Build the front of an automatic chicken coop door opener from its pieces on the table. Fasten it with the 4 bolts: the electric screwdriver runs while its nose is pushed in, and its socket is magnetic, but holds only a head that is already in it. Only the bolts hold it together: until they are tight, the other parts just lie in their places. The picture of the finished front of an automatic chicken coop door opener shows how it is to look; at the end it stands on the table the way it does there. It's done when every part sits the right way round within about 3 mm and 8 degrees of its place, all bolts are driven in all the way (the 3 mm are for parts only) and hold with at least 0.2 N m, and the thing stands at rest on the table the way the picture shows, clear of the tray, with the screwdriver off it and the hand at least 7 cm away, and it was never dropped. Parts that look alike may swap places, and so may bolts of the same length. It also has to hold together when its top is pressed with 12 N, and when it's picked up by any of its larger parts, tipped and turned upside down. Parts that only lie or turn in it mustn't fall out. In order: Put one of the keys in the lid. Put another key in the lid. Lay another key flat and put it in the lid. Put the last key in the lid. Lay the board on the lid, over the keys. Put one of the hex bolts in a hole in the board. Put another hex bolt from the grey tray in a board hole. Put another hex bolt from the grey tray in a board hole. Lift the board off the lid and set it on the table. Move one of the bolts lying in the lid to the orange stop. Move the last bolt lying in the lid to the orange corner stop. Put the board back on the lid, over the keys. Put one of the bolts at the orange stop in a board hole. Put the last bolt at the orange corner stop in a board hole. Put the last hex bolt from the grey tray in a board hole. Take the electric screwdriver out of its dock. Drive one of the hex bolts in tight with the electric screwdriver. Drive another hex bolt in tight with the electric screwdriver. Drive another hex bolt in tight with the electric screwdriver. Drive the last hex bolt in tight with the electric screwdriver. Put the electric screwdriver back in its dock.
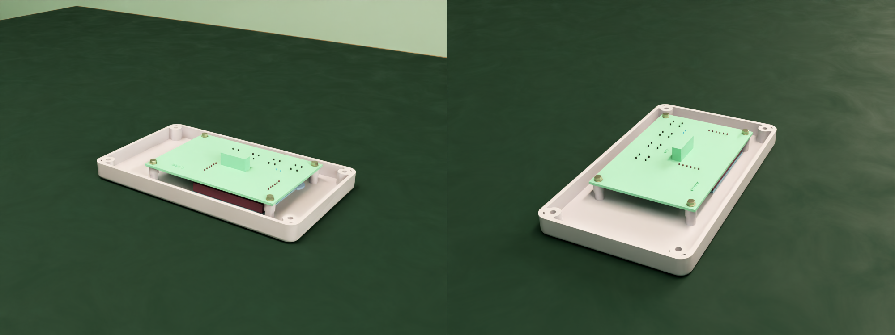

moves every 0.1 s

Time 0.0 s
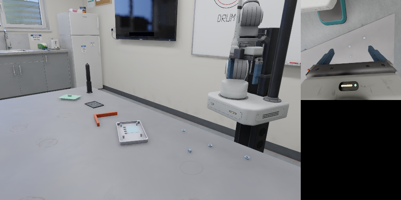C517 R590545454500600499544499410110e617448535

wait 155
R499501500
R496505499500498500500
R492511497500496500460
R486520495500493500460
R481530494500489500460
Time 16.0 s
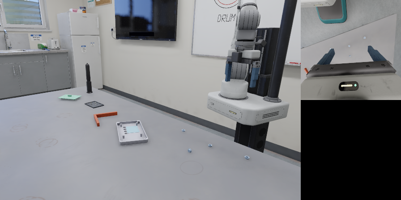C517 R587550453500600499548499413103e616448531

R475539493500487500460
R472545491500486500460
R472548490500486500460
R473549491500486500460
R475549492500486501460
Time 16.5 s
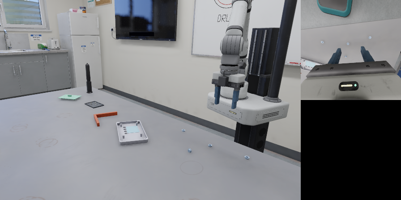C517 R574573449500600500568499427058e605454513

R477550493500488501460
R480552493500489500464
R483551494499491500500
R489545496499494501500
R494536498499497501500
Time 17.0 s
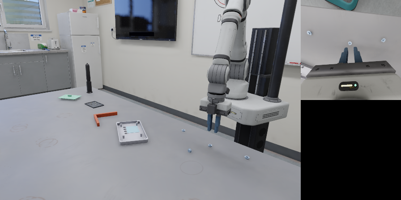C517 R564598446500600500580500440013e592466496

R498525499
R499515499
hold
R500501500
hold
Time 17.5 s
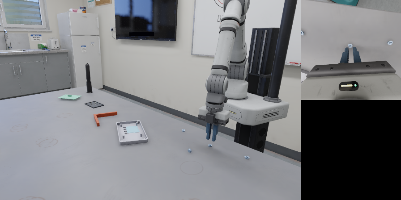C517 R563606446500600499581500441013e589470491

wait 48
R500501500
R499506500
R498511499
R498514499
R498515499
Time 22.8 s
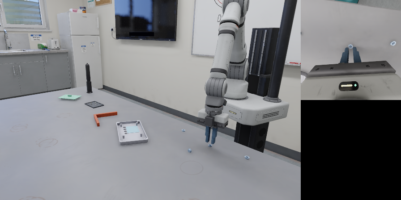C517 R563609445500600499581500441013e588472489

R499512500
R499507500
hold
R500502500500500500497
hold
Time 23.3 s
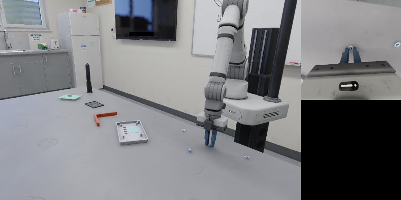C517 R562612445500600499581500441013e586474487

hold
hold
R500502501500500500497
hold
R500502501500500500497
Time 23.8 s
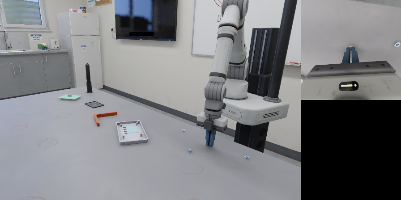C517 R562612445500600499580500441003e586474487

hold
hold
hold
hold
R500502500500500500507
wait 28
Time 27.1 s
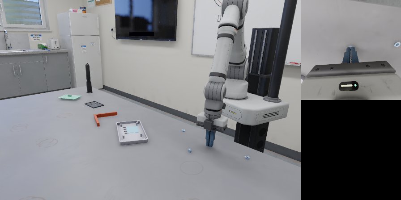C517 R562612445500600499580499441003e586474487

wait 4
R500497501
R499491501
R491483503501507500500
R480477507501517499500
R466477511501528497500
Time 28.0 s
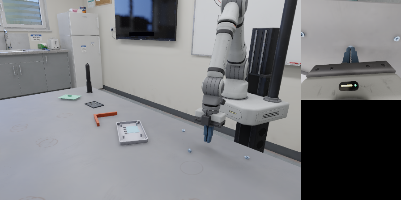C517 R559607447500600500574500432003e586471491

R456481515502536497500
R450486516503540497500
R448489517503542497500
R447492517504542497500
R447494517504543497500
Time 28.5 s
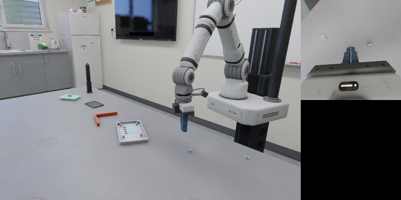C517 R536600454506600501520499402003e574472499

R447496517505543497500
R448497518506543497500
R447498518507542498500
R447499517507542498500
R448501517507543498500
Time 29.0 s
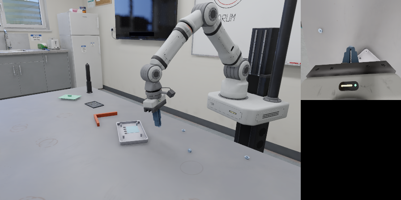C517 R506598464515599503441511420003e558482503

R448503517508543498500
R448505516509542498500
R448507515510541499500
R452510515509538499500
R460514513508532499500
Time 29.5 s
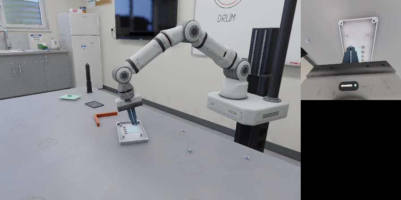C517 R480601473522598505404522483003e541501507

R472516510506523500500
R485516505503512500500
R494511502501505500500
hold
hold
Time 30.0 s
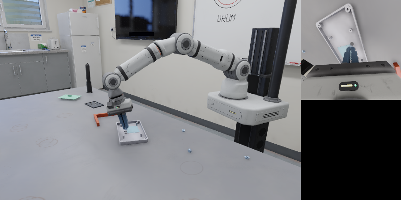C517 R472607476524597505403524506003e535512508

hold
hold
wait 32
R500500499
R500502498
R500504497500500499500
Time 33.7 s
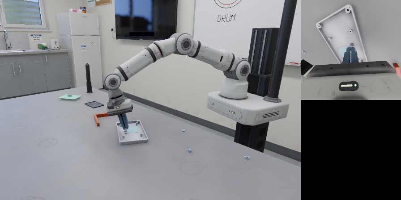C517 R472608475524597505403524506003e535512507

R500506498
R499507499
R500506500
R500505500
R500504500
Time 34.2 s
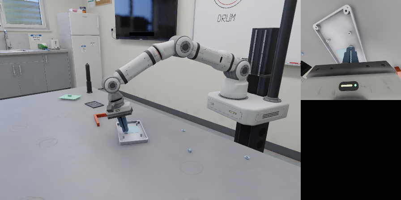C517 R472611475525597505403524506003e534515507

R500503500
R500502500500500501500
R500501500499500504500
R500501500498500508500
R500501500497500512500
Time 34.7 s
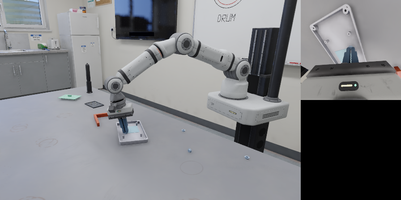C517 R472612475517598503402517505003e536512507

R501501500497500514500
R501501500497500514500
R501500500498500510500
R500500500499500506500
hold
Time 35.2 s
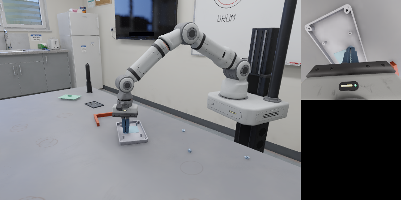C517 R472612475500600499400500505003e541501508

hold
hold
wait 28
R501499501500500500514
R501499501500500500510
hold
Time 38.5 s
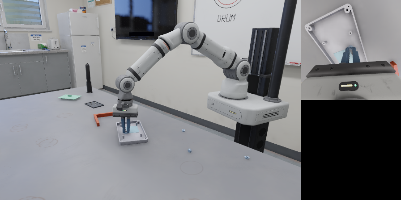C517 R472612475500600500400500505013e541500508

hold
hold
hold
R500498500
R500492500
R500486500
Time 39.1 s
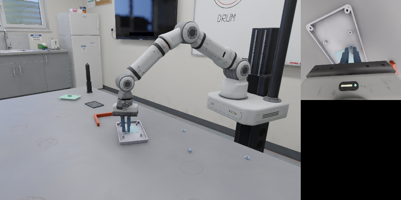C517 R472610475500600499400500505013e541500508

R500483500
R499484500
R499490500
R500496500
hold
hold
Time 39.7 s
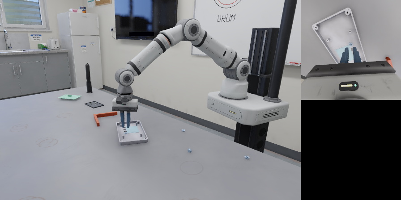C517 R472605475500600500400500505013e543497509

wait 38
R501498500
R505493501500499500500
R513488502500497500500
R528485504500493500500
R542486505500490500500
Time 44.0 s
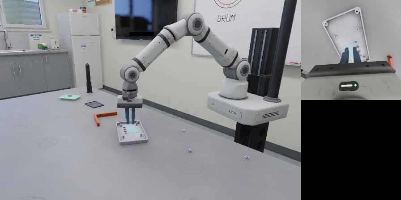C517 R480601476500600499400500498013e547490510

R551488507500488500500
R554492508500487500500
R556495508500487500500
R556497508500487499500
R557499508500487499500
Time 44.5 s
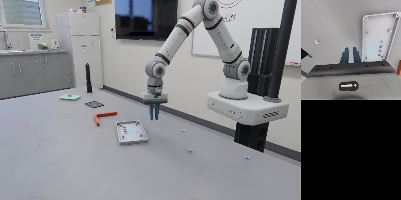C517 R508597479499600499403499476013e563473512

R556501508501487499500
R556503508501487499500
R554505508500487499500
R550510507500488499500
R542513506500490499500
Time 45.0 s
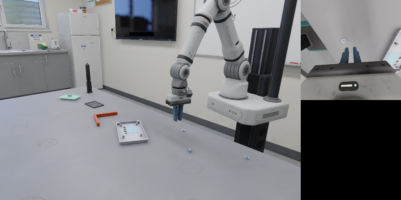C517 R535601483500600500411500455013e575464513

R526515503500494500500
R512513501500497500500
R504508500
hold
R500500500
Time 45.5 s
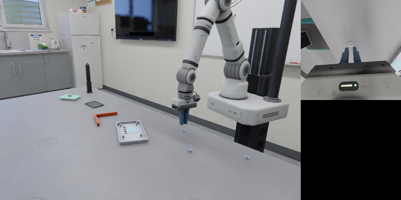C517 R540605483500600500413500451013e576465511

hold
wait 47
R500500500
R500505500
R500511500
R500516500
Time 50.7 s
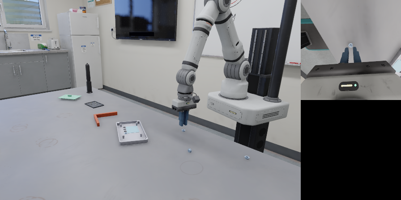C517 R540607483500600500413500451013e574466510

R500516500
R500512500
R500507500
R500503500
R500501500500500500497
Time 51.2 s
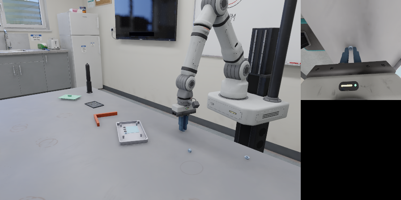C517 R540612483500600500413500451013e571469507

hold
R500501500500500500497
hold
R501501501500500500497
hold
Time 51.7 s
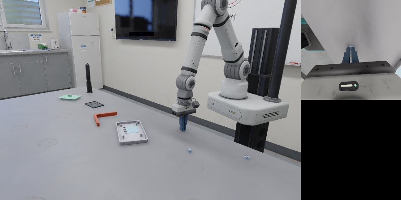C517 R540612483500600500413500451003e571469507

hold
hold
hold
R500501500500500500507
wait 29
R500498500
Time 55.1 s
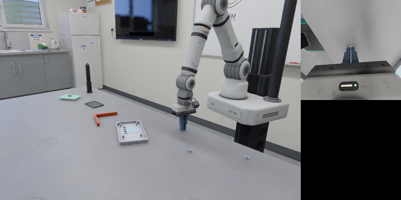C517 R540612483500600500413499451003e571469508

R499491500501499499500
R494485501501492499500
R484482501500481498500
R475483501499471497500
R468485501499463496500
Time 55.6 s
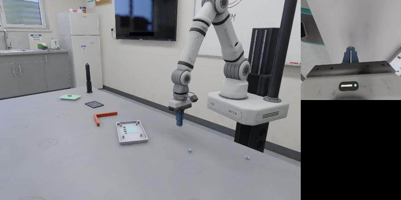C517 R534606484502600500427502432003e572467511

R465489502499459496500
R463492502499458496500
R463493502498458496500
R464494503497458496500
R464495503497458496500
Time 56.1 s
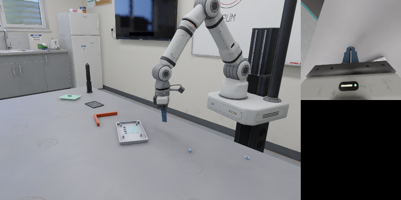C517 R516601485509600502492502400003e563472513

R464497503497458495500
R464498502496458495500
R464498501495458495500
R464499502494458495500
R463500502494458495500
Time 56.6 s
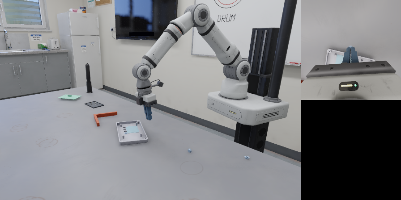C517 R497600486516599504561493421003e552482514

R463501503493459495500
R464501503493459495500
R464503502492459495500
R464505502492458494500
R466507502492461494500
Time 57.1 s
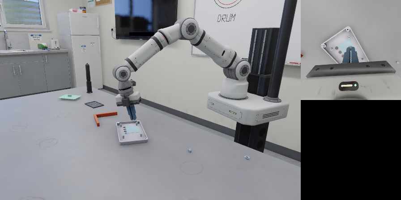C517 R479601487522597505596479484003e540498514

R469510502492465495500
R477512501493474497500
R487513501496484498500
R495509500498493499500
hold
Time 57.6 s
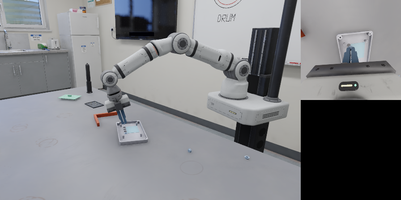C517 R469607488526596506593473525003e533512514

R500501500
R500500500500500501500
hold
hold
hold
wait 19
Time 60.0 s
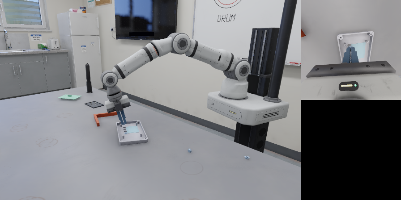C517 R468607488525597506593474525003e533512514

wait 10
R501502500
R501505500500501499500
R501507500
R500507500
R500505500
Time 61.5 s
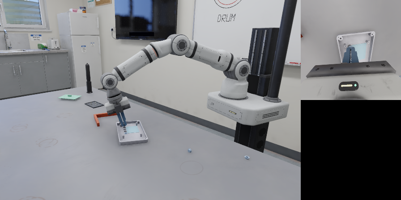C517 R469610488526596506593473525003e532514513

R500504500
R500504500
R500503500
R499502500499500502500
R499501500499500505500
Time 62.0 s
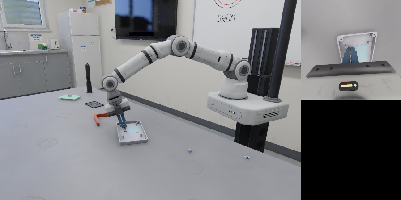C517 R469612488525597505593474525003e532514513

R500501500498500509500
R501501500497500513500
R501501500496500514500
R501500500497500513500
R501500500498500509500
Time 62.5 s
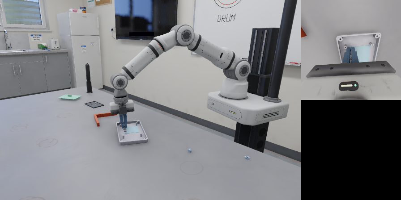C517 R469612488505600501597495525003e537502515

R501500501499499505500
hold
R500500500500500501500
hold
hold
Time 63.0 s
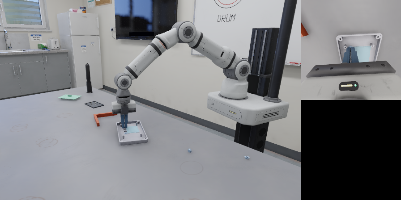C517 R469612488500600500597500526003e539499515

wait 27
R500499500
R500499500500500500514
R500499500500500500510
hold
hold
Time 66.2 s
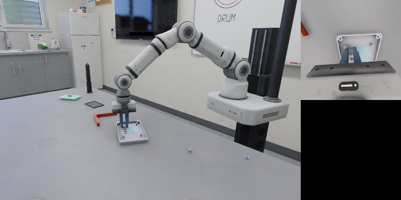C517 R469612488500600500597500526013e539499515

R500496500
R500490500
R500484500
R501483501
R501487501
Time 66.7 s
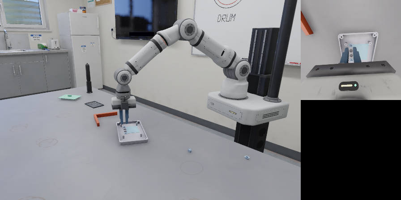C517 R469606488500600500597500526013e540496515

R500493500
hold
R500500500
hold
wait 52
R501498499
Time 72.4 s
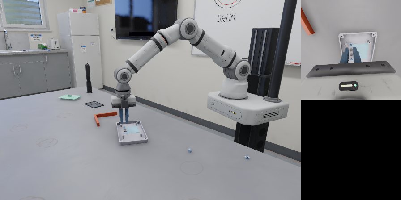C517 R469605488500600500597500526013e541495516

R503494498500502500500
R508488494500504500500
R519484486500510500500
R530482478500515500512
R540485471500520500500
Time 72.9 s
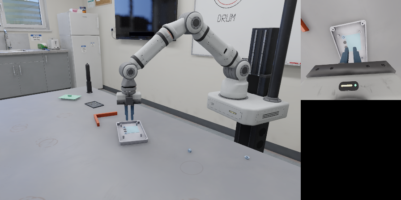C517 R478599481500600500600500510013e546489513

R544489469500522500500
R546493467501523500500
R545495467501523500500
R545496467500523500500
R545497467500524500500
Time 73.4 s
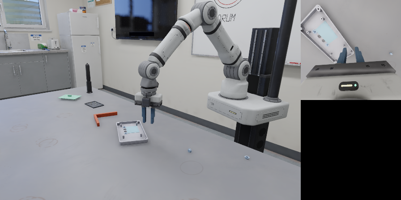C517 R498596466500600500596500473025e559479506

R546500467500524499500
R546502467500523499500
R545503468500523500500
R546504468500524500500
R546506468500524500500
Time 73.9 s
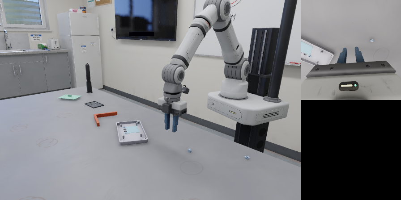C517 R524597447500600500574500433025e571476497

R544510469500523500500
R539513471500520500500
R533516475500517500500
R521517484500511500500
R509515493499505500500
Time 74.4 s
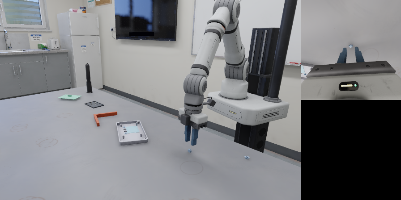C517 R540605435499600501552501414025e578478487

R502509499
hold
R500500501500500499500
R500500501
hold
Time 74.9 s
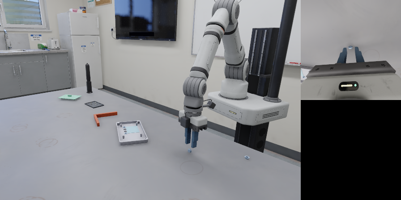C517 R541606435500600500551500414025e578479486

hold
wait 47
R501503501500498500500
R502508503500495500500
R502513503500495500500
R502516503500496500500
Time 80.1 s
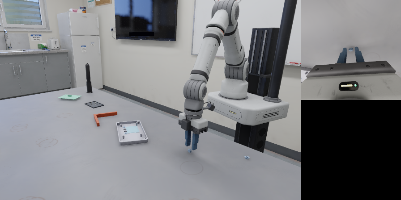C517 R541610436500600500556500417025e577480486

R501514501
R500509501
R500504500
R500502500500500500497
hold
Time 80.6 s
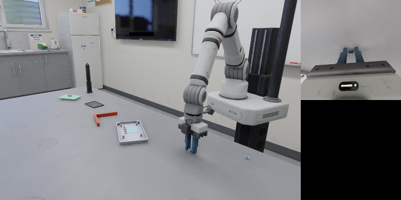C517 R541614436500600500557500418022e576483484

hold
R500499500500500501497
hold
R500500500500500500497
R500500500
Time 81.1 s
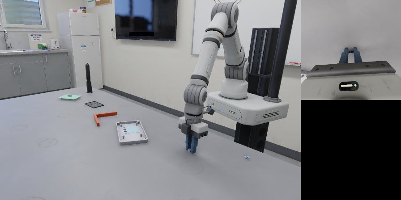C517 R541613436500600500557500418017e576483484

R500500500500500500497
hold
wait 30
R500497501
R500491501500501499500
R497486505498505498500
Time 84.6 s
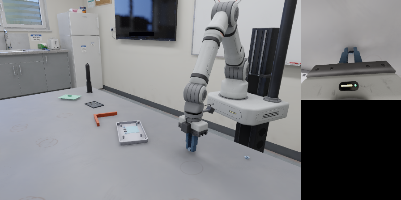C517 R541611436501600500556499417016e576482485

R491484514495512494500
R483485524492521490500
R477488533491529485500
R473491537491533481500
R471494540491534479500
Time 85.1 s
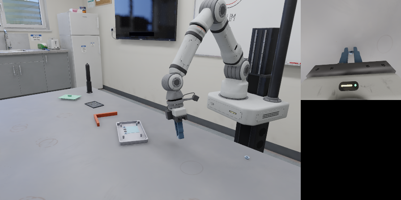C517 R531605451520596481512479403016e567477498

R470496540493534477500
R470497540495533475500
R470498540497531473500
R471501540499530472500
R474503538500527472500
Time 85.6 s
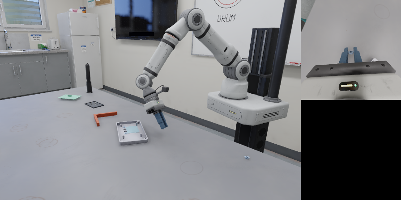C517 R516605472543579457448482416016e548485517

R477506533501522475500
R482508526501516480500
R488509517501510487500
R494509509501505493500
R498507504501502497500
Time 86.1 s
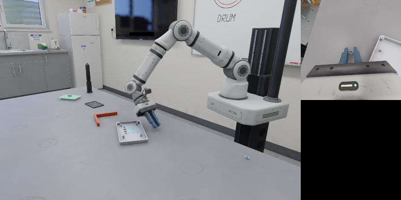C517 R509609482552567447429500429016e536497526

R500506501
R500505500
R500504500
hold
hold
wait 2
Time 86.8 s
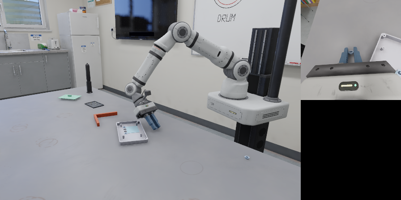C517 R509611482552567447429500430016e535499526

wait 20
R500500500500500500496
R500503500500500500509
R500504500
R500503500
hold
R500501501
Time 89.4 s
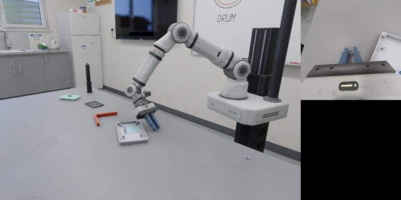C517 R509612482552567447429500430016e535500526

R499501501
hold
hold
R500501501
hold
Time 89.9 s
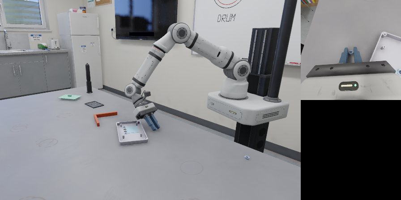C517 R509612483552567447429500430017e535500526

R499501501
hold
R499501501
R499500501500500500515
R500500501500500500508
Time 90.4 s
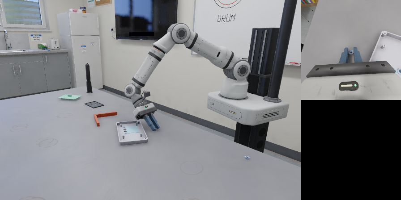C517 R508612483552567447429500430017e534501527

hold
hold
hold
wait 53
R500499500
R500494500
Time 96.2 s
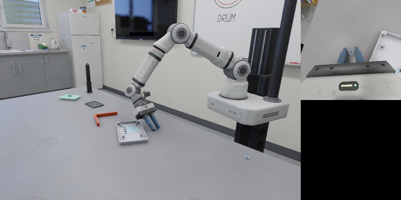C517 R508612483552567447429500430025e534500527

R500488500501500501497
R499484501507499509496
R499483501516499518509
R499485502523498525497
R498490504527497528500
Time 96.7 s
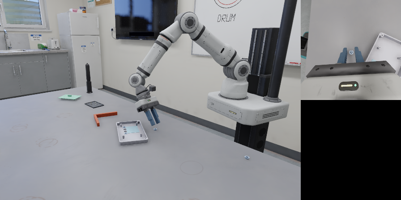C517 R508605484537585463430499429024e545486523

R495495505528496529497
R495497505527496527500
R496501503519497520497
R497506502510499512500
R498507502505500505497
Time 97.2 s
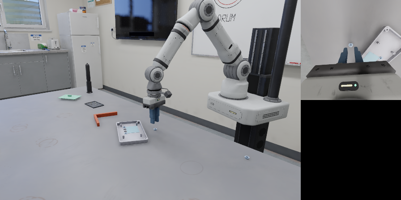C517 R506604485502600497434500425021e559475514

hold
R501500500501500500497
R501500500500500500497
R500500500
hold
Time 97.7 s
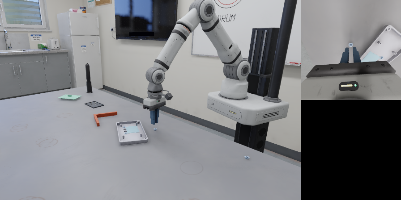C517 R505605486500600500434500425015e559476513

R500500500500500500497
hold
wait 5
R500499500500500500504
hold
hold
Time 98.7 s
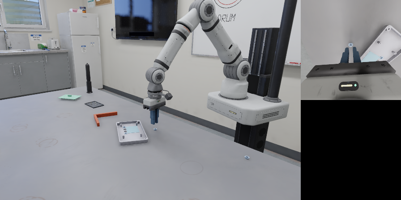C517 R505605486500600500434500425012e559476513

hold
R500500501500500500497
hold
hold
hold
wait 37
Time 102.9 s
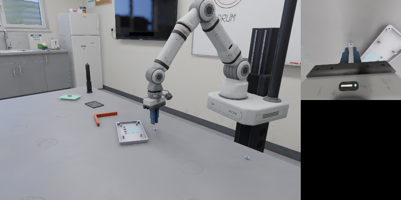C517 R505605486500600500434500425013e559476513

R500504500
R500510500
R500515500
R500516500
R500512500
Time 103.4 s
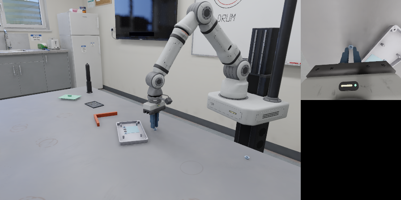C517 R505611486500600500434500425013e556479512

R500508500
hold
R501501500500500500497
hold
hold
hold
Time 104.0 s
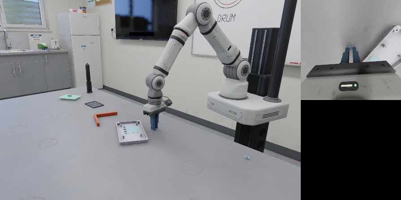C517 R505612486500600500434500425010e556480512

R500501500500500499497
hold
R500501500500500500497
hold
hold
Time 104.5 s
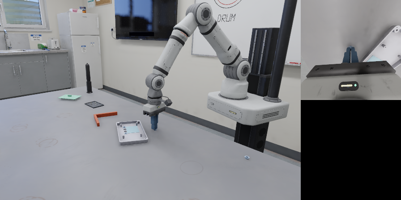C517 R505612486500600500434500425002e555480512

hold
hold
R500501500500500500507
hold
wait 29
R499495500
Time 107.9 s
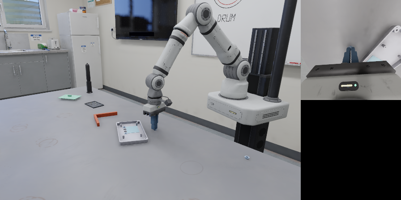C517 R505612486500600500434500425003e555480512

R499488500500499500500
R490480498500492498500
R479475496500483495500
R464477493500473492500
R455482491499464490500
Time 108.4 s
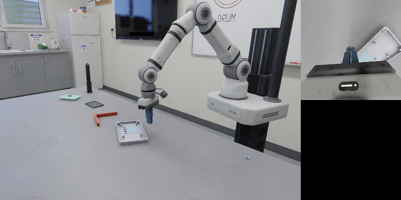C517 R497603484506600501452504412003e554480513

R449490489498460489500
R448497488496459489500
R452506488495462489500
R459512491495468491500
R473517494497478494500
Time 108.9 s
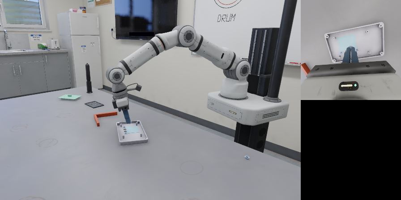C517 R473603479523597505518501402003e537507509

R486517497498489497500
R495512499499496499500
hold
hold
hold
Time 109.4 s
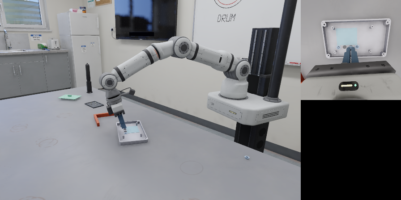C517 R469607478525597506528499404003e533516508

hold
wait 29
R500501500
R501503500
R501506500
R500507500
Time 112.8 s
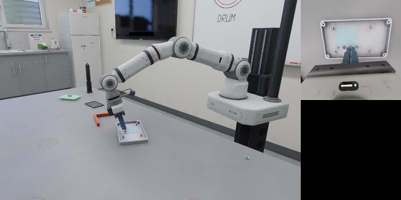C517 R470609478525597506528499404003e533516508

R500507500
R500506500
R501504500
R500503500
R500502500500500501500
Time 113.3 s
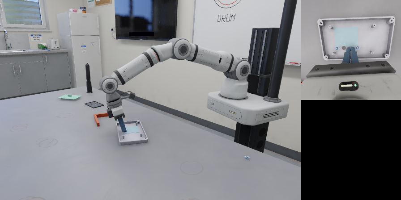C517 R469612478525597506528499404003e533518508

R499502500499500502500
R499501500498500506500
R500501500498500511500
R501500500497500514500
R501500500497500514500
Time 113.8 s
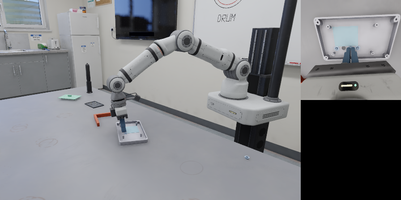C517 R469612478509600502528500404003e536509509

R501500501497500511500
R501500500498500508500
hold
hold
hold
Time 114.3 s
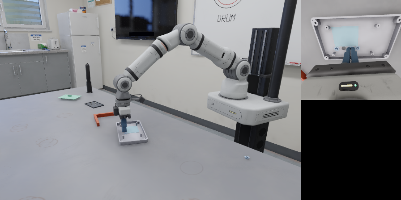C517 R469612478500600500528500404003e540502509

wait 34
R500499500
R500499500500500500515
R500499500500500500510
hold
hold
R500497500
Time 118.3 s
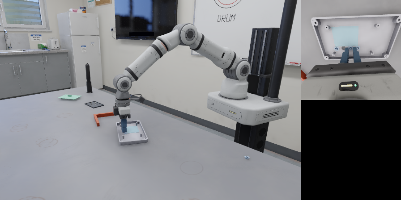C517 R469612478500600500528500404013e540502509

R500491500
R501485500
R501483501
R501485501
hold
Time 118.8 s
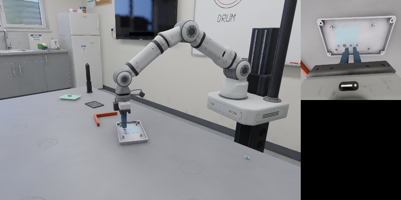C517 R469606478500600500528500404013e541498510

R500497500
hold
hold
hold
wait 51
R501499500
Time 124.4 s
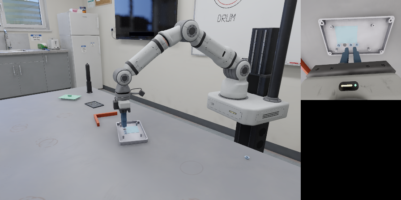C517 R469605478500600500528500404013e541498510

R503494499
R507487497500502500500
R519481491500506501500
R531479486500510501500
R543481482500513500500
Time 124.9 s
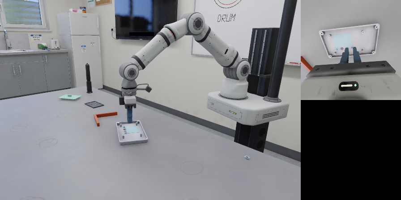C517 R479598474499600500518500402013e547490509

R548485480500515499500
R551489479500516500500
R552491479500516500500
R552493479500516500500
R552494479500516499500
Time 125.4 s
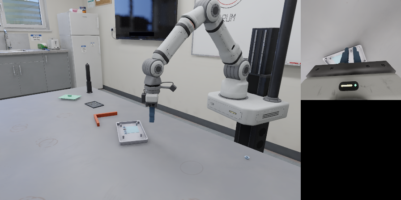C517 R505593463499600500490500401013e563477505

R552496479500515499500
R551497479500515500500
R551498479500516500500
R551498479500516500500
R551499479500516499500
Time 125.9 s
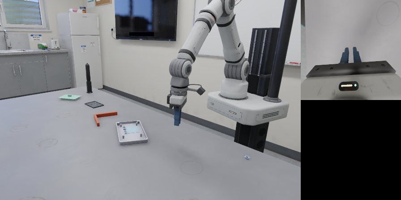C517 R531592452499600500463500407013e577469501

R550499479500516499500
R550501479500516499500
R551502479500516500500
R551503478500516500500
R551504478500516500500
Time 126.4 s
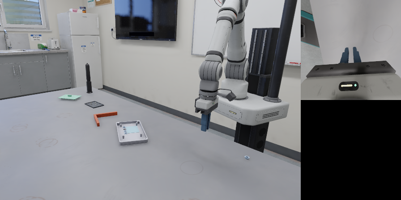C517 R557593440499600500438500422013e589467496

R550505478500516500500
R551507479500516500500
R551509480500516500500
R550512481500515499500
R545517481499514499500
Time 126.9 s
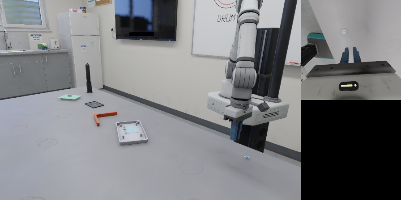C517 R583597430500600501419500442013e601468488

R538521483499512500500
R524520489500508500500
R511517495
R502510499
hold
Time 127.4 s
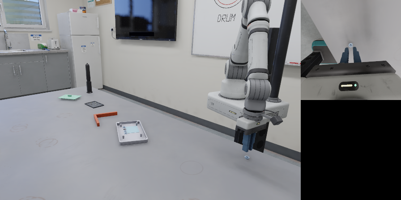C517 R592606426500600500414500450013e605473481

hold
hold
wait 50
R500504500
R500510501
R500515501
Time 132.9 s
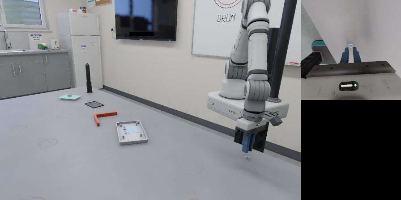C517 R592607426500600500414500450013e605474480

R500516501
R500512500
R500508500
R500503500
R500501500500500500497
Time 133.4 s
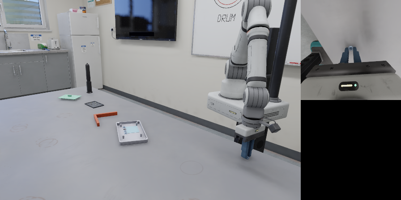C517 R592612426500600500414500450013e604477477

hold
hold
hold
R500501500500500500497
hold
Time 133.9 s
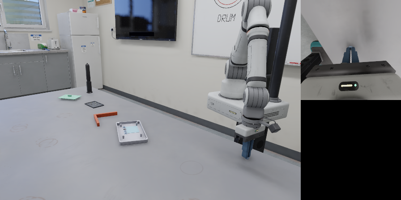C517 R592612426500600500414500450004e604477477

R500501500500500500497
hold
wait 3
R500501500500500500507
hold
hold
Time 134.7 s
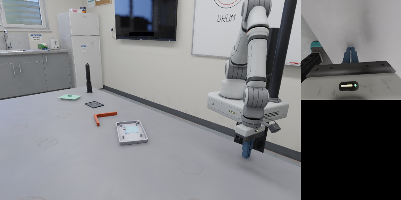C517 R592612426500600500414500450003e604477477

hold
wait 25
R500496501
R499489501500499500500
R490481504500493499500
R479476509500486498500
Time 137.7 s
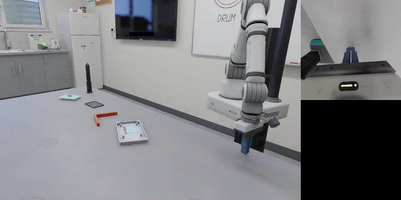C517 R589607427501600500417501444003e604474479

R467477515500478498500
R459480519500472497500
R454485521500469497500
R452488522500468497500
R452490522499467497500
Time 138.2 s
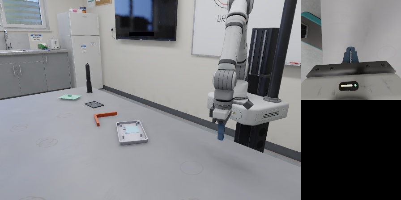C517 R567599437505600501455503411003e593469489

R452491523499467497500
R452492523498467497500
R452494522498467496500
R452495521498467496500
R451497521497467497500
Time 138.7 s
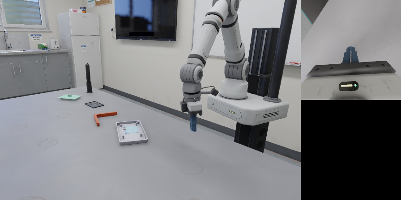C517 R542595449511599502512501401003e580470496

R451497522497466497500
R452498522497466496500
R451499522496467496500
R451500522495467496500
R452500522495467497500
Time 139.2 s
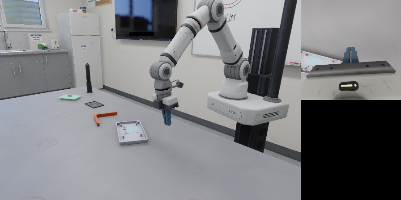C517 R517595460516599503565491424003e566476502

R452501522495467497500
R452502522495467496500
R452503523495467496500
R452505523494468496500
R452506523494468496500
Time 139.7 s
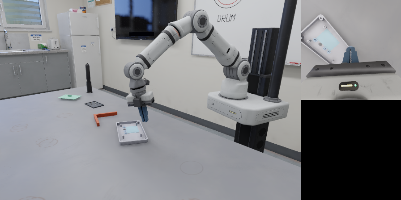C517 R493596472521598504594481473003e551488506

R452508522493468496500
R452511521493468496500
R458515519494472497500
R465519516495477498500
R477518510496484499500
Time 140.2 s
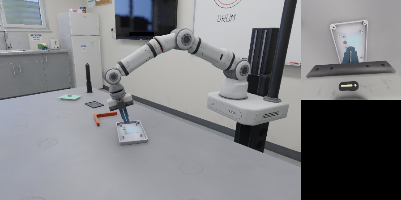C517 R472603482525597505594475523003e536507511

R488516505498492499500
R497510501
R500504500
hold
hold
R500500500
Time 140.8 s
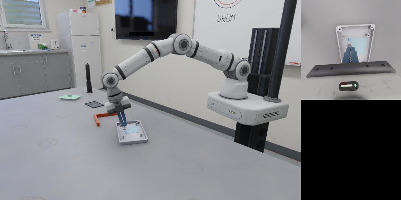C517 R470607482525597505593474527003e534513511

hold
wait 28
R501502500499500500500
R501504500
R500506501
R500507501
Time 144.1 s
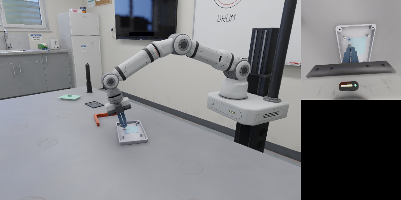C517 R470608482525597505593475527003e533513511

R500507500
R500505500
R500504500
R500503500
R500502500499500501500
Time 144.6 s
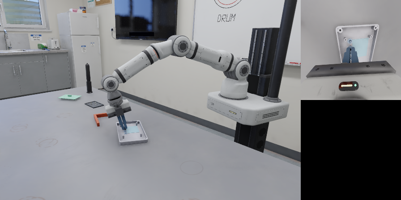C517 R470611483525597505593475527003e533515511

R499501500499500503500
R500501500498500508500
R501501500497500512500
R501500500497500514500
R501501500497500514500
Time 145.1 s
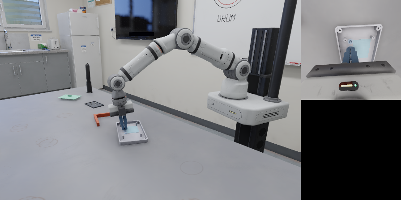C517 R470612483510599501596490528003e537505512

R501501500498500510500
R501500501498500506500
R500500500499500503500
hold
hold
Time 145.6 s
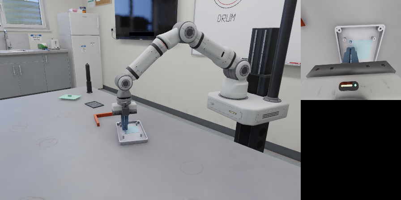C517 R470612482499600498596501528003e540499512

hold
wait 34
R500499500500500500514
R500499500500500500510
hold
hold
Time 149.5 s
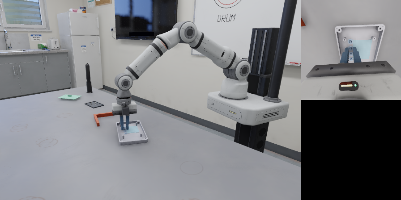C517 R470612482500600498596501528013e540499512

R500498501
R501493501
R501486500
R500483500
R500484500
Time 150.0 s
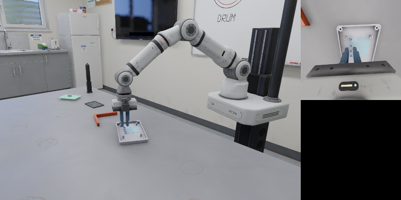C517 R470607483500600498596501528013e541497513

R500490500
hold
hold
hold
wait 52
R500499501
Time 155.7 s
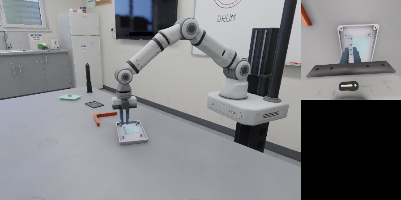C517 R470605482500600498596501528013e542495513

R502495501
R504490502
R514484506
R526480511
R537480516
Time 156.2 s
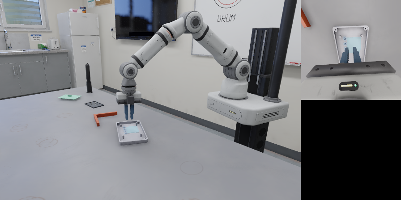C517 R477598486499600498596501528013e546488515

R544484519
R547490520
R547492520
R547494520
R547495521
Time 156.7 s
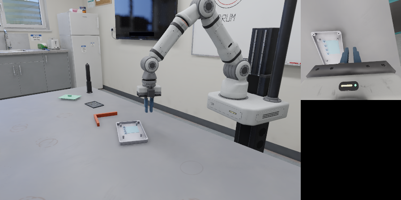C517 R501594496499600498596501528013e561471521

R547495521
R547495521
R545495519
R541495518
R531494513
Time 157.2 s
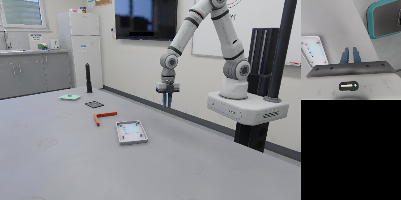C517 R524591505499600498596501528013e576460527

R519494508
R509496503
hold
hold
hold
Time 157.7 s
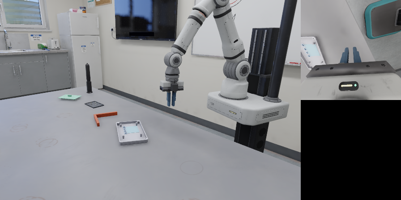C517 R527590507500600498596501528013e580458529

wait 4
R500499501
R500493501e500494500
R500485500e500486500
R500480500e499479499
R500481500e499480499
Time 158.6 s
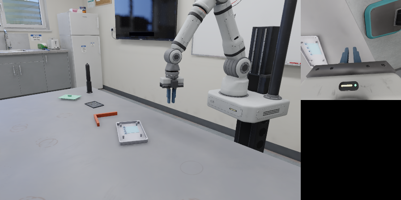C517 R527585507500600498596501528013e580453529

R500486500e499485499
R500493500
hold
hold
hold
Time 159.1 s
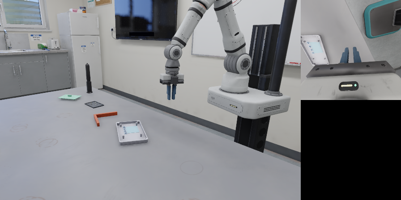C517 R527581507500600498596501528013e580449529

hold
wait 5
R500500501 B499500495
R498500505500501500500 B498500485
R496500512500503500500 B496500471
R493499519500505500500 B494500455
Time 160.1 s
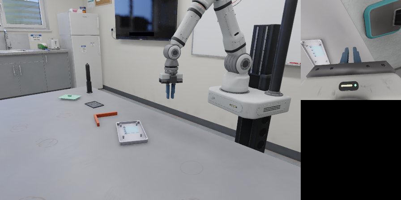C517 R526581511500600498597501524013e580449531

R491500525500507500500 B492500441
R491500528500507500500 B490499428
R493500528500507500500 B489499416
R496499527500506500500 B488498404
R497499526501506500500 B488497393
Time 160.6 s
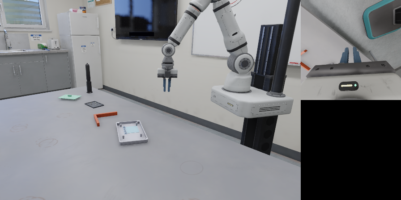C517 R524581544499600498600501496013e581449548

R498501525501506500500 B487497383
R501500523500505500500 B488497375
R502500519500504500500 B488496372
R501500515500503500500 B487495369
R502500509 B487495370
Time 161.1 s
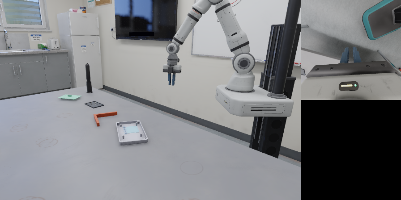C517 R537581589499600499591500458013e589449568

R502499504 B490493373
R499500501 B492491381
R494502494500498500500 B489495394
R495498481501496501500 B490493404
R490499481501495500500 B494488422
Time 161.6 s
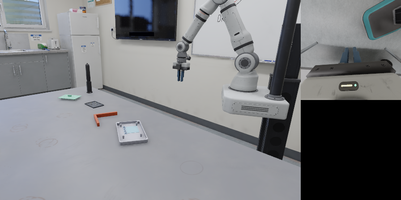C517 R553581614498600500579501438013e600449581

R486503483500494499500 B493491436
R488498473500493500500 B494490448
R486499475500493500500 B495488467
R485502480499493500500 B497488478
R488500478500493500500 B502488484
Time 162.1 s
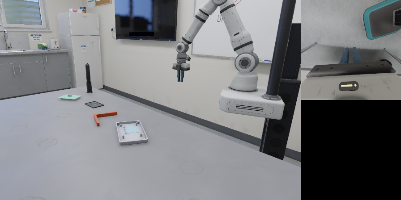C517 R552581611499600499580501440013e601449581

R491499482500495500500 B508487491
R490501488500496500500 B512487500
R491500486500496500500 B518488508
R492500485500496500500 B524488513
R492501490499497500500 B528489516
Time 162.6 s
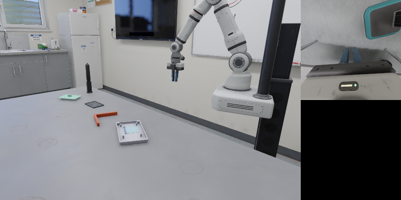C517 R541581612499600500582501443013e592449583

R494501492499498500500 B532489517
R498499493500498500500 B536490518
R498500496 B541490519
R498500498 B544491519
R498500499 B547492519
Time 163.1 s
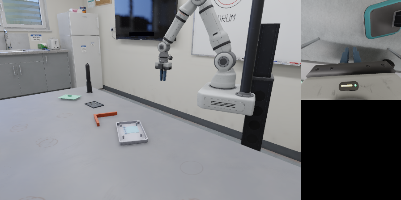C517 R520581619499600499583501444013e573449591

R500500498 B550492519
B552493519
R499500499 B553494519
R500499498 B554495519
R499499498 B554495519
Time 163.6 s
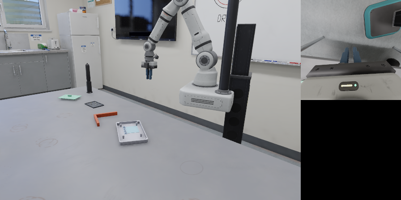C517 R495581631499600499583501444013e548449603

B554496519
R499500499 B553497519
R500500498 B552498519
R500500497 B550498519
B547499519
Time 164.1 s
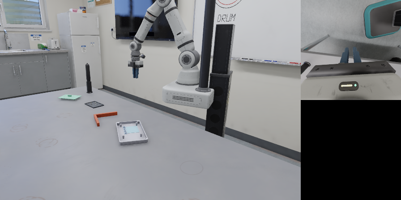C517 R470581642499600499583501444013e523449615

R499500498 B544500519
B541500519
R499500498 B538501519
B534501519
B529501518
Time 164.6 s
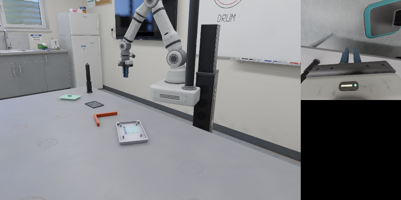C517 R451581649499600499583500445013e504449623

B524502516
B519502515
R501499500 B514503512
R502499502500501501500 B509503509
R503499503
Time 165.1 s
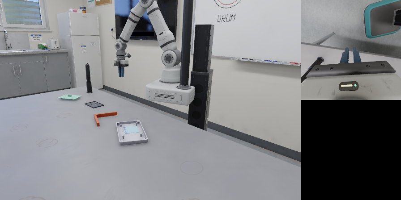C517 R444581652498600499584501446013e496449627

R503499503500502500500
R502499502
R501500502
hold
hold
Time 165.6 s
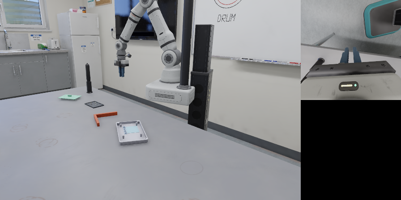C517 R444581652499600499583501444013e496449627

hold
hold
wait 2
B500500500
hold
hold
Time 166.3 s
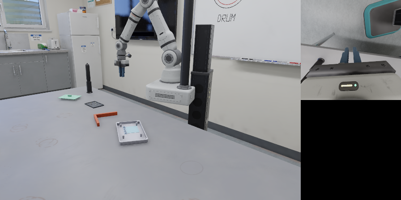C517 R445581652499600499583501444013e496449627

hold
hold
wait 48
R500499500
R498495498500501500500
R494490494500503500500
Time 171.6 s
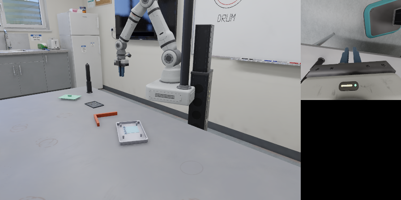C517 R444580652499600499583501444013e496449627

R485488485500507500500
R475488476500511500506
R466491470500515500500
R461495467500517499500
R458499467500518499500
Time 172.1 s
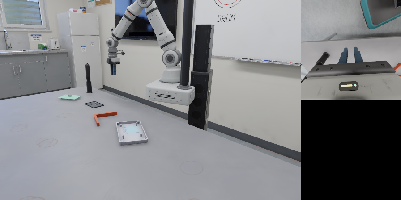C517 R429576638500600500567500426019e492449621

R457501468500519500500
R457503470500519500500
R456505472500519500500
R454507475500519500500
R452508477500519501500
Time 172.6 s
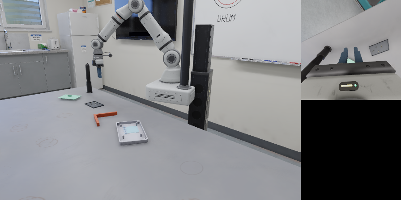C517 R405578624500600500539500408019e477458615

R452509480499518501500
R452510482499518500500
R451511484500518500500
R450513485500518500500
R450515487500518501500
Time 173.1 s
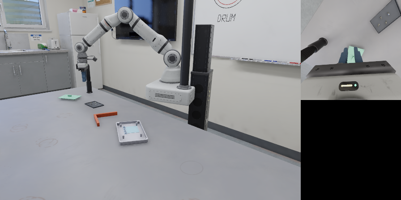C517 R380584615501600500507500400019e460473612

R450517490500518501500
R451519492500517501500
R453523494500516500500
R460527497500514500500
R468529498500511501500
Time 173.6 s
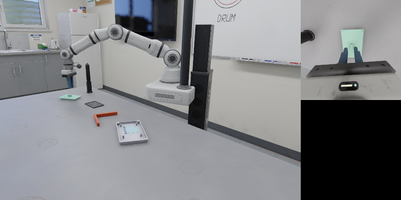C517 R357595612501600500479500402019e444499610

R481525499500506501500
R492518500
R498509501
hold
hold
hold
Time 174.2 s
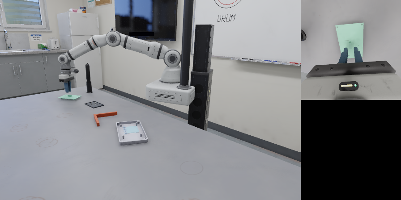C517 R354602612500600499476500403019e440509610

hold
R500500500
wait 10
R501501500
R502506500
R502512501501501500500
R503516501
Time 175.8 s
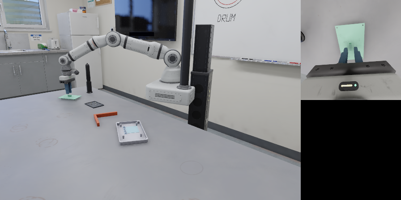C517 R354605613500600500475500403019e440510610

R503516500500500500500
R502511500
R500506500
hold
R500500500500500500481
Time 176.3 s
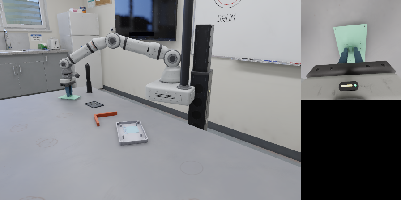C517 R354609613500600500476500403019e439512610

hold
hold
R500500500
hold
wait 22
R500498500
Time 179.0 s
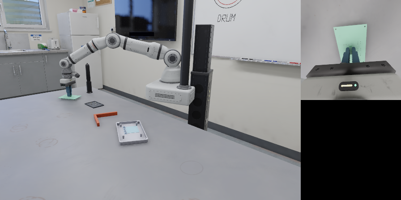C517 R355609613500600500476500403007e439512610

R501491499
R505483495500501500500
R515476484500504500500
R526476473500507500500
R533479464500508500500
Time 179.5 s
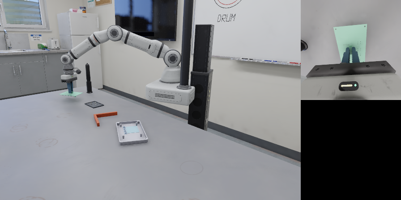C517 R362600605500600500469500405007e443500607

R537484461500509500500
R538488459500510499500
R538489459500510499500
R538491459500509500500
R539492459500509500500
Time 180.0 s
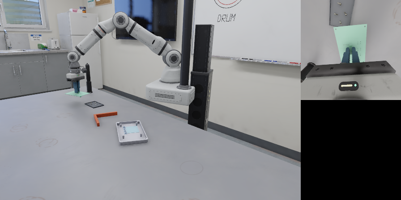C517 R381595584499600500454500411007e454482596

R540493459500510500500
R539494459500510499500
R539495459500510499500
R539496459500510500500
R539496459500510500500
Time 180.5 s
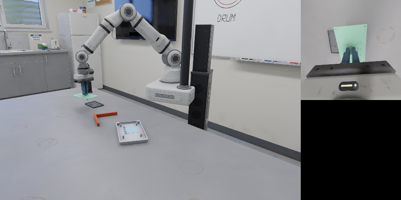C517 R401592562499600500439500421007e465471585

R539496459500509500500
R539497460500509499500
R539498460499510499500
R539498459499510500500
R539499458500510500500
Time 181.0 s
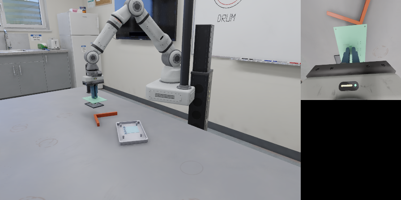C517 R421591541500600500426500433007e475465574

R539499458500510500500
R539500459500510500500
R538500460500509500500
R538500459500509500500
R538501458499510500500
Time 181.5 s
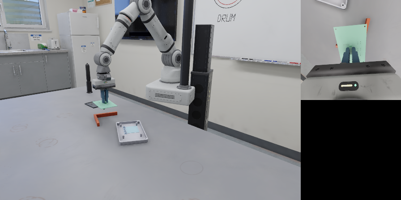C517 R441591520499600500415500447007e486463563

R538502458499510500500
R538503459500510500500
R538503459500509499500
R538505459500509499500
R538507459499510500500
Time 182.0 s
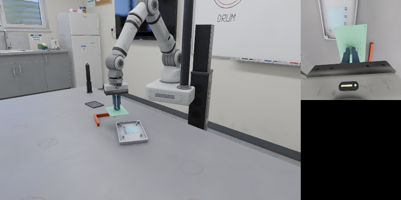C517 R460593498500600500407500462007e495466551

R538509459499510500500
R538511460500509500500
R535515463500509500500
R528518470500507500500
R516518482499504500500
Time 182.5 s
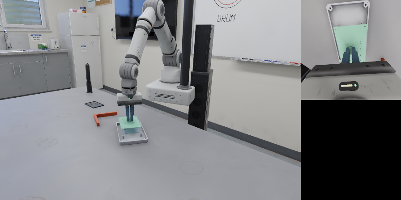C517 R477601480500600500403500476007e503473538

R507514492
hold
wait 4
R500500500
hold
hold
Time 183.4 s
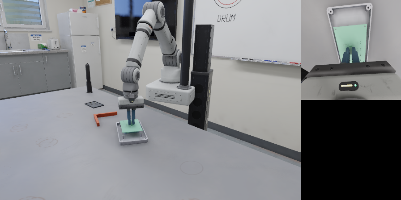C517 R478604479500600499403500477007e503475536

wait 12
R499501501
R499503502
R499504502500501500500
R499505501
R500506501
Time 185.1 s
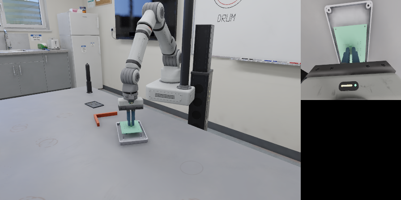C517 R478606479500600499402500478007e503476536

R500505501
R500504500
R500503500
R500502500
R500501500
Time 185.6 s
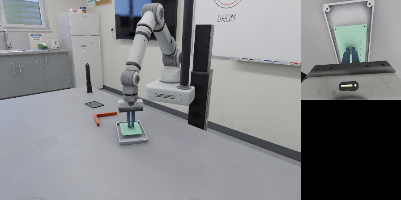C517 R478608480500600499402499478007e502477535

hold
hold
R500500500
hold
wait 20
R500500500500500500515
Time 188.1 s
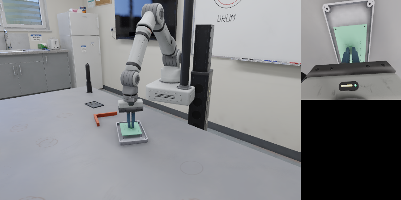C517 R478608480500600499402499478007e502477535

R500500500500500500510
hold
hold
R500497500
R500492500
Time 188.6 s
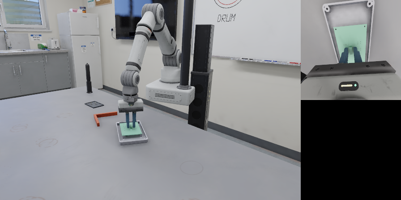C517 R478607480500600500402499478017e502477535

R500487500
R501485500
R501487501
hold
hold
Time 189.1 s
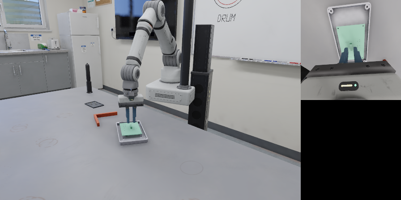C517 R478601480499600499402499478017e504474537

hold
hold
hold
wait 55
R499497500500499500500
R498491502
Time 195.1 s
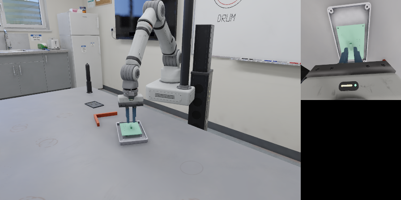C517 R478601480500600499403499477017e504474537

R493484509500496500500
R485479520500491500500
R477477530500486500496
R473479538500483499500
R471482542500481499500
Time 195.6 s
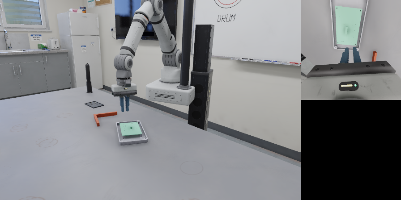C517 R468591493500600499410500457013e501465547

R469486544501480500500
R468489544501479500500
R468492544500479500500
R468493544500480500500
R469494545500480500500
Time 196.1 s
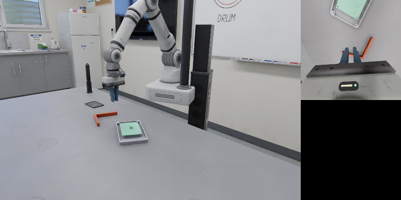C517 R452586516500600499431499428013e495459561

R468495544501479500500
R468496544501479500500
R468497544500479500500
R469498544500479500500
R469500544500479500500
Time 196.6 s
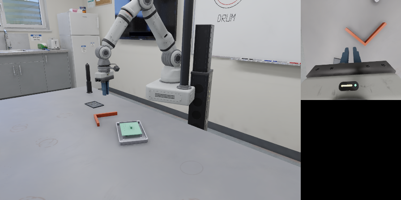C517 R435584539500600499462499408013e488457573

R468501544501479500500
R468502544500479500500
R467502544500479501500
R467504545500480501500
R467507545501480500500
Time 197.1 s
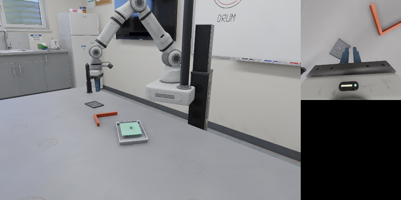C517 R419586562500600499497499400013e479459584

R469512542500480500500
R473516537500482500500
R480518529500486500500
R487517518501491501500
R494513508
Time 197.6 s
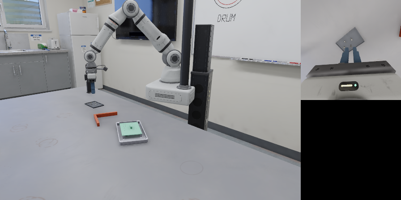C517 R408594577500600500522500403013e469465591

hold
R500501500500500500500
hold
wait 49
R498497501500502500500
R496494503500505501500
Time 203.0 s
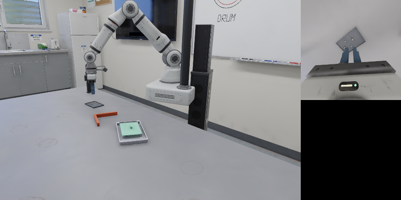C517 R407594577500600500521500402013e468466591

R492498507500514502500
R487507512500523503500
R483518514501526503500
R484527514501524503500
R489526509500517502500
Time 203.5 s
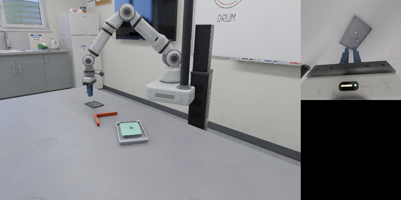C517 R401602583496600501483501401013e463471593

R495520505500509501500
R499511501
R501505500500500501500
hold
R500499500
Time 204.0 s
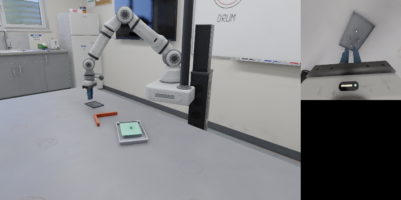C517 R400606584495600501479500402013e460474594

hold
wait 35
R501501500
R503505500
R506511499
R508515499500499500500
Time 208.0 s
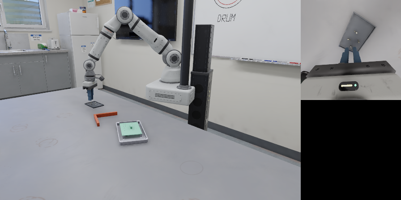C517 R401608584495600501479500402013e459475593

R507516499
R504512499
R502508500
hold
R500501500500500500487
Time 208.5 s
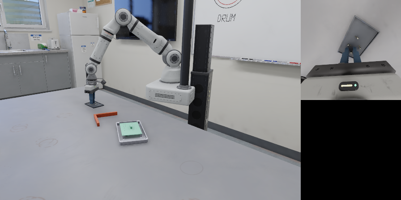C517 R403613583495600501480500402013e457477592

R500501500
hold
hold
hold
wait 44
R500498500
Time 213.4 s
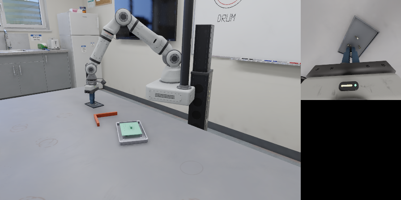C517 R403613583495600501480500402006e457477592

R500492500
R503483496499501499500
R511475485498502497500
R520472472497504495500
R526475461495505493500
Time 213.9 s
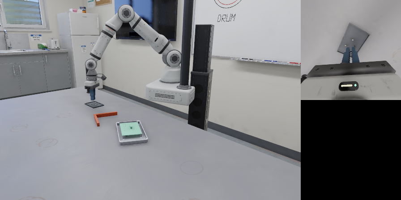C517 R407604578498600499477499403006e463471591

R530481456494506492500
R531486453494507491500
R532489451494507490500
R532490451494507490500
R533492451494507490500
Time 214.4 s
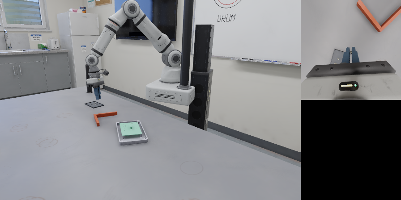C517 R423597554512599489465494407006e470467582

R534493452495507490500
R534495452495507490500
R534496452495507490500
R533497451495507489500
R532499451495507489500
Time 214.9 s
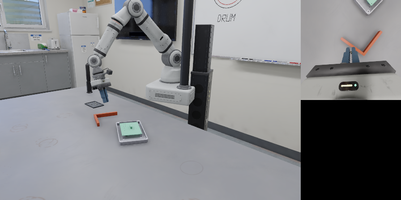C517 R440594529527594478453493412006e475467572

R532500451495507489500
R533501451495507489500
R533502452496506489500
R532505452496506489500
R530508453496506489500
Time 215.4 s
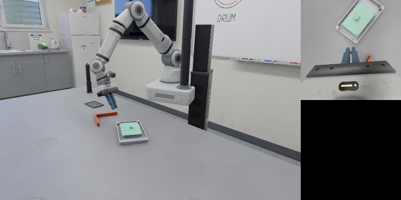C517 R456595505541586468442497418006e477472560

R528513456497506489500
R523516464497505491500
R515518477498503495500
R508516489499502498500
R503511496499501499500
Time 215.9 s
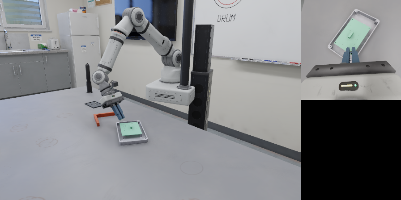C517 R466602489549579462437502423006e476481550

R500506498
hold
hold
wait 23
R501502501
R501504501
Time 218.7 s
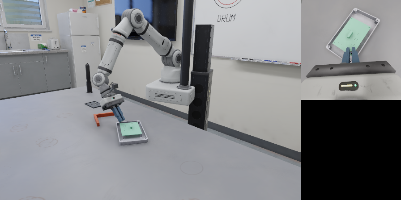C517 R466604489549578462437502423006e476482549

R501504500
R500503500
R500502500
R500502500500500499500
R500501500496500494500
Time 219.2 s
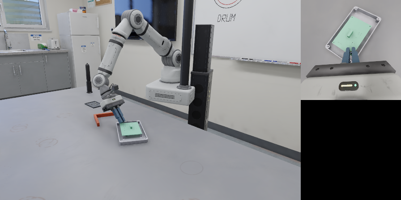C517 R466606489549578462437502423006e475483549

R499500501491500488500
R498499502488500485500
R497498501487500484500
R498498501487500484500
R498498501487500483500
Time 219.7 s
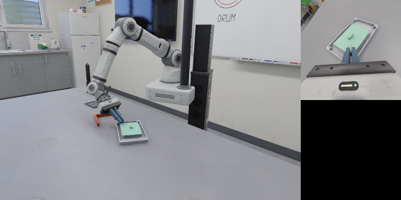C517 R466606490566555449437503422006e465494551

R498499502488500484500
R498499502489500485500
R498499501493501490500
R499500500497501496500
R500499500499500500500
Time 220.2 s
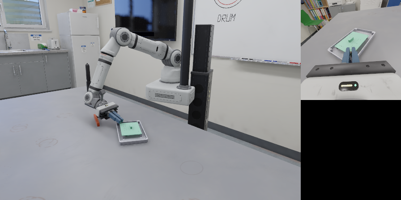C517 R465605490574533442437504422006e459505552

hold
hold
hold
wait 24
R500500500499500499500
R500500500498500497500
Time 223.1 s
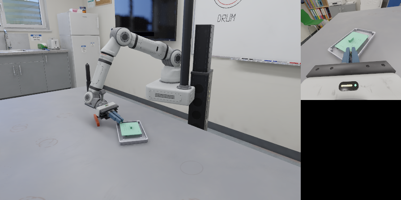C517 R465605490575532442438503422006e459505552

R499501500497500495500
R499502500497500496500
R500502500498500498514
R500500500500500500504
hold
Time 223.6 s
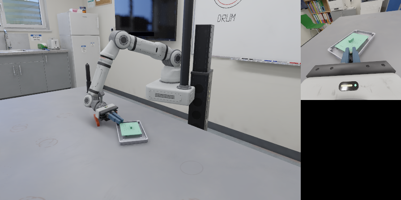C517 R465606490576527441438503422014e457509552

hold
hold
hold
hold
hold
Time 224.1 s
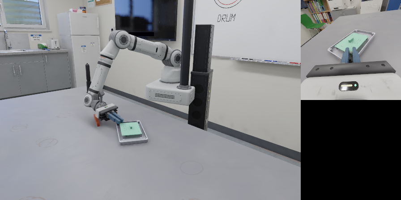C517 R465606490576527441438503422010e457509552

hold
hold
hold
hold
hold
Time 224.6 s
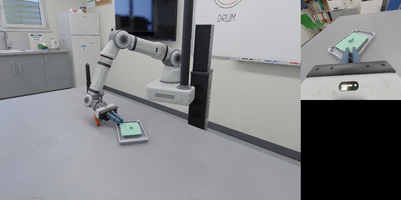C517 R465606490576527441438503422010e457509552

hold
hold
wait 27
R500496500
R500490500
R496484507499499504500
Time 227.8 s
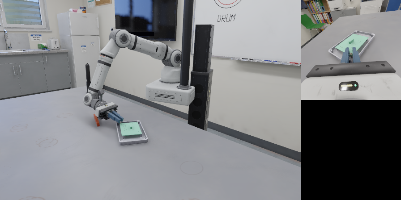C517 R465603490576527441438503422010e458507552

R490479517497498511500
R483479529496496518503
R478483538496493523500
R474489544496491526500
R471492547496489527500
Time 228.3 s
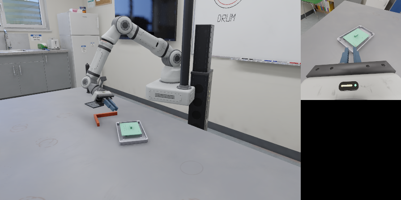C517 R454595508568550446450477416013e459490563

R471495548497488528500
R471497548498487528500
R471499548498485527500
R470500548499484526500
R469502549500483526500
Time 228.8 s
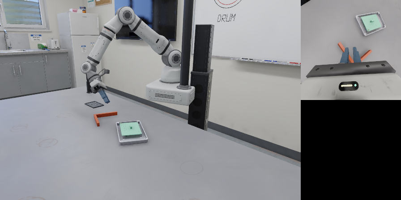C517 R439594532549576458488458410013e463476577

R469502549502482526500
R469503549503481525500
R468504549504480524500
R468505549505479523500
R468505550506479522500
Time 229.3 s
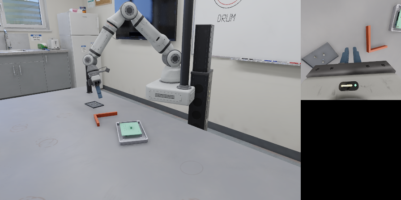C517 R423595558524594476536468412013e466469587

R468507549507478521500
R468510549509478520500
R471513545509480518500
R475517539509482515500
R481518528507487511500
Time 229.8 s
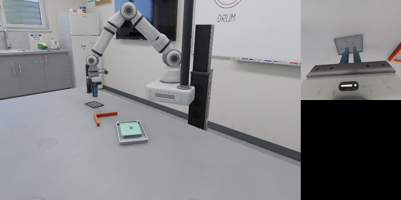C517 R409601580500600494570496428013e465468594

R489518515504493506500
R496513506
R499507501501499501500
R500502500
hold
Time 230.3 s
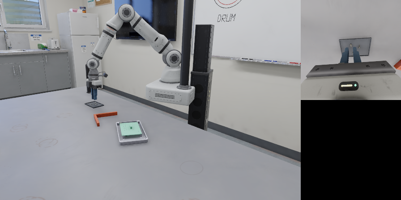C517 R407606583496600496573500431013e462471594

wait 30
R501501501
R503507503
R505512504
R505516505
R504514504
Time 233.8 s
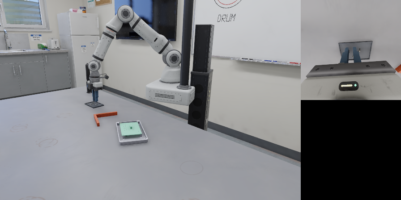C517 R409610584496600496573500431013e461473595

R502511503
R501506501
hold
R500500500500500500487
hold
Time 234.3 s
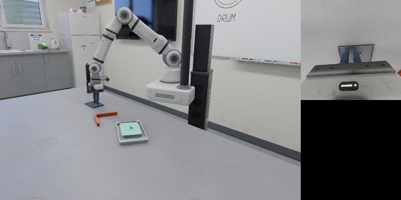C517 R409613585496600496573500431013e459475595

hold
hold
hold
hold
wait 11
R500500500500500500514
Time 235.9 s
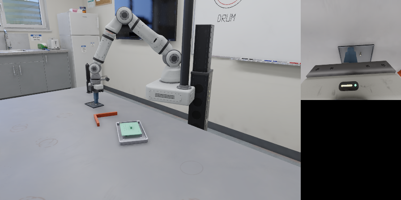C517 R409613585497600496573500431000e459475595

R500500500500500500513
hold
R499495498
R497488496
R495483495
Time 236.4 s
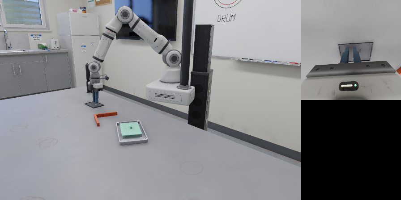C517 R408610584496600496573500431013e460474595

R495482495
R497487496
hold
R500499499
hold
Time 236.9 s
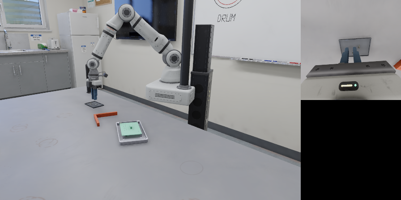C517 R407606582496600496573500431013e462471594

hold
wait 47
R500499500500501500500
R500497500500505500500
R501495500500512500496
R501495500500523499500
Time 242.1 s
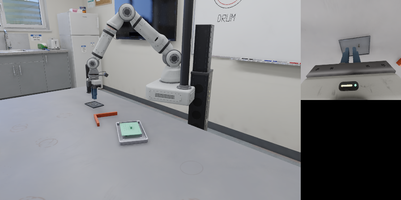C517 R407605582496600496564500423008e463471594

R501495499500532498500
R501496499500538498500
R502497499500541498500
R502498500500542498500
R502498500501542498500
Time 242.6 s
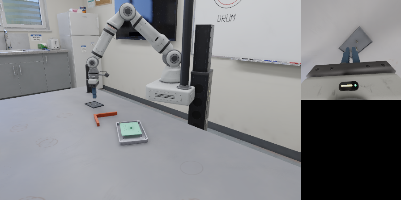C517 R408603582498600498500498400008e464470594

R502498500501542499500
R502499499501542499500
R502500499500542499500
R502502500501542499500
R502502500501540499500
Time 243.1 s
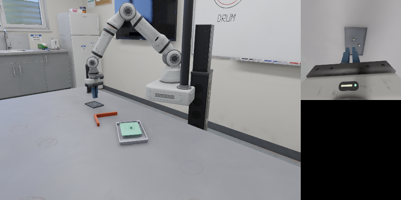C517 R409603582499600500432499426008e464470593

R502504499501535499500
R501506499500525500500
R500508499500513500500
R500505500500505500500
hold
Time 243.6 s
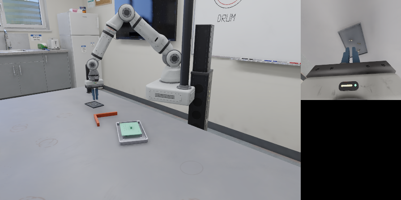C517 R409606582500600500413500451008e463471592

hold
hold
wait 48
R500497500500496500500
R499493500500490500503
R497491500499479500500
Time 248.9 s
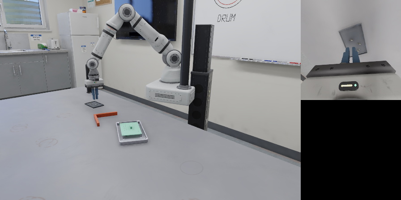C517 R409605582500600500416500445008e463471593

R494492500499469501500
R493494501499461501500
R493495501499458501500
R493496501499457501500
R493497500499456501500
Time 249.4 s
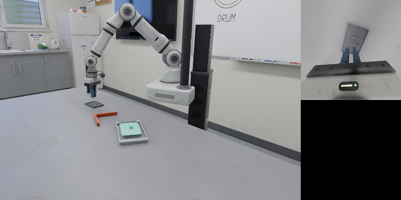C517 R406602582499600498468498405011e464470594

R493499500500456502500
R492500500500457502500
R492501501499457502500
R493502501499457502500
R493504501500458502500
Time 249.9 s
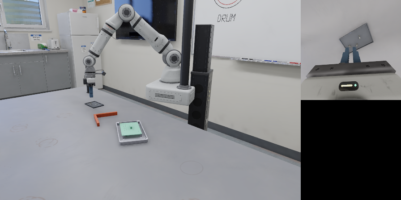C517 R402602582497600496543498410011e462471594

R494506500500461502500
R495508500500472501500
R498510500500484501500
R500507500
hold
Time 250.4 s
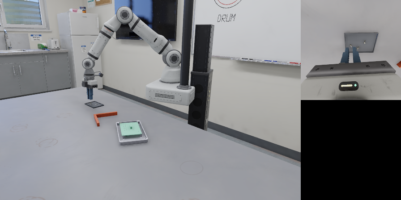C517 R400606582497600496577500436011e460474594

R500500500500500500500
hold
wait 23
R500500500500500500505
R501505502
R503511504500501500500
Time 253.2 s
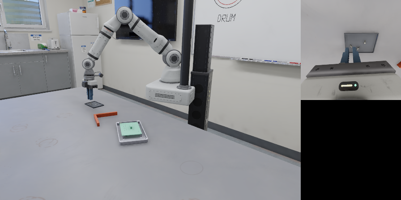C517 R400606582497600496577500436012e459475594

R505515505500502500500
R505515504500502500497
R504512503
R501508501
hold
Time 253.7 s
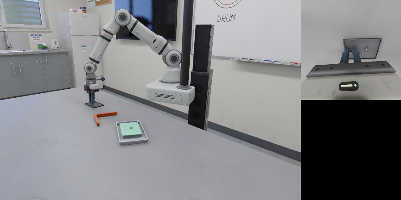C517 R402613584497600496575500434013e457478595

R500501500500500501487
hold
hold
hold
hold
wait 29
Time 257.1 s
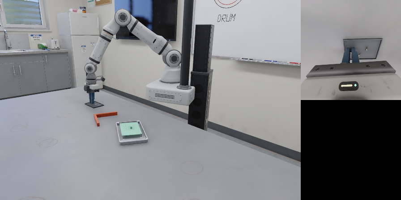C517 R402613584496600496575500434006e457478595

R500499500
R500492500
R502484497500502500500
R509476487498508499500
R518473475496515498500
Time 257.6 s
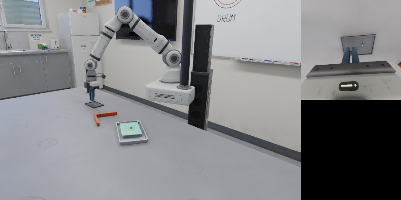C517 R404606581496600494570498429006e460474594

R526475464494522497500
R531480458493526497500
R533484454493528496500
R534487453492529495500
R534489453492529494500
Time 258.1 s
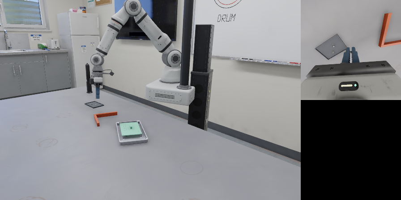C517 R420597559497599484529485406006e472464587

R533491453492529493500
R534492452492529493500
R535493452492529492500
R535494452492529491500
R535495452492529490500
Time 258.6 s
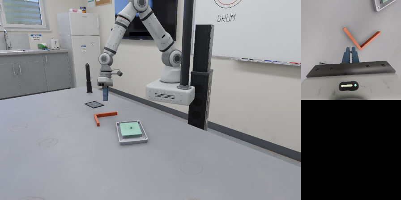C517 R438593535499596471476472407006e481459578

R535496452493529490500
R535497452493528489500
R534498451492528489500
R534499451492528488500
R535500452493527487500
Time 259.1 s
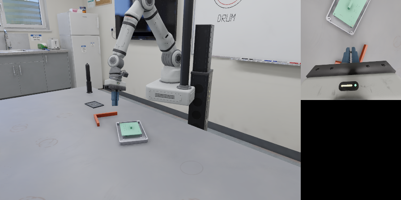C517 R455592510500591460430471435006e490459567

R534500452493527486500
R533501452493527485500
R534502452493526485500
R534502452493526485500
R534503452493526484500
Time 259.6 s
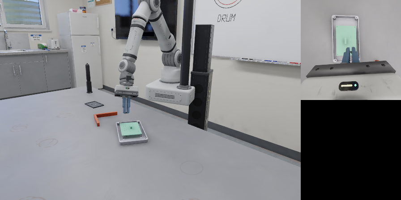C517 R473593486501586449403488478006e498462555

R533505452493525483500
R532510454493524483500
R530513457493522484500
R526516463494519486500
R517518474496513491500
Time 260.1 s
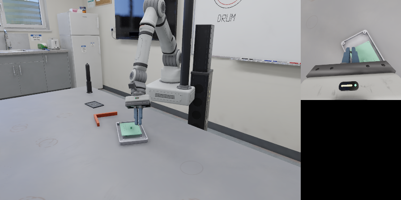C517 R488600464502579439402515516006e504469541

R509518486498507495500
R503512495
R500506499
hold
hold
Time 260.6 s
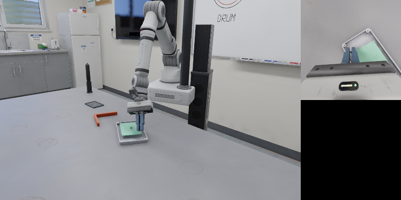C517 R489604462502579438404518519006e504474537

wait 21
R501501500
R501503500
R501504500
R500503500
R500503500
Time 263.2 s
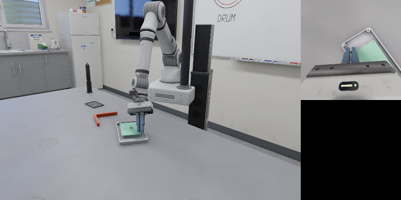C517 R490605462502579438404518519006e504475536

hold
R500502500497500500500
R500500501492500499500
R499500502488500499500
R499499502487500499500
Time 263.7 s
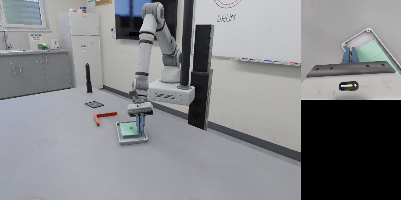C517 R490606462503572431404520517006e502477535

R500499501486500500500
R500499501486500500500
R499500502486500500500
R499499501486500499500
R500500502488500499500
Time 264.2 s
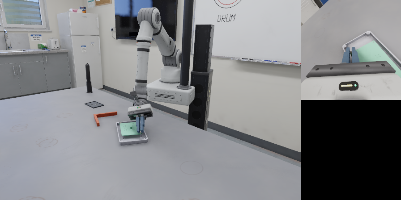C517 R490606463503554416404524512006e497483532

hold
hold
hold
hold
hold
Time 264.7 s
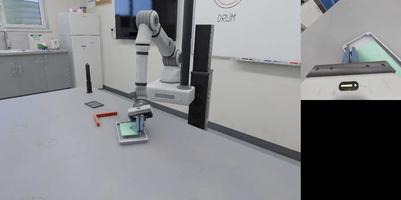C517 R490606463503549413404525510006e496486532

hold
hold
hold
hold
hold
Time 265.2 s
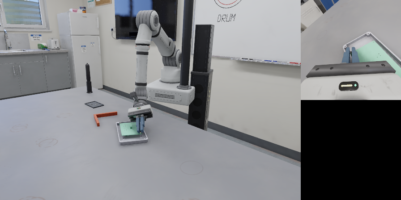C517 R490606463503549413404525510006e496486532

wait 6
R500499500
hold
hold
hold
hold
R500500500
hold
hold
hold
hold
hold
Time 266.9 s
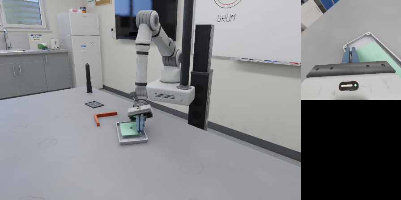C517 R490606463503549413404525510006e496486532

R500500500499500500500
R501499501498500500500
R501499501497500500500
R501500501497500500500
R500501501498500500500
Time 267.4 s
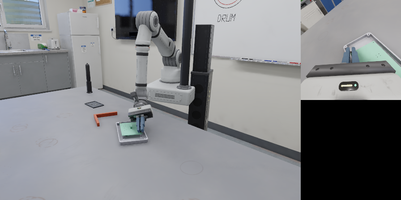C517 R490605464503546411404526510006e495487531

hold
R500500500499500500515
R500500500500500500505
hold
hold
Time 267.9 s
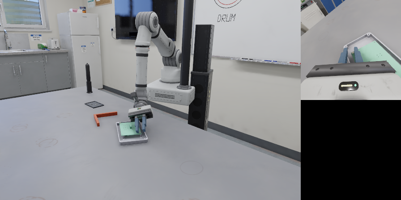C517 R490606464503545411404526509020e495487531

R500500500
hold
hold
hold
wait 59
R500498500
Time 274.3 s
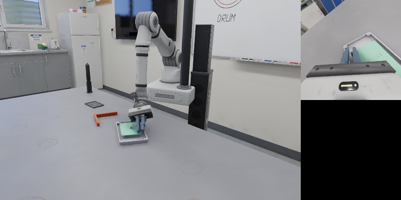C517 R490606464503545411404526509011e495487531

R500492501
R498485503500498502500
R492480511499491510500
R485477519499483519500
R479480528499476526500
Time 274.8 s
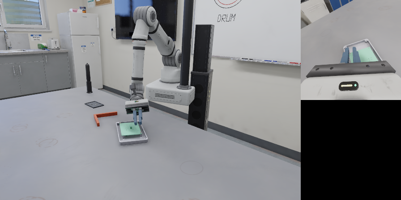C517 R486597469509546412401508493011e492480538

R477484533498472530505
R477489535497470532500
R476491535496470532500
R476493535496470532497
R476495535495470532500
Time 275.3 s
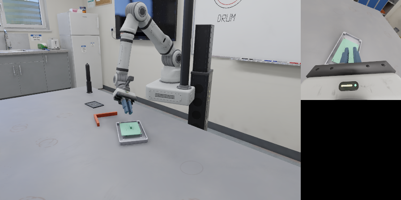C517 R474592487527552419428455447013e480473554

R476496534495470531500
R476497534495470531500
R475498534494469531500
R475499534494469530500
R474500534494469530500
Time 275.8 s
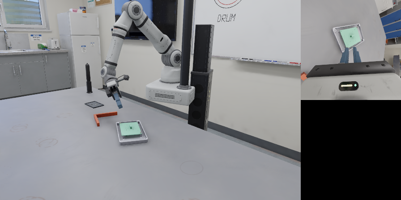C517 R461591505537562431497427432013e474471567

R475499534493468529500
R475499534493467529500
R474500534494467528500
R474502535495467528500
R474502535495466527500
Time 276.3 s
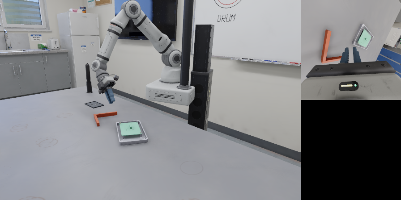C517 R448591523538575446567437460013e471469576

R474502535495465526500
R473502534495465525500
R473503534496464524500
R473504534497463524500
R473505535498462523500
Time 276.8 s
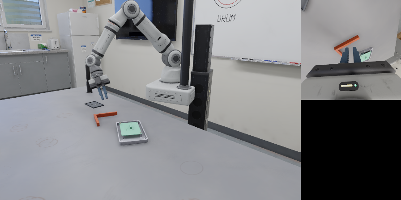C517 R434592541532588464595474519013e469468582

R473505535499462522500
R473505535500462521500
R473505535501461520500
R473506535502460518500
R472508535503460517500
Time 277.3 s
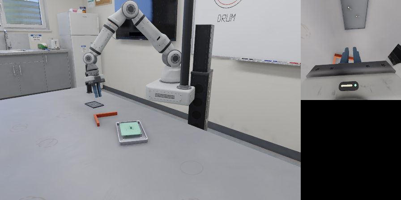C517 R420595559518597483563502577013e468467587

R471511535504460516500
R471513534506460515500
R474516530507464513500
R479518524506470510500
R488519515504481506500
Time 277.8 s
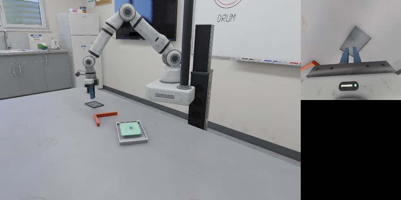C517 R407602575502600499506501600013e464471590

R495516507502492503500
R499510501501498501500
hold
hold
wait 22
R499501500
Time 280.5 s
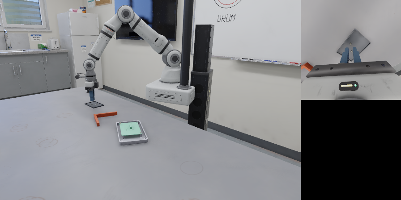C517 R406606576501600500502500600013e461473589

R497507501
R495513501500501500500
R495516500500502500500
R496515500
R498510500
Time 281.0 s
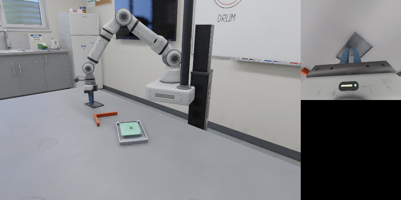C517 R404612576501600500504500600013e458478589

R499506500
hold
R501501500500500501487
hold
hold
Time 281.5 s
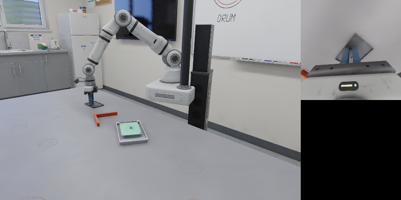C517 R404613576500600500504500600006e457479589

R500500500
hold
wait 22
R500499500
R501498501
R502498502
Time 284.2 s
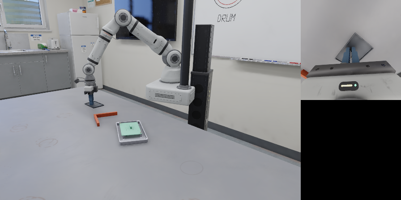C517 R405613576500600500504500600006e457479589

R504498504
R504500505
R504500505
R502501503
R501501501500500500514
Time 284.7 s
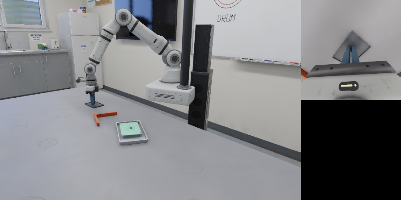C517 R406613578500600500504500600006e458478590

R500501500500500500507
hold
hold
R500500500
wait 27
R499500500500500499500
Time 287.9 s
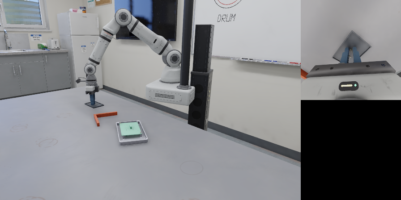C517 R406613578500600500504500600013e458478590

R496500500500500497500
R494500500500500496500
R494500501500499496500
R496500501
R497500500500500499487
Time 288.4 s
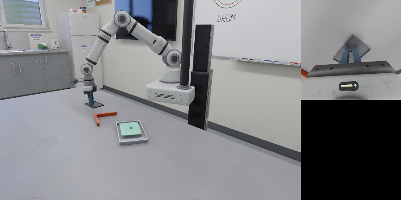C517 R404613578505600500503500600013e456480590

hold
hold
hold
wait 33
R500499500
R501493500
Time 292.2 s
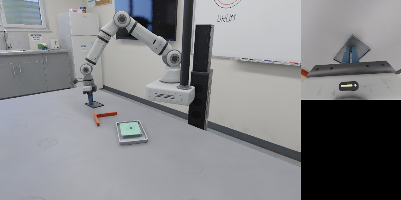C517 R403613578505600500503500600006e455481590

R502484497500502500500
R506476489499509499500
R512473479500518497500
R520475468500528495500
R526479459501534493500
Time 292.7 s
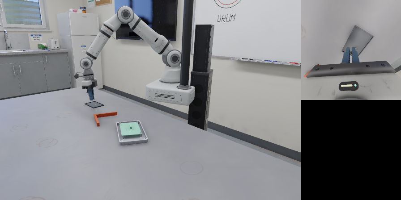C517 R408602570509600498526500596006e462473587

R528484455502538492500
R528487454503539491500
R528489454503539491500
R528490453504540491500
R528492453505540490500
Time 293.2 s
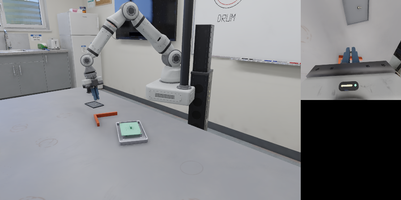C517 R422595547520598492581488558006e469470577

R528493453506539489500
R529495453507539489500
R529495452508539489500
R530496452509539488500
R529496453510538488500
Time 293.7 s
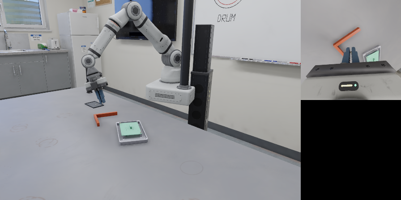C517 R435593524530595487595469498006e473471566

R529497453511538488500
R529498452512538487500
R528500452512538486500
R527502453513537486500
R527502454514536486500
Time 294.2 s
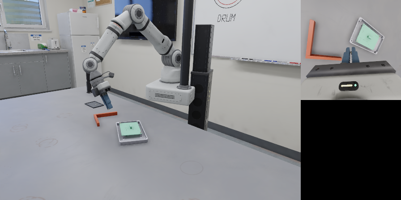C517 R451592498542589482557458429006e477477554

R528503453515535486500
R528504453516535485500
R528506453516535485500
R527508454517534484500
R526510457517531485500
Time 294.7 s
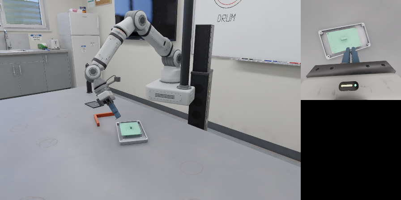C517 R466595474552582477494476403006e480486542

R522514462515527487500
R517516470512521490500
R510517482507513493500
R504515491503506497500
R501510498
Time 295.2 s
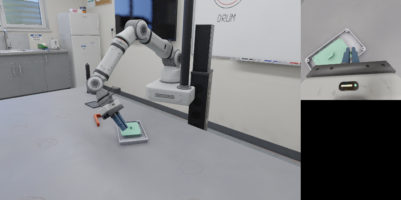C517 R473602460558577474462498408006e481497533

R500505500500501500500
hold
hold
hold
R500500500
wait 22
R500501500
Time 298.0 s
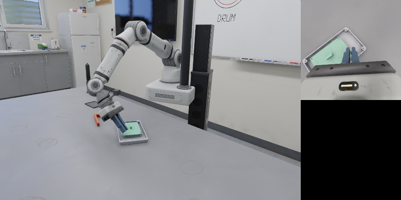C517 R473604460558577474461498408006e481498533

R500502500
R500503500
R500503500
R500503500
R500503500
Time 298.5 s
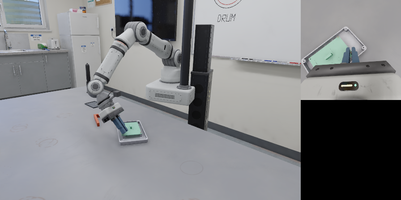C517 R473606460558577474461498408006e481499533

R500501500499500496500
R499499500497499489500
R498499500495499483500
R497499501494499481500
R497498501493499480500
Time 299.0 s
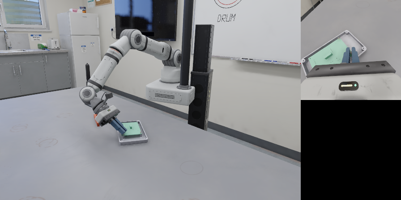C517 R473605460574560470462500407006e475508533

R498498501493498480500
R497500501494498481500
R497500501494499481500
R498499501495499485500
hold
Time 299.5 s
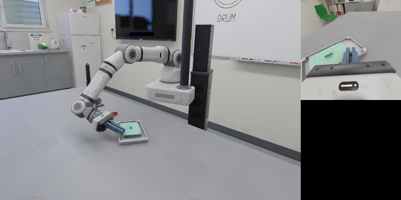C517 R472605461589532467465502406006e468526534

R500499500500500498500
hold
R500501500
hold
hold
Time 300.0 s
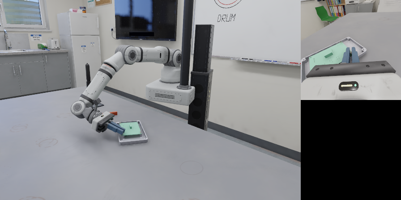C517 R472605461589532467465502407006e468528534

hold
hold
hold
hold
hold
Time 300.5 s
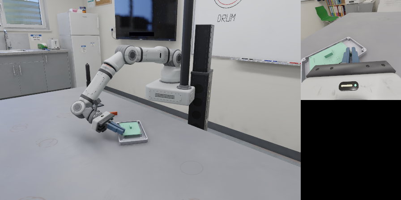C517 R472605461589532467465502407006e468527534

hold
hold
hold
hold
hold
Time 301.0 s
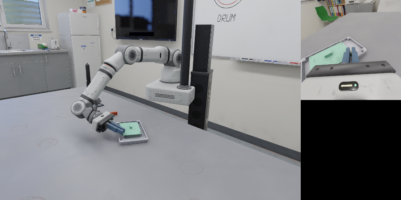C517 R472605461589532467465502407006e468527534

hold
hold
hold
hold
hold
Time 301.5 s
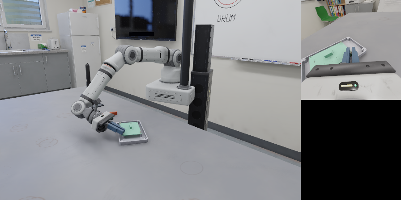C517 R472605461589532467465502407006e468527534

hold
hold
hold
hold
hold
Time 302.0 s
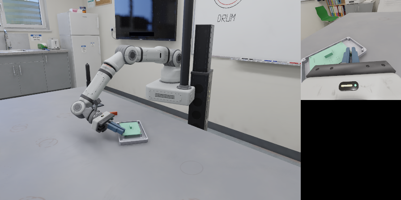C517 R472605461589532467465502407006e468527534

hold
R501499500499500499500
R501499500499500497500
R501499501499500496500
R501501501499499496500
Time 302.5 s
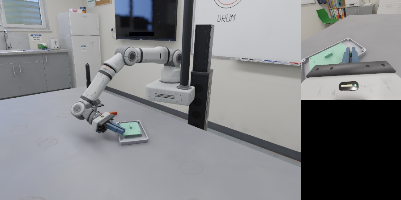C517 R472605461590528467465502406006e468529534

R500501501499499497500
R500502500499500498500
R500501500500500499514
R500502500500500500504
hold
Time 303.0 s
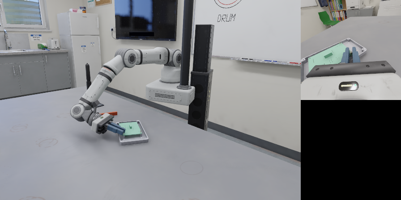C517 R472606461591526467465502406012e467532534

hold
hold
hold
hold
hold
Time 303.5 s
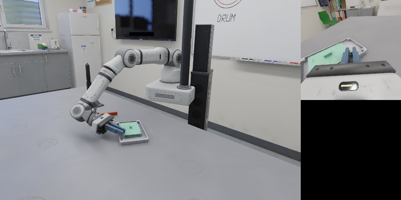C517 R472606461591526467465502406010e467532534

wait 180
R500499500
R500495500
R501489501501500501500
R502485504508502506500
R504483508517504512509
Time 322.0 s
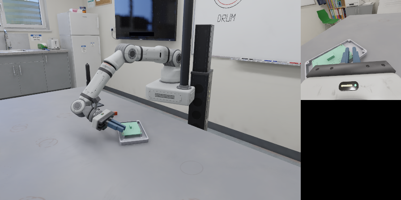C517 R472601462589533467463507407010e468526534

R506486512524507518500
R507491515528510522500
R506495516529513525500
R505496517529515526500
R505498517527518526500
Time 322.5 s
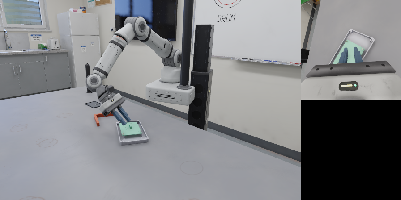C517 R475598470560577478437529428019e480493537

R504499517525519527500
R504499517522520528500
R503500517520521528500
R502501515516520526500
R501503513512518524500
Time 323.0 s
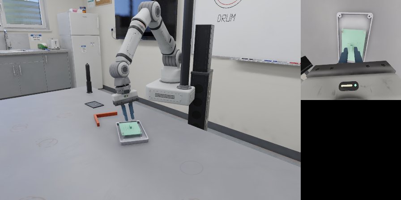C517 R477597478514599495407511465019e498474540

R500506509508513518500
R501509506505508510500
R500508502502503504500
hold
hold
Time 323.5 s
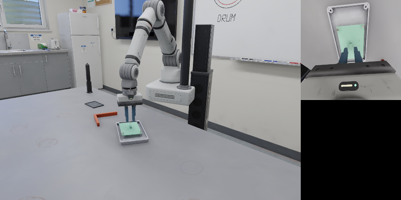C517 R477600480500600500403500475019e503473538

hold
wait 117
R500503500
R500509500
R500514500500501501500
R500516500
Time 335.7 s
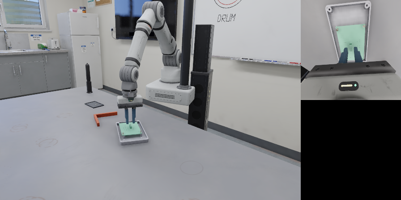C517 R477604480500600500403500475019e503475537

R500513500
R500509500
R500504500
R500501500
R500500500500500500481
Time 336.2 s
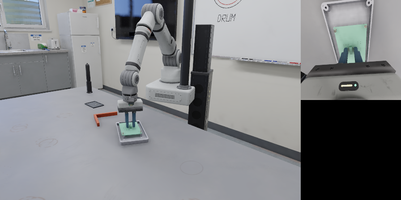C517 R477608480500600500403500476019e502477535

hold
hold
hold
hold
hold
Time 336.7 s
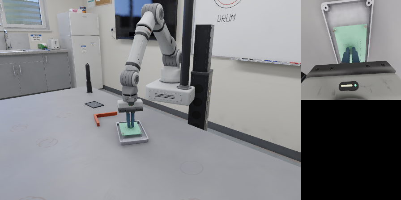C517 R477608480500600500403500476007e502478535

hold
hold
hold
hold
hold
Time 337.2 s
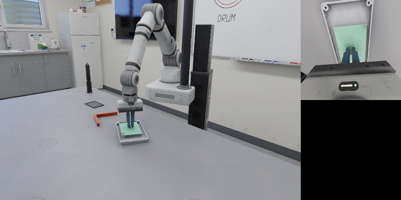C517 R477608480500600500403500476007e502478535

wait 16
R500498500
R500495500
R500493501
R500492501
R500491500
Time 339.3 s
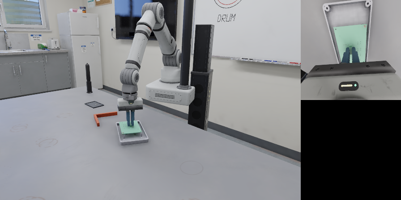C517 R477606480500600500403500476007e502476536

R500492500
R500494500
hold
hold
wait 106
R499497500
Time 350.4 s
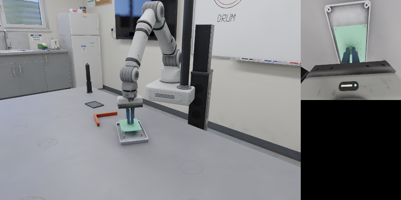C517 R477603480500600500403500476007e503475537

R498493500
R492489498
R478490494
R464494490
R454501487
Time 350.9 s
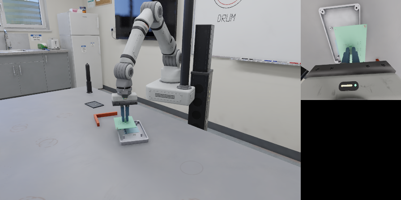C517 R469599478500600500403500476007e499476538

R450506485
R451511485
R457514488499500500500
R471516492
R484515496
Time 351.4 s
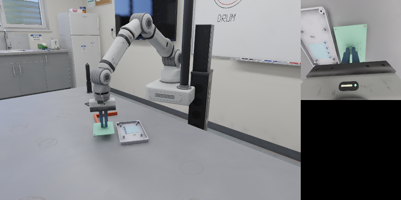C517 R447605472501600500403500476007e487490534

R494511498
R498507499
R500505500
R501503500
R501501500
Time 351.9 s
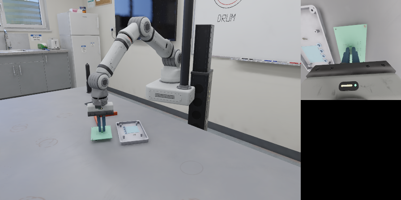C517 R445609471500600499403500476007e486493533

hold
hold
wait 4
R500500500500500500515
R500500500500500500510
hold
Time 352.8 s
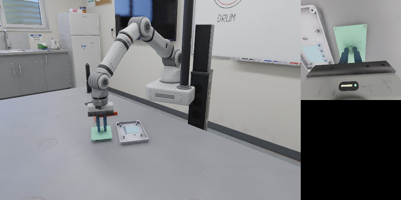C517 R445609471500600499403500476017e486493533

hold
hold
R500495500
R500489501
R500485500
R500485500
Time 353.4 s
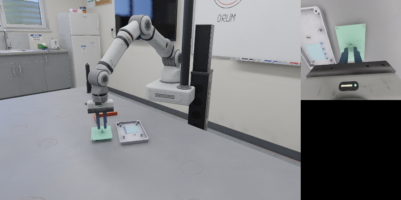C517 R445605471500600499403500476017e486491534

R500489499
hold
hold
hold
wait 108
R502496504
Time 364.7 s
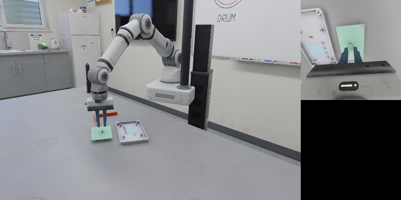C517 R445603471500600499403500476017e487489534

R505493509500500500497
R512490520
R520491532
R526494541501500500497
R529498545
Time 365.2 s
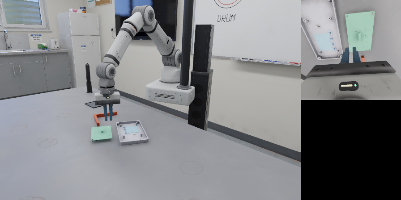C517 R453599483500600499403499476011e491478541

R528503544501500499497
R526506540
R518509528501500500497
R510511514
R503509505
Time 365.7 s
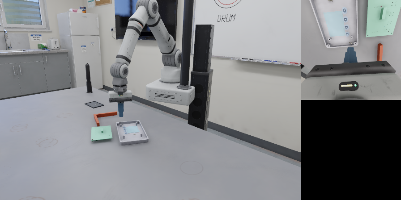C517 R464603500500600500403500476000e495470546

hold
R500500500
hold
hold
hold
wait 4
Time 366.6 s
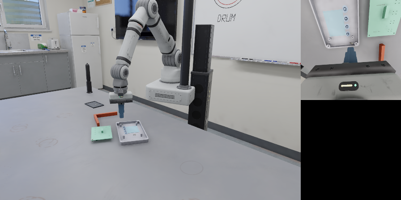C517 R464604500500600501403500476000e495470546

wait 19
R500501499
R501505496
R502509492
R502512490
R502512492
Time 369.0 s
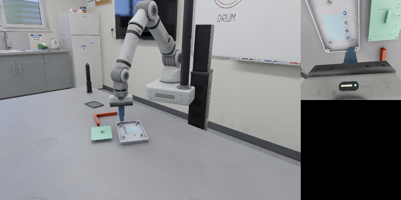C517 R464608497500600501403500476000e494473543

R501511496
R500509499
R500507500
R500504500
hold
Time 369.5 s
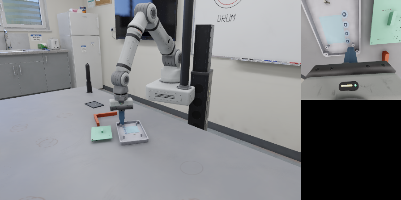C517 R465611496500600501403500476000e493476541

hold
hold
hold
hold
hold
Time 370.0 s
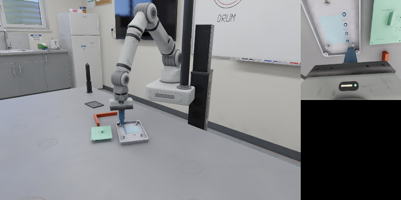C517 R465611496500600501403500476000e493476541

hold
hold
hold
hold
hold
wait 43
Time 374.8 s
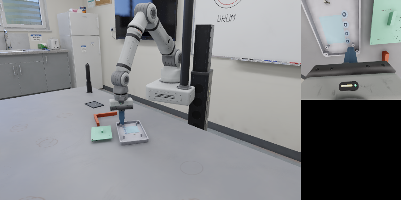C517 R465611496500600501403500476000e493476541

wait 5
R500501500
hold
hold
hold
hold
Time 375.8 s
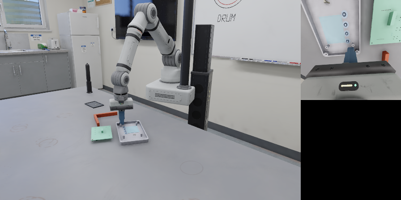C517 R465611496500600501403500476000e493476541

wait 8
R501501500
R502501500
R504501500
R505501499
R505501499
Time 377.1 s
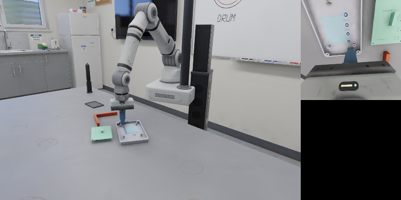C517 R466611496500600501403500476000e494476541

R505501499
R506501499
R506500498
R505499498
R504499499
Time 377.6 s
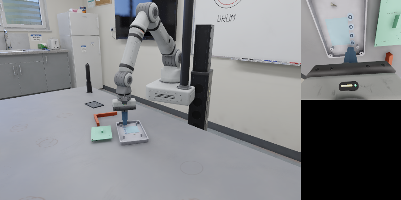C517 R469612495500600501403500476000e495476540

R503500499
R502500500
R501500500
hold
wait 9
R500499500
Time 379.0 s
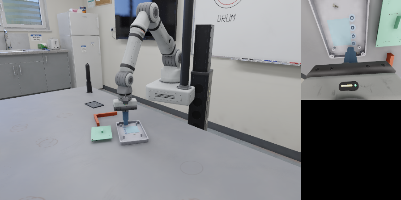C517 R469611495500600501403500476000e496475540

R500496500
R500493500
R500491500
R500491501500500500513
R499490504
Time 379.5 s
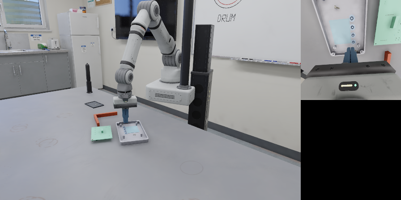C517 R469608495500600501403500476005e497473541

R499489506
R498488507
R498489506
R499493504
hold
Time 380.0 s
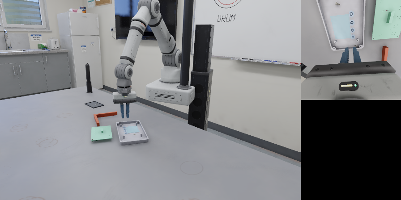C517 R469603498500600500403500476013e497469545

hold
hold
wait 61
R499500500500500498497
R498502499501500493500
R496504498503500489500
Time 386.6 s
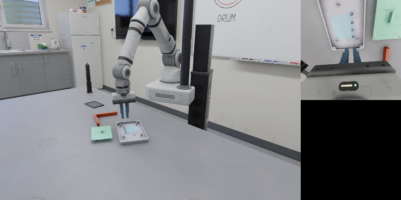C517 R468604498506600502403506476010e496470545

R493505497504500485500
R493505497504500482497
R493505497504500481500
R493505497504500482497
R494504497504500485500
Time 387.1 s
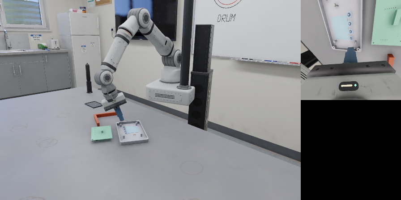C517 R465606496535593509410536477000e484482542

R496502498503500490500
R499501499501500495500
hold
R500500500
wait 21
R500501500
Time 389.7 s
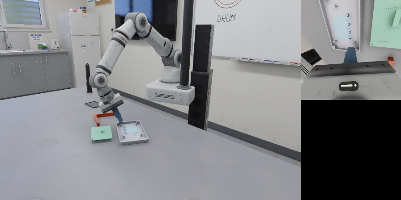C517 R464607496541590510412543478000e481487540

R501503500
R501505500
R501506501
R501505501
R501504500
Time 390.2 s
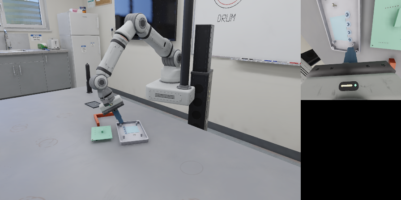C517 R464609496541590511412543478000e480488540

R501504500
hold
R501502500500500499500
R501501500501500497500
R502501500502500494500
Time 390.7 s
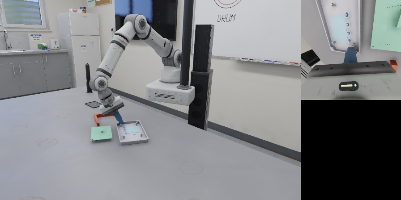C517 R465610496543590511413544478000e480490539

R502500501503501491500
R502499501503501489500
R503499501503500488500
R504499500502500489500
R505499500502500491500
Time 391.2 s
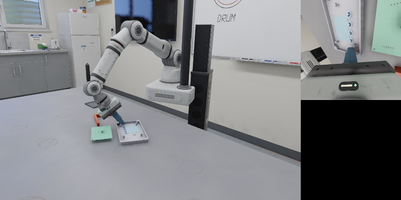C517 R466610496558580515422560481000e475498538

R504499500501500494500
R505500500
R506500501
R506500501
R505499500
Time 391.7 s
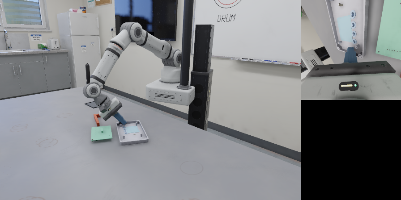C517 R469610497562577515426564481000e475499537

R504500500
R503500500
hold
hold
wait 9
R500498500
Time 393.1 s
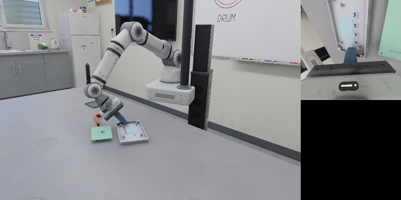C517 R470610497562577515426564481000e475499537

R499494500
R499492500
R499492500500500500518
R499494501500500503500
R499497501499500507500
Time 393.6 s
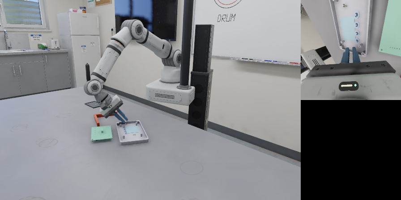C517 R470607497560578515424562481014e476496538

R500499502497500512500
R500499502496500515500
R500498503495500517500
R500499503495500518500
R500499502495500519500
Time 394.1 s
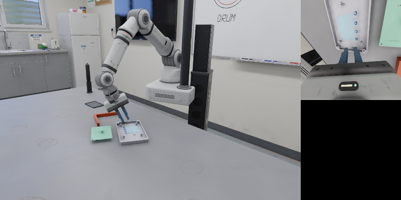C517 R470607498536593509410537478018e484483541

R499498502496500519500
R499498502496500519500
R499498502496500518500
R499497501496500516500
R499497501496500514500
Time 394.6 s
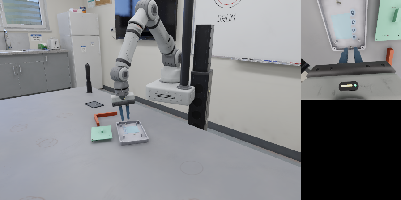C517 R469605498506600502403506476018e494472544

R499498501497499509500
R500499501499500504500
hold
hold
hold
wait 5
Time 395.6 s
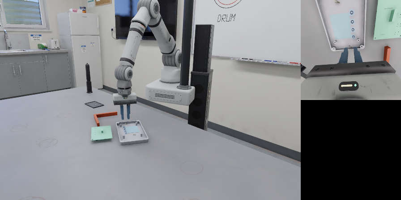C517 R469605499500600500403500476018e497470545

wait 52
R500501500
R501505498
R501510497
R502514497
R502514498
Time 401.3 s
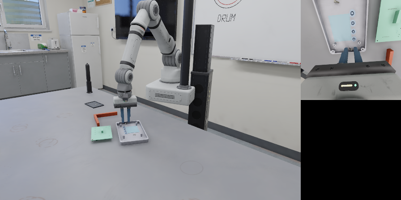C517 R469610498500600500403500476018e496473542

R501511499
R500508500
R500506500
hold
R500501500
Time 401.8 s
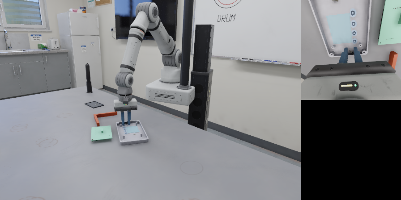C517 R470613497500600500403500476018e495475540

hold
hold
R500500500
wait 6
R500500500500499500497
hold
hold
R500500500500500500497
R500500500500500500497
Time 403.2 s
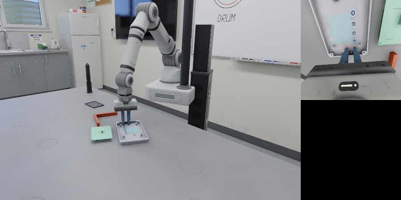C517 R470613497500600500403500475014e495475540

hold
R500500500500500500497
hold
R500500500500500500497
hold
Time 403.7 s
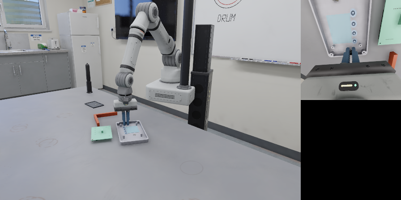C517 R470613497500600500403500475006e495475540

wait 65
R500500500500500500507
hold
hold
R500495500
R500490500
R500484503
R499481507
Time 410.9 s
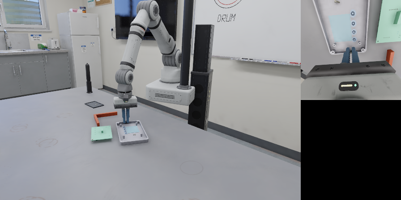C517 R470608498500600500403500475006e496473542

R496485518
R492494530
R491507537
R491516535
R495518523
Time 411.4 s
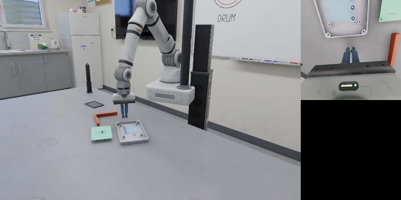C517 R466610513501600500403500475006e493469549

R498516511
R500511503
R500507500
hold
hold
R500500500
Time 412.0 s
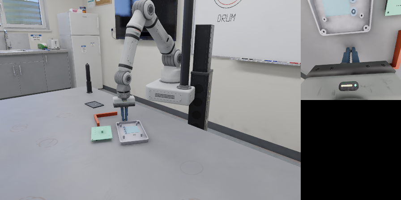C517 R466614514500600500403500475006e490472548

hold
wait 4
R500500500500500500514
R500500500500500500507
hold
hold
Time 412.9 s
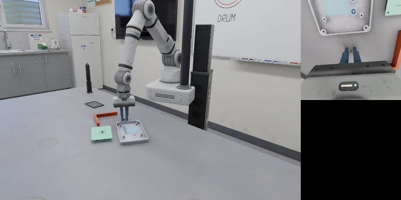C517 R466614514500600500403500475013e490472548

R500499500
R500494500
R501488500
R501484500
R500485500
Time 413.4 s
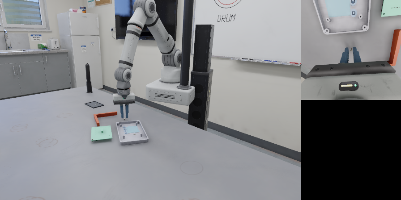C517 R466609514500600500403500475013e492469550

R500490501
hold
hold
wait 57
R500499499
R501495496500498500500
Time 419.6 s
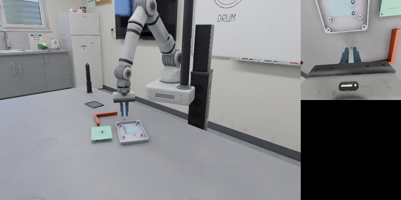C517 R466607514500600500403500475013e493467551

R503490491500493500500
R507487481500485501500
R510487471500477501500
R514489460500469501500
R516491454501463501500
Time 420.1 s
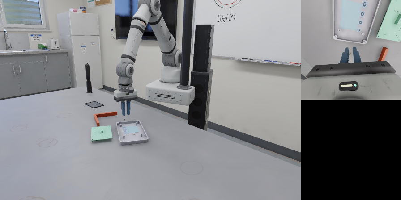C517 R470602503499600500415499447013e498466548

R518494450501460502500
R518497449501460501500
R518500450501461501500
R517503454501463501500
R515506461501468501500
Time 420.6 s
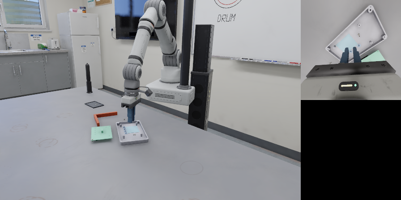C517 R479601477495600501470499405013e506474536

R511509470500476500500
R506512482500486500500
R503511493500494500500
R501507499500498500500
R500502500
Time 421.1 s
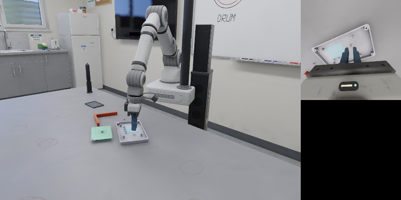C517 R482605469495600501494500400013e507480530

hold
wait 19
R500500500
R503505500
R506511500
R507515500
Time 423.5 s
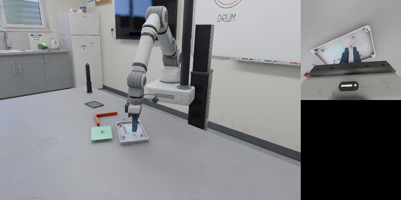C517 R483608469495600501493500400013e508482529

R507515499
R504512500
R502508500
hold
R500500500500501500487
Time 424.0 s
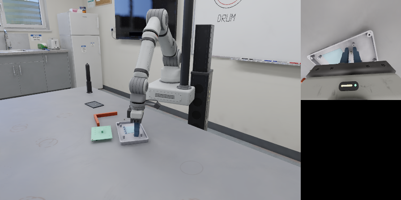C517 R485613469495600501493500400013e508484527

hold
R500500500
hold
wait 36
R500499500
R500493500
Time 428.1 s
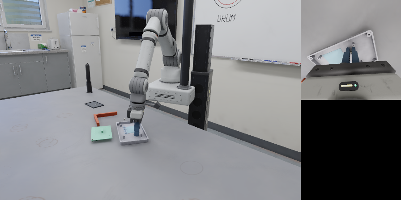C517 R485613469495600501493500400006e508484527

R500486501
R497480505
R492479511
R483482523
R475488536
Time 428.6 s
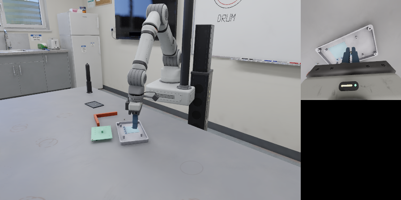C517 R482604473495600500493500400006e507477533

R471494544
R471499546
R471502545
R470503545
R470506545
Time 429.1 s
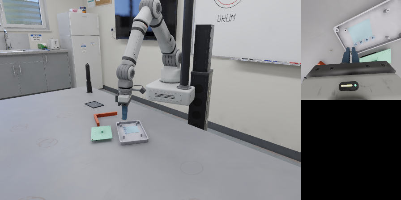C517 R467603496495600500493500400006e498470544

R471508544
R472512542
R475516538
R483518526500500500500
R491517512
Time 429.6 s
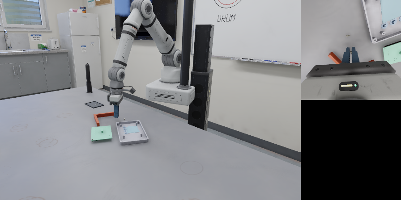C517 R454610516495600500493500400006e487471551

R497512504
R499507501
hold
hold
hold
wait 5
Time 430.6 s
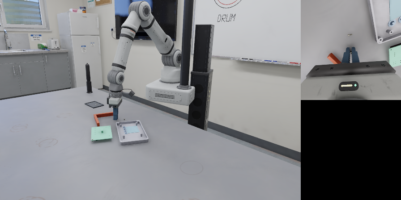C517 R453614517495600500493500400006e485473550

R500500500500500500515
R500500500500500500507
hold
hold
R500497500
R500491500
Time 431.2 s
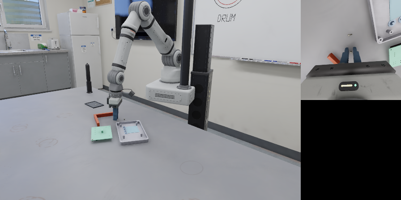C517 R453613517495600500493500400013e485473550

R500486500
R500484500
R500487501
hold
R500498500
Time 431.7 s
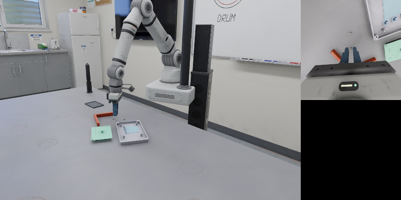C517 R453607517495600500493500400013e488469553

hold
hold
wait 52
R500499500
R499495497500502500500
R499490493500506500506
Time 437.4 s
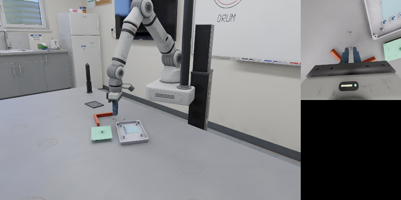C517 R453606516495600500491500400013e488469553

R498485483499513500500
R496484472499521499500
R493485461499530499500
R492488454499536499500
R492491450499540499500
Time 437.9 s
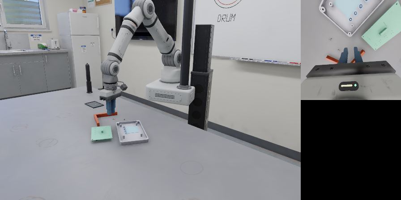C517 R450599499497600501446499416019e490470549

R492493448499541499500
R491496448499540499500
R491499451499538499500
R493503459499533499500
R495507468499525500500
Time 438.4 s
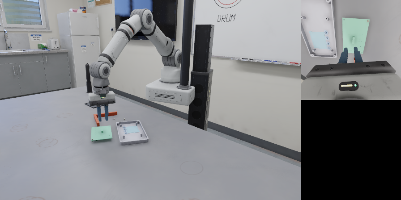C517 R446598475500600501406500466019e488484538

R497509481499515500500
R498510491499507500500
R499507498
hold
R500500501500500500500
hold
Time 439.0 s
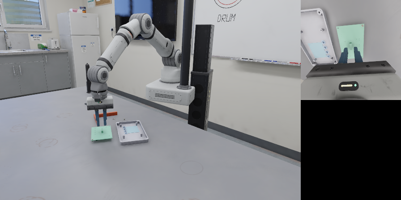C517 R445602471500600500403500476019e487489535

hold
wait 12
R501503500
R501509499
R501514499
R500516499
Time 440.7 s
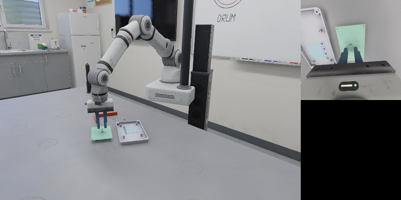C517 R445606471500600500403500476019e486491534

R500514500
R500510501
R500505500
hold
R500500500500500500481
hold
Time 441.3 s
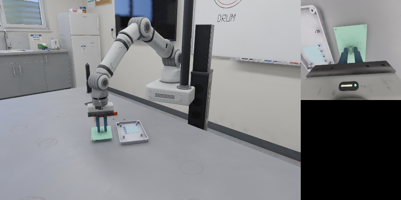C517 R445609471500600500403500476019e486493532

hold
hold
hold
hold
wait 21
R500499500
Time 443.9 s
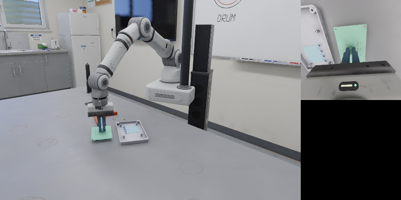C517 R445609471500600500403500476007e486493532

R500494500
R501488500
R508483503
R517482506
R531484508
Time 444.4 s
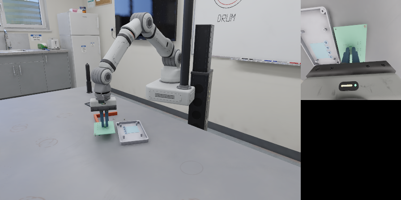C517 R450603473500600500403500476007e488488534

R541488510
R548493512
R549497513
R545501512
R538505510
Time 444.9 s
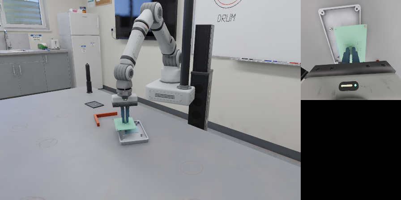C517 R473601478500600500403500476007e500476537

R524508507
R512509504
R503506501
R501502500
hold
hold
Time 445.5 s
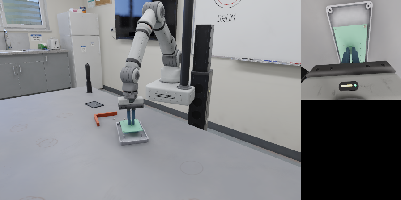C517 R478604480500600500403500476007e503475536

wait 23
R500500500
R500501500
R499503500
R499504501
R500504501
R500503500
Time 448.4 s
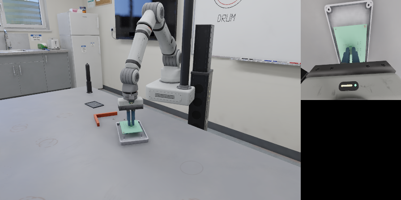C517 R478605480500600500403500476007e503476536

hold
R500500500
hold
hold
R500500500
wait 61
R500501500
hold
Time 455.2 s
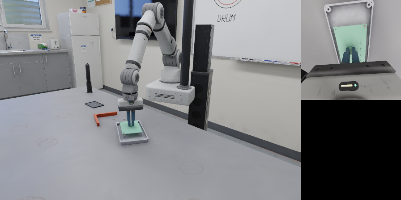C517 R478606480500600500403500476007e503477535

R500501500
R500501500
R500502500
R500502500
hold
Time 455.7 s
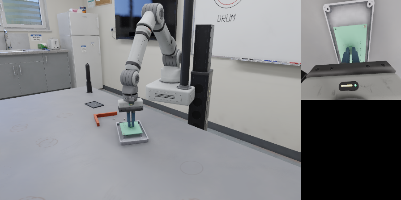C517 R478607480500600500403500476007e502477535

R500501500
R500501500
R500501500
hold
R500501501
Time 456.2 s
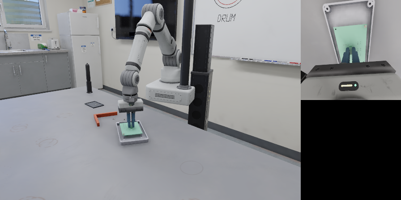C517 R478608480500600500403500476007e502478534

hold
R500500500
hold
hold
hold
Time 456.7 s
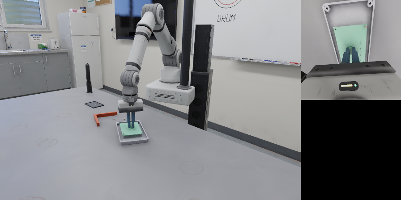C517 R478608480500600500403500476007e502478534

hold
hold
hold
hold
hold
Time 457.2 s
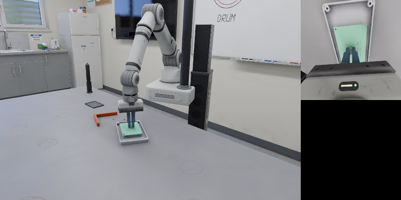C517 R478608480500600500403500476007e502478534

hold
hold
hold
hold
hold
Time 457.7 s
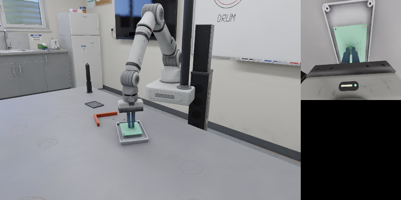C517 R478608480500600500403500476007e502478534

hold
hold
hold
hold
hold
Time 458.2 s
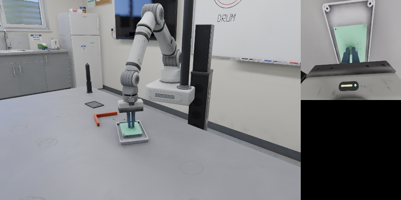C517 R478608480500600500403500476007e502478534

hold
hold
hold
hold
hold
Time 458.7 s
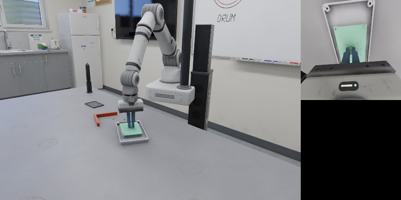C517 R478608480500600500403500476007e502478534

hold
hold
hold
hold
hold
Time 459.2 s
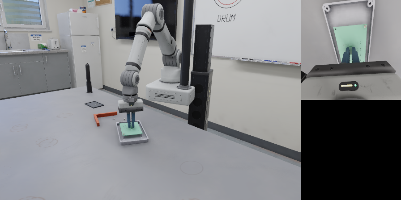C517 R478608480500600500403500476007e502478534

hold
hold
hold
hold
hold
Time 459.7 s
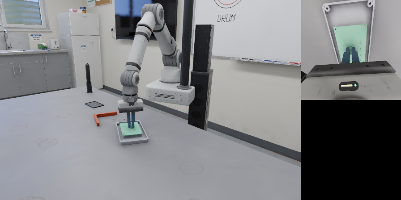C517 R478608480500600500403500476007e502478534

hold
hold
hold
hold
hold
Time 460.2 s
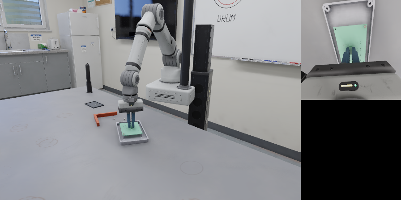C517 R478608480500600500403500476007e502478534

hold
hold
hold
hold
hold
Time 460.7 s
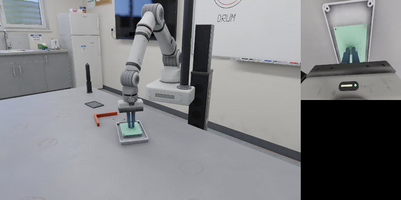C517 R478608480500600500403500476007e502478534

hold
hold
hold
hold
hold
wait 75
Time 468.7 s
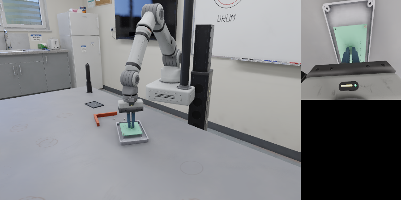C517 R478608480500600500403500476007e502478534

R500500500500500500515
R500500500500500500510
hold
hold
R500498500
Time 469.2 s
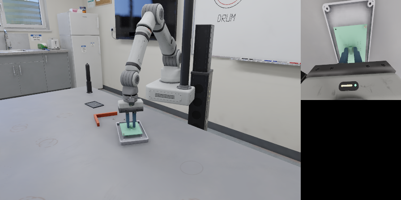C517 R478608480500600500403500476017e502478534

R500493500
R500488501
R500485501
R500486500
R500491500
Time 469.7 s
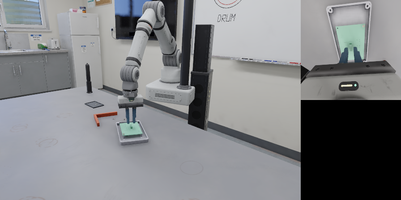C517 R478602480500600500403500476017e503475537

hold
hold
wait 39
R498497502500498501500
R496494505500495501496
R491492512500488500500
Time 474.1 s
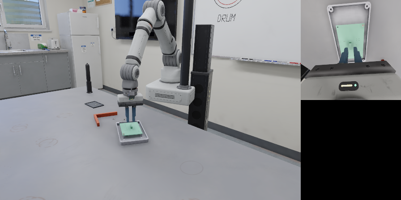C517 R477600481499600500404499473017e504473538

R485493521500481500500
R477494530500472501506
R473497537500466501500
R470499541501462501500
R469502542501460501500
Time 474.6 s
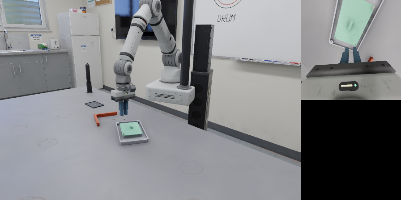C517 R466598496498600500429498430013e498468547

R469505541501460501500
R470508540502461502500
R474511535502466502500
R479513528502472501500
R487514518501482500500
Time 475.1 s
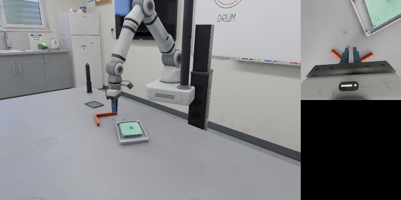C517 R452603515495600500484499401013e489467554

R493514508500491500500
R498509503
hold
hold
hold
hold
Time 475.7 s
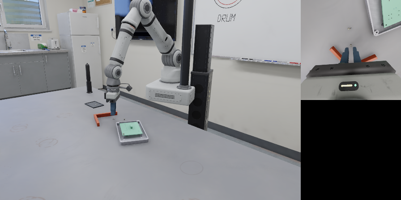C517 R450607517495600500492499400013e486469554

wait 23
R501502499
R504507499
R507512499
R508515499
R507514499500500501500
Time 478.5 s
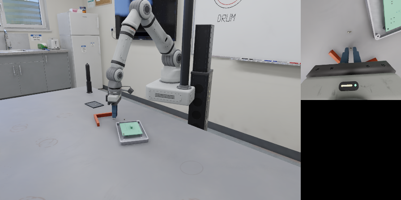C517 R452611517495600500492499400013e486471552

R504511500
R501506500
hold
R500500500500500500487
hold
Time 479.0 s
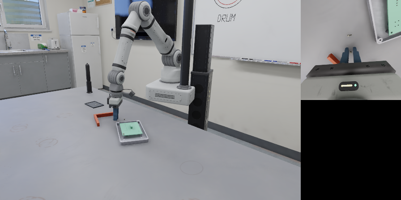C517 R453614517494600500492500400012e485473550

hold
hold
hold
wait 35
R500497500
R500491500
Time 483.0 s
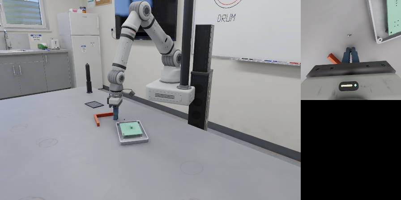C517 R453613517494600500492500400006e485473550

R505484497499502497500
R514480491496505492500
R526481483493510485500
R537482474490514479500
R545485468489517474500
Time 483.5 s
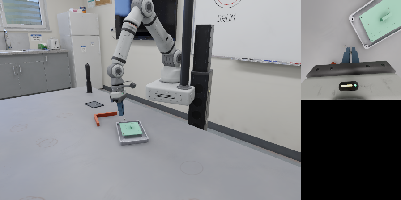C517 R465604509516598489475493403006e488468553

R549487466489518471500
R546491467491517471500
R540495471492514474500
R530500478495510480500
R519505487497506487500
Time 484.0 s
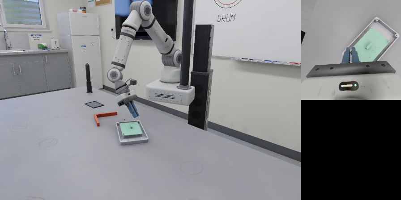C517 R484602495549582470451497413006e486472550

R510508494498503493500
R504507498
R501504500500501499500
hold
hold
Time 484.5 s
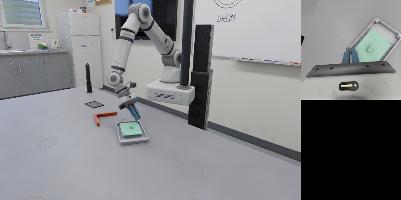C517 R486604494552579468449499414006e485476548

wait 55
R500501500
R500502500
R500503500
R500503500
R501502500
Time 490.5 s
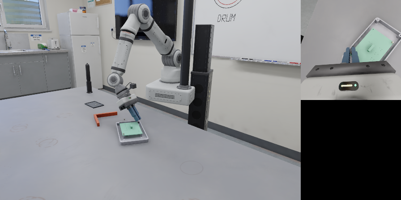C517 R486605494552579468449499414006e484477547

R500502500
hold
R500501500
R500500500499499498500
R500500500498499497500
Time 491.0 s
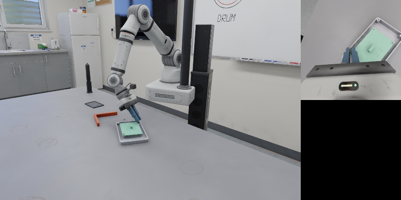C517 R486606494553578468450499414006e484477547

R499499500497500495500
R500499501497500494500
R499499501497500493500
R499499501496500493500
R499499500496500492500
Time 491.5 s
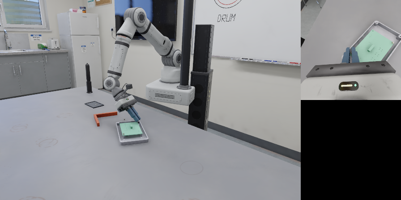C517 R486605494561570463449499414006e479481547

R499499500496500492500
R499499500496500492500
R499499501496500492500
R499499501496500492500
R498499501496499492500
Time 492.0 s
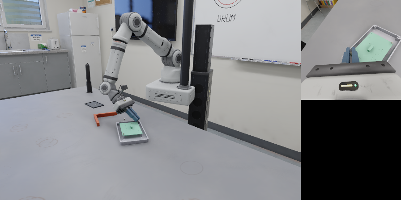C517 R485605495570558459450500414006e474487547

R499499501496499492500
R499499500496500493500
R499500500496500493500
R499500501496500492500
R499500501496500492500
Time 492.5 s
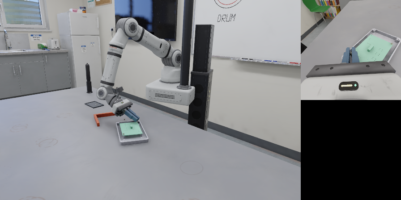C517 R485605495578545456450501413006e469493547

R499499500496500493500
R499499500496500493500
R499499501496500493500
R499500501497500494500
R499499500497500495500
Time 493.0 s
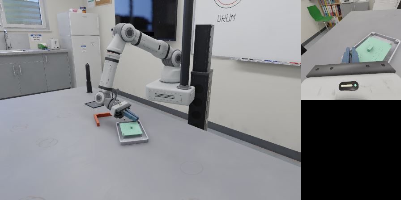C517 R484605495582533454451501413006e465500547

R500500500498500496500
R500500501498500497500
hold
hold
hold
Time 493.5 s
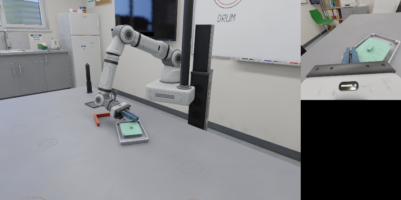C517 R484605495583529453451501413006e464502547

hold
hold
hold
hold
hold
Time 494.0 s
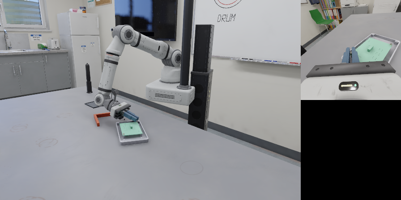C517 R484605495583529453451501413006e464502547

hold
hold
hold
hold
hold
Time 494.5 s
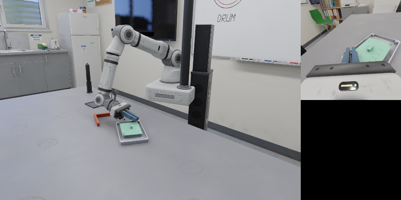C517 R484605495583529453451501413006e464502547

hold
hold
hold
hold
hold
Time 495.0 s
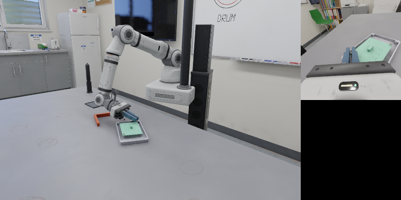C517 R484605495583529453451501413006e464502547

hold
hold
hold
hold
hold
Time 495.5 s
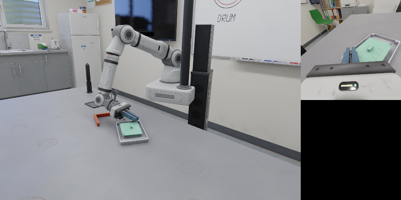C517 R484605495583529453451501413006e464502547

hold
hold
hold
hold
hold
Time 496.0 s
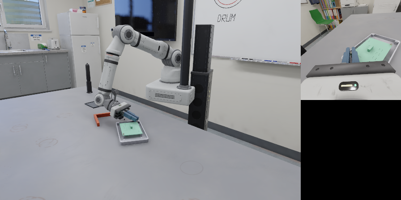C517 R484605495583529453451501413006e464502547

hold
hold
hold
hold
hold
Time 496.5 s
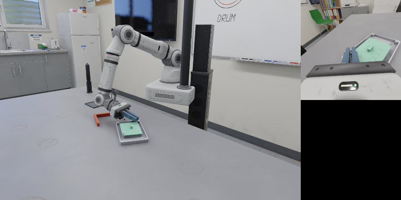C517 R484605495583529453451501413006e464502547

hold
hold
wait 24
R500500499
hold
R500501500
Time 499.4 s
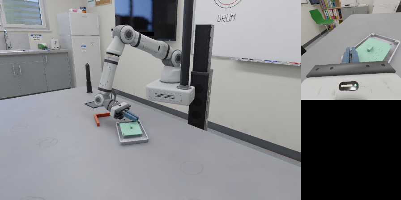C517 R484605495583529453451501413006e464502547

hold
R500501500
R500501500
hold
hold
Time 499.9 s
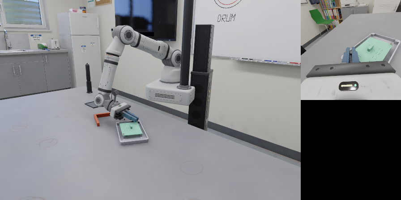C517 R484605495583529453451501413006e463503547

hold
R500500500
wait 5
R500500500500500500514
R500500500500500500506
hold
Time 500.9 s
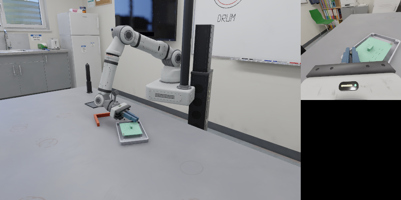C517 R484605495583529453451501413012e463503547

hold
hold
hold
hold
hold
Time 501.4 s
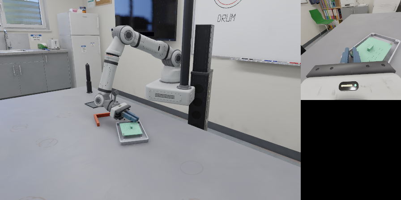C517 R484605495583529453451501413012e463503547

hold
hold
hold
hold
hold
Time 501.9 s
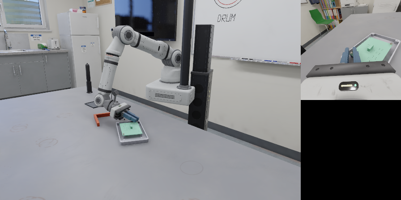C517 R484605495583529453451501413012e463503547

hold
hold
hold
hold
hold
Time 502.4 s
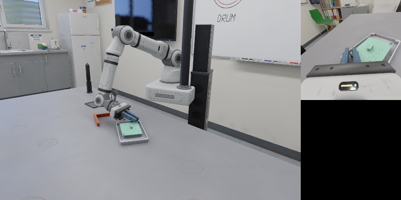C517 R484605495583529453451501413012e463503547

hold
hold
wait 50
R500498500
R500492501500499501500
R499488503499496504500
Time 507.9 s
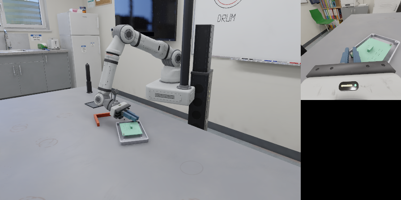C517 R484604495584530454452500413012e464502547

R497488507496489514500
R494492512494481523504
R492496514491476529500
R490499515490473530500
R489500515489471529497
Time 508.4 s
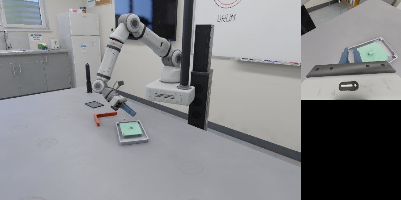C517 R480601502576561478492475404016e471488549

R488500515489470527500
R488501514489469526500
R488502513488468525500
R488503513488467524500
R487503512489466523500
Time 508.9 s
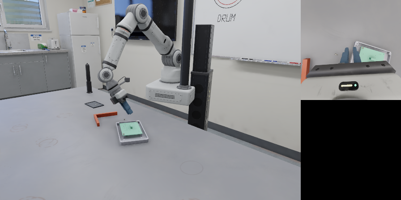C517 R474602509549587498557467425013e481476550

R487502511489466523500
R488502510489465522500
R488502510489465521500
R488503510490465519500
R488505509490466518500
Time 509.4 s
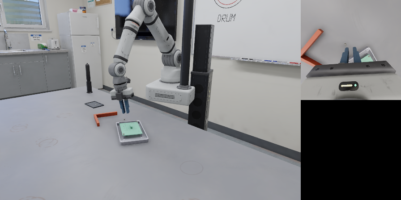C517 R468603513513599499597487480013e491467553

R490506507492470516500
R494508504495481511500
R497509502498490505500
R499506501499497502500
hold
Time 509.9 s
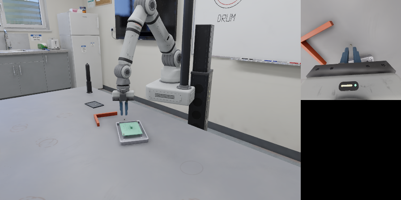C517 R465606515500600494600500505013e492466553

hold
R500500500500500500500
hold
hold
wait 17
R500502501
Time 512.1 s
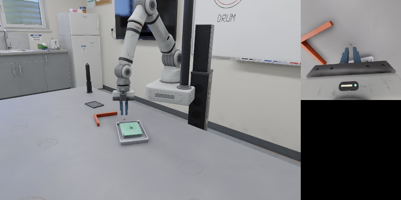C517 R465606515500600494600500505013e492466553

R500508504
R500513506500499500500
R499516507
R499515506
R500510503
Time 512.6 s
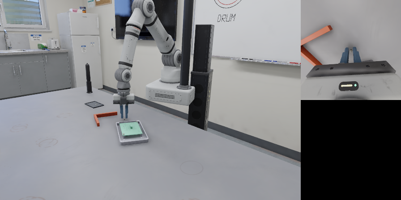C517 R465612518500600494600500506013e489469551

R500506501
R500502500
R500500500500500500487
R500500500
hold
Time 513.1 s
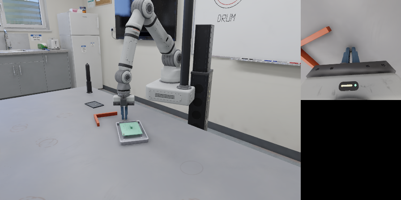C517 R465614518500600494600500506006e489470551

hold
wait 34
R500498500
R500491500
R500485498499505498500
R500483493498517495500
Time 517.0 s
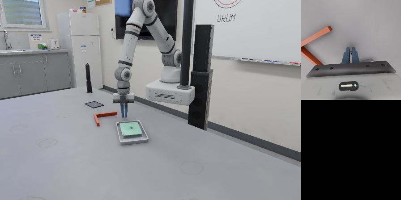C517 R465610517502600493600498501006e490468552

R501484487497528491500
R501487483497535489500
R502490482498538487500
R501492482499539485500
R501493482500539484500
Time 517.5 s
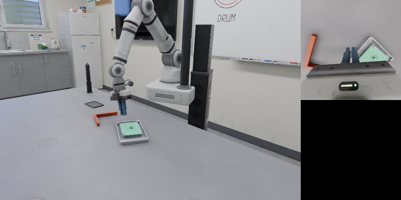C517 R465604509516597484578478442006e489467555

R501494482501539484500
R502495482503538484500
R502495482504538482500
R501496482505537481500
R500496482506537481500
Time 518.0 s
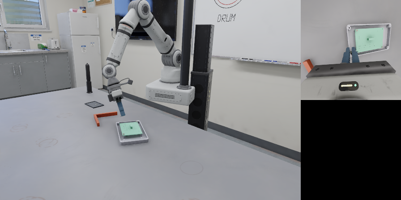C517 R466602500532591474515468406006e484471554

R500497482508536480500
R501498482509535479500
R500499482510534479500
R500500483510532479500
R500502486509528481500
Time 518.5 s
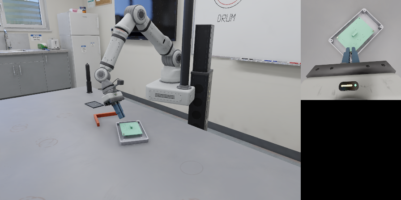C517 R466601491545582465450491414006e479477551

R500505490507519487500
R500507494504511492500
R501506497
R500504500
R500502500
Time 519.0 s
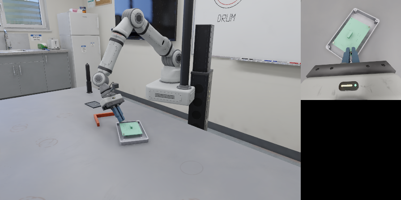C517 R466604489549579462438500422006e476482549

hold
hold
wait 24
R500501501
R501502501
R501503501
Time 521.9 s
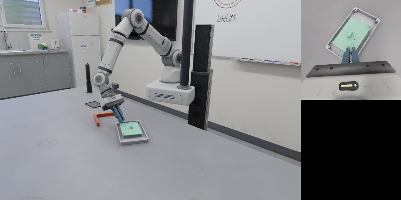C517 R466605489548579462438500422006e476482549

R500503500
R500502500
R500502500
hold
R500501500
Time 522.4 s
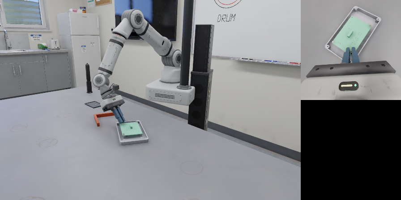C517 R466606489548579462438500421006e476483549

R500500500500500499500
R500500500498500497500
R500500500497500496500
R499500500496500495500
R499499501496500494500
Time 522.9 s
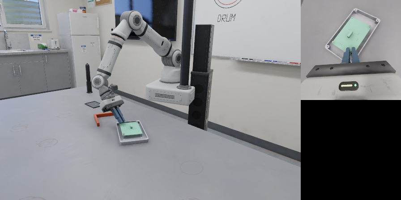C517 R466606489552575459438501421006e474485549

R499499501495500494500
R499499501495500494500
R500499500495500493500
R499498500494500493500
R499499501494500493500
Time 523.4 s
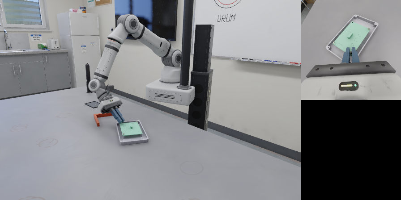C517 R466605489560565453438500421006e469489550

R499499501494500493500
R499499500495500493500
R499499500495501493500
R499499501495500493500
R499499501494500493500
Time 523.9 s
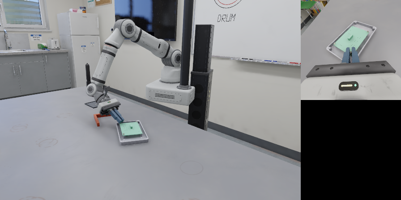C517 R466605489567552447438501421006e464495551

R499500501494500493500
R499500501495500493500
R499499501495500493500
R499499500495500494500
R500500501495500494500
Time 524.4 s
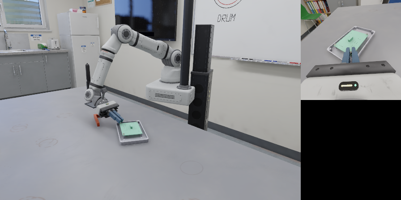C517 R465605490572540444438500421006e460502552

R500500501496500494500
R499500501497500495500
R499499500497500496500
R500499500497500497500
hold
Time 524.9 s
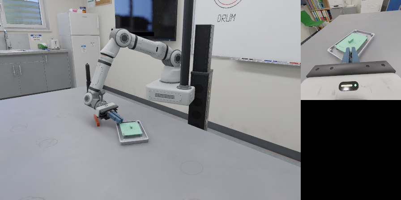C517 R465605490576529441439501421006e458507552

hold
hold
R500500500
hold
hold
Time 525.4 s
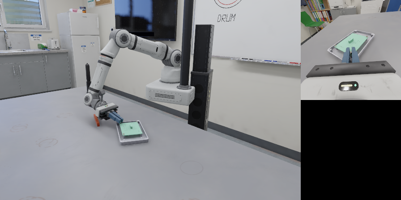C517 R465605490576528441439500421006e458507552

hold
hold
hold
hold
hold
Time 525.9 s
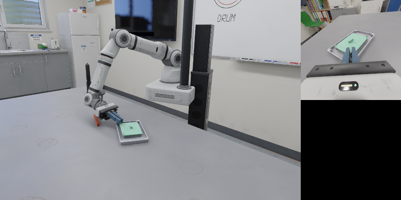C517 R465605490576528441439500421006e458507552

hold
hold
hold
hold
hold
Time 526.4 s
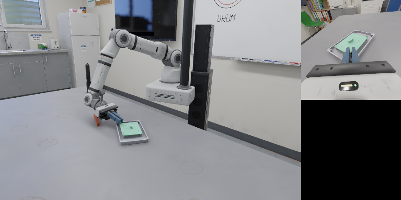C517 R465605490576528441439500421006e458507552

hold
hold
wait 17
R500501500
hold
R500501500
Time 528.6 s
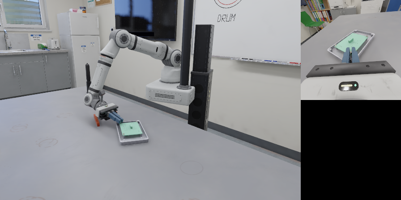C517 R465605490576528441439500421006e458508552

R500501500
hold
hold
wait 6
R500500500500500499514
R500500500500500499506
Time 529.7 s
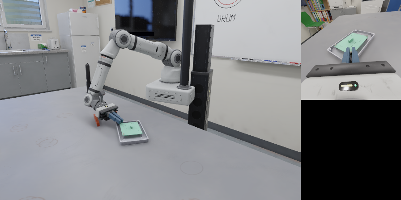C517 R465606490576528441439501421006e458508552

hold
hold
hold
hold
hold
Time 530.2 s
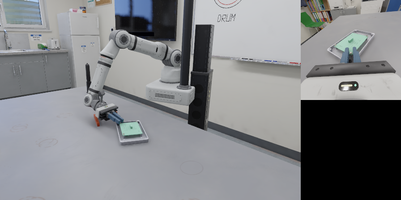C517 R465606490576528441439501421012e457508552

hold
hold
hold
hold
hold
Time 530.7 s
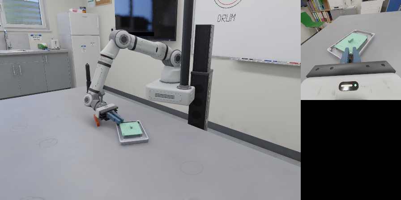C517 R465606490576528441439501421012e457508552

hold
hold
hold
hold
hold
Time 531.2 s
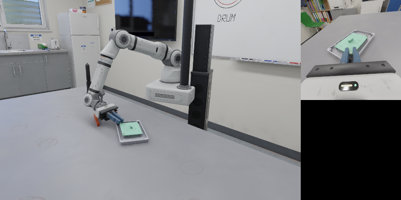C517 R465606490576528441439501421012e457508552

hold
hold
hold
hold
hold
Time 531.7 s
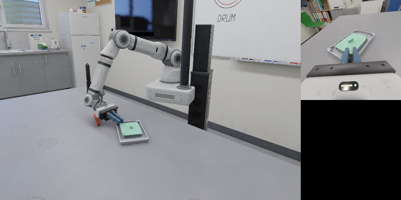C517 R465606490576528441439501421012e457508552

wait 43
R500498500
R500492501
R499486504503501500500
R492481514510503500500
R485480526519505500504
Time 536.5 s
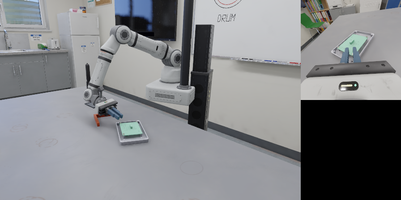C517 R463600494574533442436508423012e458502554

R478482537527508500500
R475488544532511500500
R472493548534513501497
R471496550534515501500
R470498550534518502500
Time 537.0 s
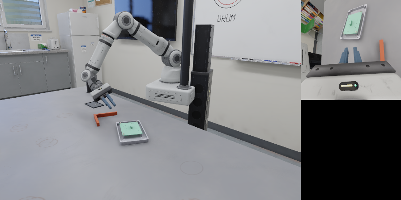C517 R449595517562563453422543455013e461484568

R469499550533520503500
R468500550532521505500
R468502551530523506500
R468503551529524507500
R468504551528526508500
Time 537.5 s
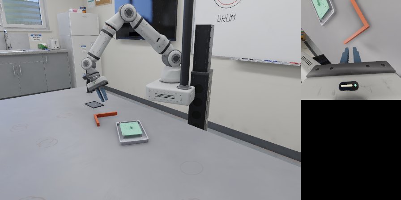C517 R433595543540587472412545515013e465473580

R468505551526527509500
R468506551524528511500
R468508551523528513500
R469510549521528513500
R473515544517525513500
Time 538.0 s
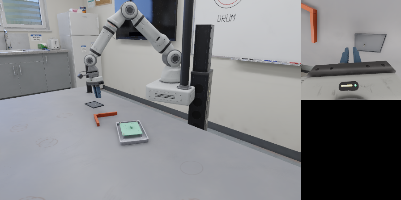C517 R418599569513599495428513568013e467469587

R478518535513520511500
R487519521508512507500
R494516509504505504500
R498509503
R500503501
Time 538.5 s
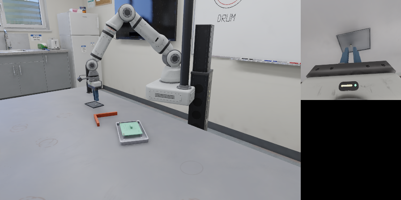C517 R413606577504600503438500579013e463472588

R501500500500500500500
hold
R500500500
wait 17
R499502499
R496507498500501500500
R494513496500502500500
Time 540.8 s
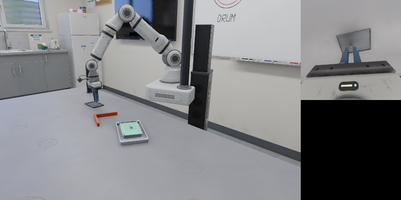C517 R412607576504600503439500579013e462473588

R494516496500502500500
R495515496
R498510498
R499506499
R500502500
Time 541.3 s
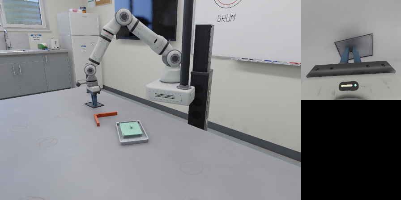C517 R410613575505600503440500580013e458478587

R500501500500500500487
hold
hold
hold
hold
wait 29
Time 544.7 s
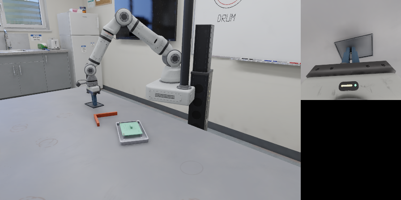C517 R410613575504600503440500580006e458478587

R501497500
R501490500
R505481494500496499500
R511474485500490497500
R520474474499482495500
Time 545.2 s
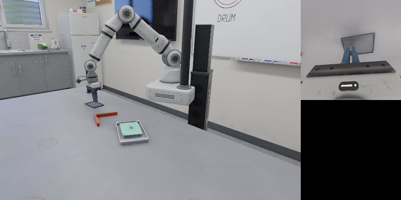C517 R413605571506600504433502574006e462473586

R527477466499476493500
R531482462498472492500
R533485460497471491500
R533488459496471491500
R534490458496470490500
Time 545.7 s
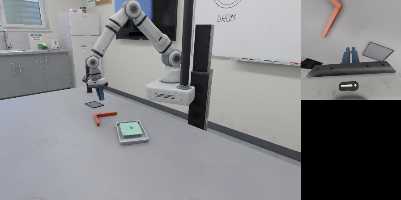C517 R429597551518598506407515533006e471468576

R534492457495470490500
R534493457494470490500
R534494457493471490500
R533495457492471490500
R532496457491471490500
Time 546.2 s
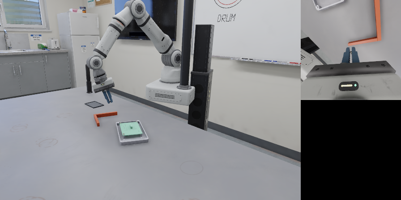C517 R446594529530595508407532479006e477469564

R533496458491471489500
R534497457490472489500
R534498456489472489500
R534499457488472489500
R533500457488473489500
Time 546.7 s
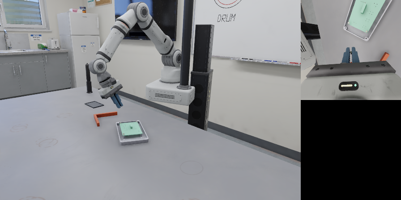C517 R463592506543590510438538431006e483474551

R533501457487473489500
R533502457486474489500
R533502457486474489500
R533503458485474488500
R533505458484475488500
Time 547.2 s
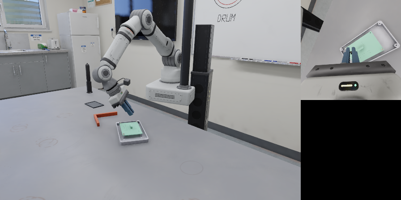C517 R480594484554583512484525404006e488484538

R532508459484476489500
R529511462485478490500
R526515466486481491500
R519518476490487493500
R511518487494493496500
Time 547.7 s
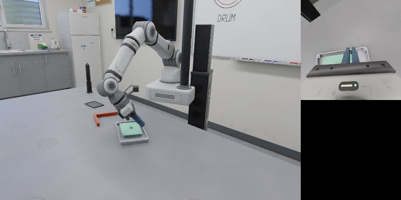C517 R493601467562577514519503402006e492499526

R504514494497497498500
R501508498
R500504500
hold
hold
hold
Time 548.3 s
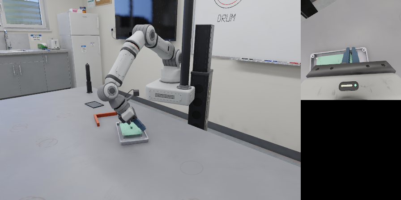C517 R494604467562577513520501402006e491502524

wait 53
R500501500
R500502500
R500503500
R500503500
R500503500
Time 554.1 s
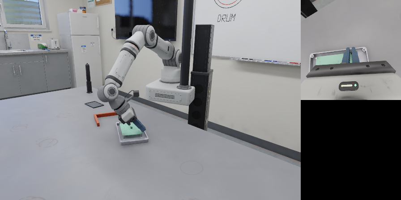C517 R494605467562577513520501402006e491503524

R500502500
R500502500
hold
R500501500500500499500
R500500500501500497500
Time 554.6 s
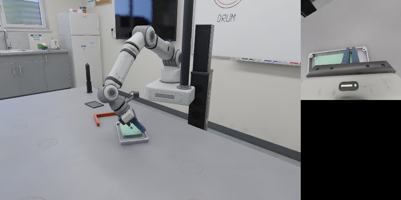C517 R494606466563577513520501402006e491504524

R499500500501500496500
R499499500501501494500
R499499500501501493500
R499499500502500492500
R499499499502500492500
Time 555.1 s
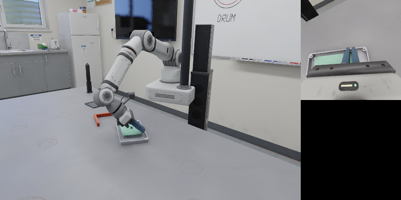C517 R493606466571569515520501402006e488510523

R499500500502500492500
R499499500502500492500
R499499500502500492500
R499499500501500492500
R499500500501500492500
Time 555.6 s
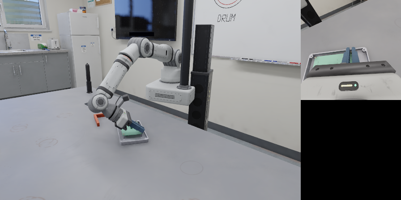C517 R493605466580558517520501402006e485518523

R499500500502500493500
R499500500502500493500
R499499500501500494500
R499499500501500494500
R500500500501500495500
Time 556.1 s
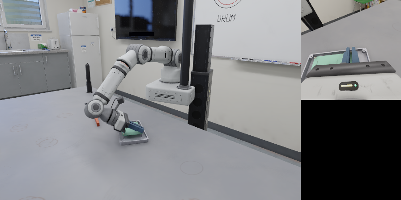C517 R492605466586548518520501402006e483527522

R500500500501500496500
hold
R500499500500500499500
hold
hold
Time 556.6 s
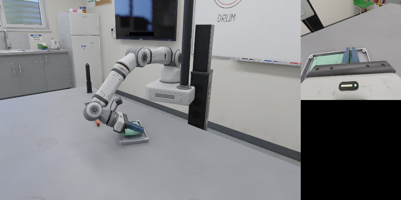C517 R492605466588545519520501402006e482529522

R500500500
hold
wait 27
R500500500
R500501500
hold
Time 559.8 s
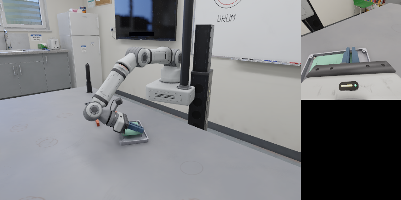C517 R492605466588545519520501402006e482530522

hold
R500500500
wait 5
R500500500
hold
R500500500500500500514
R500500500500500500506
hold
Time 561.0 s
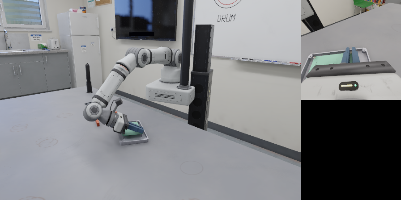C517 R492606466588545519520501402012e482530522

hold
hold
hold
hold
hold
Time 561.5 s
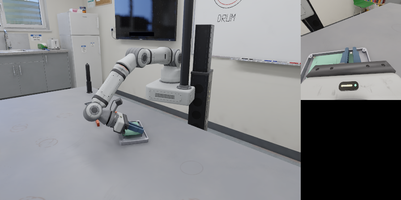C517 R492606466588545519520501402012e482530522

hold
hold
hold
hold
hold
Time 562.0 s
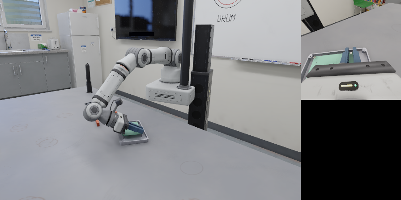C517 R492606466588545519520501402012e482530522

hold
hold
hold
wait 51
R500496500
R500489500
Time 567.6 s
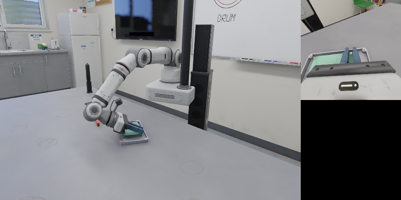C517 R492605466588545519520501402012e482530522

R498477504
R494464510501501502500
R488459519502502504500
R482461530504502506500
R477467538505502507500
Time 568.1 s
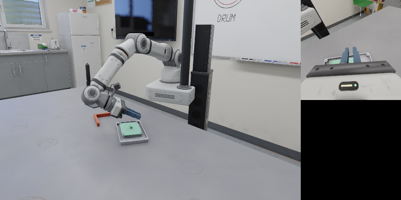C517 R488589473586548518518505402012e481510528

R475471541505503508500
R474474543504504508535
R473476545504504509500
R472478546505503509500
R472480546505504509500
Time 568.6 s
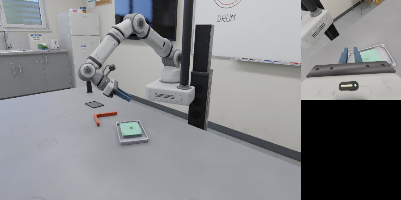C517 R475576496579559516509514401022e478487543

R472482546505504509500
R472482547505504509500
R472483547505505510500
R471484547504505510500
R471485548504505509500
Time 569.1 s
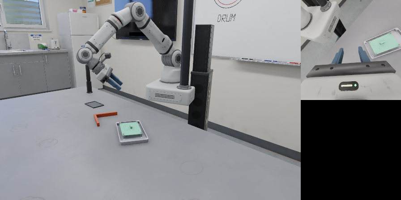C517 R461567520570570514497522403047e478472560

R471486548504505509500
R470487548504506509500
R471487548504506509500
R471488548504506509500
R471489547504506510500
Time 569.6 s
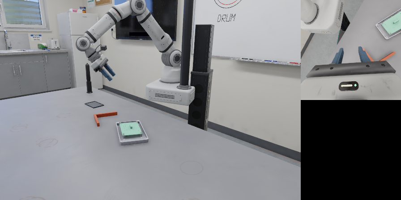C517 R446560544560579512483527405047e478462575

R471489548503506510500
R470489548503506509500
R470489548503506509500
R470490548503507509500
R471491548503507509500
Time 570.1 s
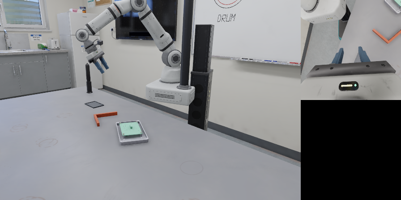C517 R431555569547588510467528410047e480457589

R470491548502507509500
R470492548502507509500
R470492548502507509500
R470492548502507509500
R470492547501508509500
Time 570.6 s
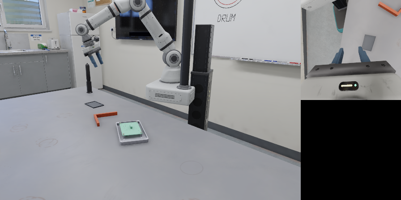C517 R415550594534594507452524416047e479456600

R470493548501508509500
R469495549501508509500
R469495549501508509500
R469495549501508509500
R469495549500508509500
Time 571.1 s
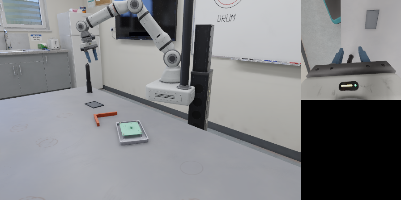C517 R400547620520598504437516424047e475459611

R469496549500508509500
R469498549500508509500
R470501548500508509500
R471504546499508509500
R473508543499507508500
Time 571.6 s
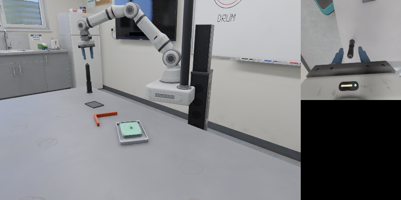C517 R384547645506600501425505434047e468466623

R479512533499505506500
R489514518500503503500
R496511506
hold
R500502500500500501500
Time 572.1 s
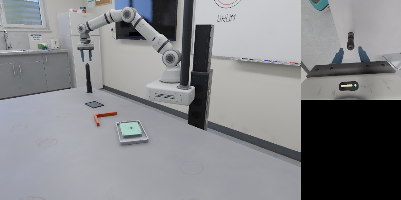C517 R379552654500600500422500438047e465471628

hold
hold
hold
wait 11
R500503500
R501508500
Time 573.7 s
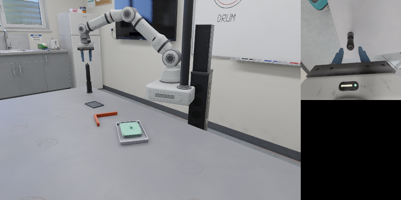C517 R379552654500600500422500438047e465471628

R501516500
R501521501
R500525502
R499525502
R499525501
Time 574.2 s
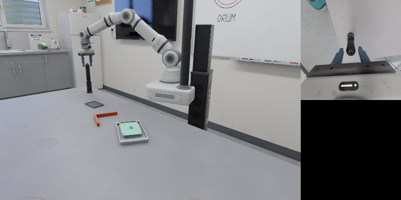C517 R379563654500600500422500438047e462474629

R500526501
R500522501
R500516501
R500510500
R500506500
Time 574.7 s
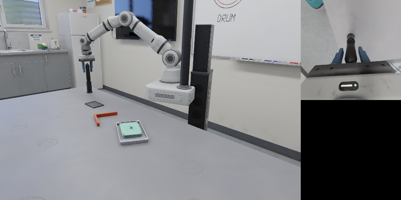C517 R378573655500600500422500438047e460477630

hold
hold
R501499499500501500460
R501500500500501500460
R500500500500500500460
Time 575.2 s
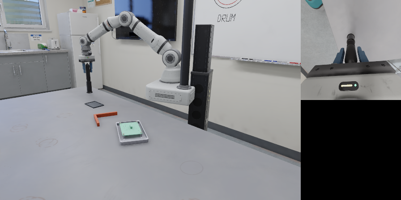C517 R379574655500600500421500439036e460477630

R500500500500500500464
hold
hold
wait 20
R500499500
R500494500
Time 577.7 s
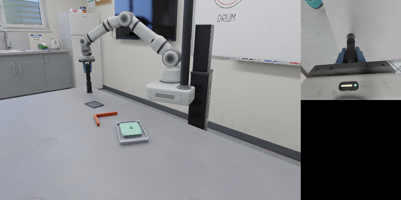C517 R378574655500600500421500439030e460477630

R500486500
R501471500
R501457499
R501450499
R500450500
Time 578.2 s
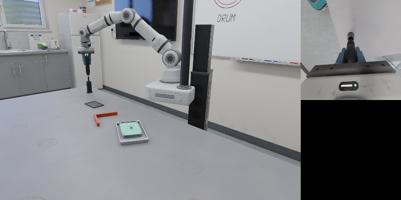C517 R379556655500600500421500439030e463472629

R504459493500499500500
R509468483500497500500
R516477468500495500500
R522482458500494500500
R525488452500494500500
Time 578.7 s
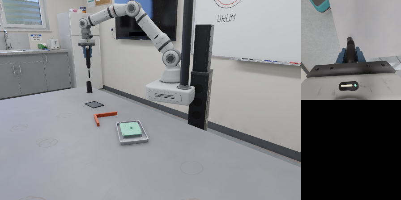C517 R386543641499600500426500433030e472463622

R525491450500493500500
R525494451500493499500
R525495451500493499500
R526496451500493500500
R526497451499493500500
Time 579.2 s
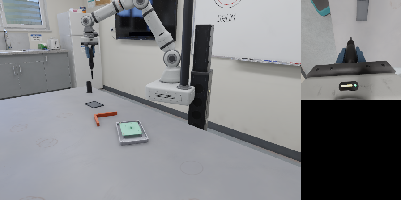C517 R398541615499600501435500424030e485452611

R526498451499494500500
R525499451500494499500
R526500451500493499500
R526500451500493500500
R526501452499493500500
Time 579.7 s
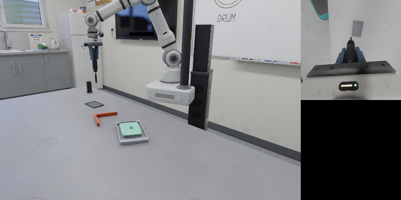C517 R410541592500600501443500418030e495447602

R526501451499493500500
R525502451500493500500
R526502451500493500500
R525503451500493499500
R524503451499493499500
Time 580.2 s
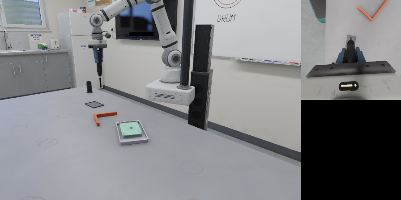C517 R424543565500600501455501411030e502445595

R524504451499493500500
R525505451499494500500
R526505451500494500500
R525506451500493500500
R525507451500493500500
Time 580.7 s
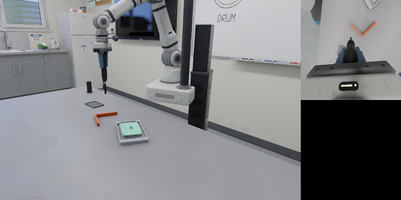C517 R437546539500600500466500406030e505445587

R525507452499493500500
R524508452499493499500
R524509452500493499500
R524510451500494500500
R524511452500494500500
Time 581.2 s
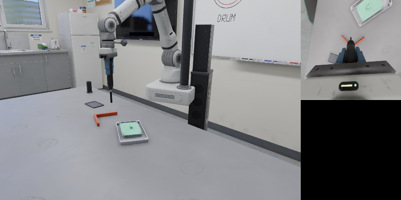C517 R449551514500600500477500403030e505448576

R524513453499493500500
R524516453499493500500
R522520457499494500500
R518524464500495500500
R511524478
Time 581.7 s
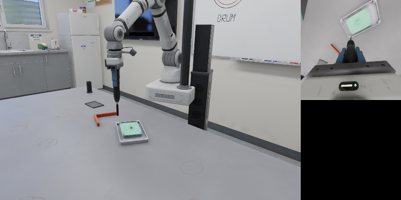C517 R460562493500600500487500401030e505455561

R504519490
R501510498
R500504501
hold
hold
hold
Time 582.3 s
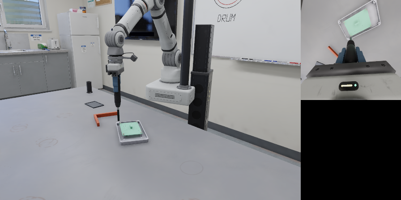C517 R461566491500600500487500401030e503457558

hold
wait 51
R498499498500500498500
R495500497501500495500
R493502495502499492500
R492503495503500491500
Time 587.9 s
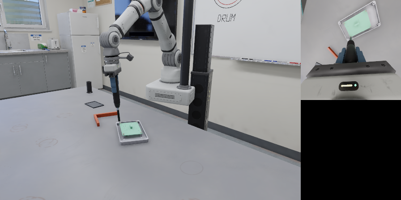C517 R459567490508600502488503401030e500460556

R492503495503500491500
R493503497502500493500
R496502498501500495500
R499502500
R500502500
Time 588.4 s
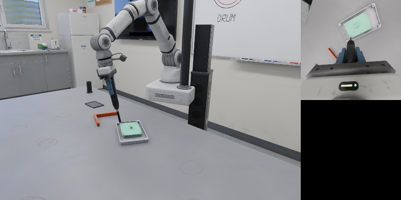C517 R457569489517598505488507401030e495466552

R501502500
R500501500
hold
hold
hold
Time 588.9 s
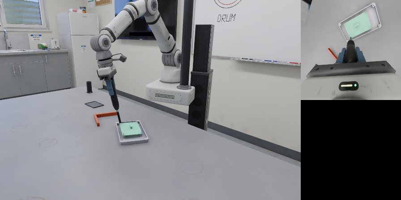C517 R456569489517598505488507401030e494466551

hold
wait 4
R501501500
R501503500
R501504500
R501504500
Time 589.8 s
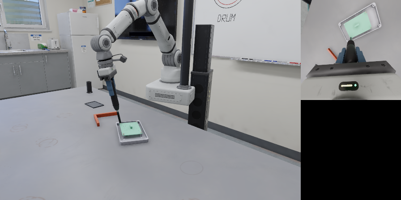C517 R457570489517598505488507401030e494466551

R501504500
hold
R502502500499500502500
R506499502498500505500
R510497503498500507500
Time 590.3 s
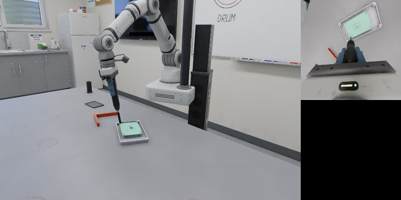C517 R458569489513599504488505401030e496464552

R512498504497500508500
R512499503497500508500
R511500503497500508500
R508500502498500506500
hold
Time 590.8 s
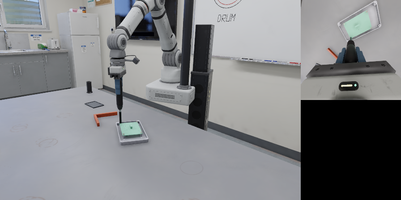C517 R464569491500600500488500401030e504458556

hold
hold
R500500499500500500500
hold
hold
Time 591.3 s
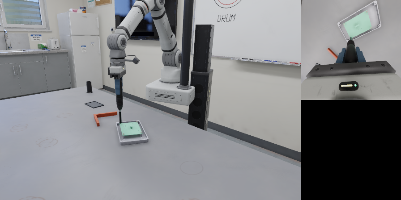C517 R463569491500600500488500401030e504458556

R500500500
hold
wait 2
R500502500
R500505500
R500506500
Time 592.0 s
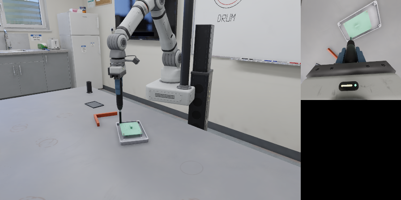C517 R463569491500600500488500401030e504458556

R500505500
R500504500
R500505500
R500506500
R500506500
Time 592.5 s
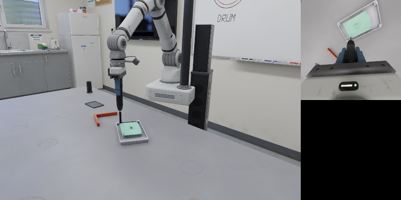C517 R463570491500600500488500401030e503458556

R500508500
R500509500
R500511500
R500513500
R500514500
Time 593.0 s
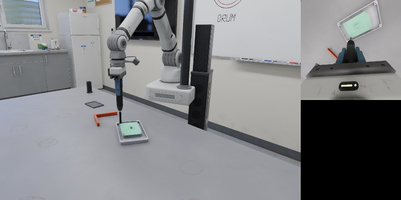C517 R463570491500600500488500401030e503459556

R500515500
hold
R500515500
hold
hold
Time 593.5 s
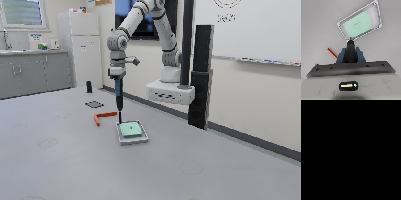C517 R463570491500600500488500401030e503459555

R500515500
hold
hold
hold
hold
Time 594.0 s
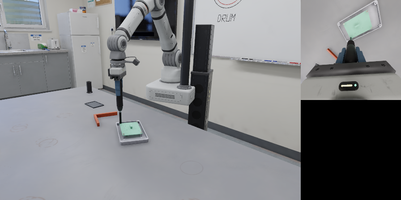C517 R463571491500600500488500401030e503459555

hold
hold
hold
hold
hold
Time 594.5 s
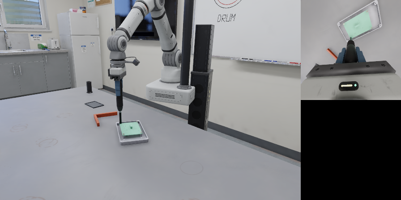C517 R463571491500600500488500401030e503459555

hold
hold
hold
hold
hold
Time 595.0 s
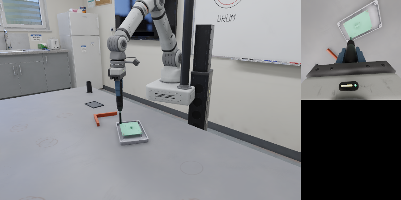C517 R463571491500600500488500401030e503459555

hold
hold
hold
hold
hold
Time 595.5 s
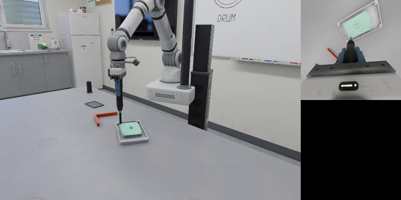C517 R463571491500600500488500401030e503459555

hold
hold
hold
hold
hold
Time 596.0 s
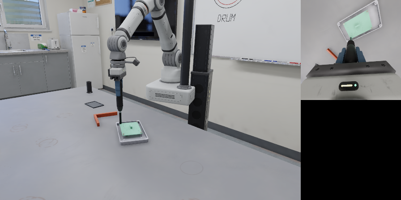C517 R463571491500600500488500401030e503459555

hold
hold
hold
hold
hold
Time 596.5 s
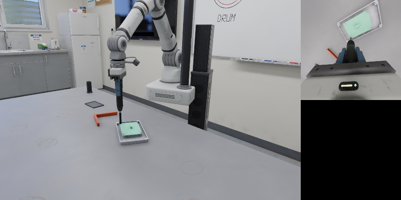C517 R463571491500600500488500401030e503459555

hold
hold
hold
hold
R500512500
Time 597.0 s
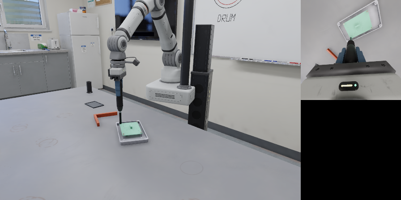C517 R463571491500600500488500401030e503459555

R500507500
R501503499500500500500
R503499497502500502500
R507496493504500505500
R512499488508500509500
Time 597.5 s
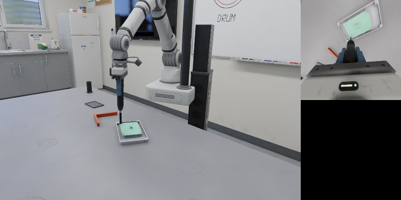C517 R465570489495600505487504401030e505459554

R515501485511500511500
R517502484511500512500
R516503485510500511500
R515504485509499511500
R513504487509499509500
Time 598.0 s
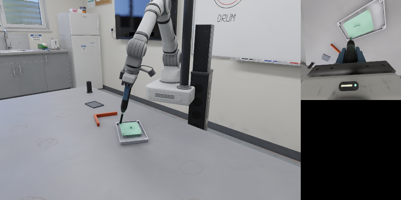C517 R473572481474594524485521403030e512465543

R510503490507500507500
R506499495504500504500
R502493499501500501500
R501489500499500499500
R501487499498500498500
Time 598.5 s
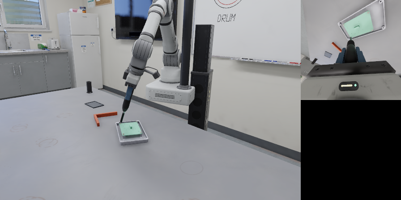C517 R475570479471592528484524404030e515468539

R504485495496500496500
R511483489493500493500
R516483484490500489500
R519486481488500488500
R518492480487500487500
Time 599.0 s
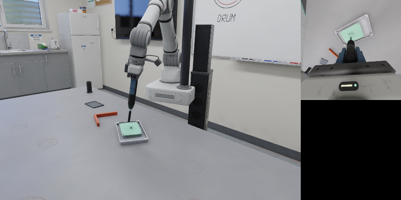C517 R482562472486598513487511401030e515463544

R519499480488500487500
R516505483489500489500
R510510489493500493500
R504510496497500496500
R501507499
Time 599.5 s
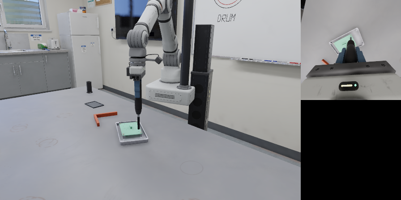C517 R487566466500600500488500401030e514463544

hold
R501499500
hold
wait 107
R500499499
R500500497501500499500
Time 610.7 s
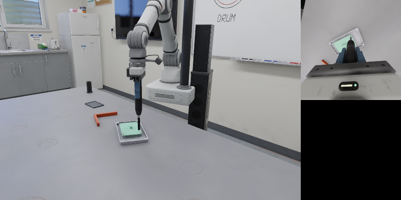C517 R488566466500600500488500401030e514464544

R500501495503500497500
R500502493505500496500
R499502493505500497500
R499501495504500498500
R499501497502500498500
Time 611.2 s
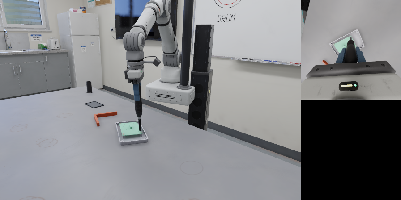C517 R487567463505600507488508401030e512469539

R500502499
R500502500
R501502500
R500502500
hold
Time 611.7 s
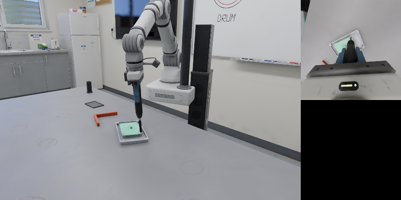C517 R487569462506599508488508401030e511470537

hold
hold
hold
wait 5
R500502501
R500503501
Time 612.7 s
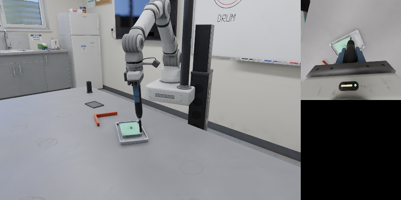C517 R487569462507599508488508401030e511470538

R500503501
R500503501
R500503501
R501502501
R502501503499500502500
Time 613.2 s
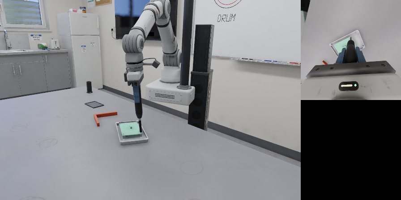C517 R487569463506599508488509401030e511470537

R503499504497500503500
R504499506496500503500
R504500506496500503500
R504500505496500503500
R504500504497500502500
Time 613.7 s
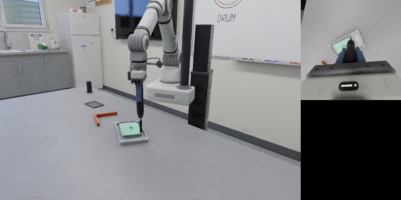C517 R489569465501600501488501401030e514465542

R502500502498500501500
hold
hold
hold
hold
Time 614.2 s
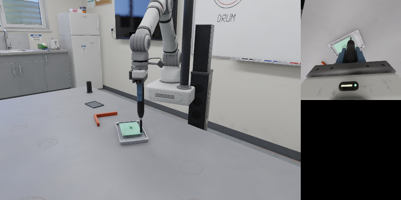C517 R490569466500600500488500401030e515464543

hold
hold
hold
hold
hold
R500502500
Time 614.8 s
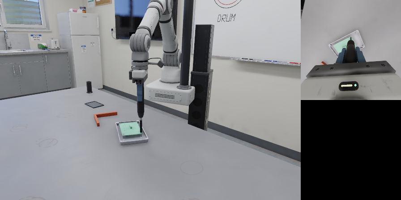C517 R490569466500600500488500401030e515464543

R500505499
R500507499
hold
R500504500
R500504500
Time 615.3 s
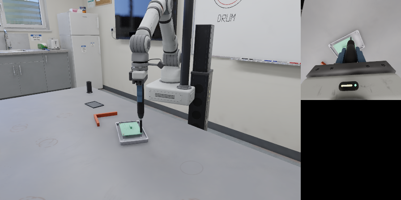C517 R490570466500600500488500401030e514465542

R500505500
R500506500
R500507500
R500509499
R500510499
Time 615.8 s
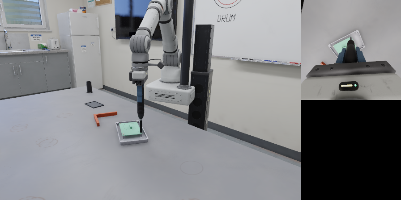C517 R490570466500600500488500401030e514465542

R500512499
R500513500
R500514500
hold
R500514499
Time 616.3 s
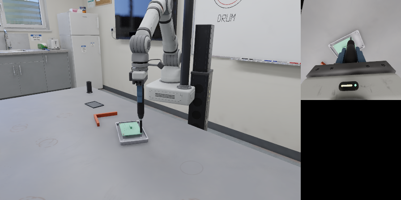C517 R490570466500600500488500401030e514465542

hold
hold
hold
hold
hold
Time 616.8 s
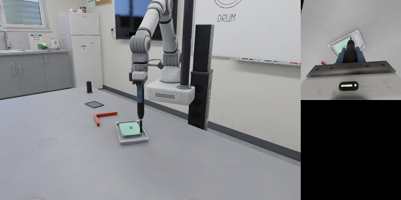C517 R490571466500600500488500401030e514465542

hold
hold
R500513500
hold
hold
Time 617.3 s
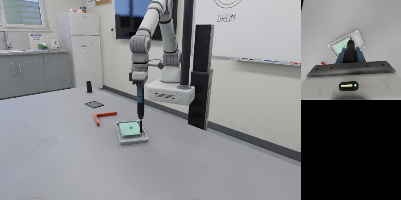C517 R490571466500600500488500401030e514465542

hold
hold
R500513499
hold
hold
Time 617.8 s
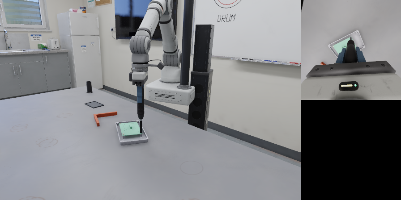C517 R490571466500600500488500401030e514465542

hold
hold
hold
hold
hold
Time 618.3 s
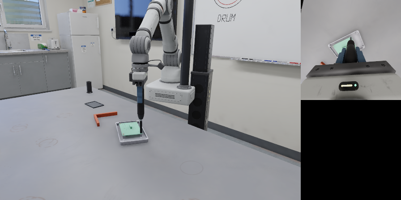C517 R490571466500600500489500401030e514465542

hold
hold
hold
hold
hold
hold
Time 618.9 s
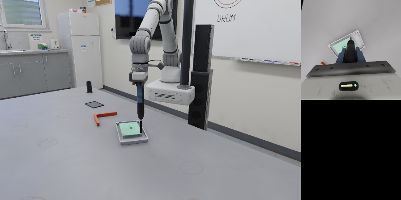C517 R490571466500600500488500401030e514465542

hold
hold
hold
hold
hold
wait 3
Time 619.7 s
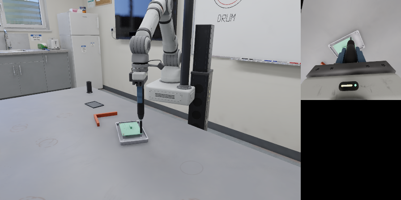C517 R490571466500600500488500401030e514465542

hold
R500509500
R500504500
R497500501499501498500
R494497502498501496500
R488498505496500491500
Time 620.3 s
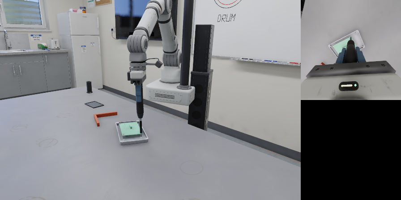C517 R488570467504600498487499401030e513465543

R482500508494500487500
R478502509494500485500
R478503509494500485500
R480504508494500486500
R481504508495500487500
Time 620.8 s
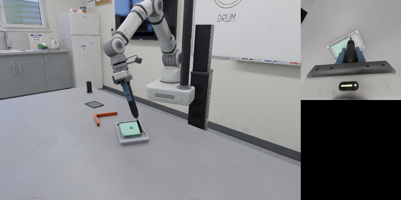C517 R478572471531594486486490401030e501466547

R485503506496500490500
R490501504497500493500
R496496502
R499491501500500500500
R500488499501500502500
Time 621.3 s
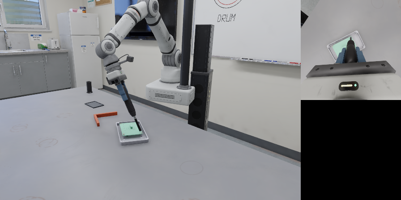C517 R475570472538591484485489402030e496468548

R499486498501500503500
R496484493503500507500
R493482488505500512500
R492484484506500516500
R491488484506500517500
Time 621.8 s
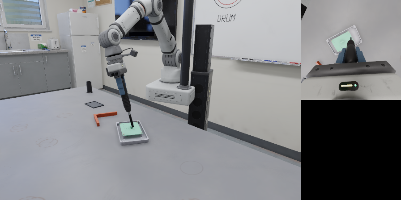C517 R472563467520598491487494401030e500466547

R491496484507500516500
R491503484507500516500
R494509487505500512500
R497511493502500507500
R499508499
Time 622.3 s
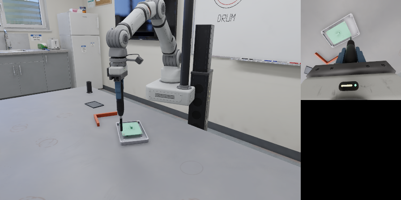C517 R468566461500600500488500401030e504471540

hold
hold
hold
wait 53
R503499500500500501500
R508500499500500503500
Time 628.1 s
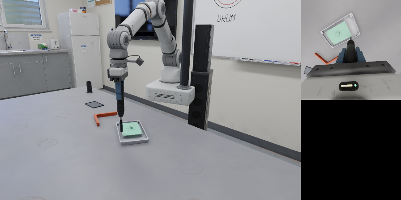C517 R469566461499600500488500401030e505471540

R513501498501500506500
R516501498501500508500
R515502499501500507500
R511501499501500506500
R506502500501500504500
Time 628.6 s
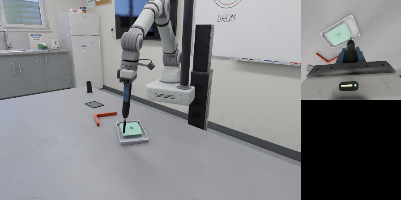C517 R476568460488599501488500401030e511469539

R503502499
R501502500
R500502500
hold
R500500501
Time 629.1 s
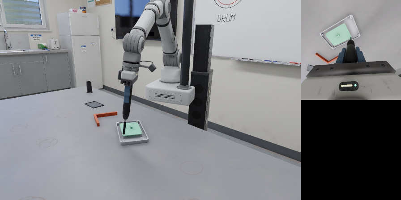C517 R476569460487599502488500401030e511470538

hold
hold
hold
R500500500
hold
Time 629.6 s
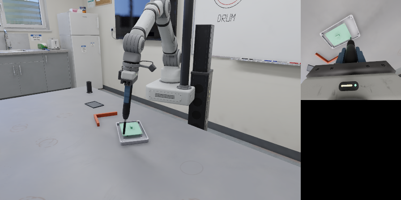C517 R476569460487599501488500401030e511469538

hold
hold
R500501501
R500503501
R500504500
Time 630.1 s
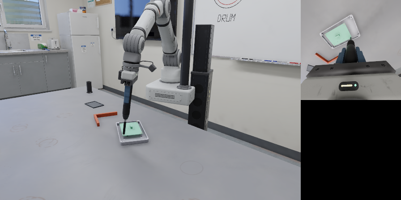C517 R476569460487599501488500401030e511469538

R500505500
R500505500
hold
R499503501500500499500
R496501501499500497500
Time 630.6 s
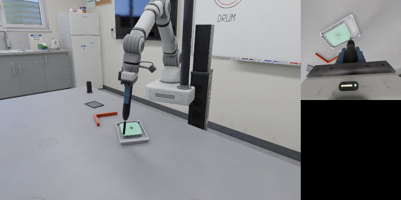C517 R476570460487599501488500401030e511470538

R493499501499500494500
R491499501499500493500
R490500501499500493500
R491500501499500494500
R493500501499500495500
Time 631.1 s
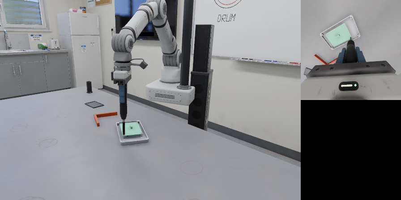C517 R472569461499600500488499401030e506471539

hold
hold
hold
hold
hold
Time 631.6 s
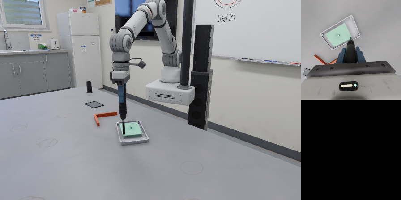C517 R471569461500600499488499401030e505471539

hold
hold
hold
hold
hold
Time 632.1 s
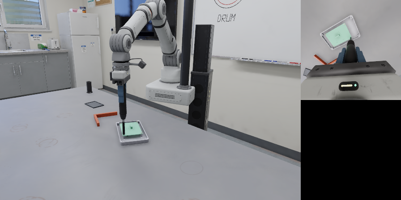C517 R471569461500600499488499401030e505471539

R500502500
R500505500
R500507500
hold
R499505500
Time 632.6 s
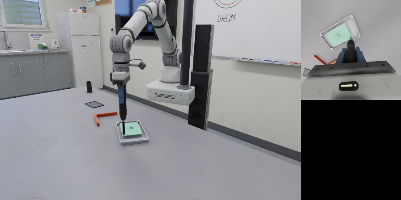C517 R471570461500600499488499401030e505472538

hold
R500505499
R500506499
R500508500
R499509500500500500500
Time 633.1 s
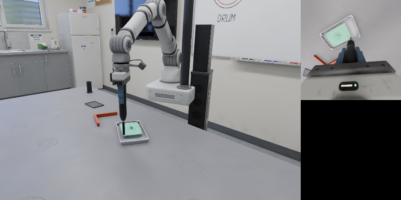C517 R471570461500600499488499401030e505472538

R499510500
R500512500
R500513501
R500514500
hold
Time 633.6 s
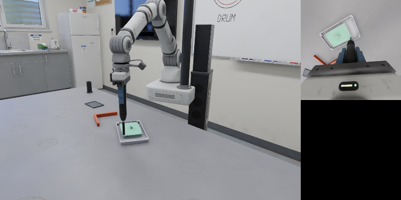C517 R471571461500600499488499401030e505472538

R500515500
hold
hold
hold
hold
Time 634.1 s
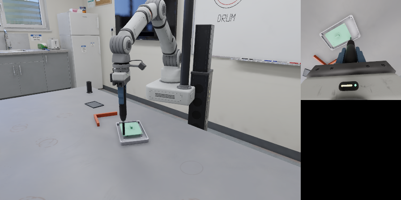C517 R471571461500600499488499401030e505472538

hold
hold
hold
hold
hold
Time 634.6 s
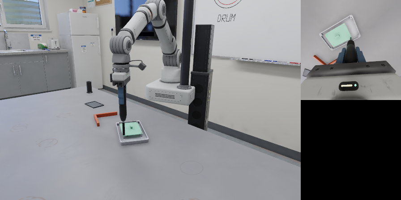C517 R471571461500600499488499401030e505473538

hold
hold
hold
hold
hold
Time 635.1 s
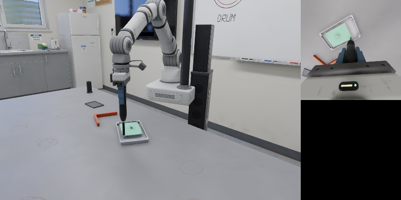C517 R471571461500600499489499401030e505473538

R499513500
hold
hold
hold
hold
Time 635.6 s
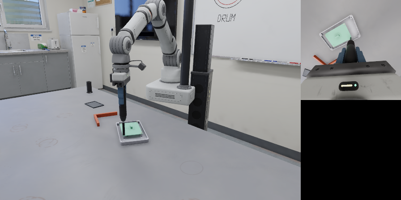C517 R471571461500600500488500401030e505473538

hold
hold
hold
hold
hold
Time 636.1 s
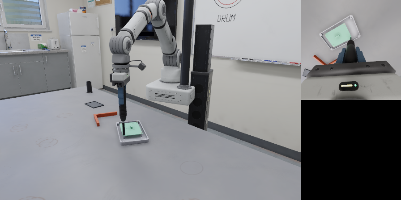C517 R471571461500600500488500401030e505473538

hold
hold
hold
hold
hold
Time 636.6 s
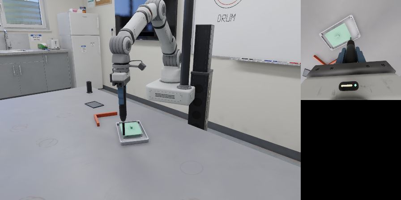C517 R471571461500600500488500401030e505473538

hold
hold
hold
R500512500
R500508500
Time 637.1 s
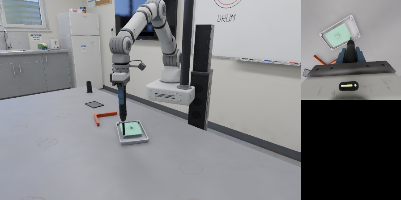C517 R471571461500600500488500401030e505473538

R500503501
R501499504497500501500
R502497509494500502500
R504499516489500503500
R506501520486500504500
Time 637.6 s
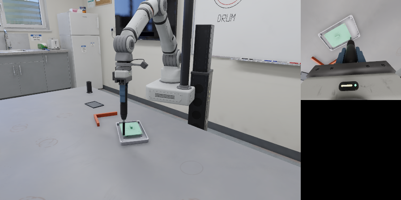C517 R472570465497599488488487402030e507466544

R507502522484500505500
R508504521485500505500
R507504520487500504500
R506504518489500503500
R504503515491500502500
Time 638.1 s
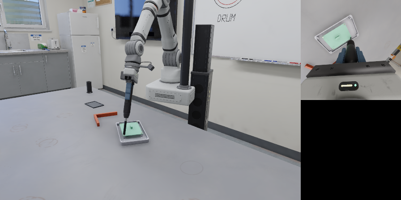C517 R476572475489592463490462408030e512455557

R502500510495500502500
R501494503498500501500
R501489500501500500500
R501487501503500499500
R501486507504500499500
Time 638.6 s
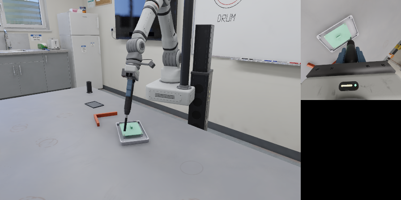C517 R476569477489592463490462408030e513452561

R503483516509500497500
R505481524513500496500
R507485528516500495500
R507491530517500495500
R507498529518500495500
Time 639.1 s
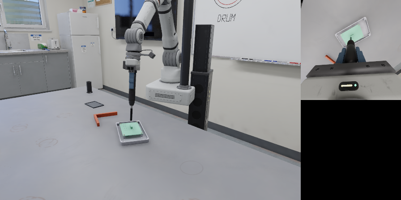C517 R479562490496599487488486402030e515450566

R506504526516500495500
R504510517510500496500
R502511508505500498500
R501507503
hold
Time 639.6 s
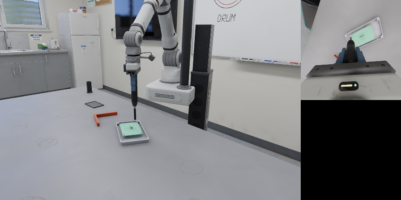C517 R481566496500600500488500401030e513451563

hold
hold
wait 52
R501499500500500501500
R507500501499500504500
R514500503498500507500
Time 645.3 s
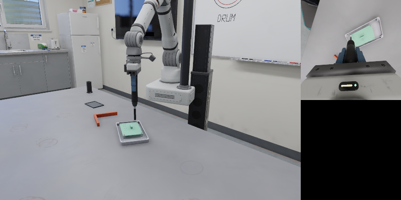C517 R482567496498600499488499401030e514451563

R519501504497500510500
R520502504497500512500
R517503503497500511500
R513503502498500508500
R506502502499500504500
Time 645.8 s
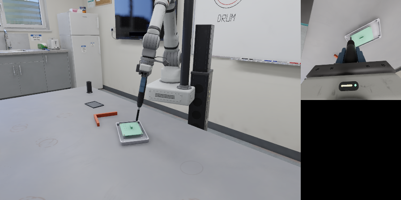C517 R491568497481598495489492401030e523448566

R501502501
R499502500
R500502500
R500501500
hold
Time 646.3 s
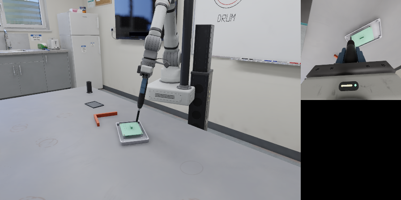C517 R491570497480598494489492401030e523448566

hold
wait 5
R500499500
R496499499501500497500
R490499498502500493500
R486499497502500490500
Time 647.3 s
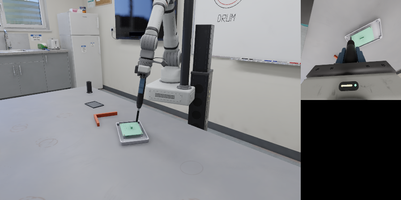C517 R488569497486599496488494401030e521449565

R484499496503500489500
R485499496503500490500
R487500496502500491500
hold
R497500500500500499500
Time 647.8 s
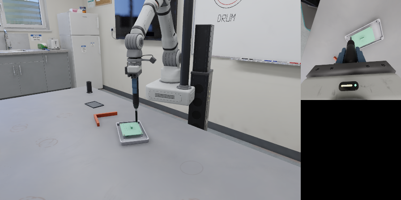C517 R482569495501600500488500401030e513452561

R500502500
R500504500
R500505500
R500504500
hold
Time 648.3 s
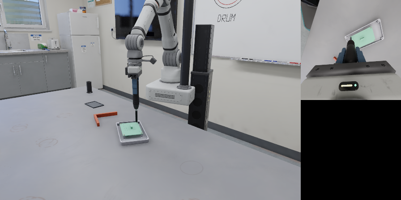C517 R483570495501600500488500401030e513452561

hold
hold
hold
hold
hold
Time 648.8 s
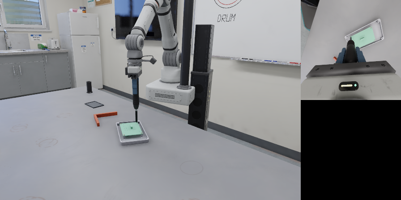C517 R483570495501600500488500401030e513452561

hold
hold
hold
hold
hold
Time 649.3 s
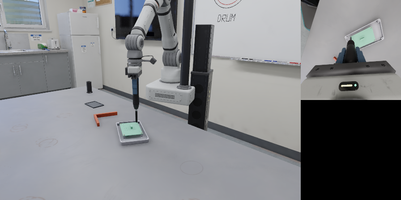C517 R483570495501600500488500401030e513452561

hold
R499503500
R499504500
R499505500
hold
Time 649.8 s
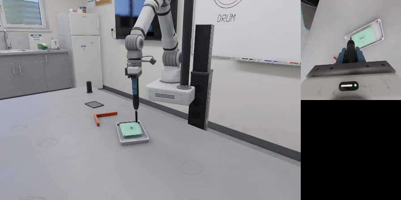C517 R482570495501600500488500401030e513453561

R500504500
hold
R500504500
R500505500
R500506500
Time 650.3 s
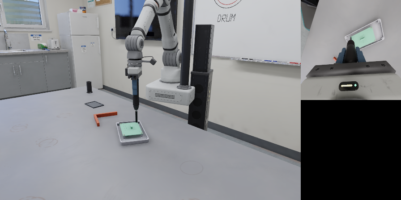C517 R483571495501600500488500401030e513453560

R500507500
R500508500
R500510500
R500511500
hold
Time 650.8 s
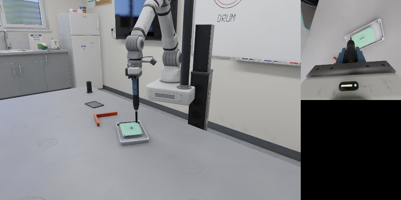C517 R483571495501600500488500401030e513453560

R499512500
hold
hold
hold
hold
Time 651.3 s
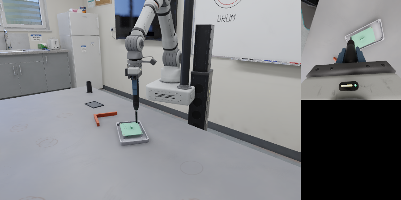C517 R483571495501600500488500401030e513453560

hold
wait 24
R500511500
R500507500
R499503500500500500500
R496499498502500498500
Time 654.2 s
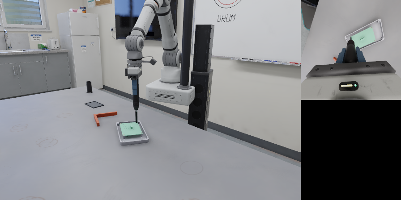C517 R482571495501600500488500401030e513453560

R492497495504500495500
R487499491507500491500
R482501488508500488500
R480502486509500487500
R481504486509500488500
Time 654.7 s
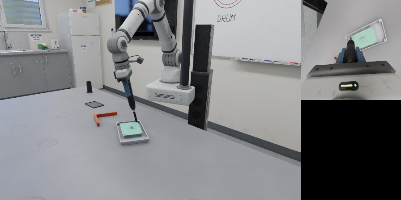C517 R475571490521597514490517402030e503462551

R483505487508501489500
R485505489507501490500
R488503492505500492500
R493501494503500495500
R497494498500500499500
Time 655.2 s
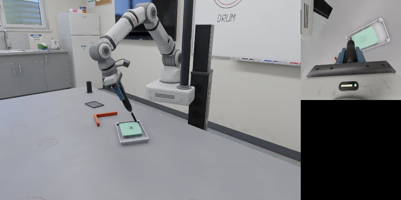C517 R469572486535591524493528404030e493476541

R500489501498500502500
R503489504498500503500
R506490506497500504500
R509489510495500507500
R513486515492500511500
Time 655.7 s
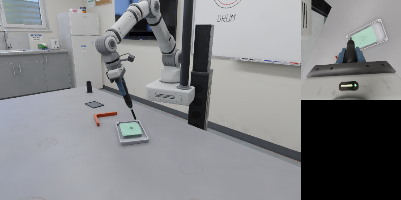C517 R471568488528594519491523403030e498468547

R516487519491500513500
R516489520491500513500
R514491520491500513500
R513492518492500512500
R511495514494500509500
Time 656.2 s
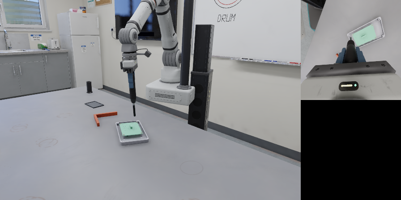C517 R479563498503600502488503401030e512452563

R507497509496500505500
R503499504498500502500
hold
hold
hold
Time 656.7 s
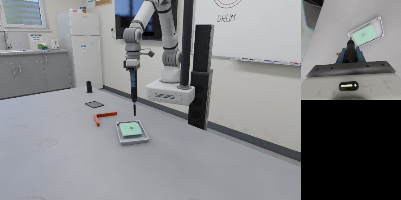C517 R480562500500600500488500401030e515449567

hold
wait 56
R499495501
R498488503
R492481511500502501500
R485477523500504501500
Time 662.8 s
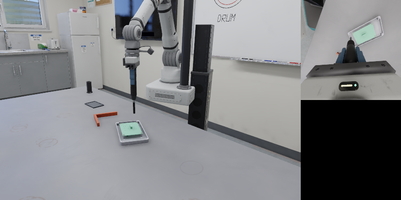C517 R479559502500600500487500401030e515448570

R478476534500505500500
R473478540500506500500
R471482543500507500500
R471484544500507500500
R472486545501507500500
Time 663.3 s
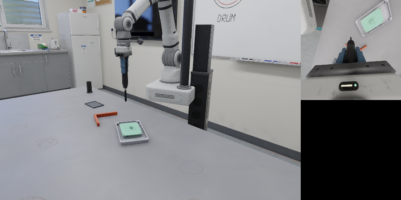C517 R466549521500600499476499403030e517443584

R471488545501507500500
R470489545501507500500
R470490545500507500500
R470491546500507500500
R470492546500507501500
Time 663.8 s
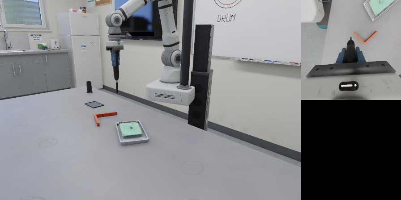C517 R451543545500600499464499407030e517441594

R470492546501507501500
R470492546501507500500
R469493547501507500500
R469495547500508500500
R470495546500508500500
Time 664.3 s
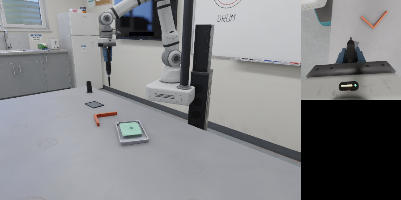C517 R435540569500600499453499412030e514441599

R470495546501507500500
R469495546501507501500
R468496546500507501500
R469497546500507500500
R468498545501507500500
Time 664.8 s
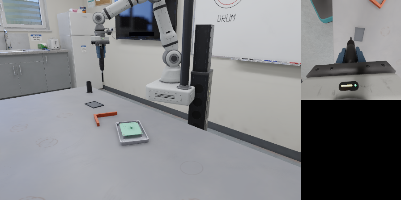C517 R420538592500600499442499419030e505443603

R468499545501507500500
R468499546500507500500
R468499546500507501500
R468499546501507501500
R469500545501507500500
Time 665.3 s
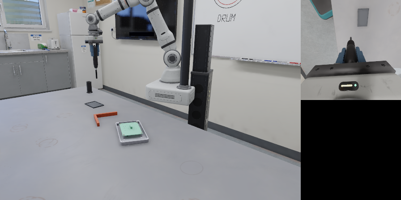C517 R404538616500600500432500426030e492449610

R469501546500508500500
R469503546500508500500
R470504546500507501500
R470506545501507501500
R470507545501507500500
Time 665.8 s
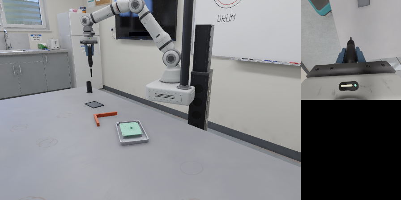C517 R389540640500600500423500436030e476459620

R472511541500506500500
R475516535500505501500
R484517523500504501500
R493516510
R499511502
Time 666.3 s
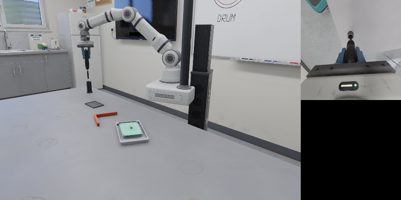C517 R378548655500600499418499442030e465470629

hold
hold
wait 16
R501499500
R501501500
R501503500
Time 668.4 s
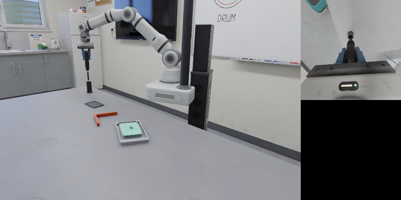C517 R378550655499600500418499442030e465471629

R501505500
R501505500
R501508500
R501513500
R500523500
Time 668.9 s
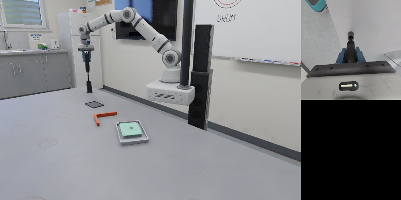C517 R379554655499600500418499442030e464471629

R500531500
R501535500
R501534500
R501526500
R500516500
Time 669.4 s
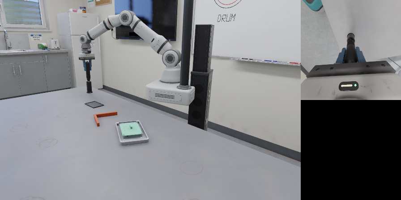C517 R379571655500600500418499442030e461476630

R500508500
R501504499
hold
R500499500
hold
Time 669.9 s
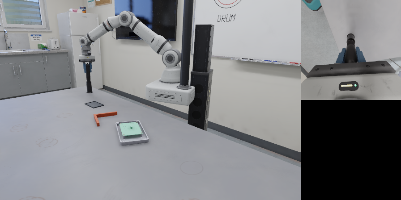C517 R379574655499600500418499442030e460477630

hold
R501499500501500500500
hold
hold
hold
R500500501500500500516
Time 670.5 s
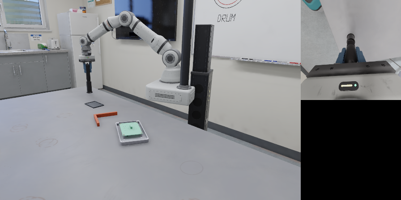C517 R379574655499600500418499442030e460477630

hold
hold
hold
hold
hold
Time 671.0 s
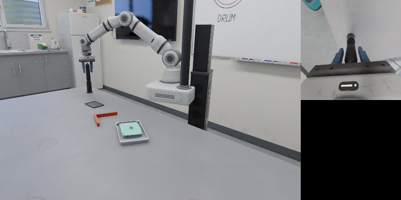C517 R379574655499600500418499442046e460477630

R500497499
R500491499
R500480500
R501467500
R501458500
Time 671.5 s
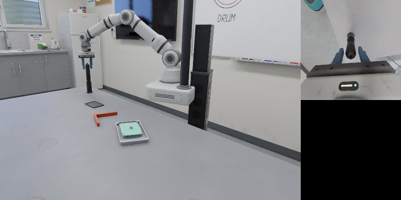C517 R378566655499600500418500442046e462475630

R501454499
R500458499
R500468500
R500481500500500499500
R500491500
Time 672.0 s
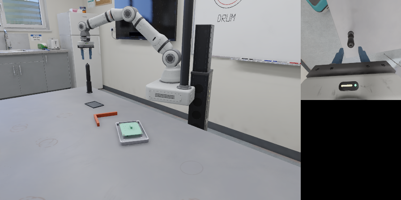C517 R379548655500600500418500442046e466470628

R500498500
hold
hold
hold
hold
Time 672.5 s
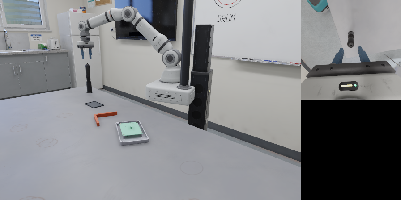C517 R379548655500600500418500442046e465470628

hold
hold
hold
hold
hold
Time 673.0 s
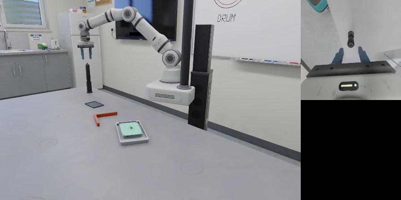C517 R379548655500600500418500442046e465470628

done
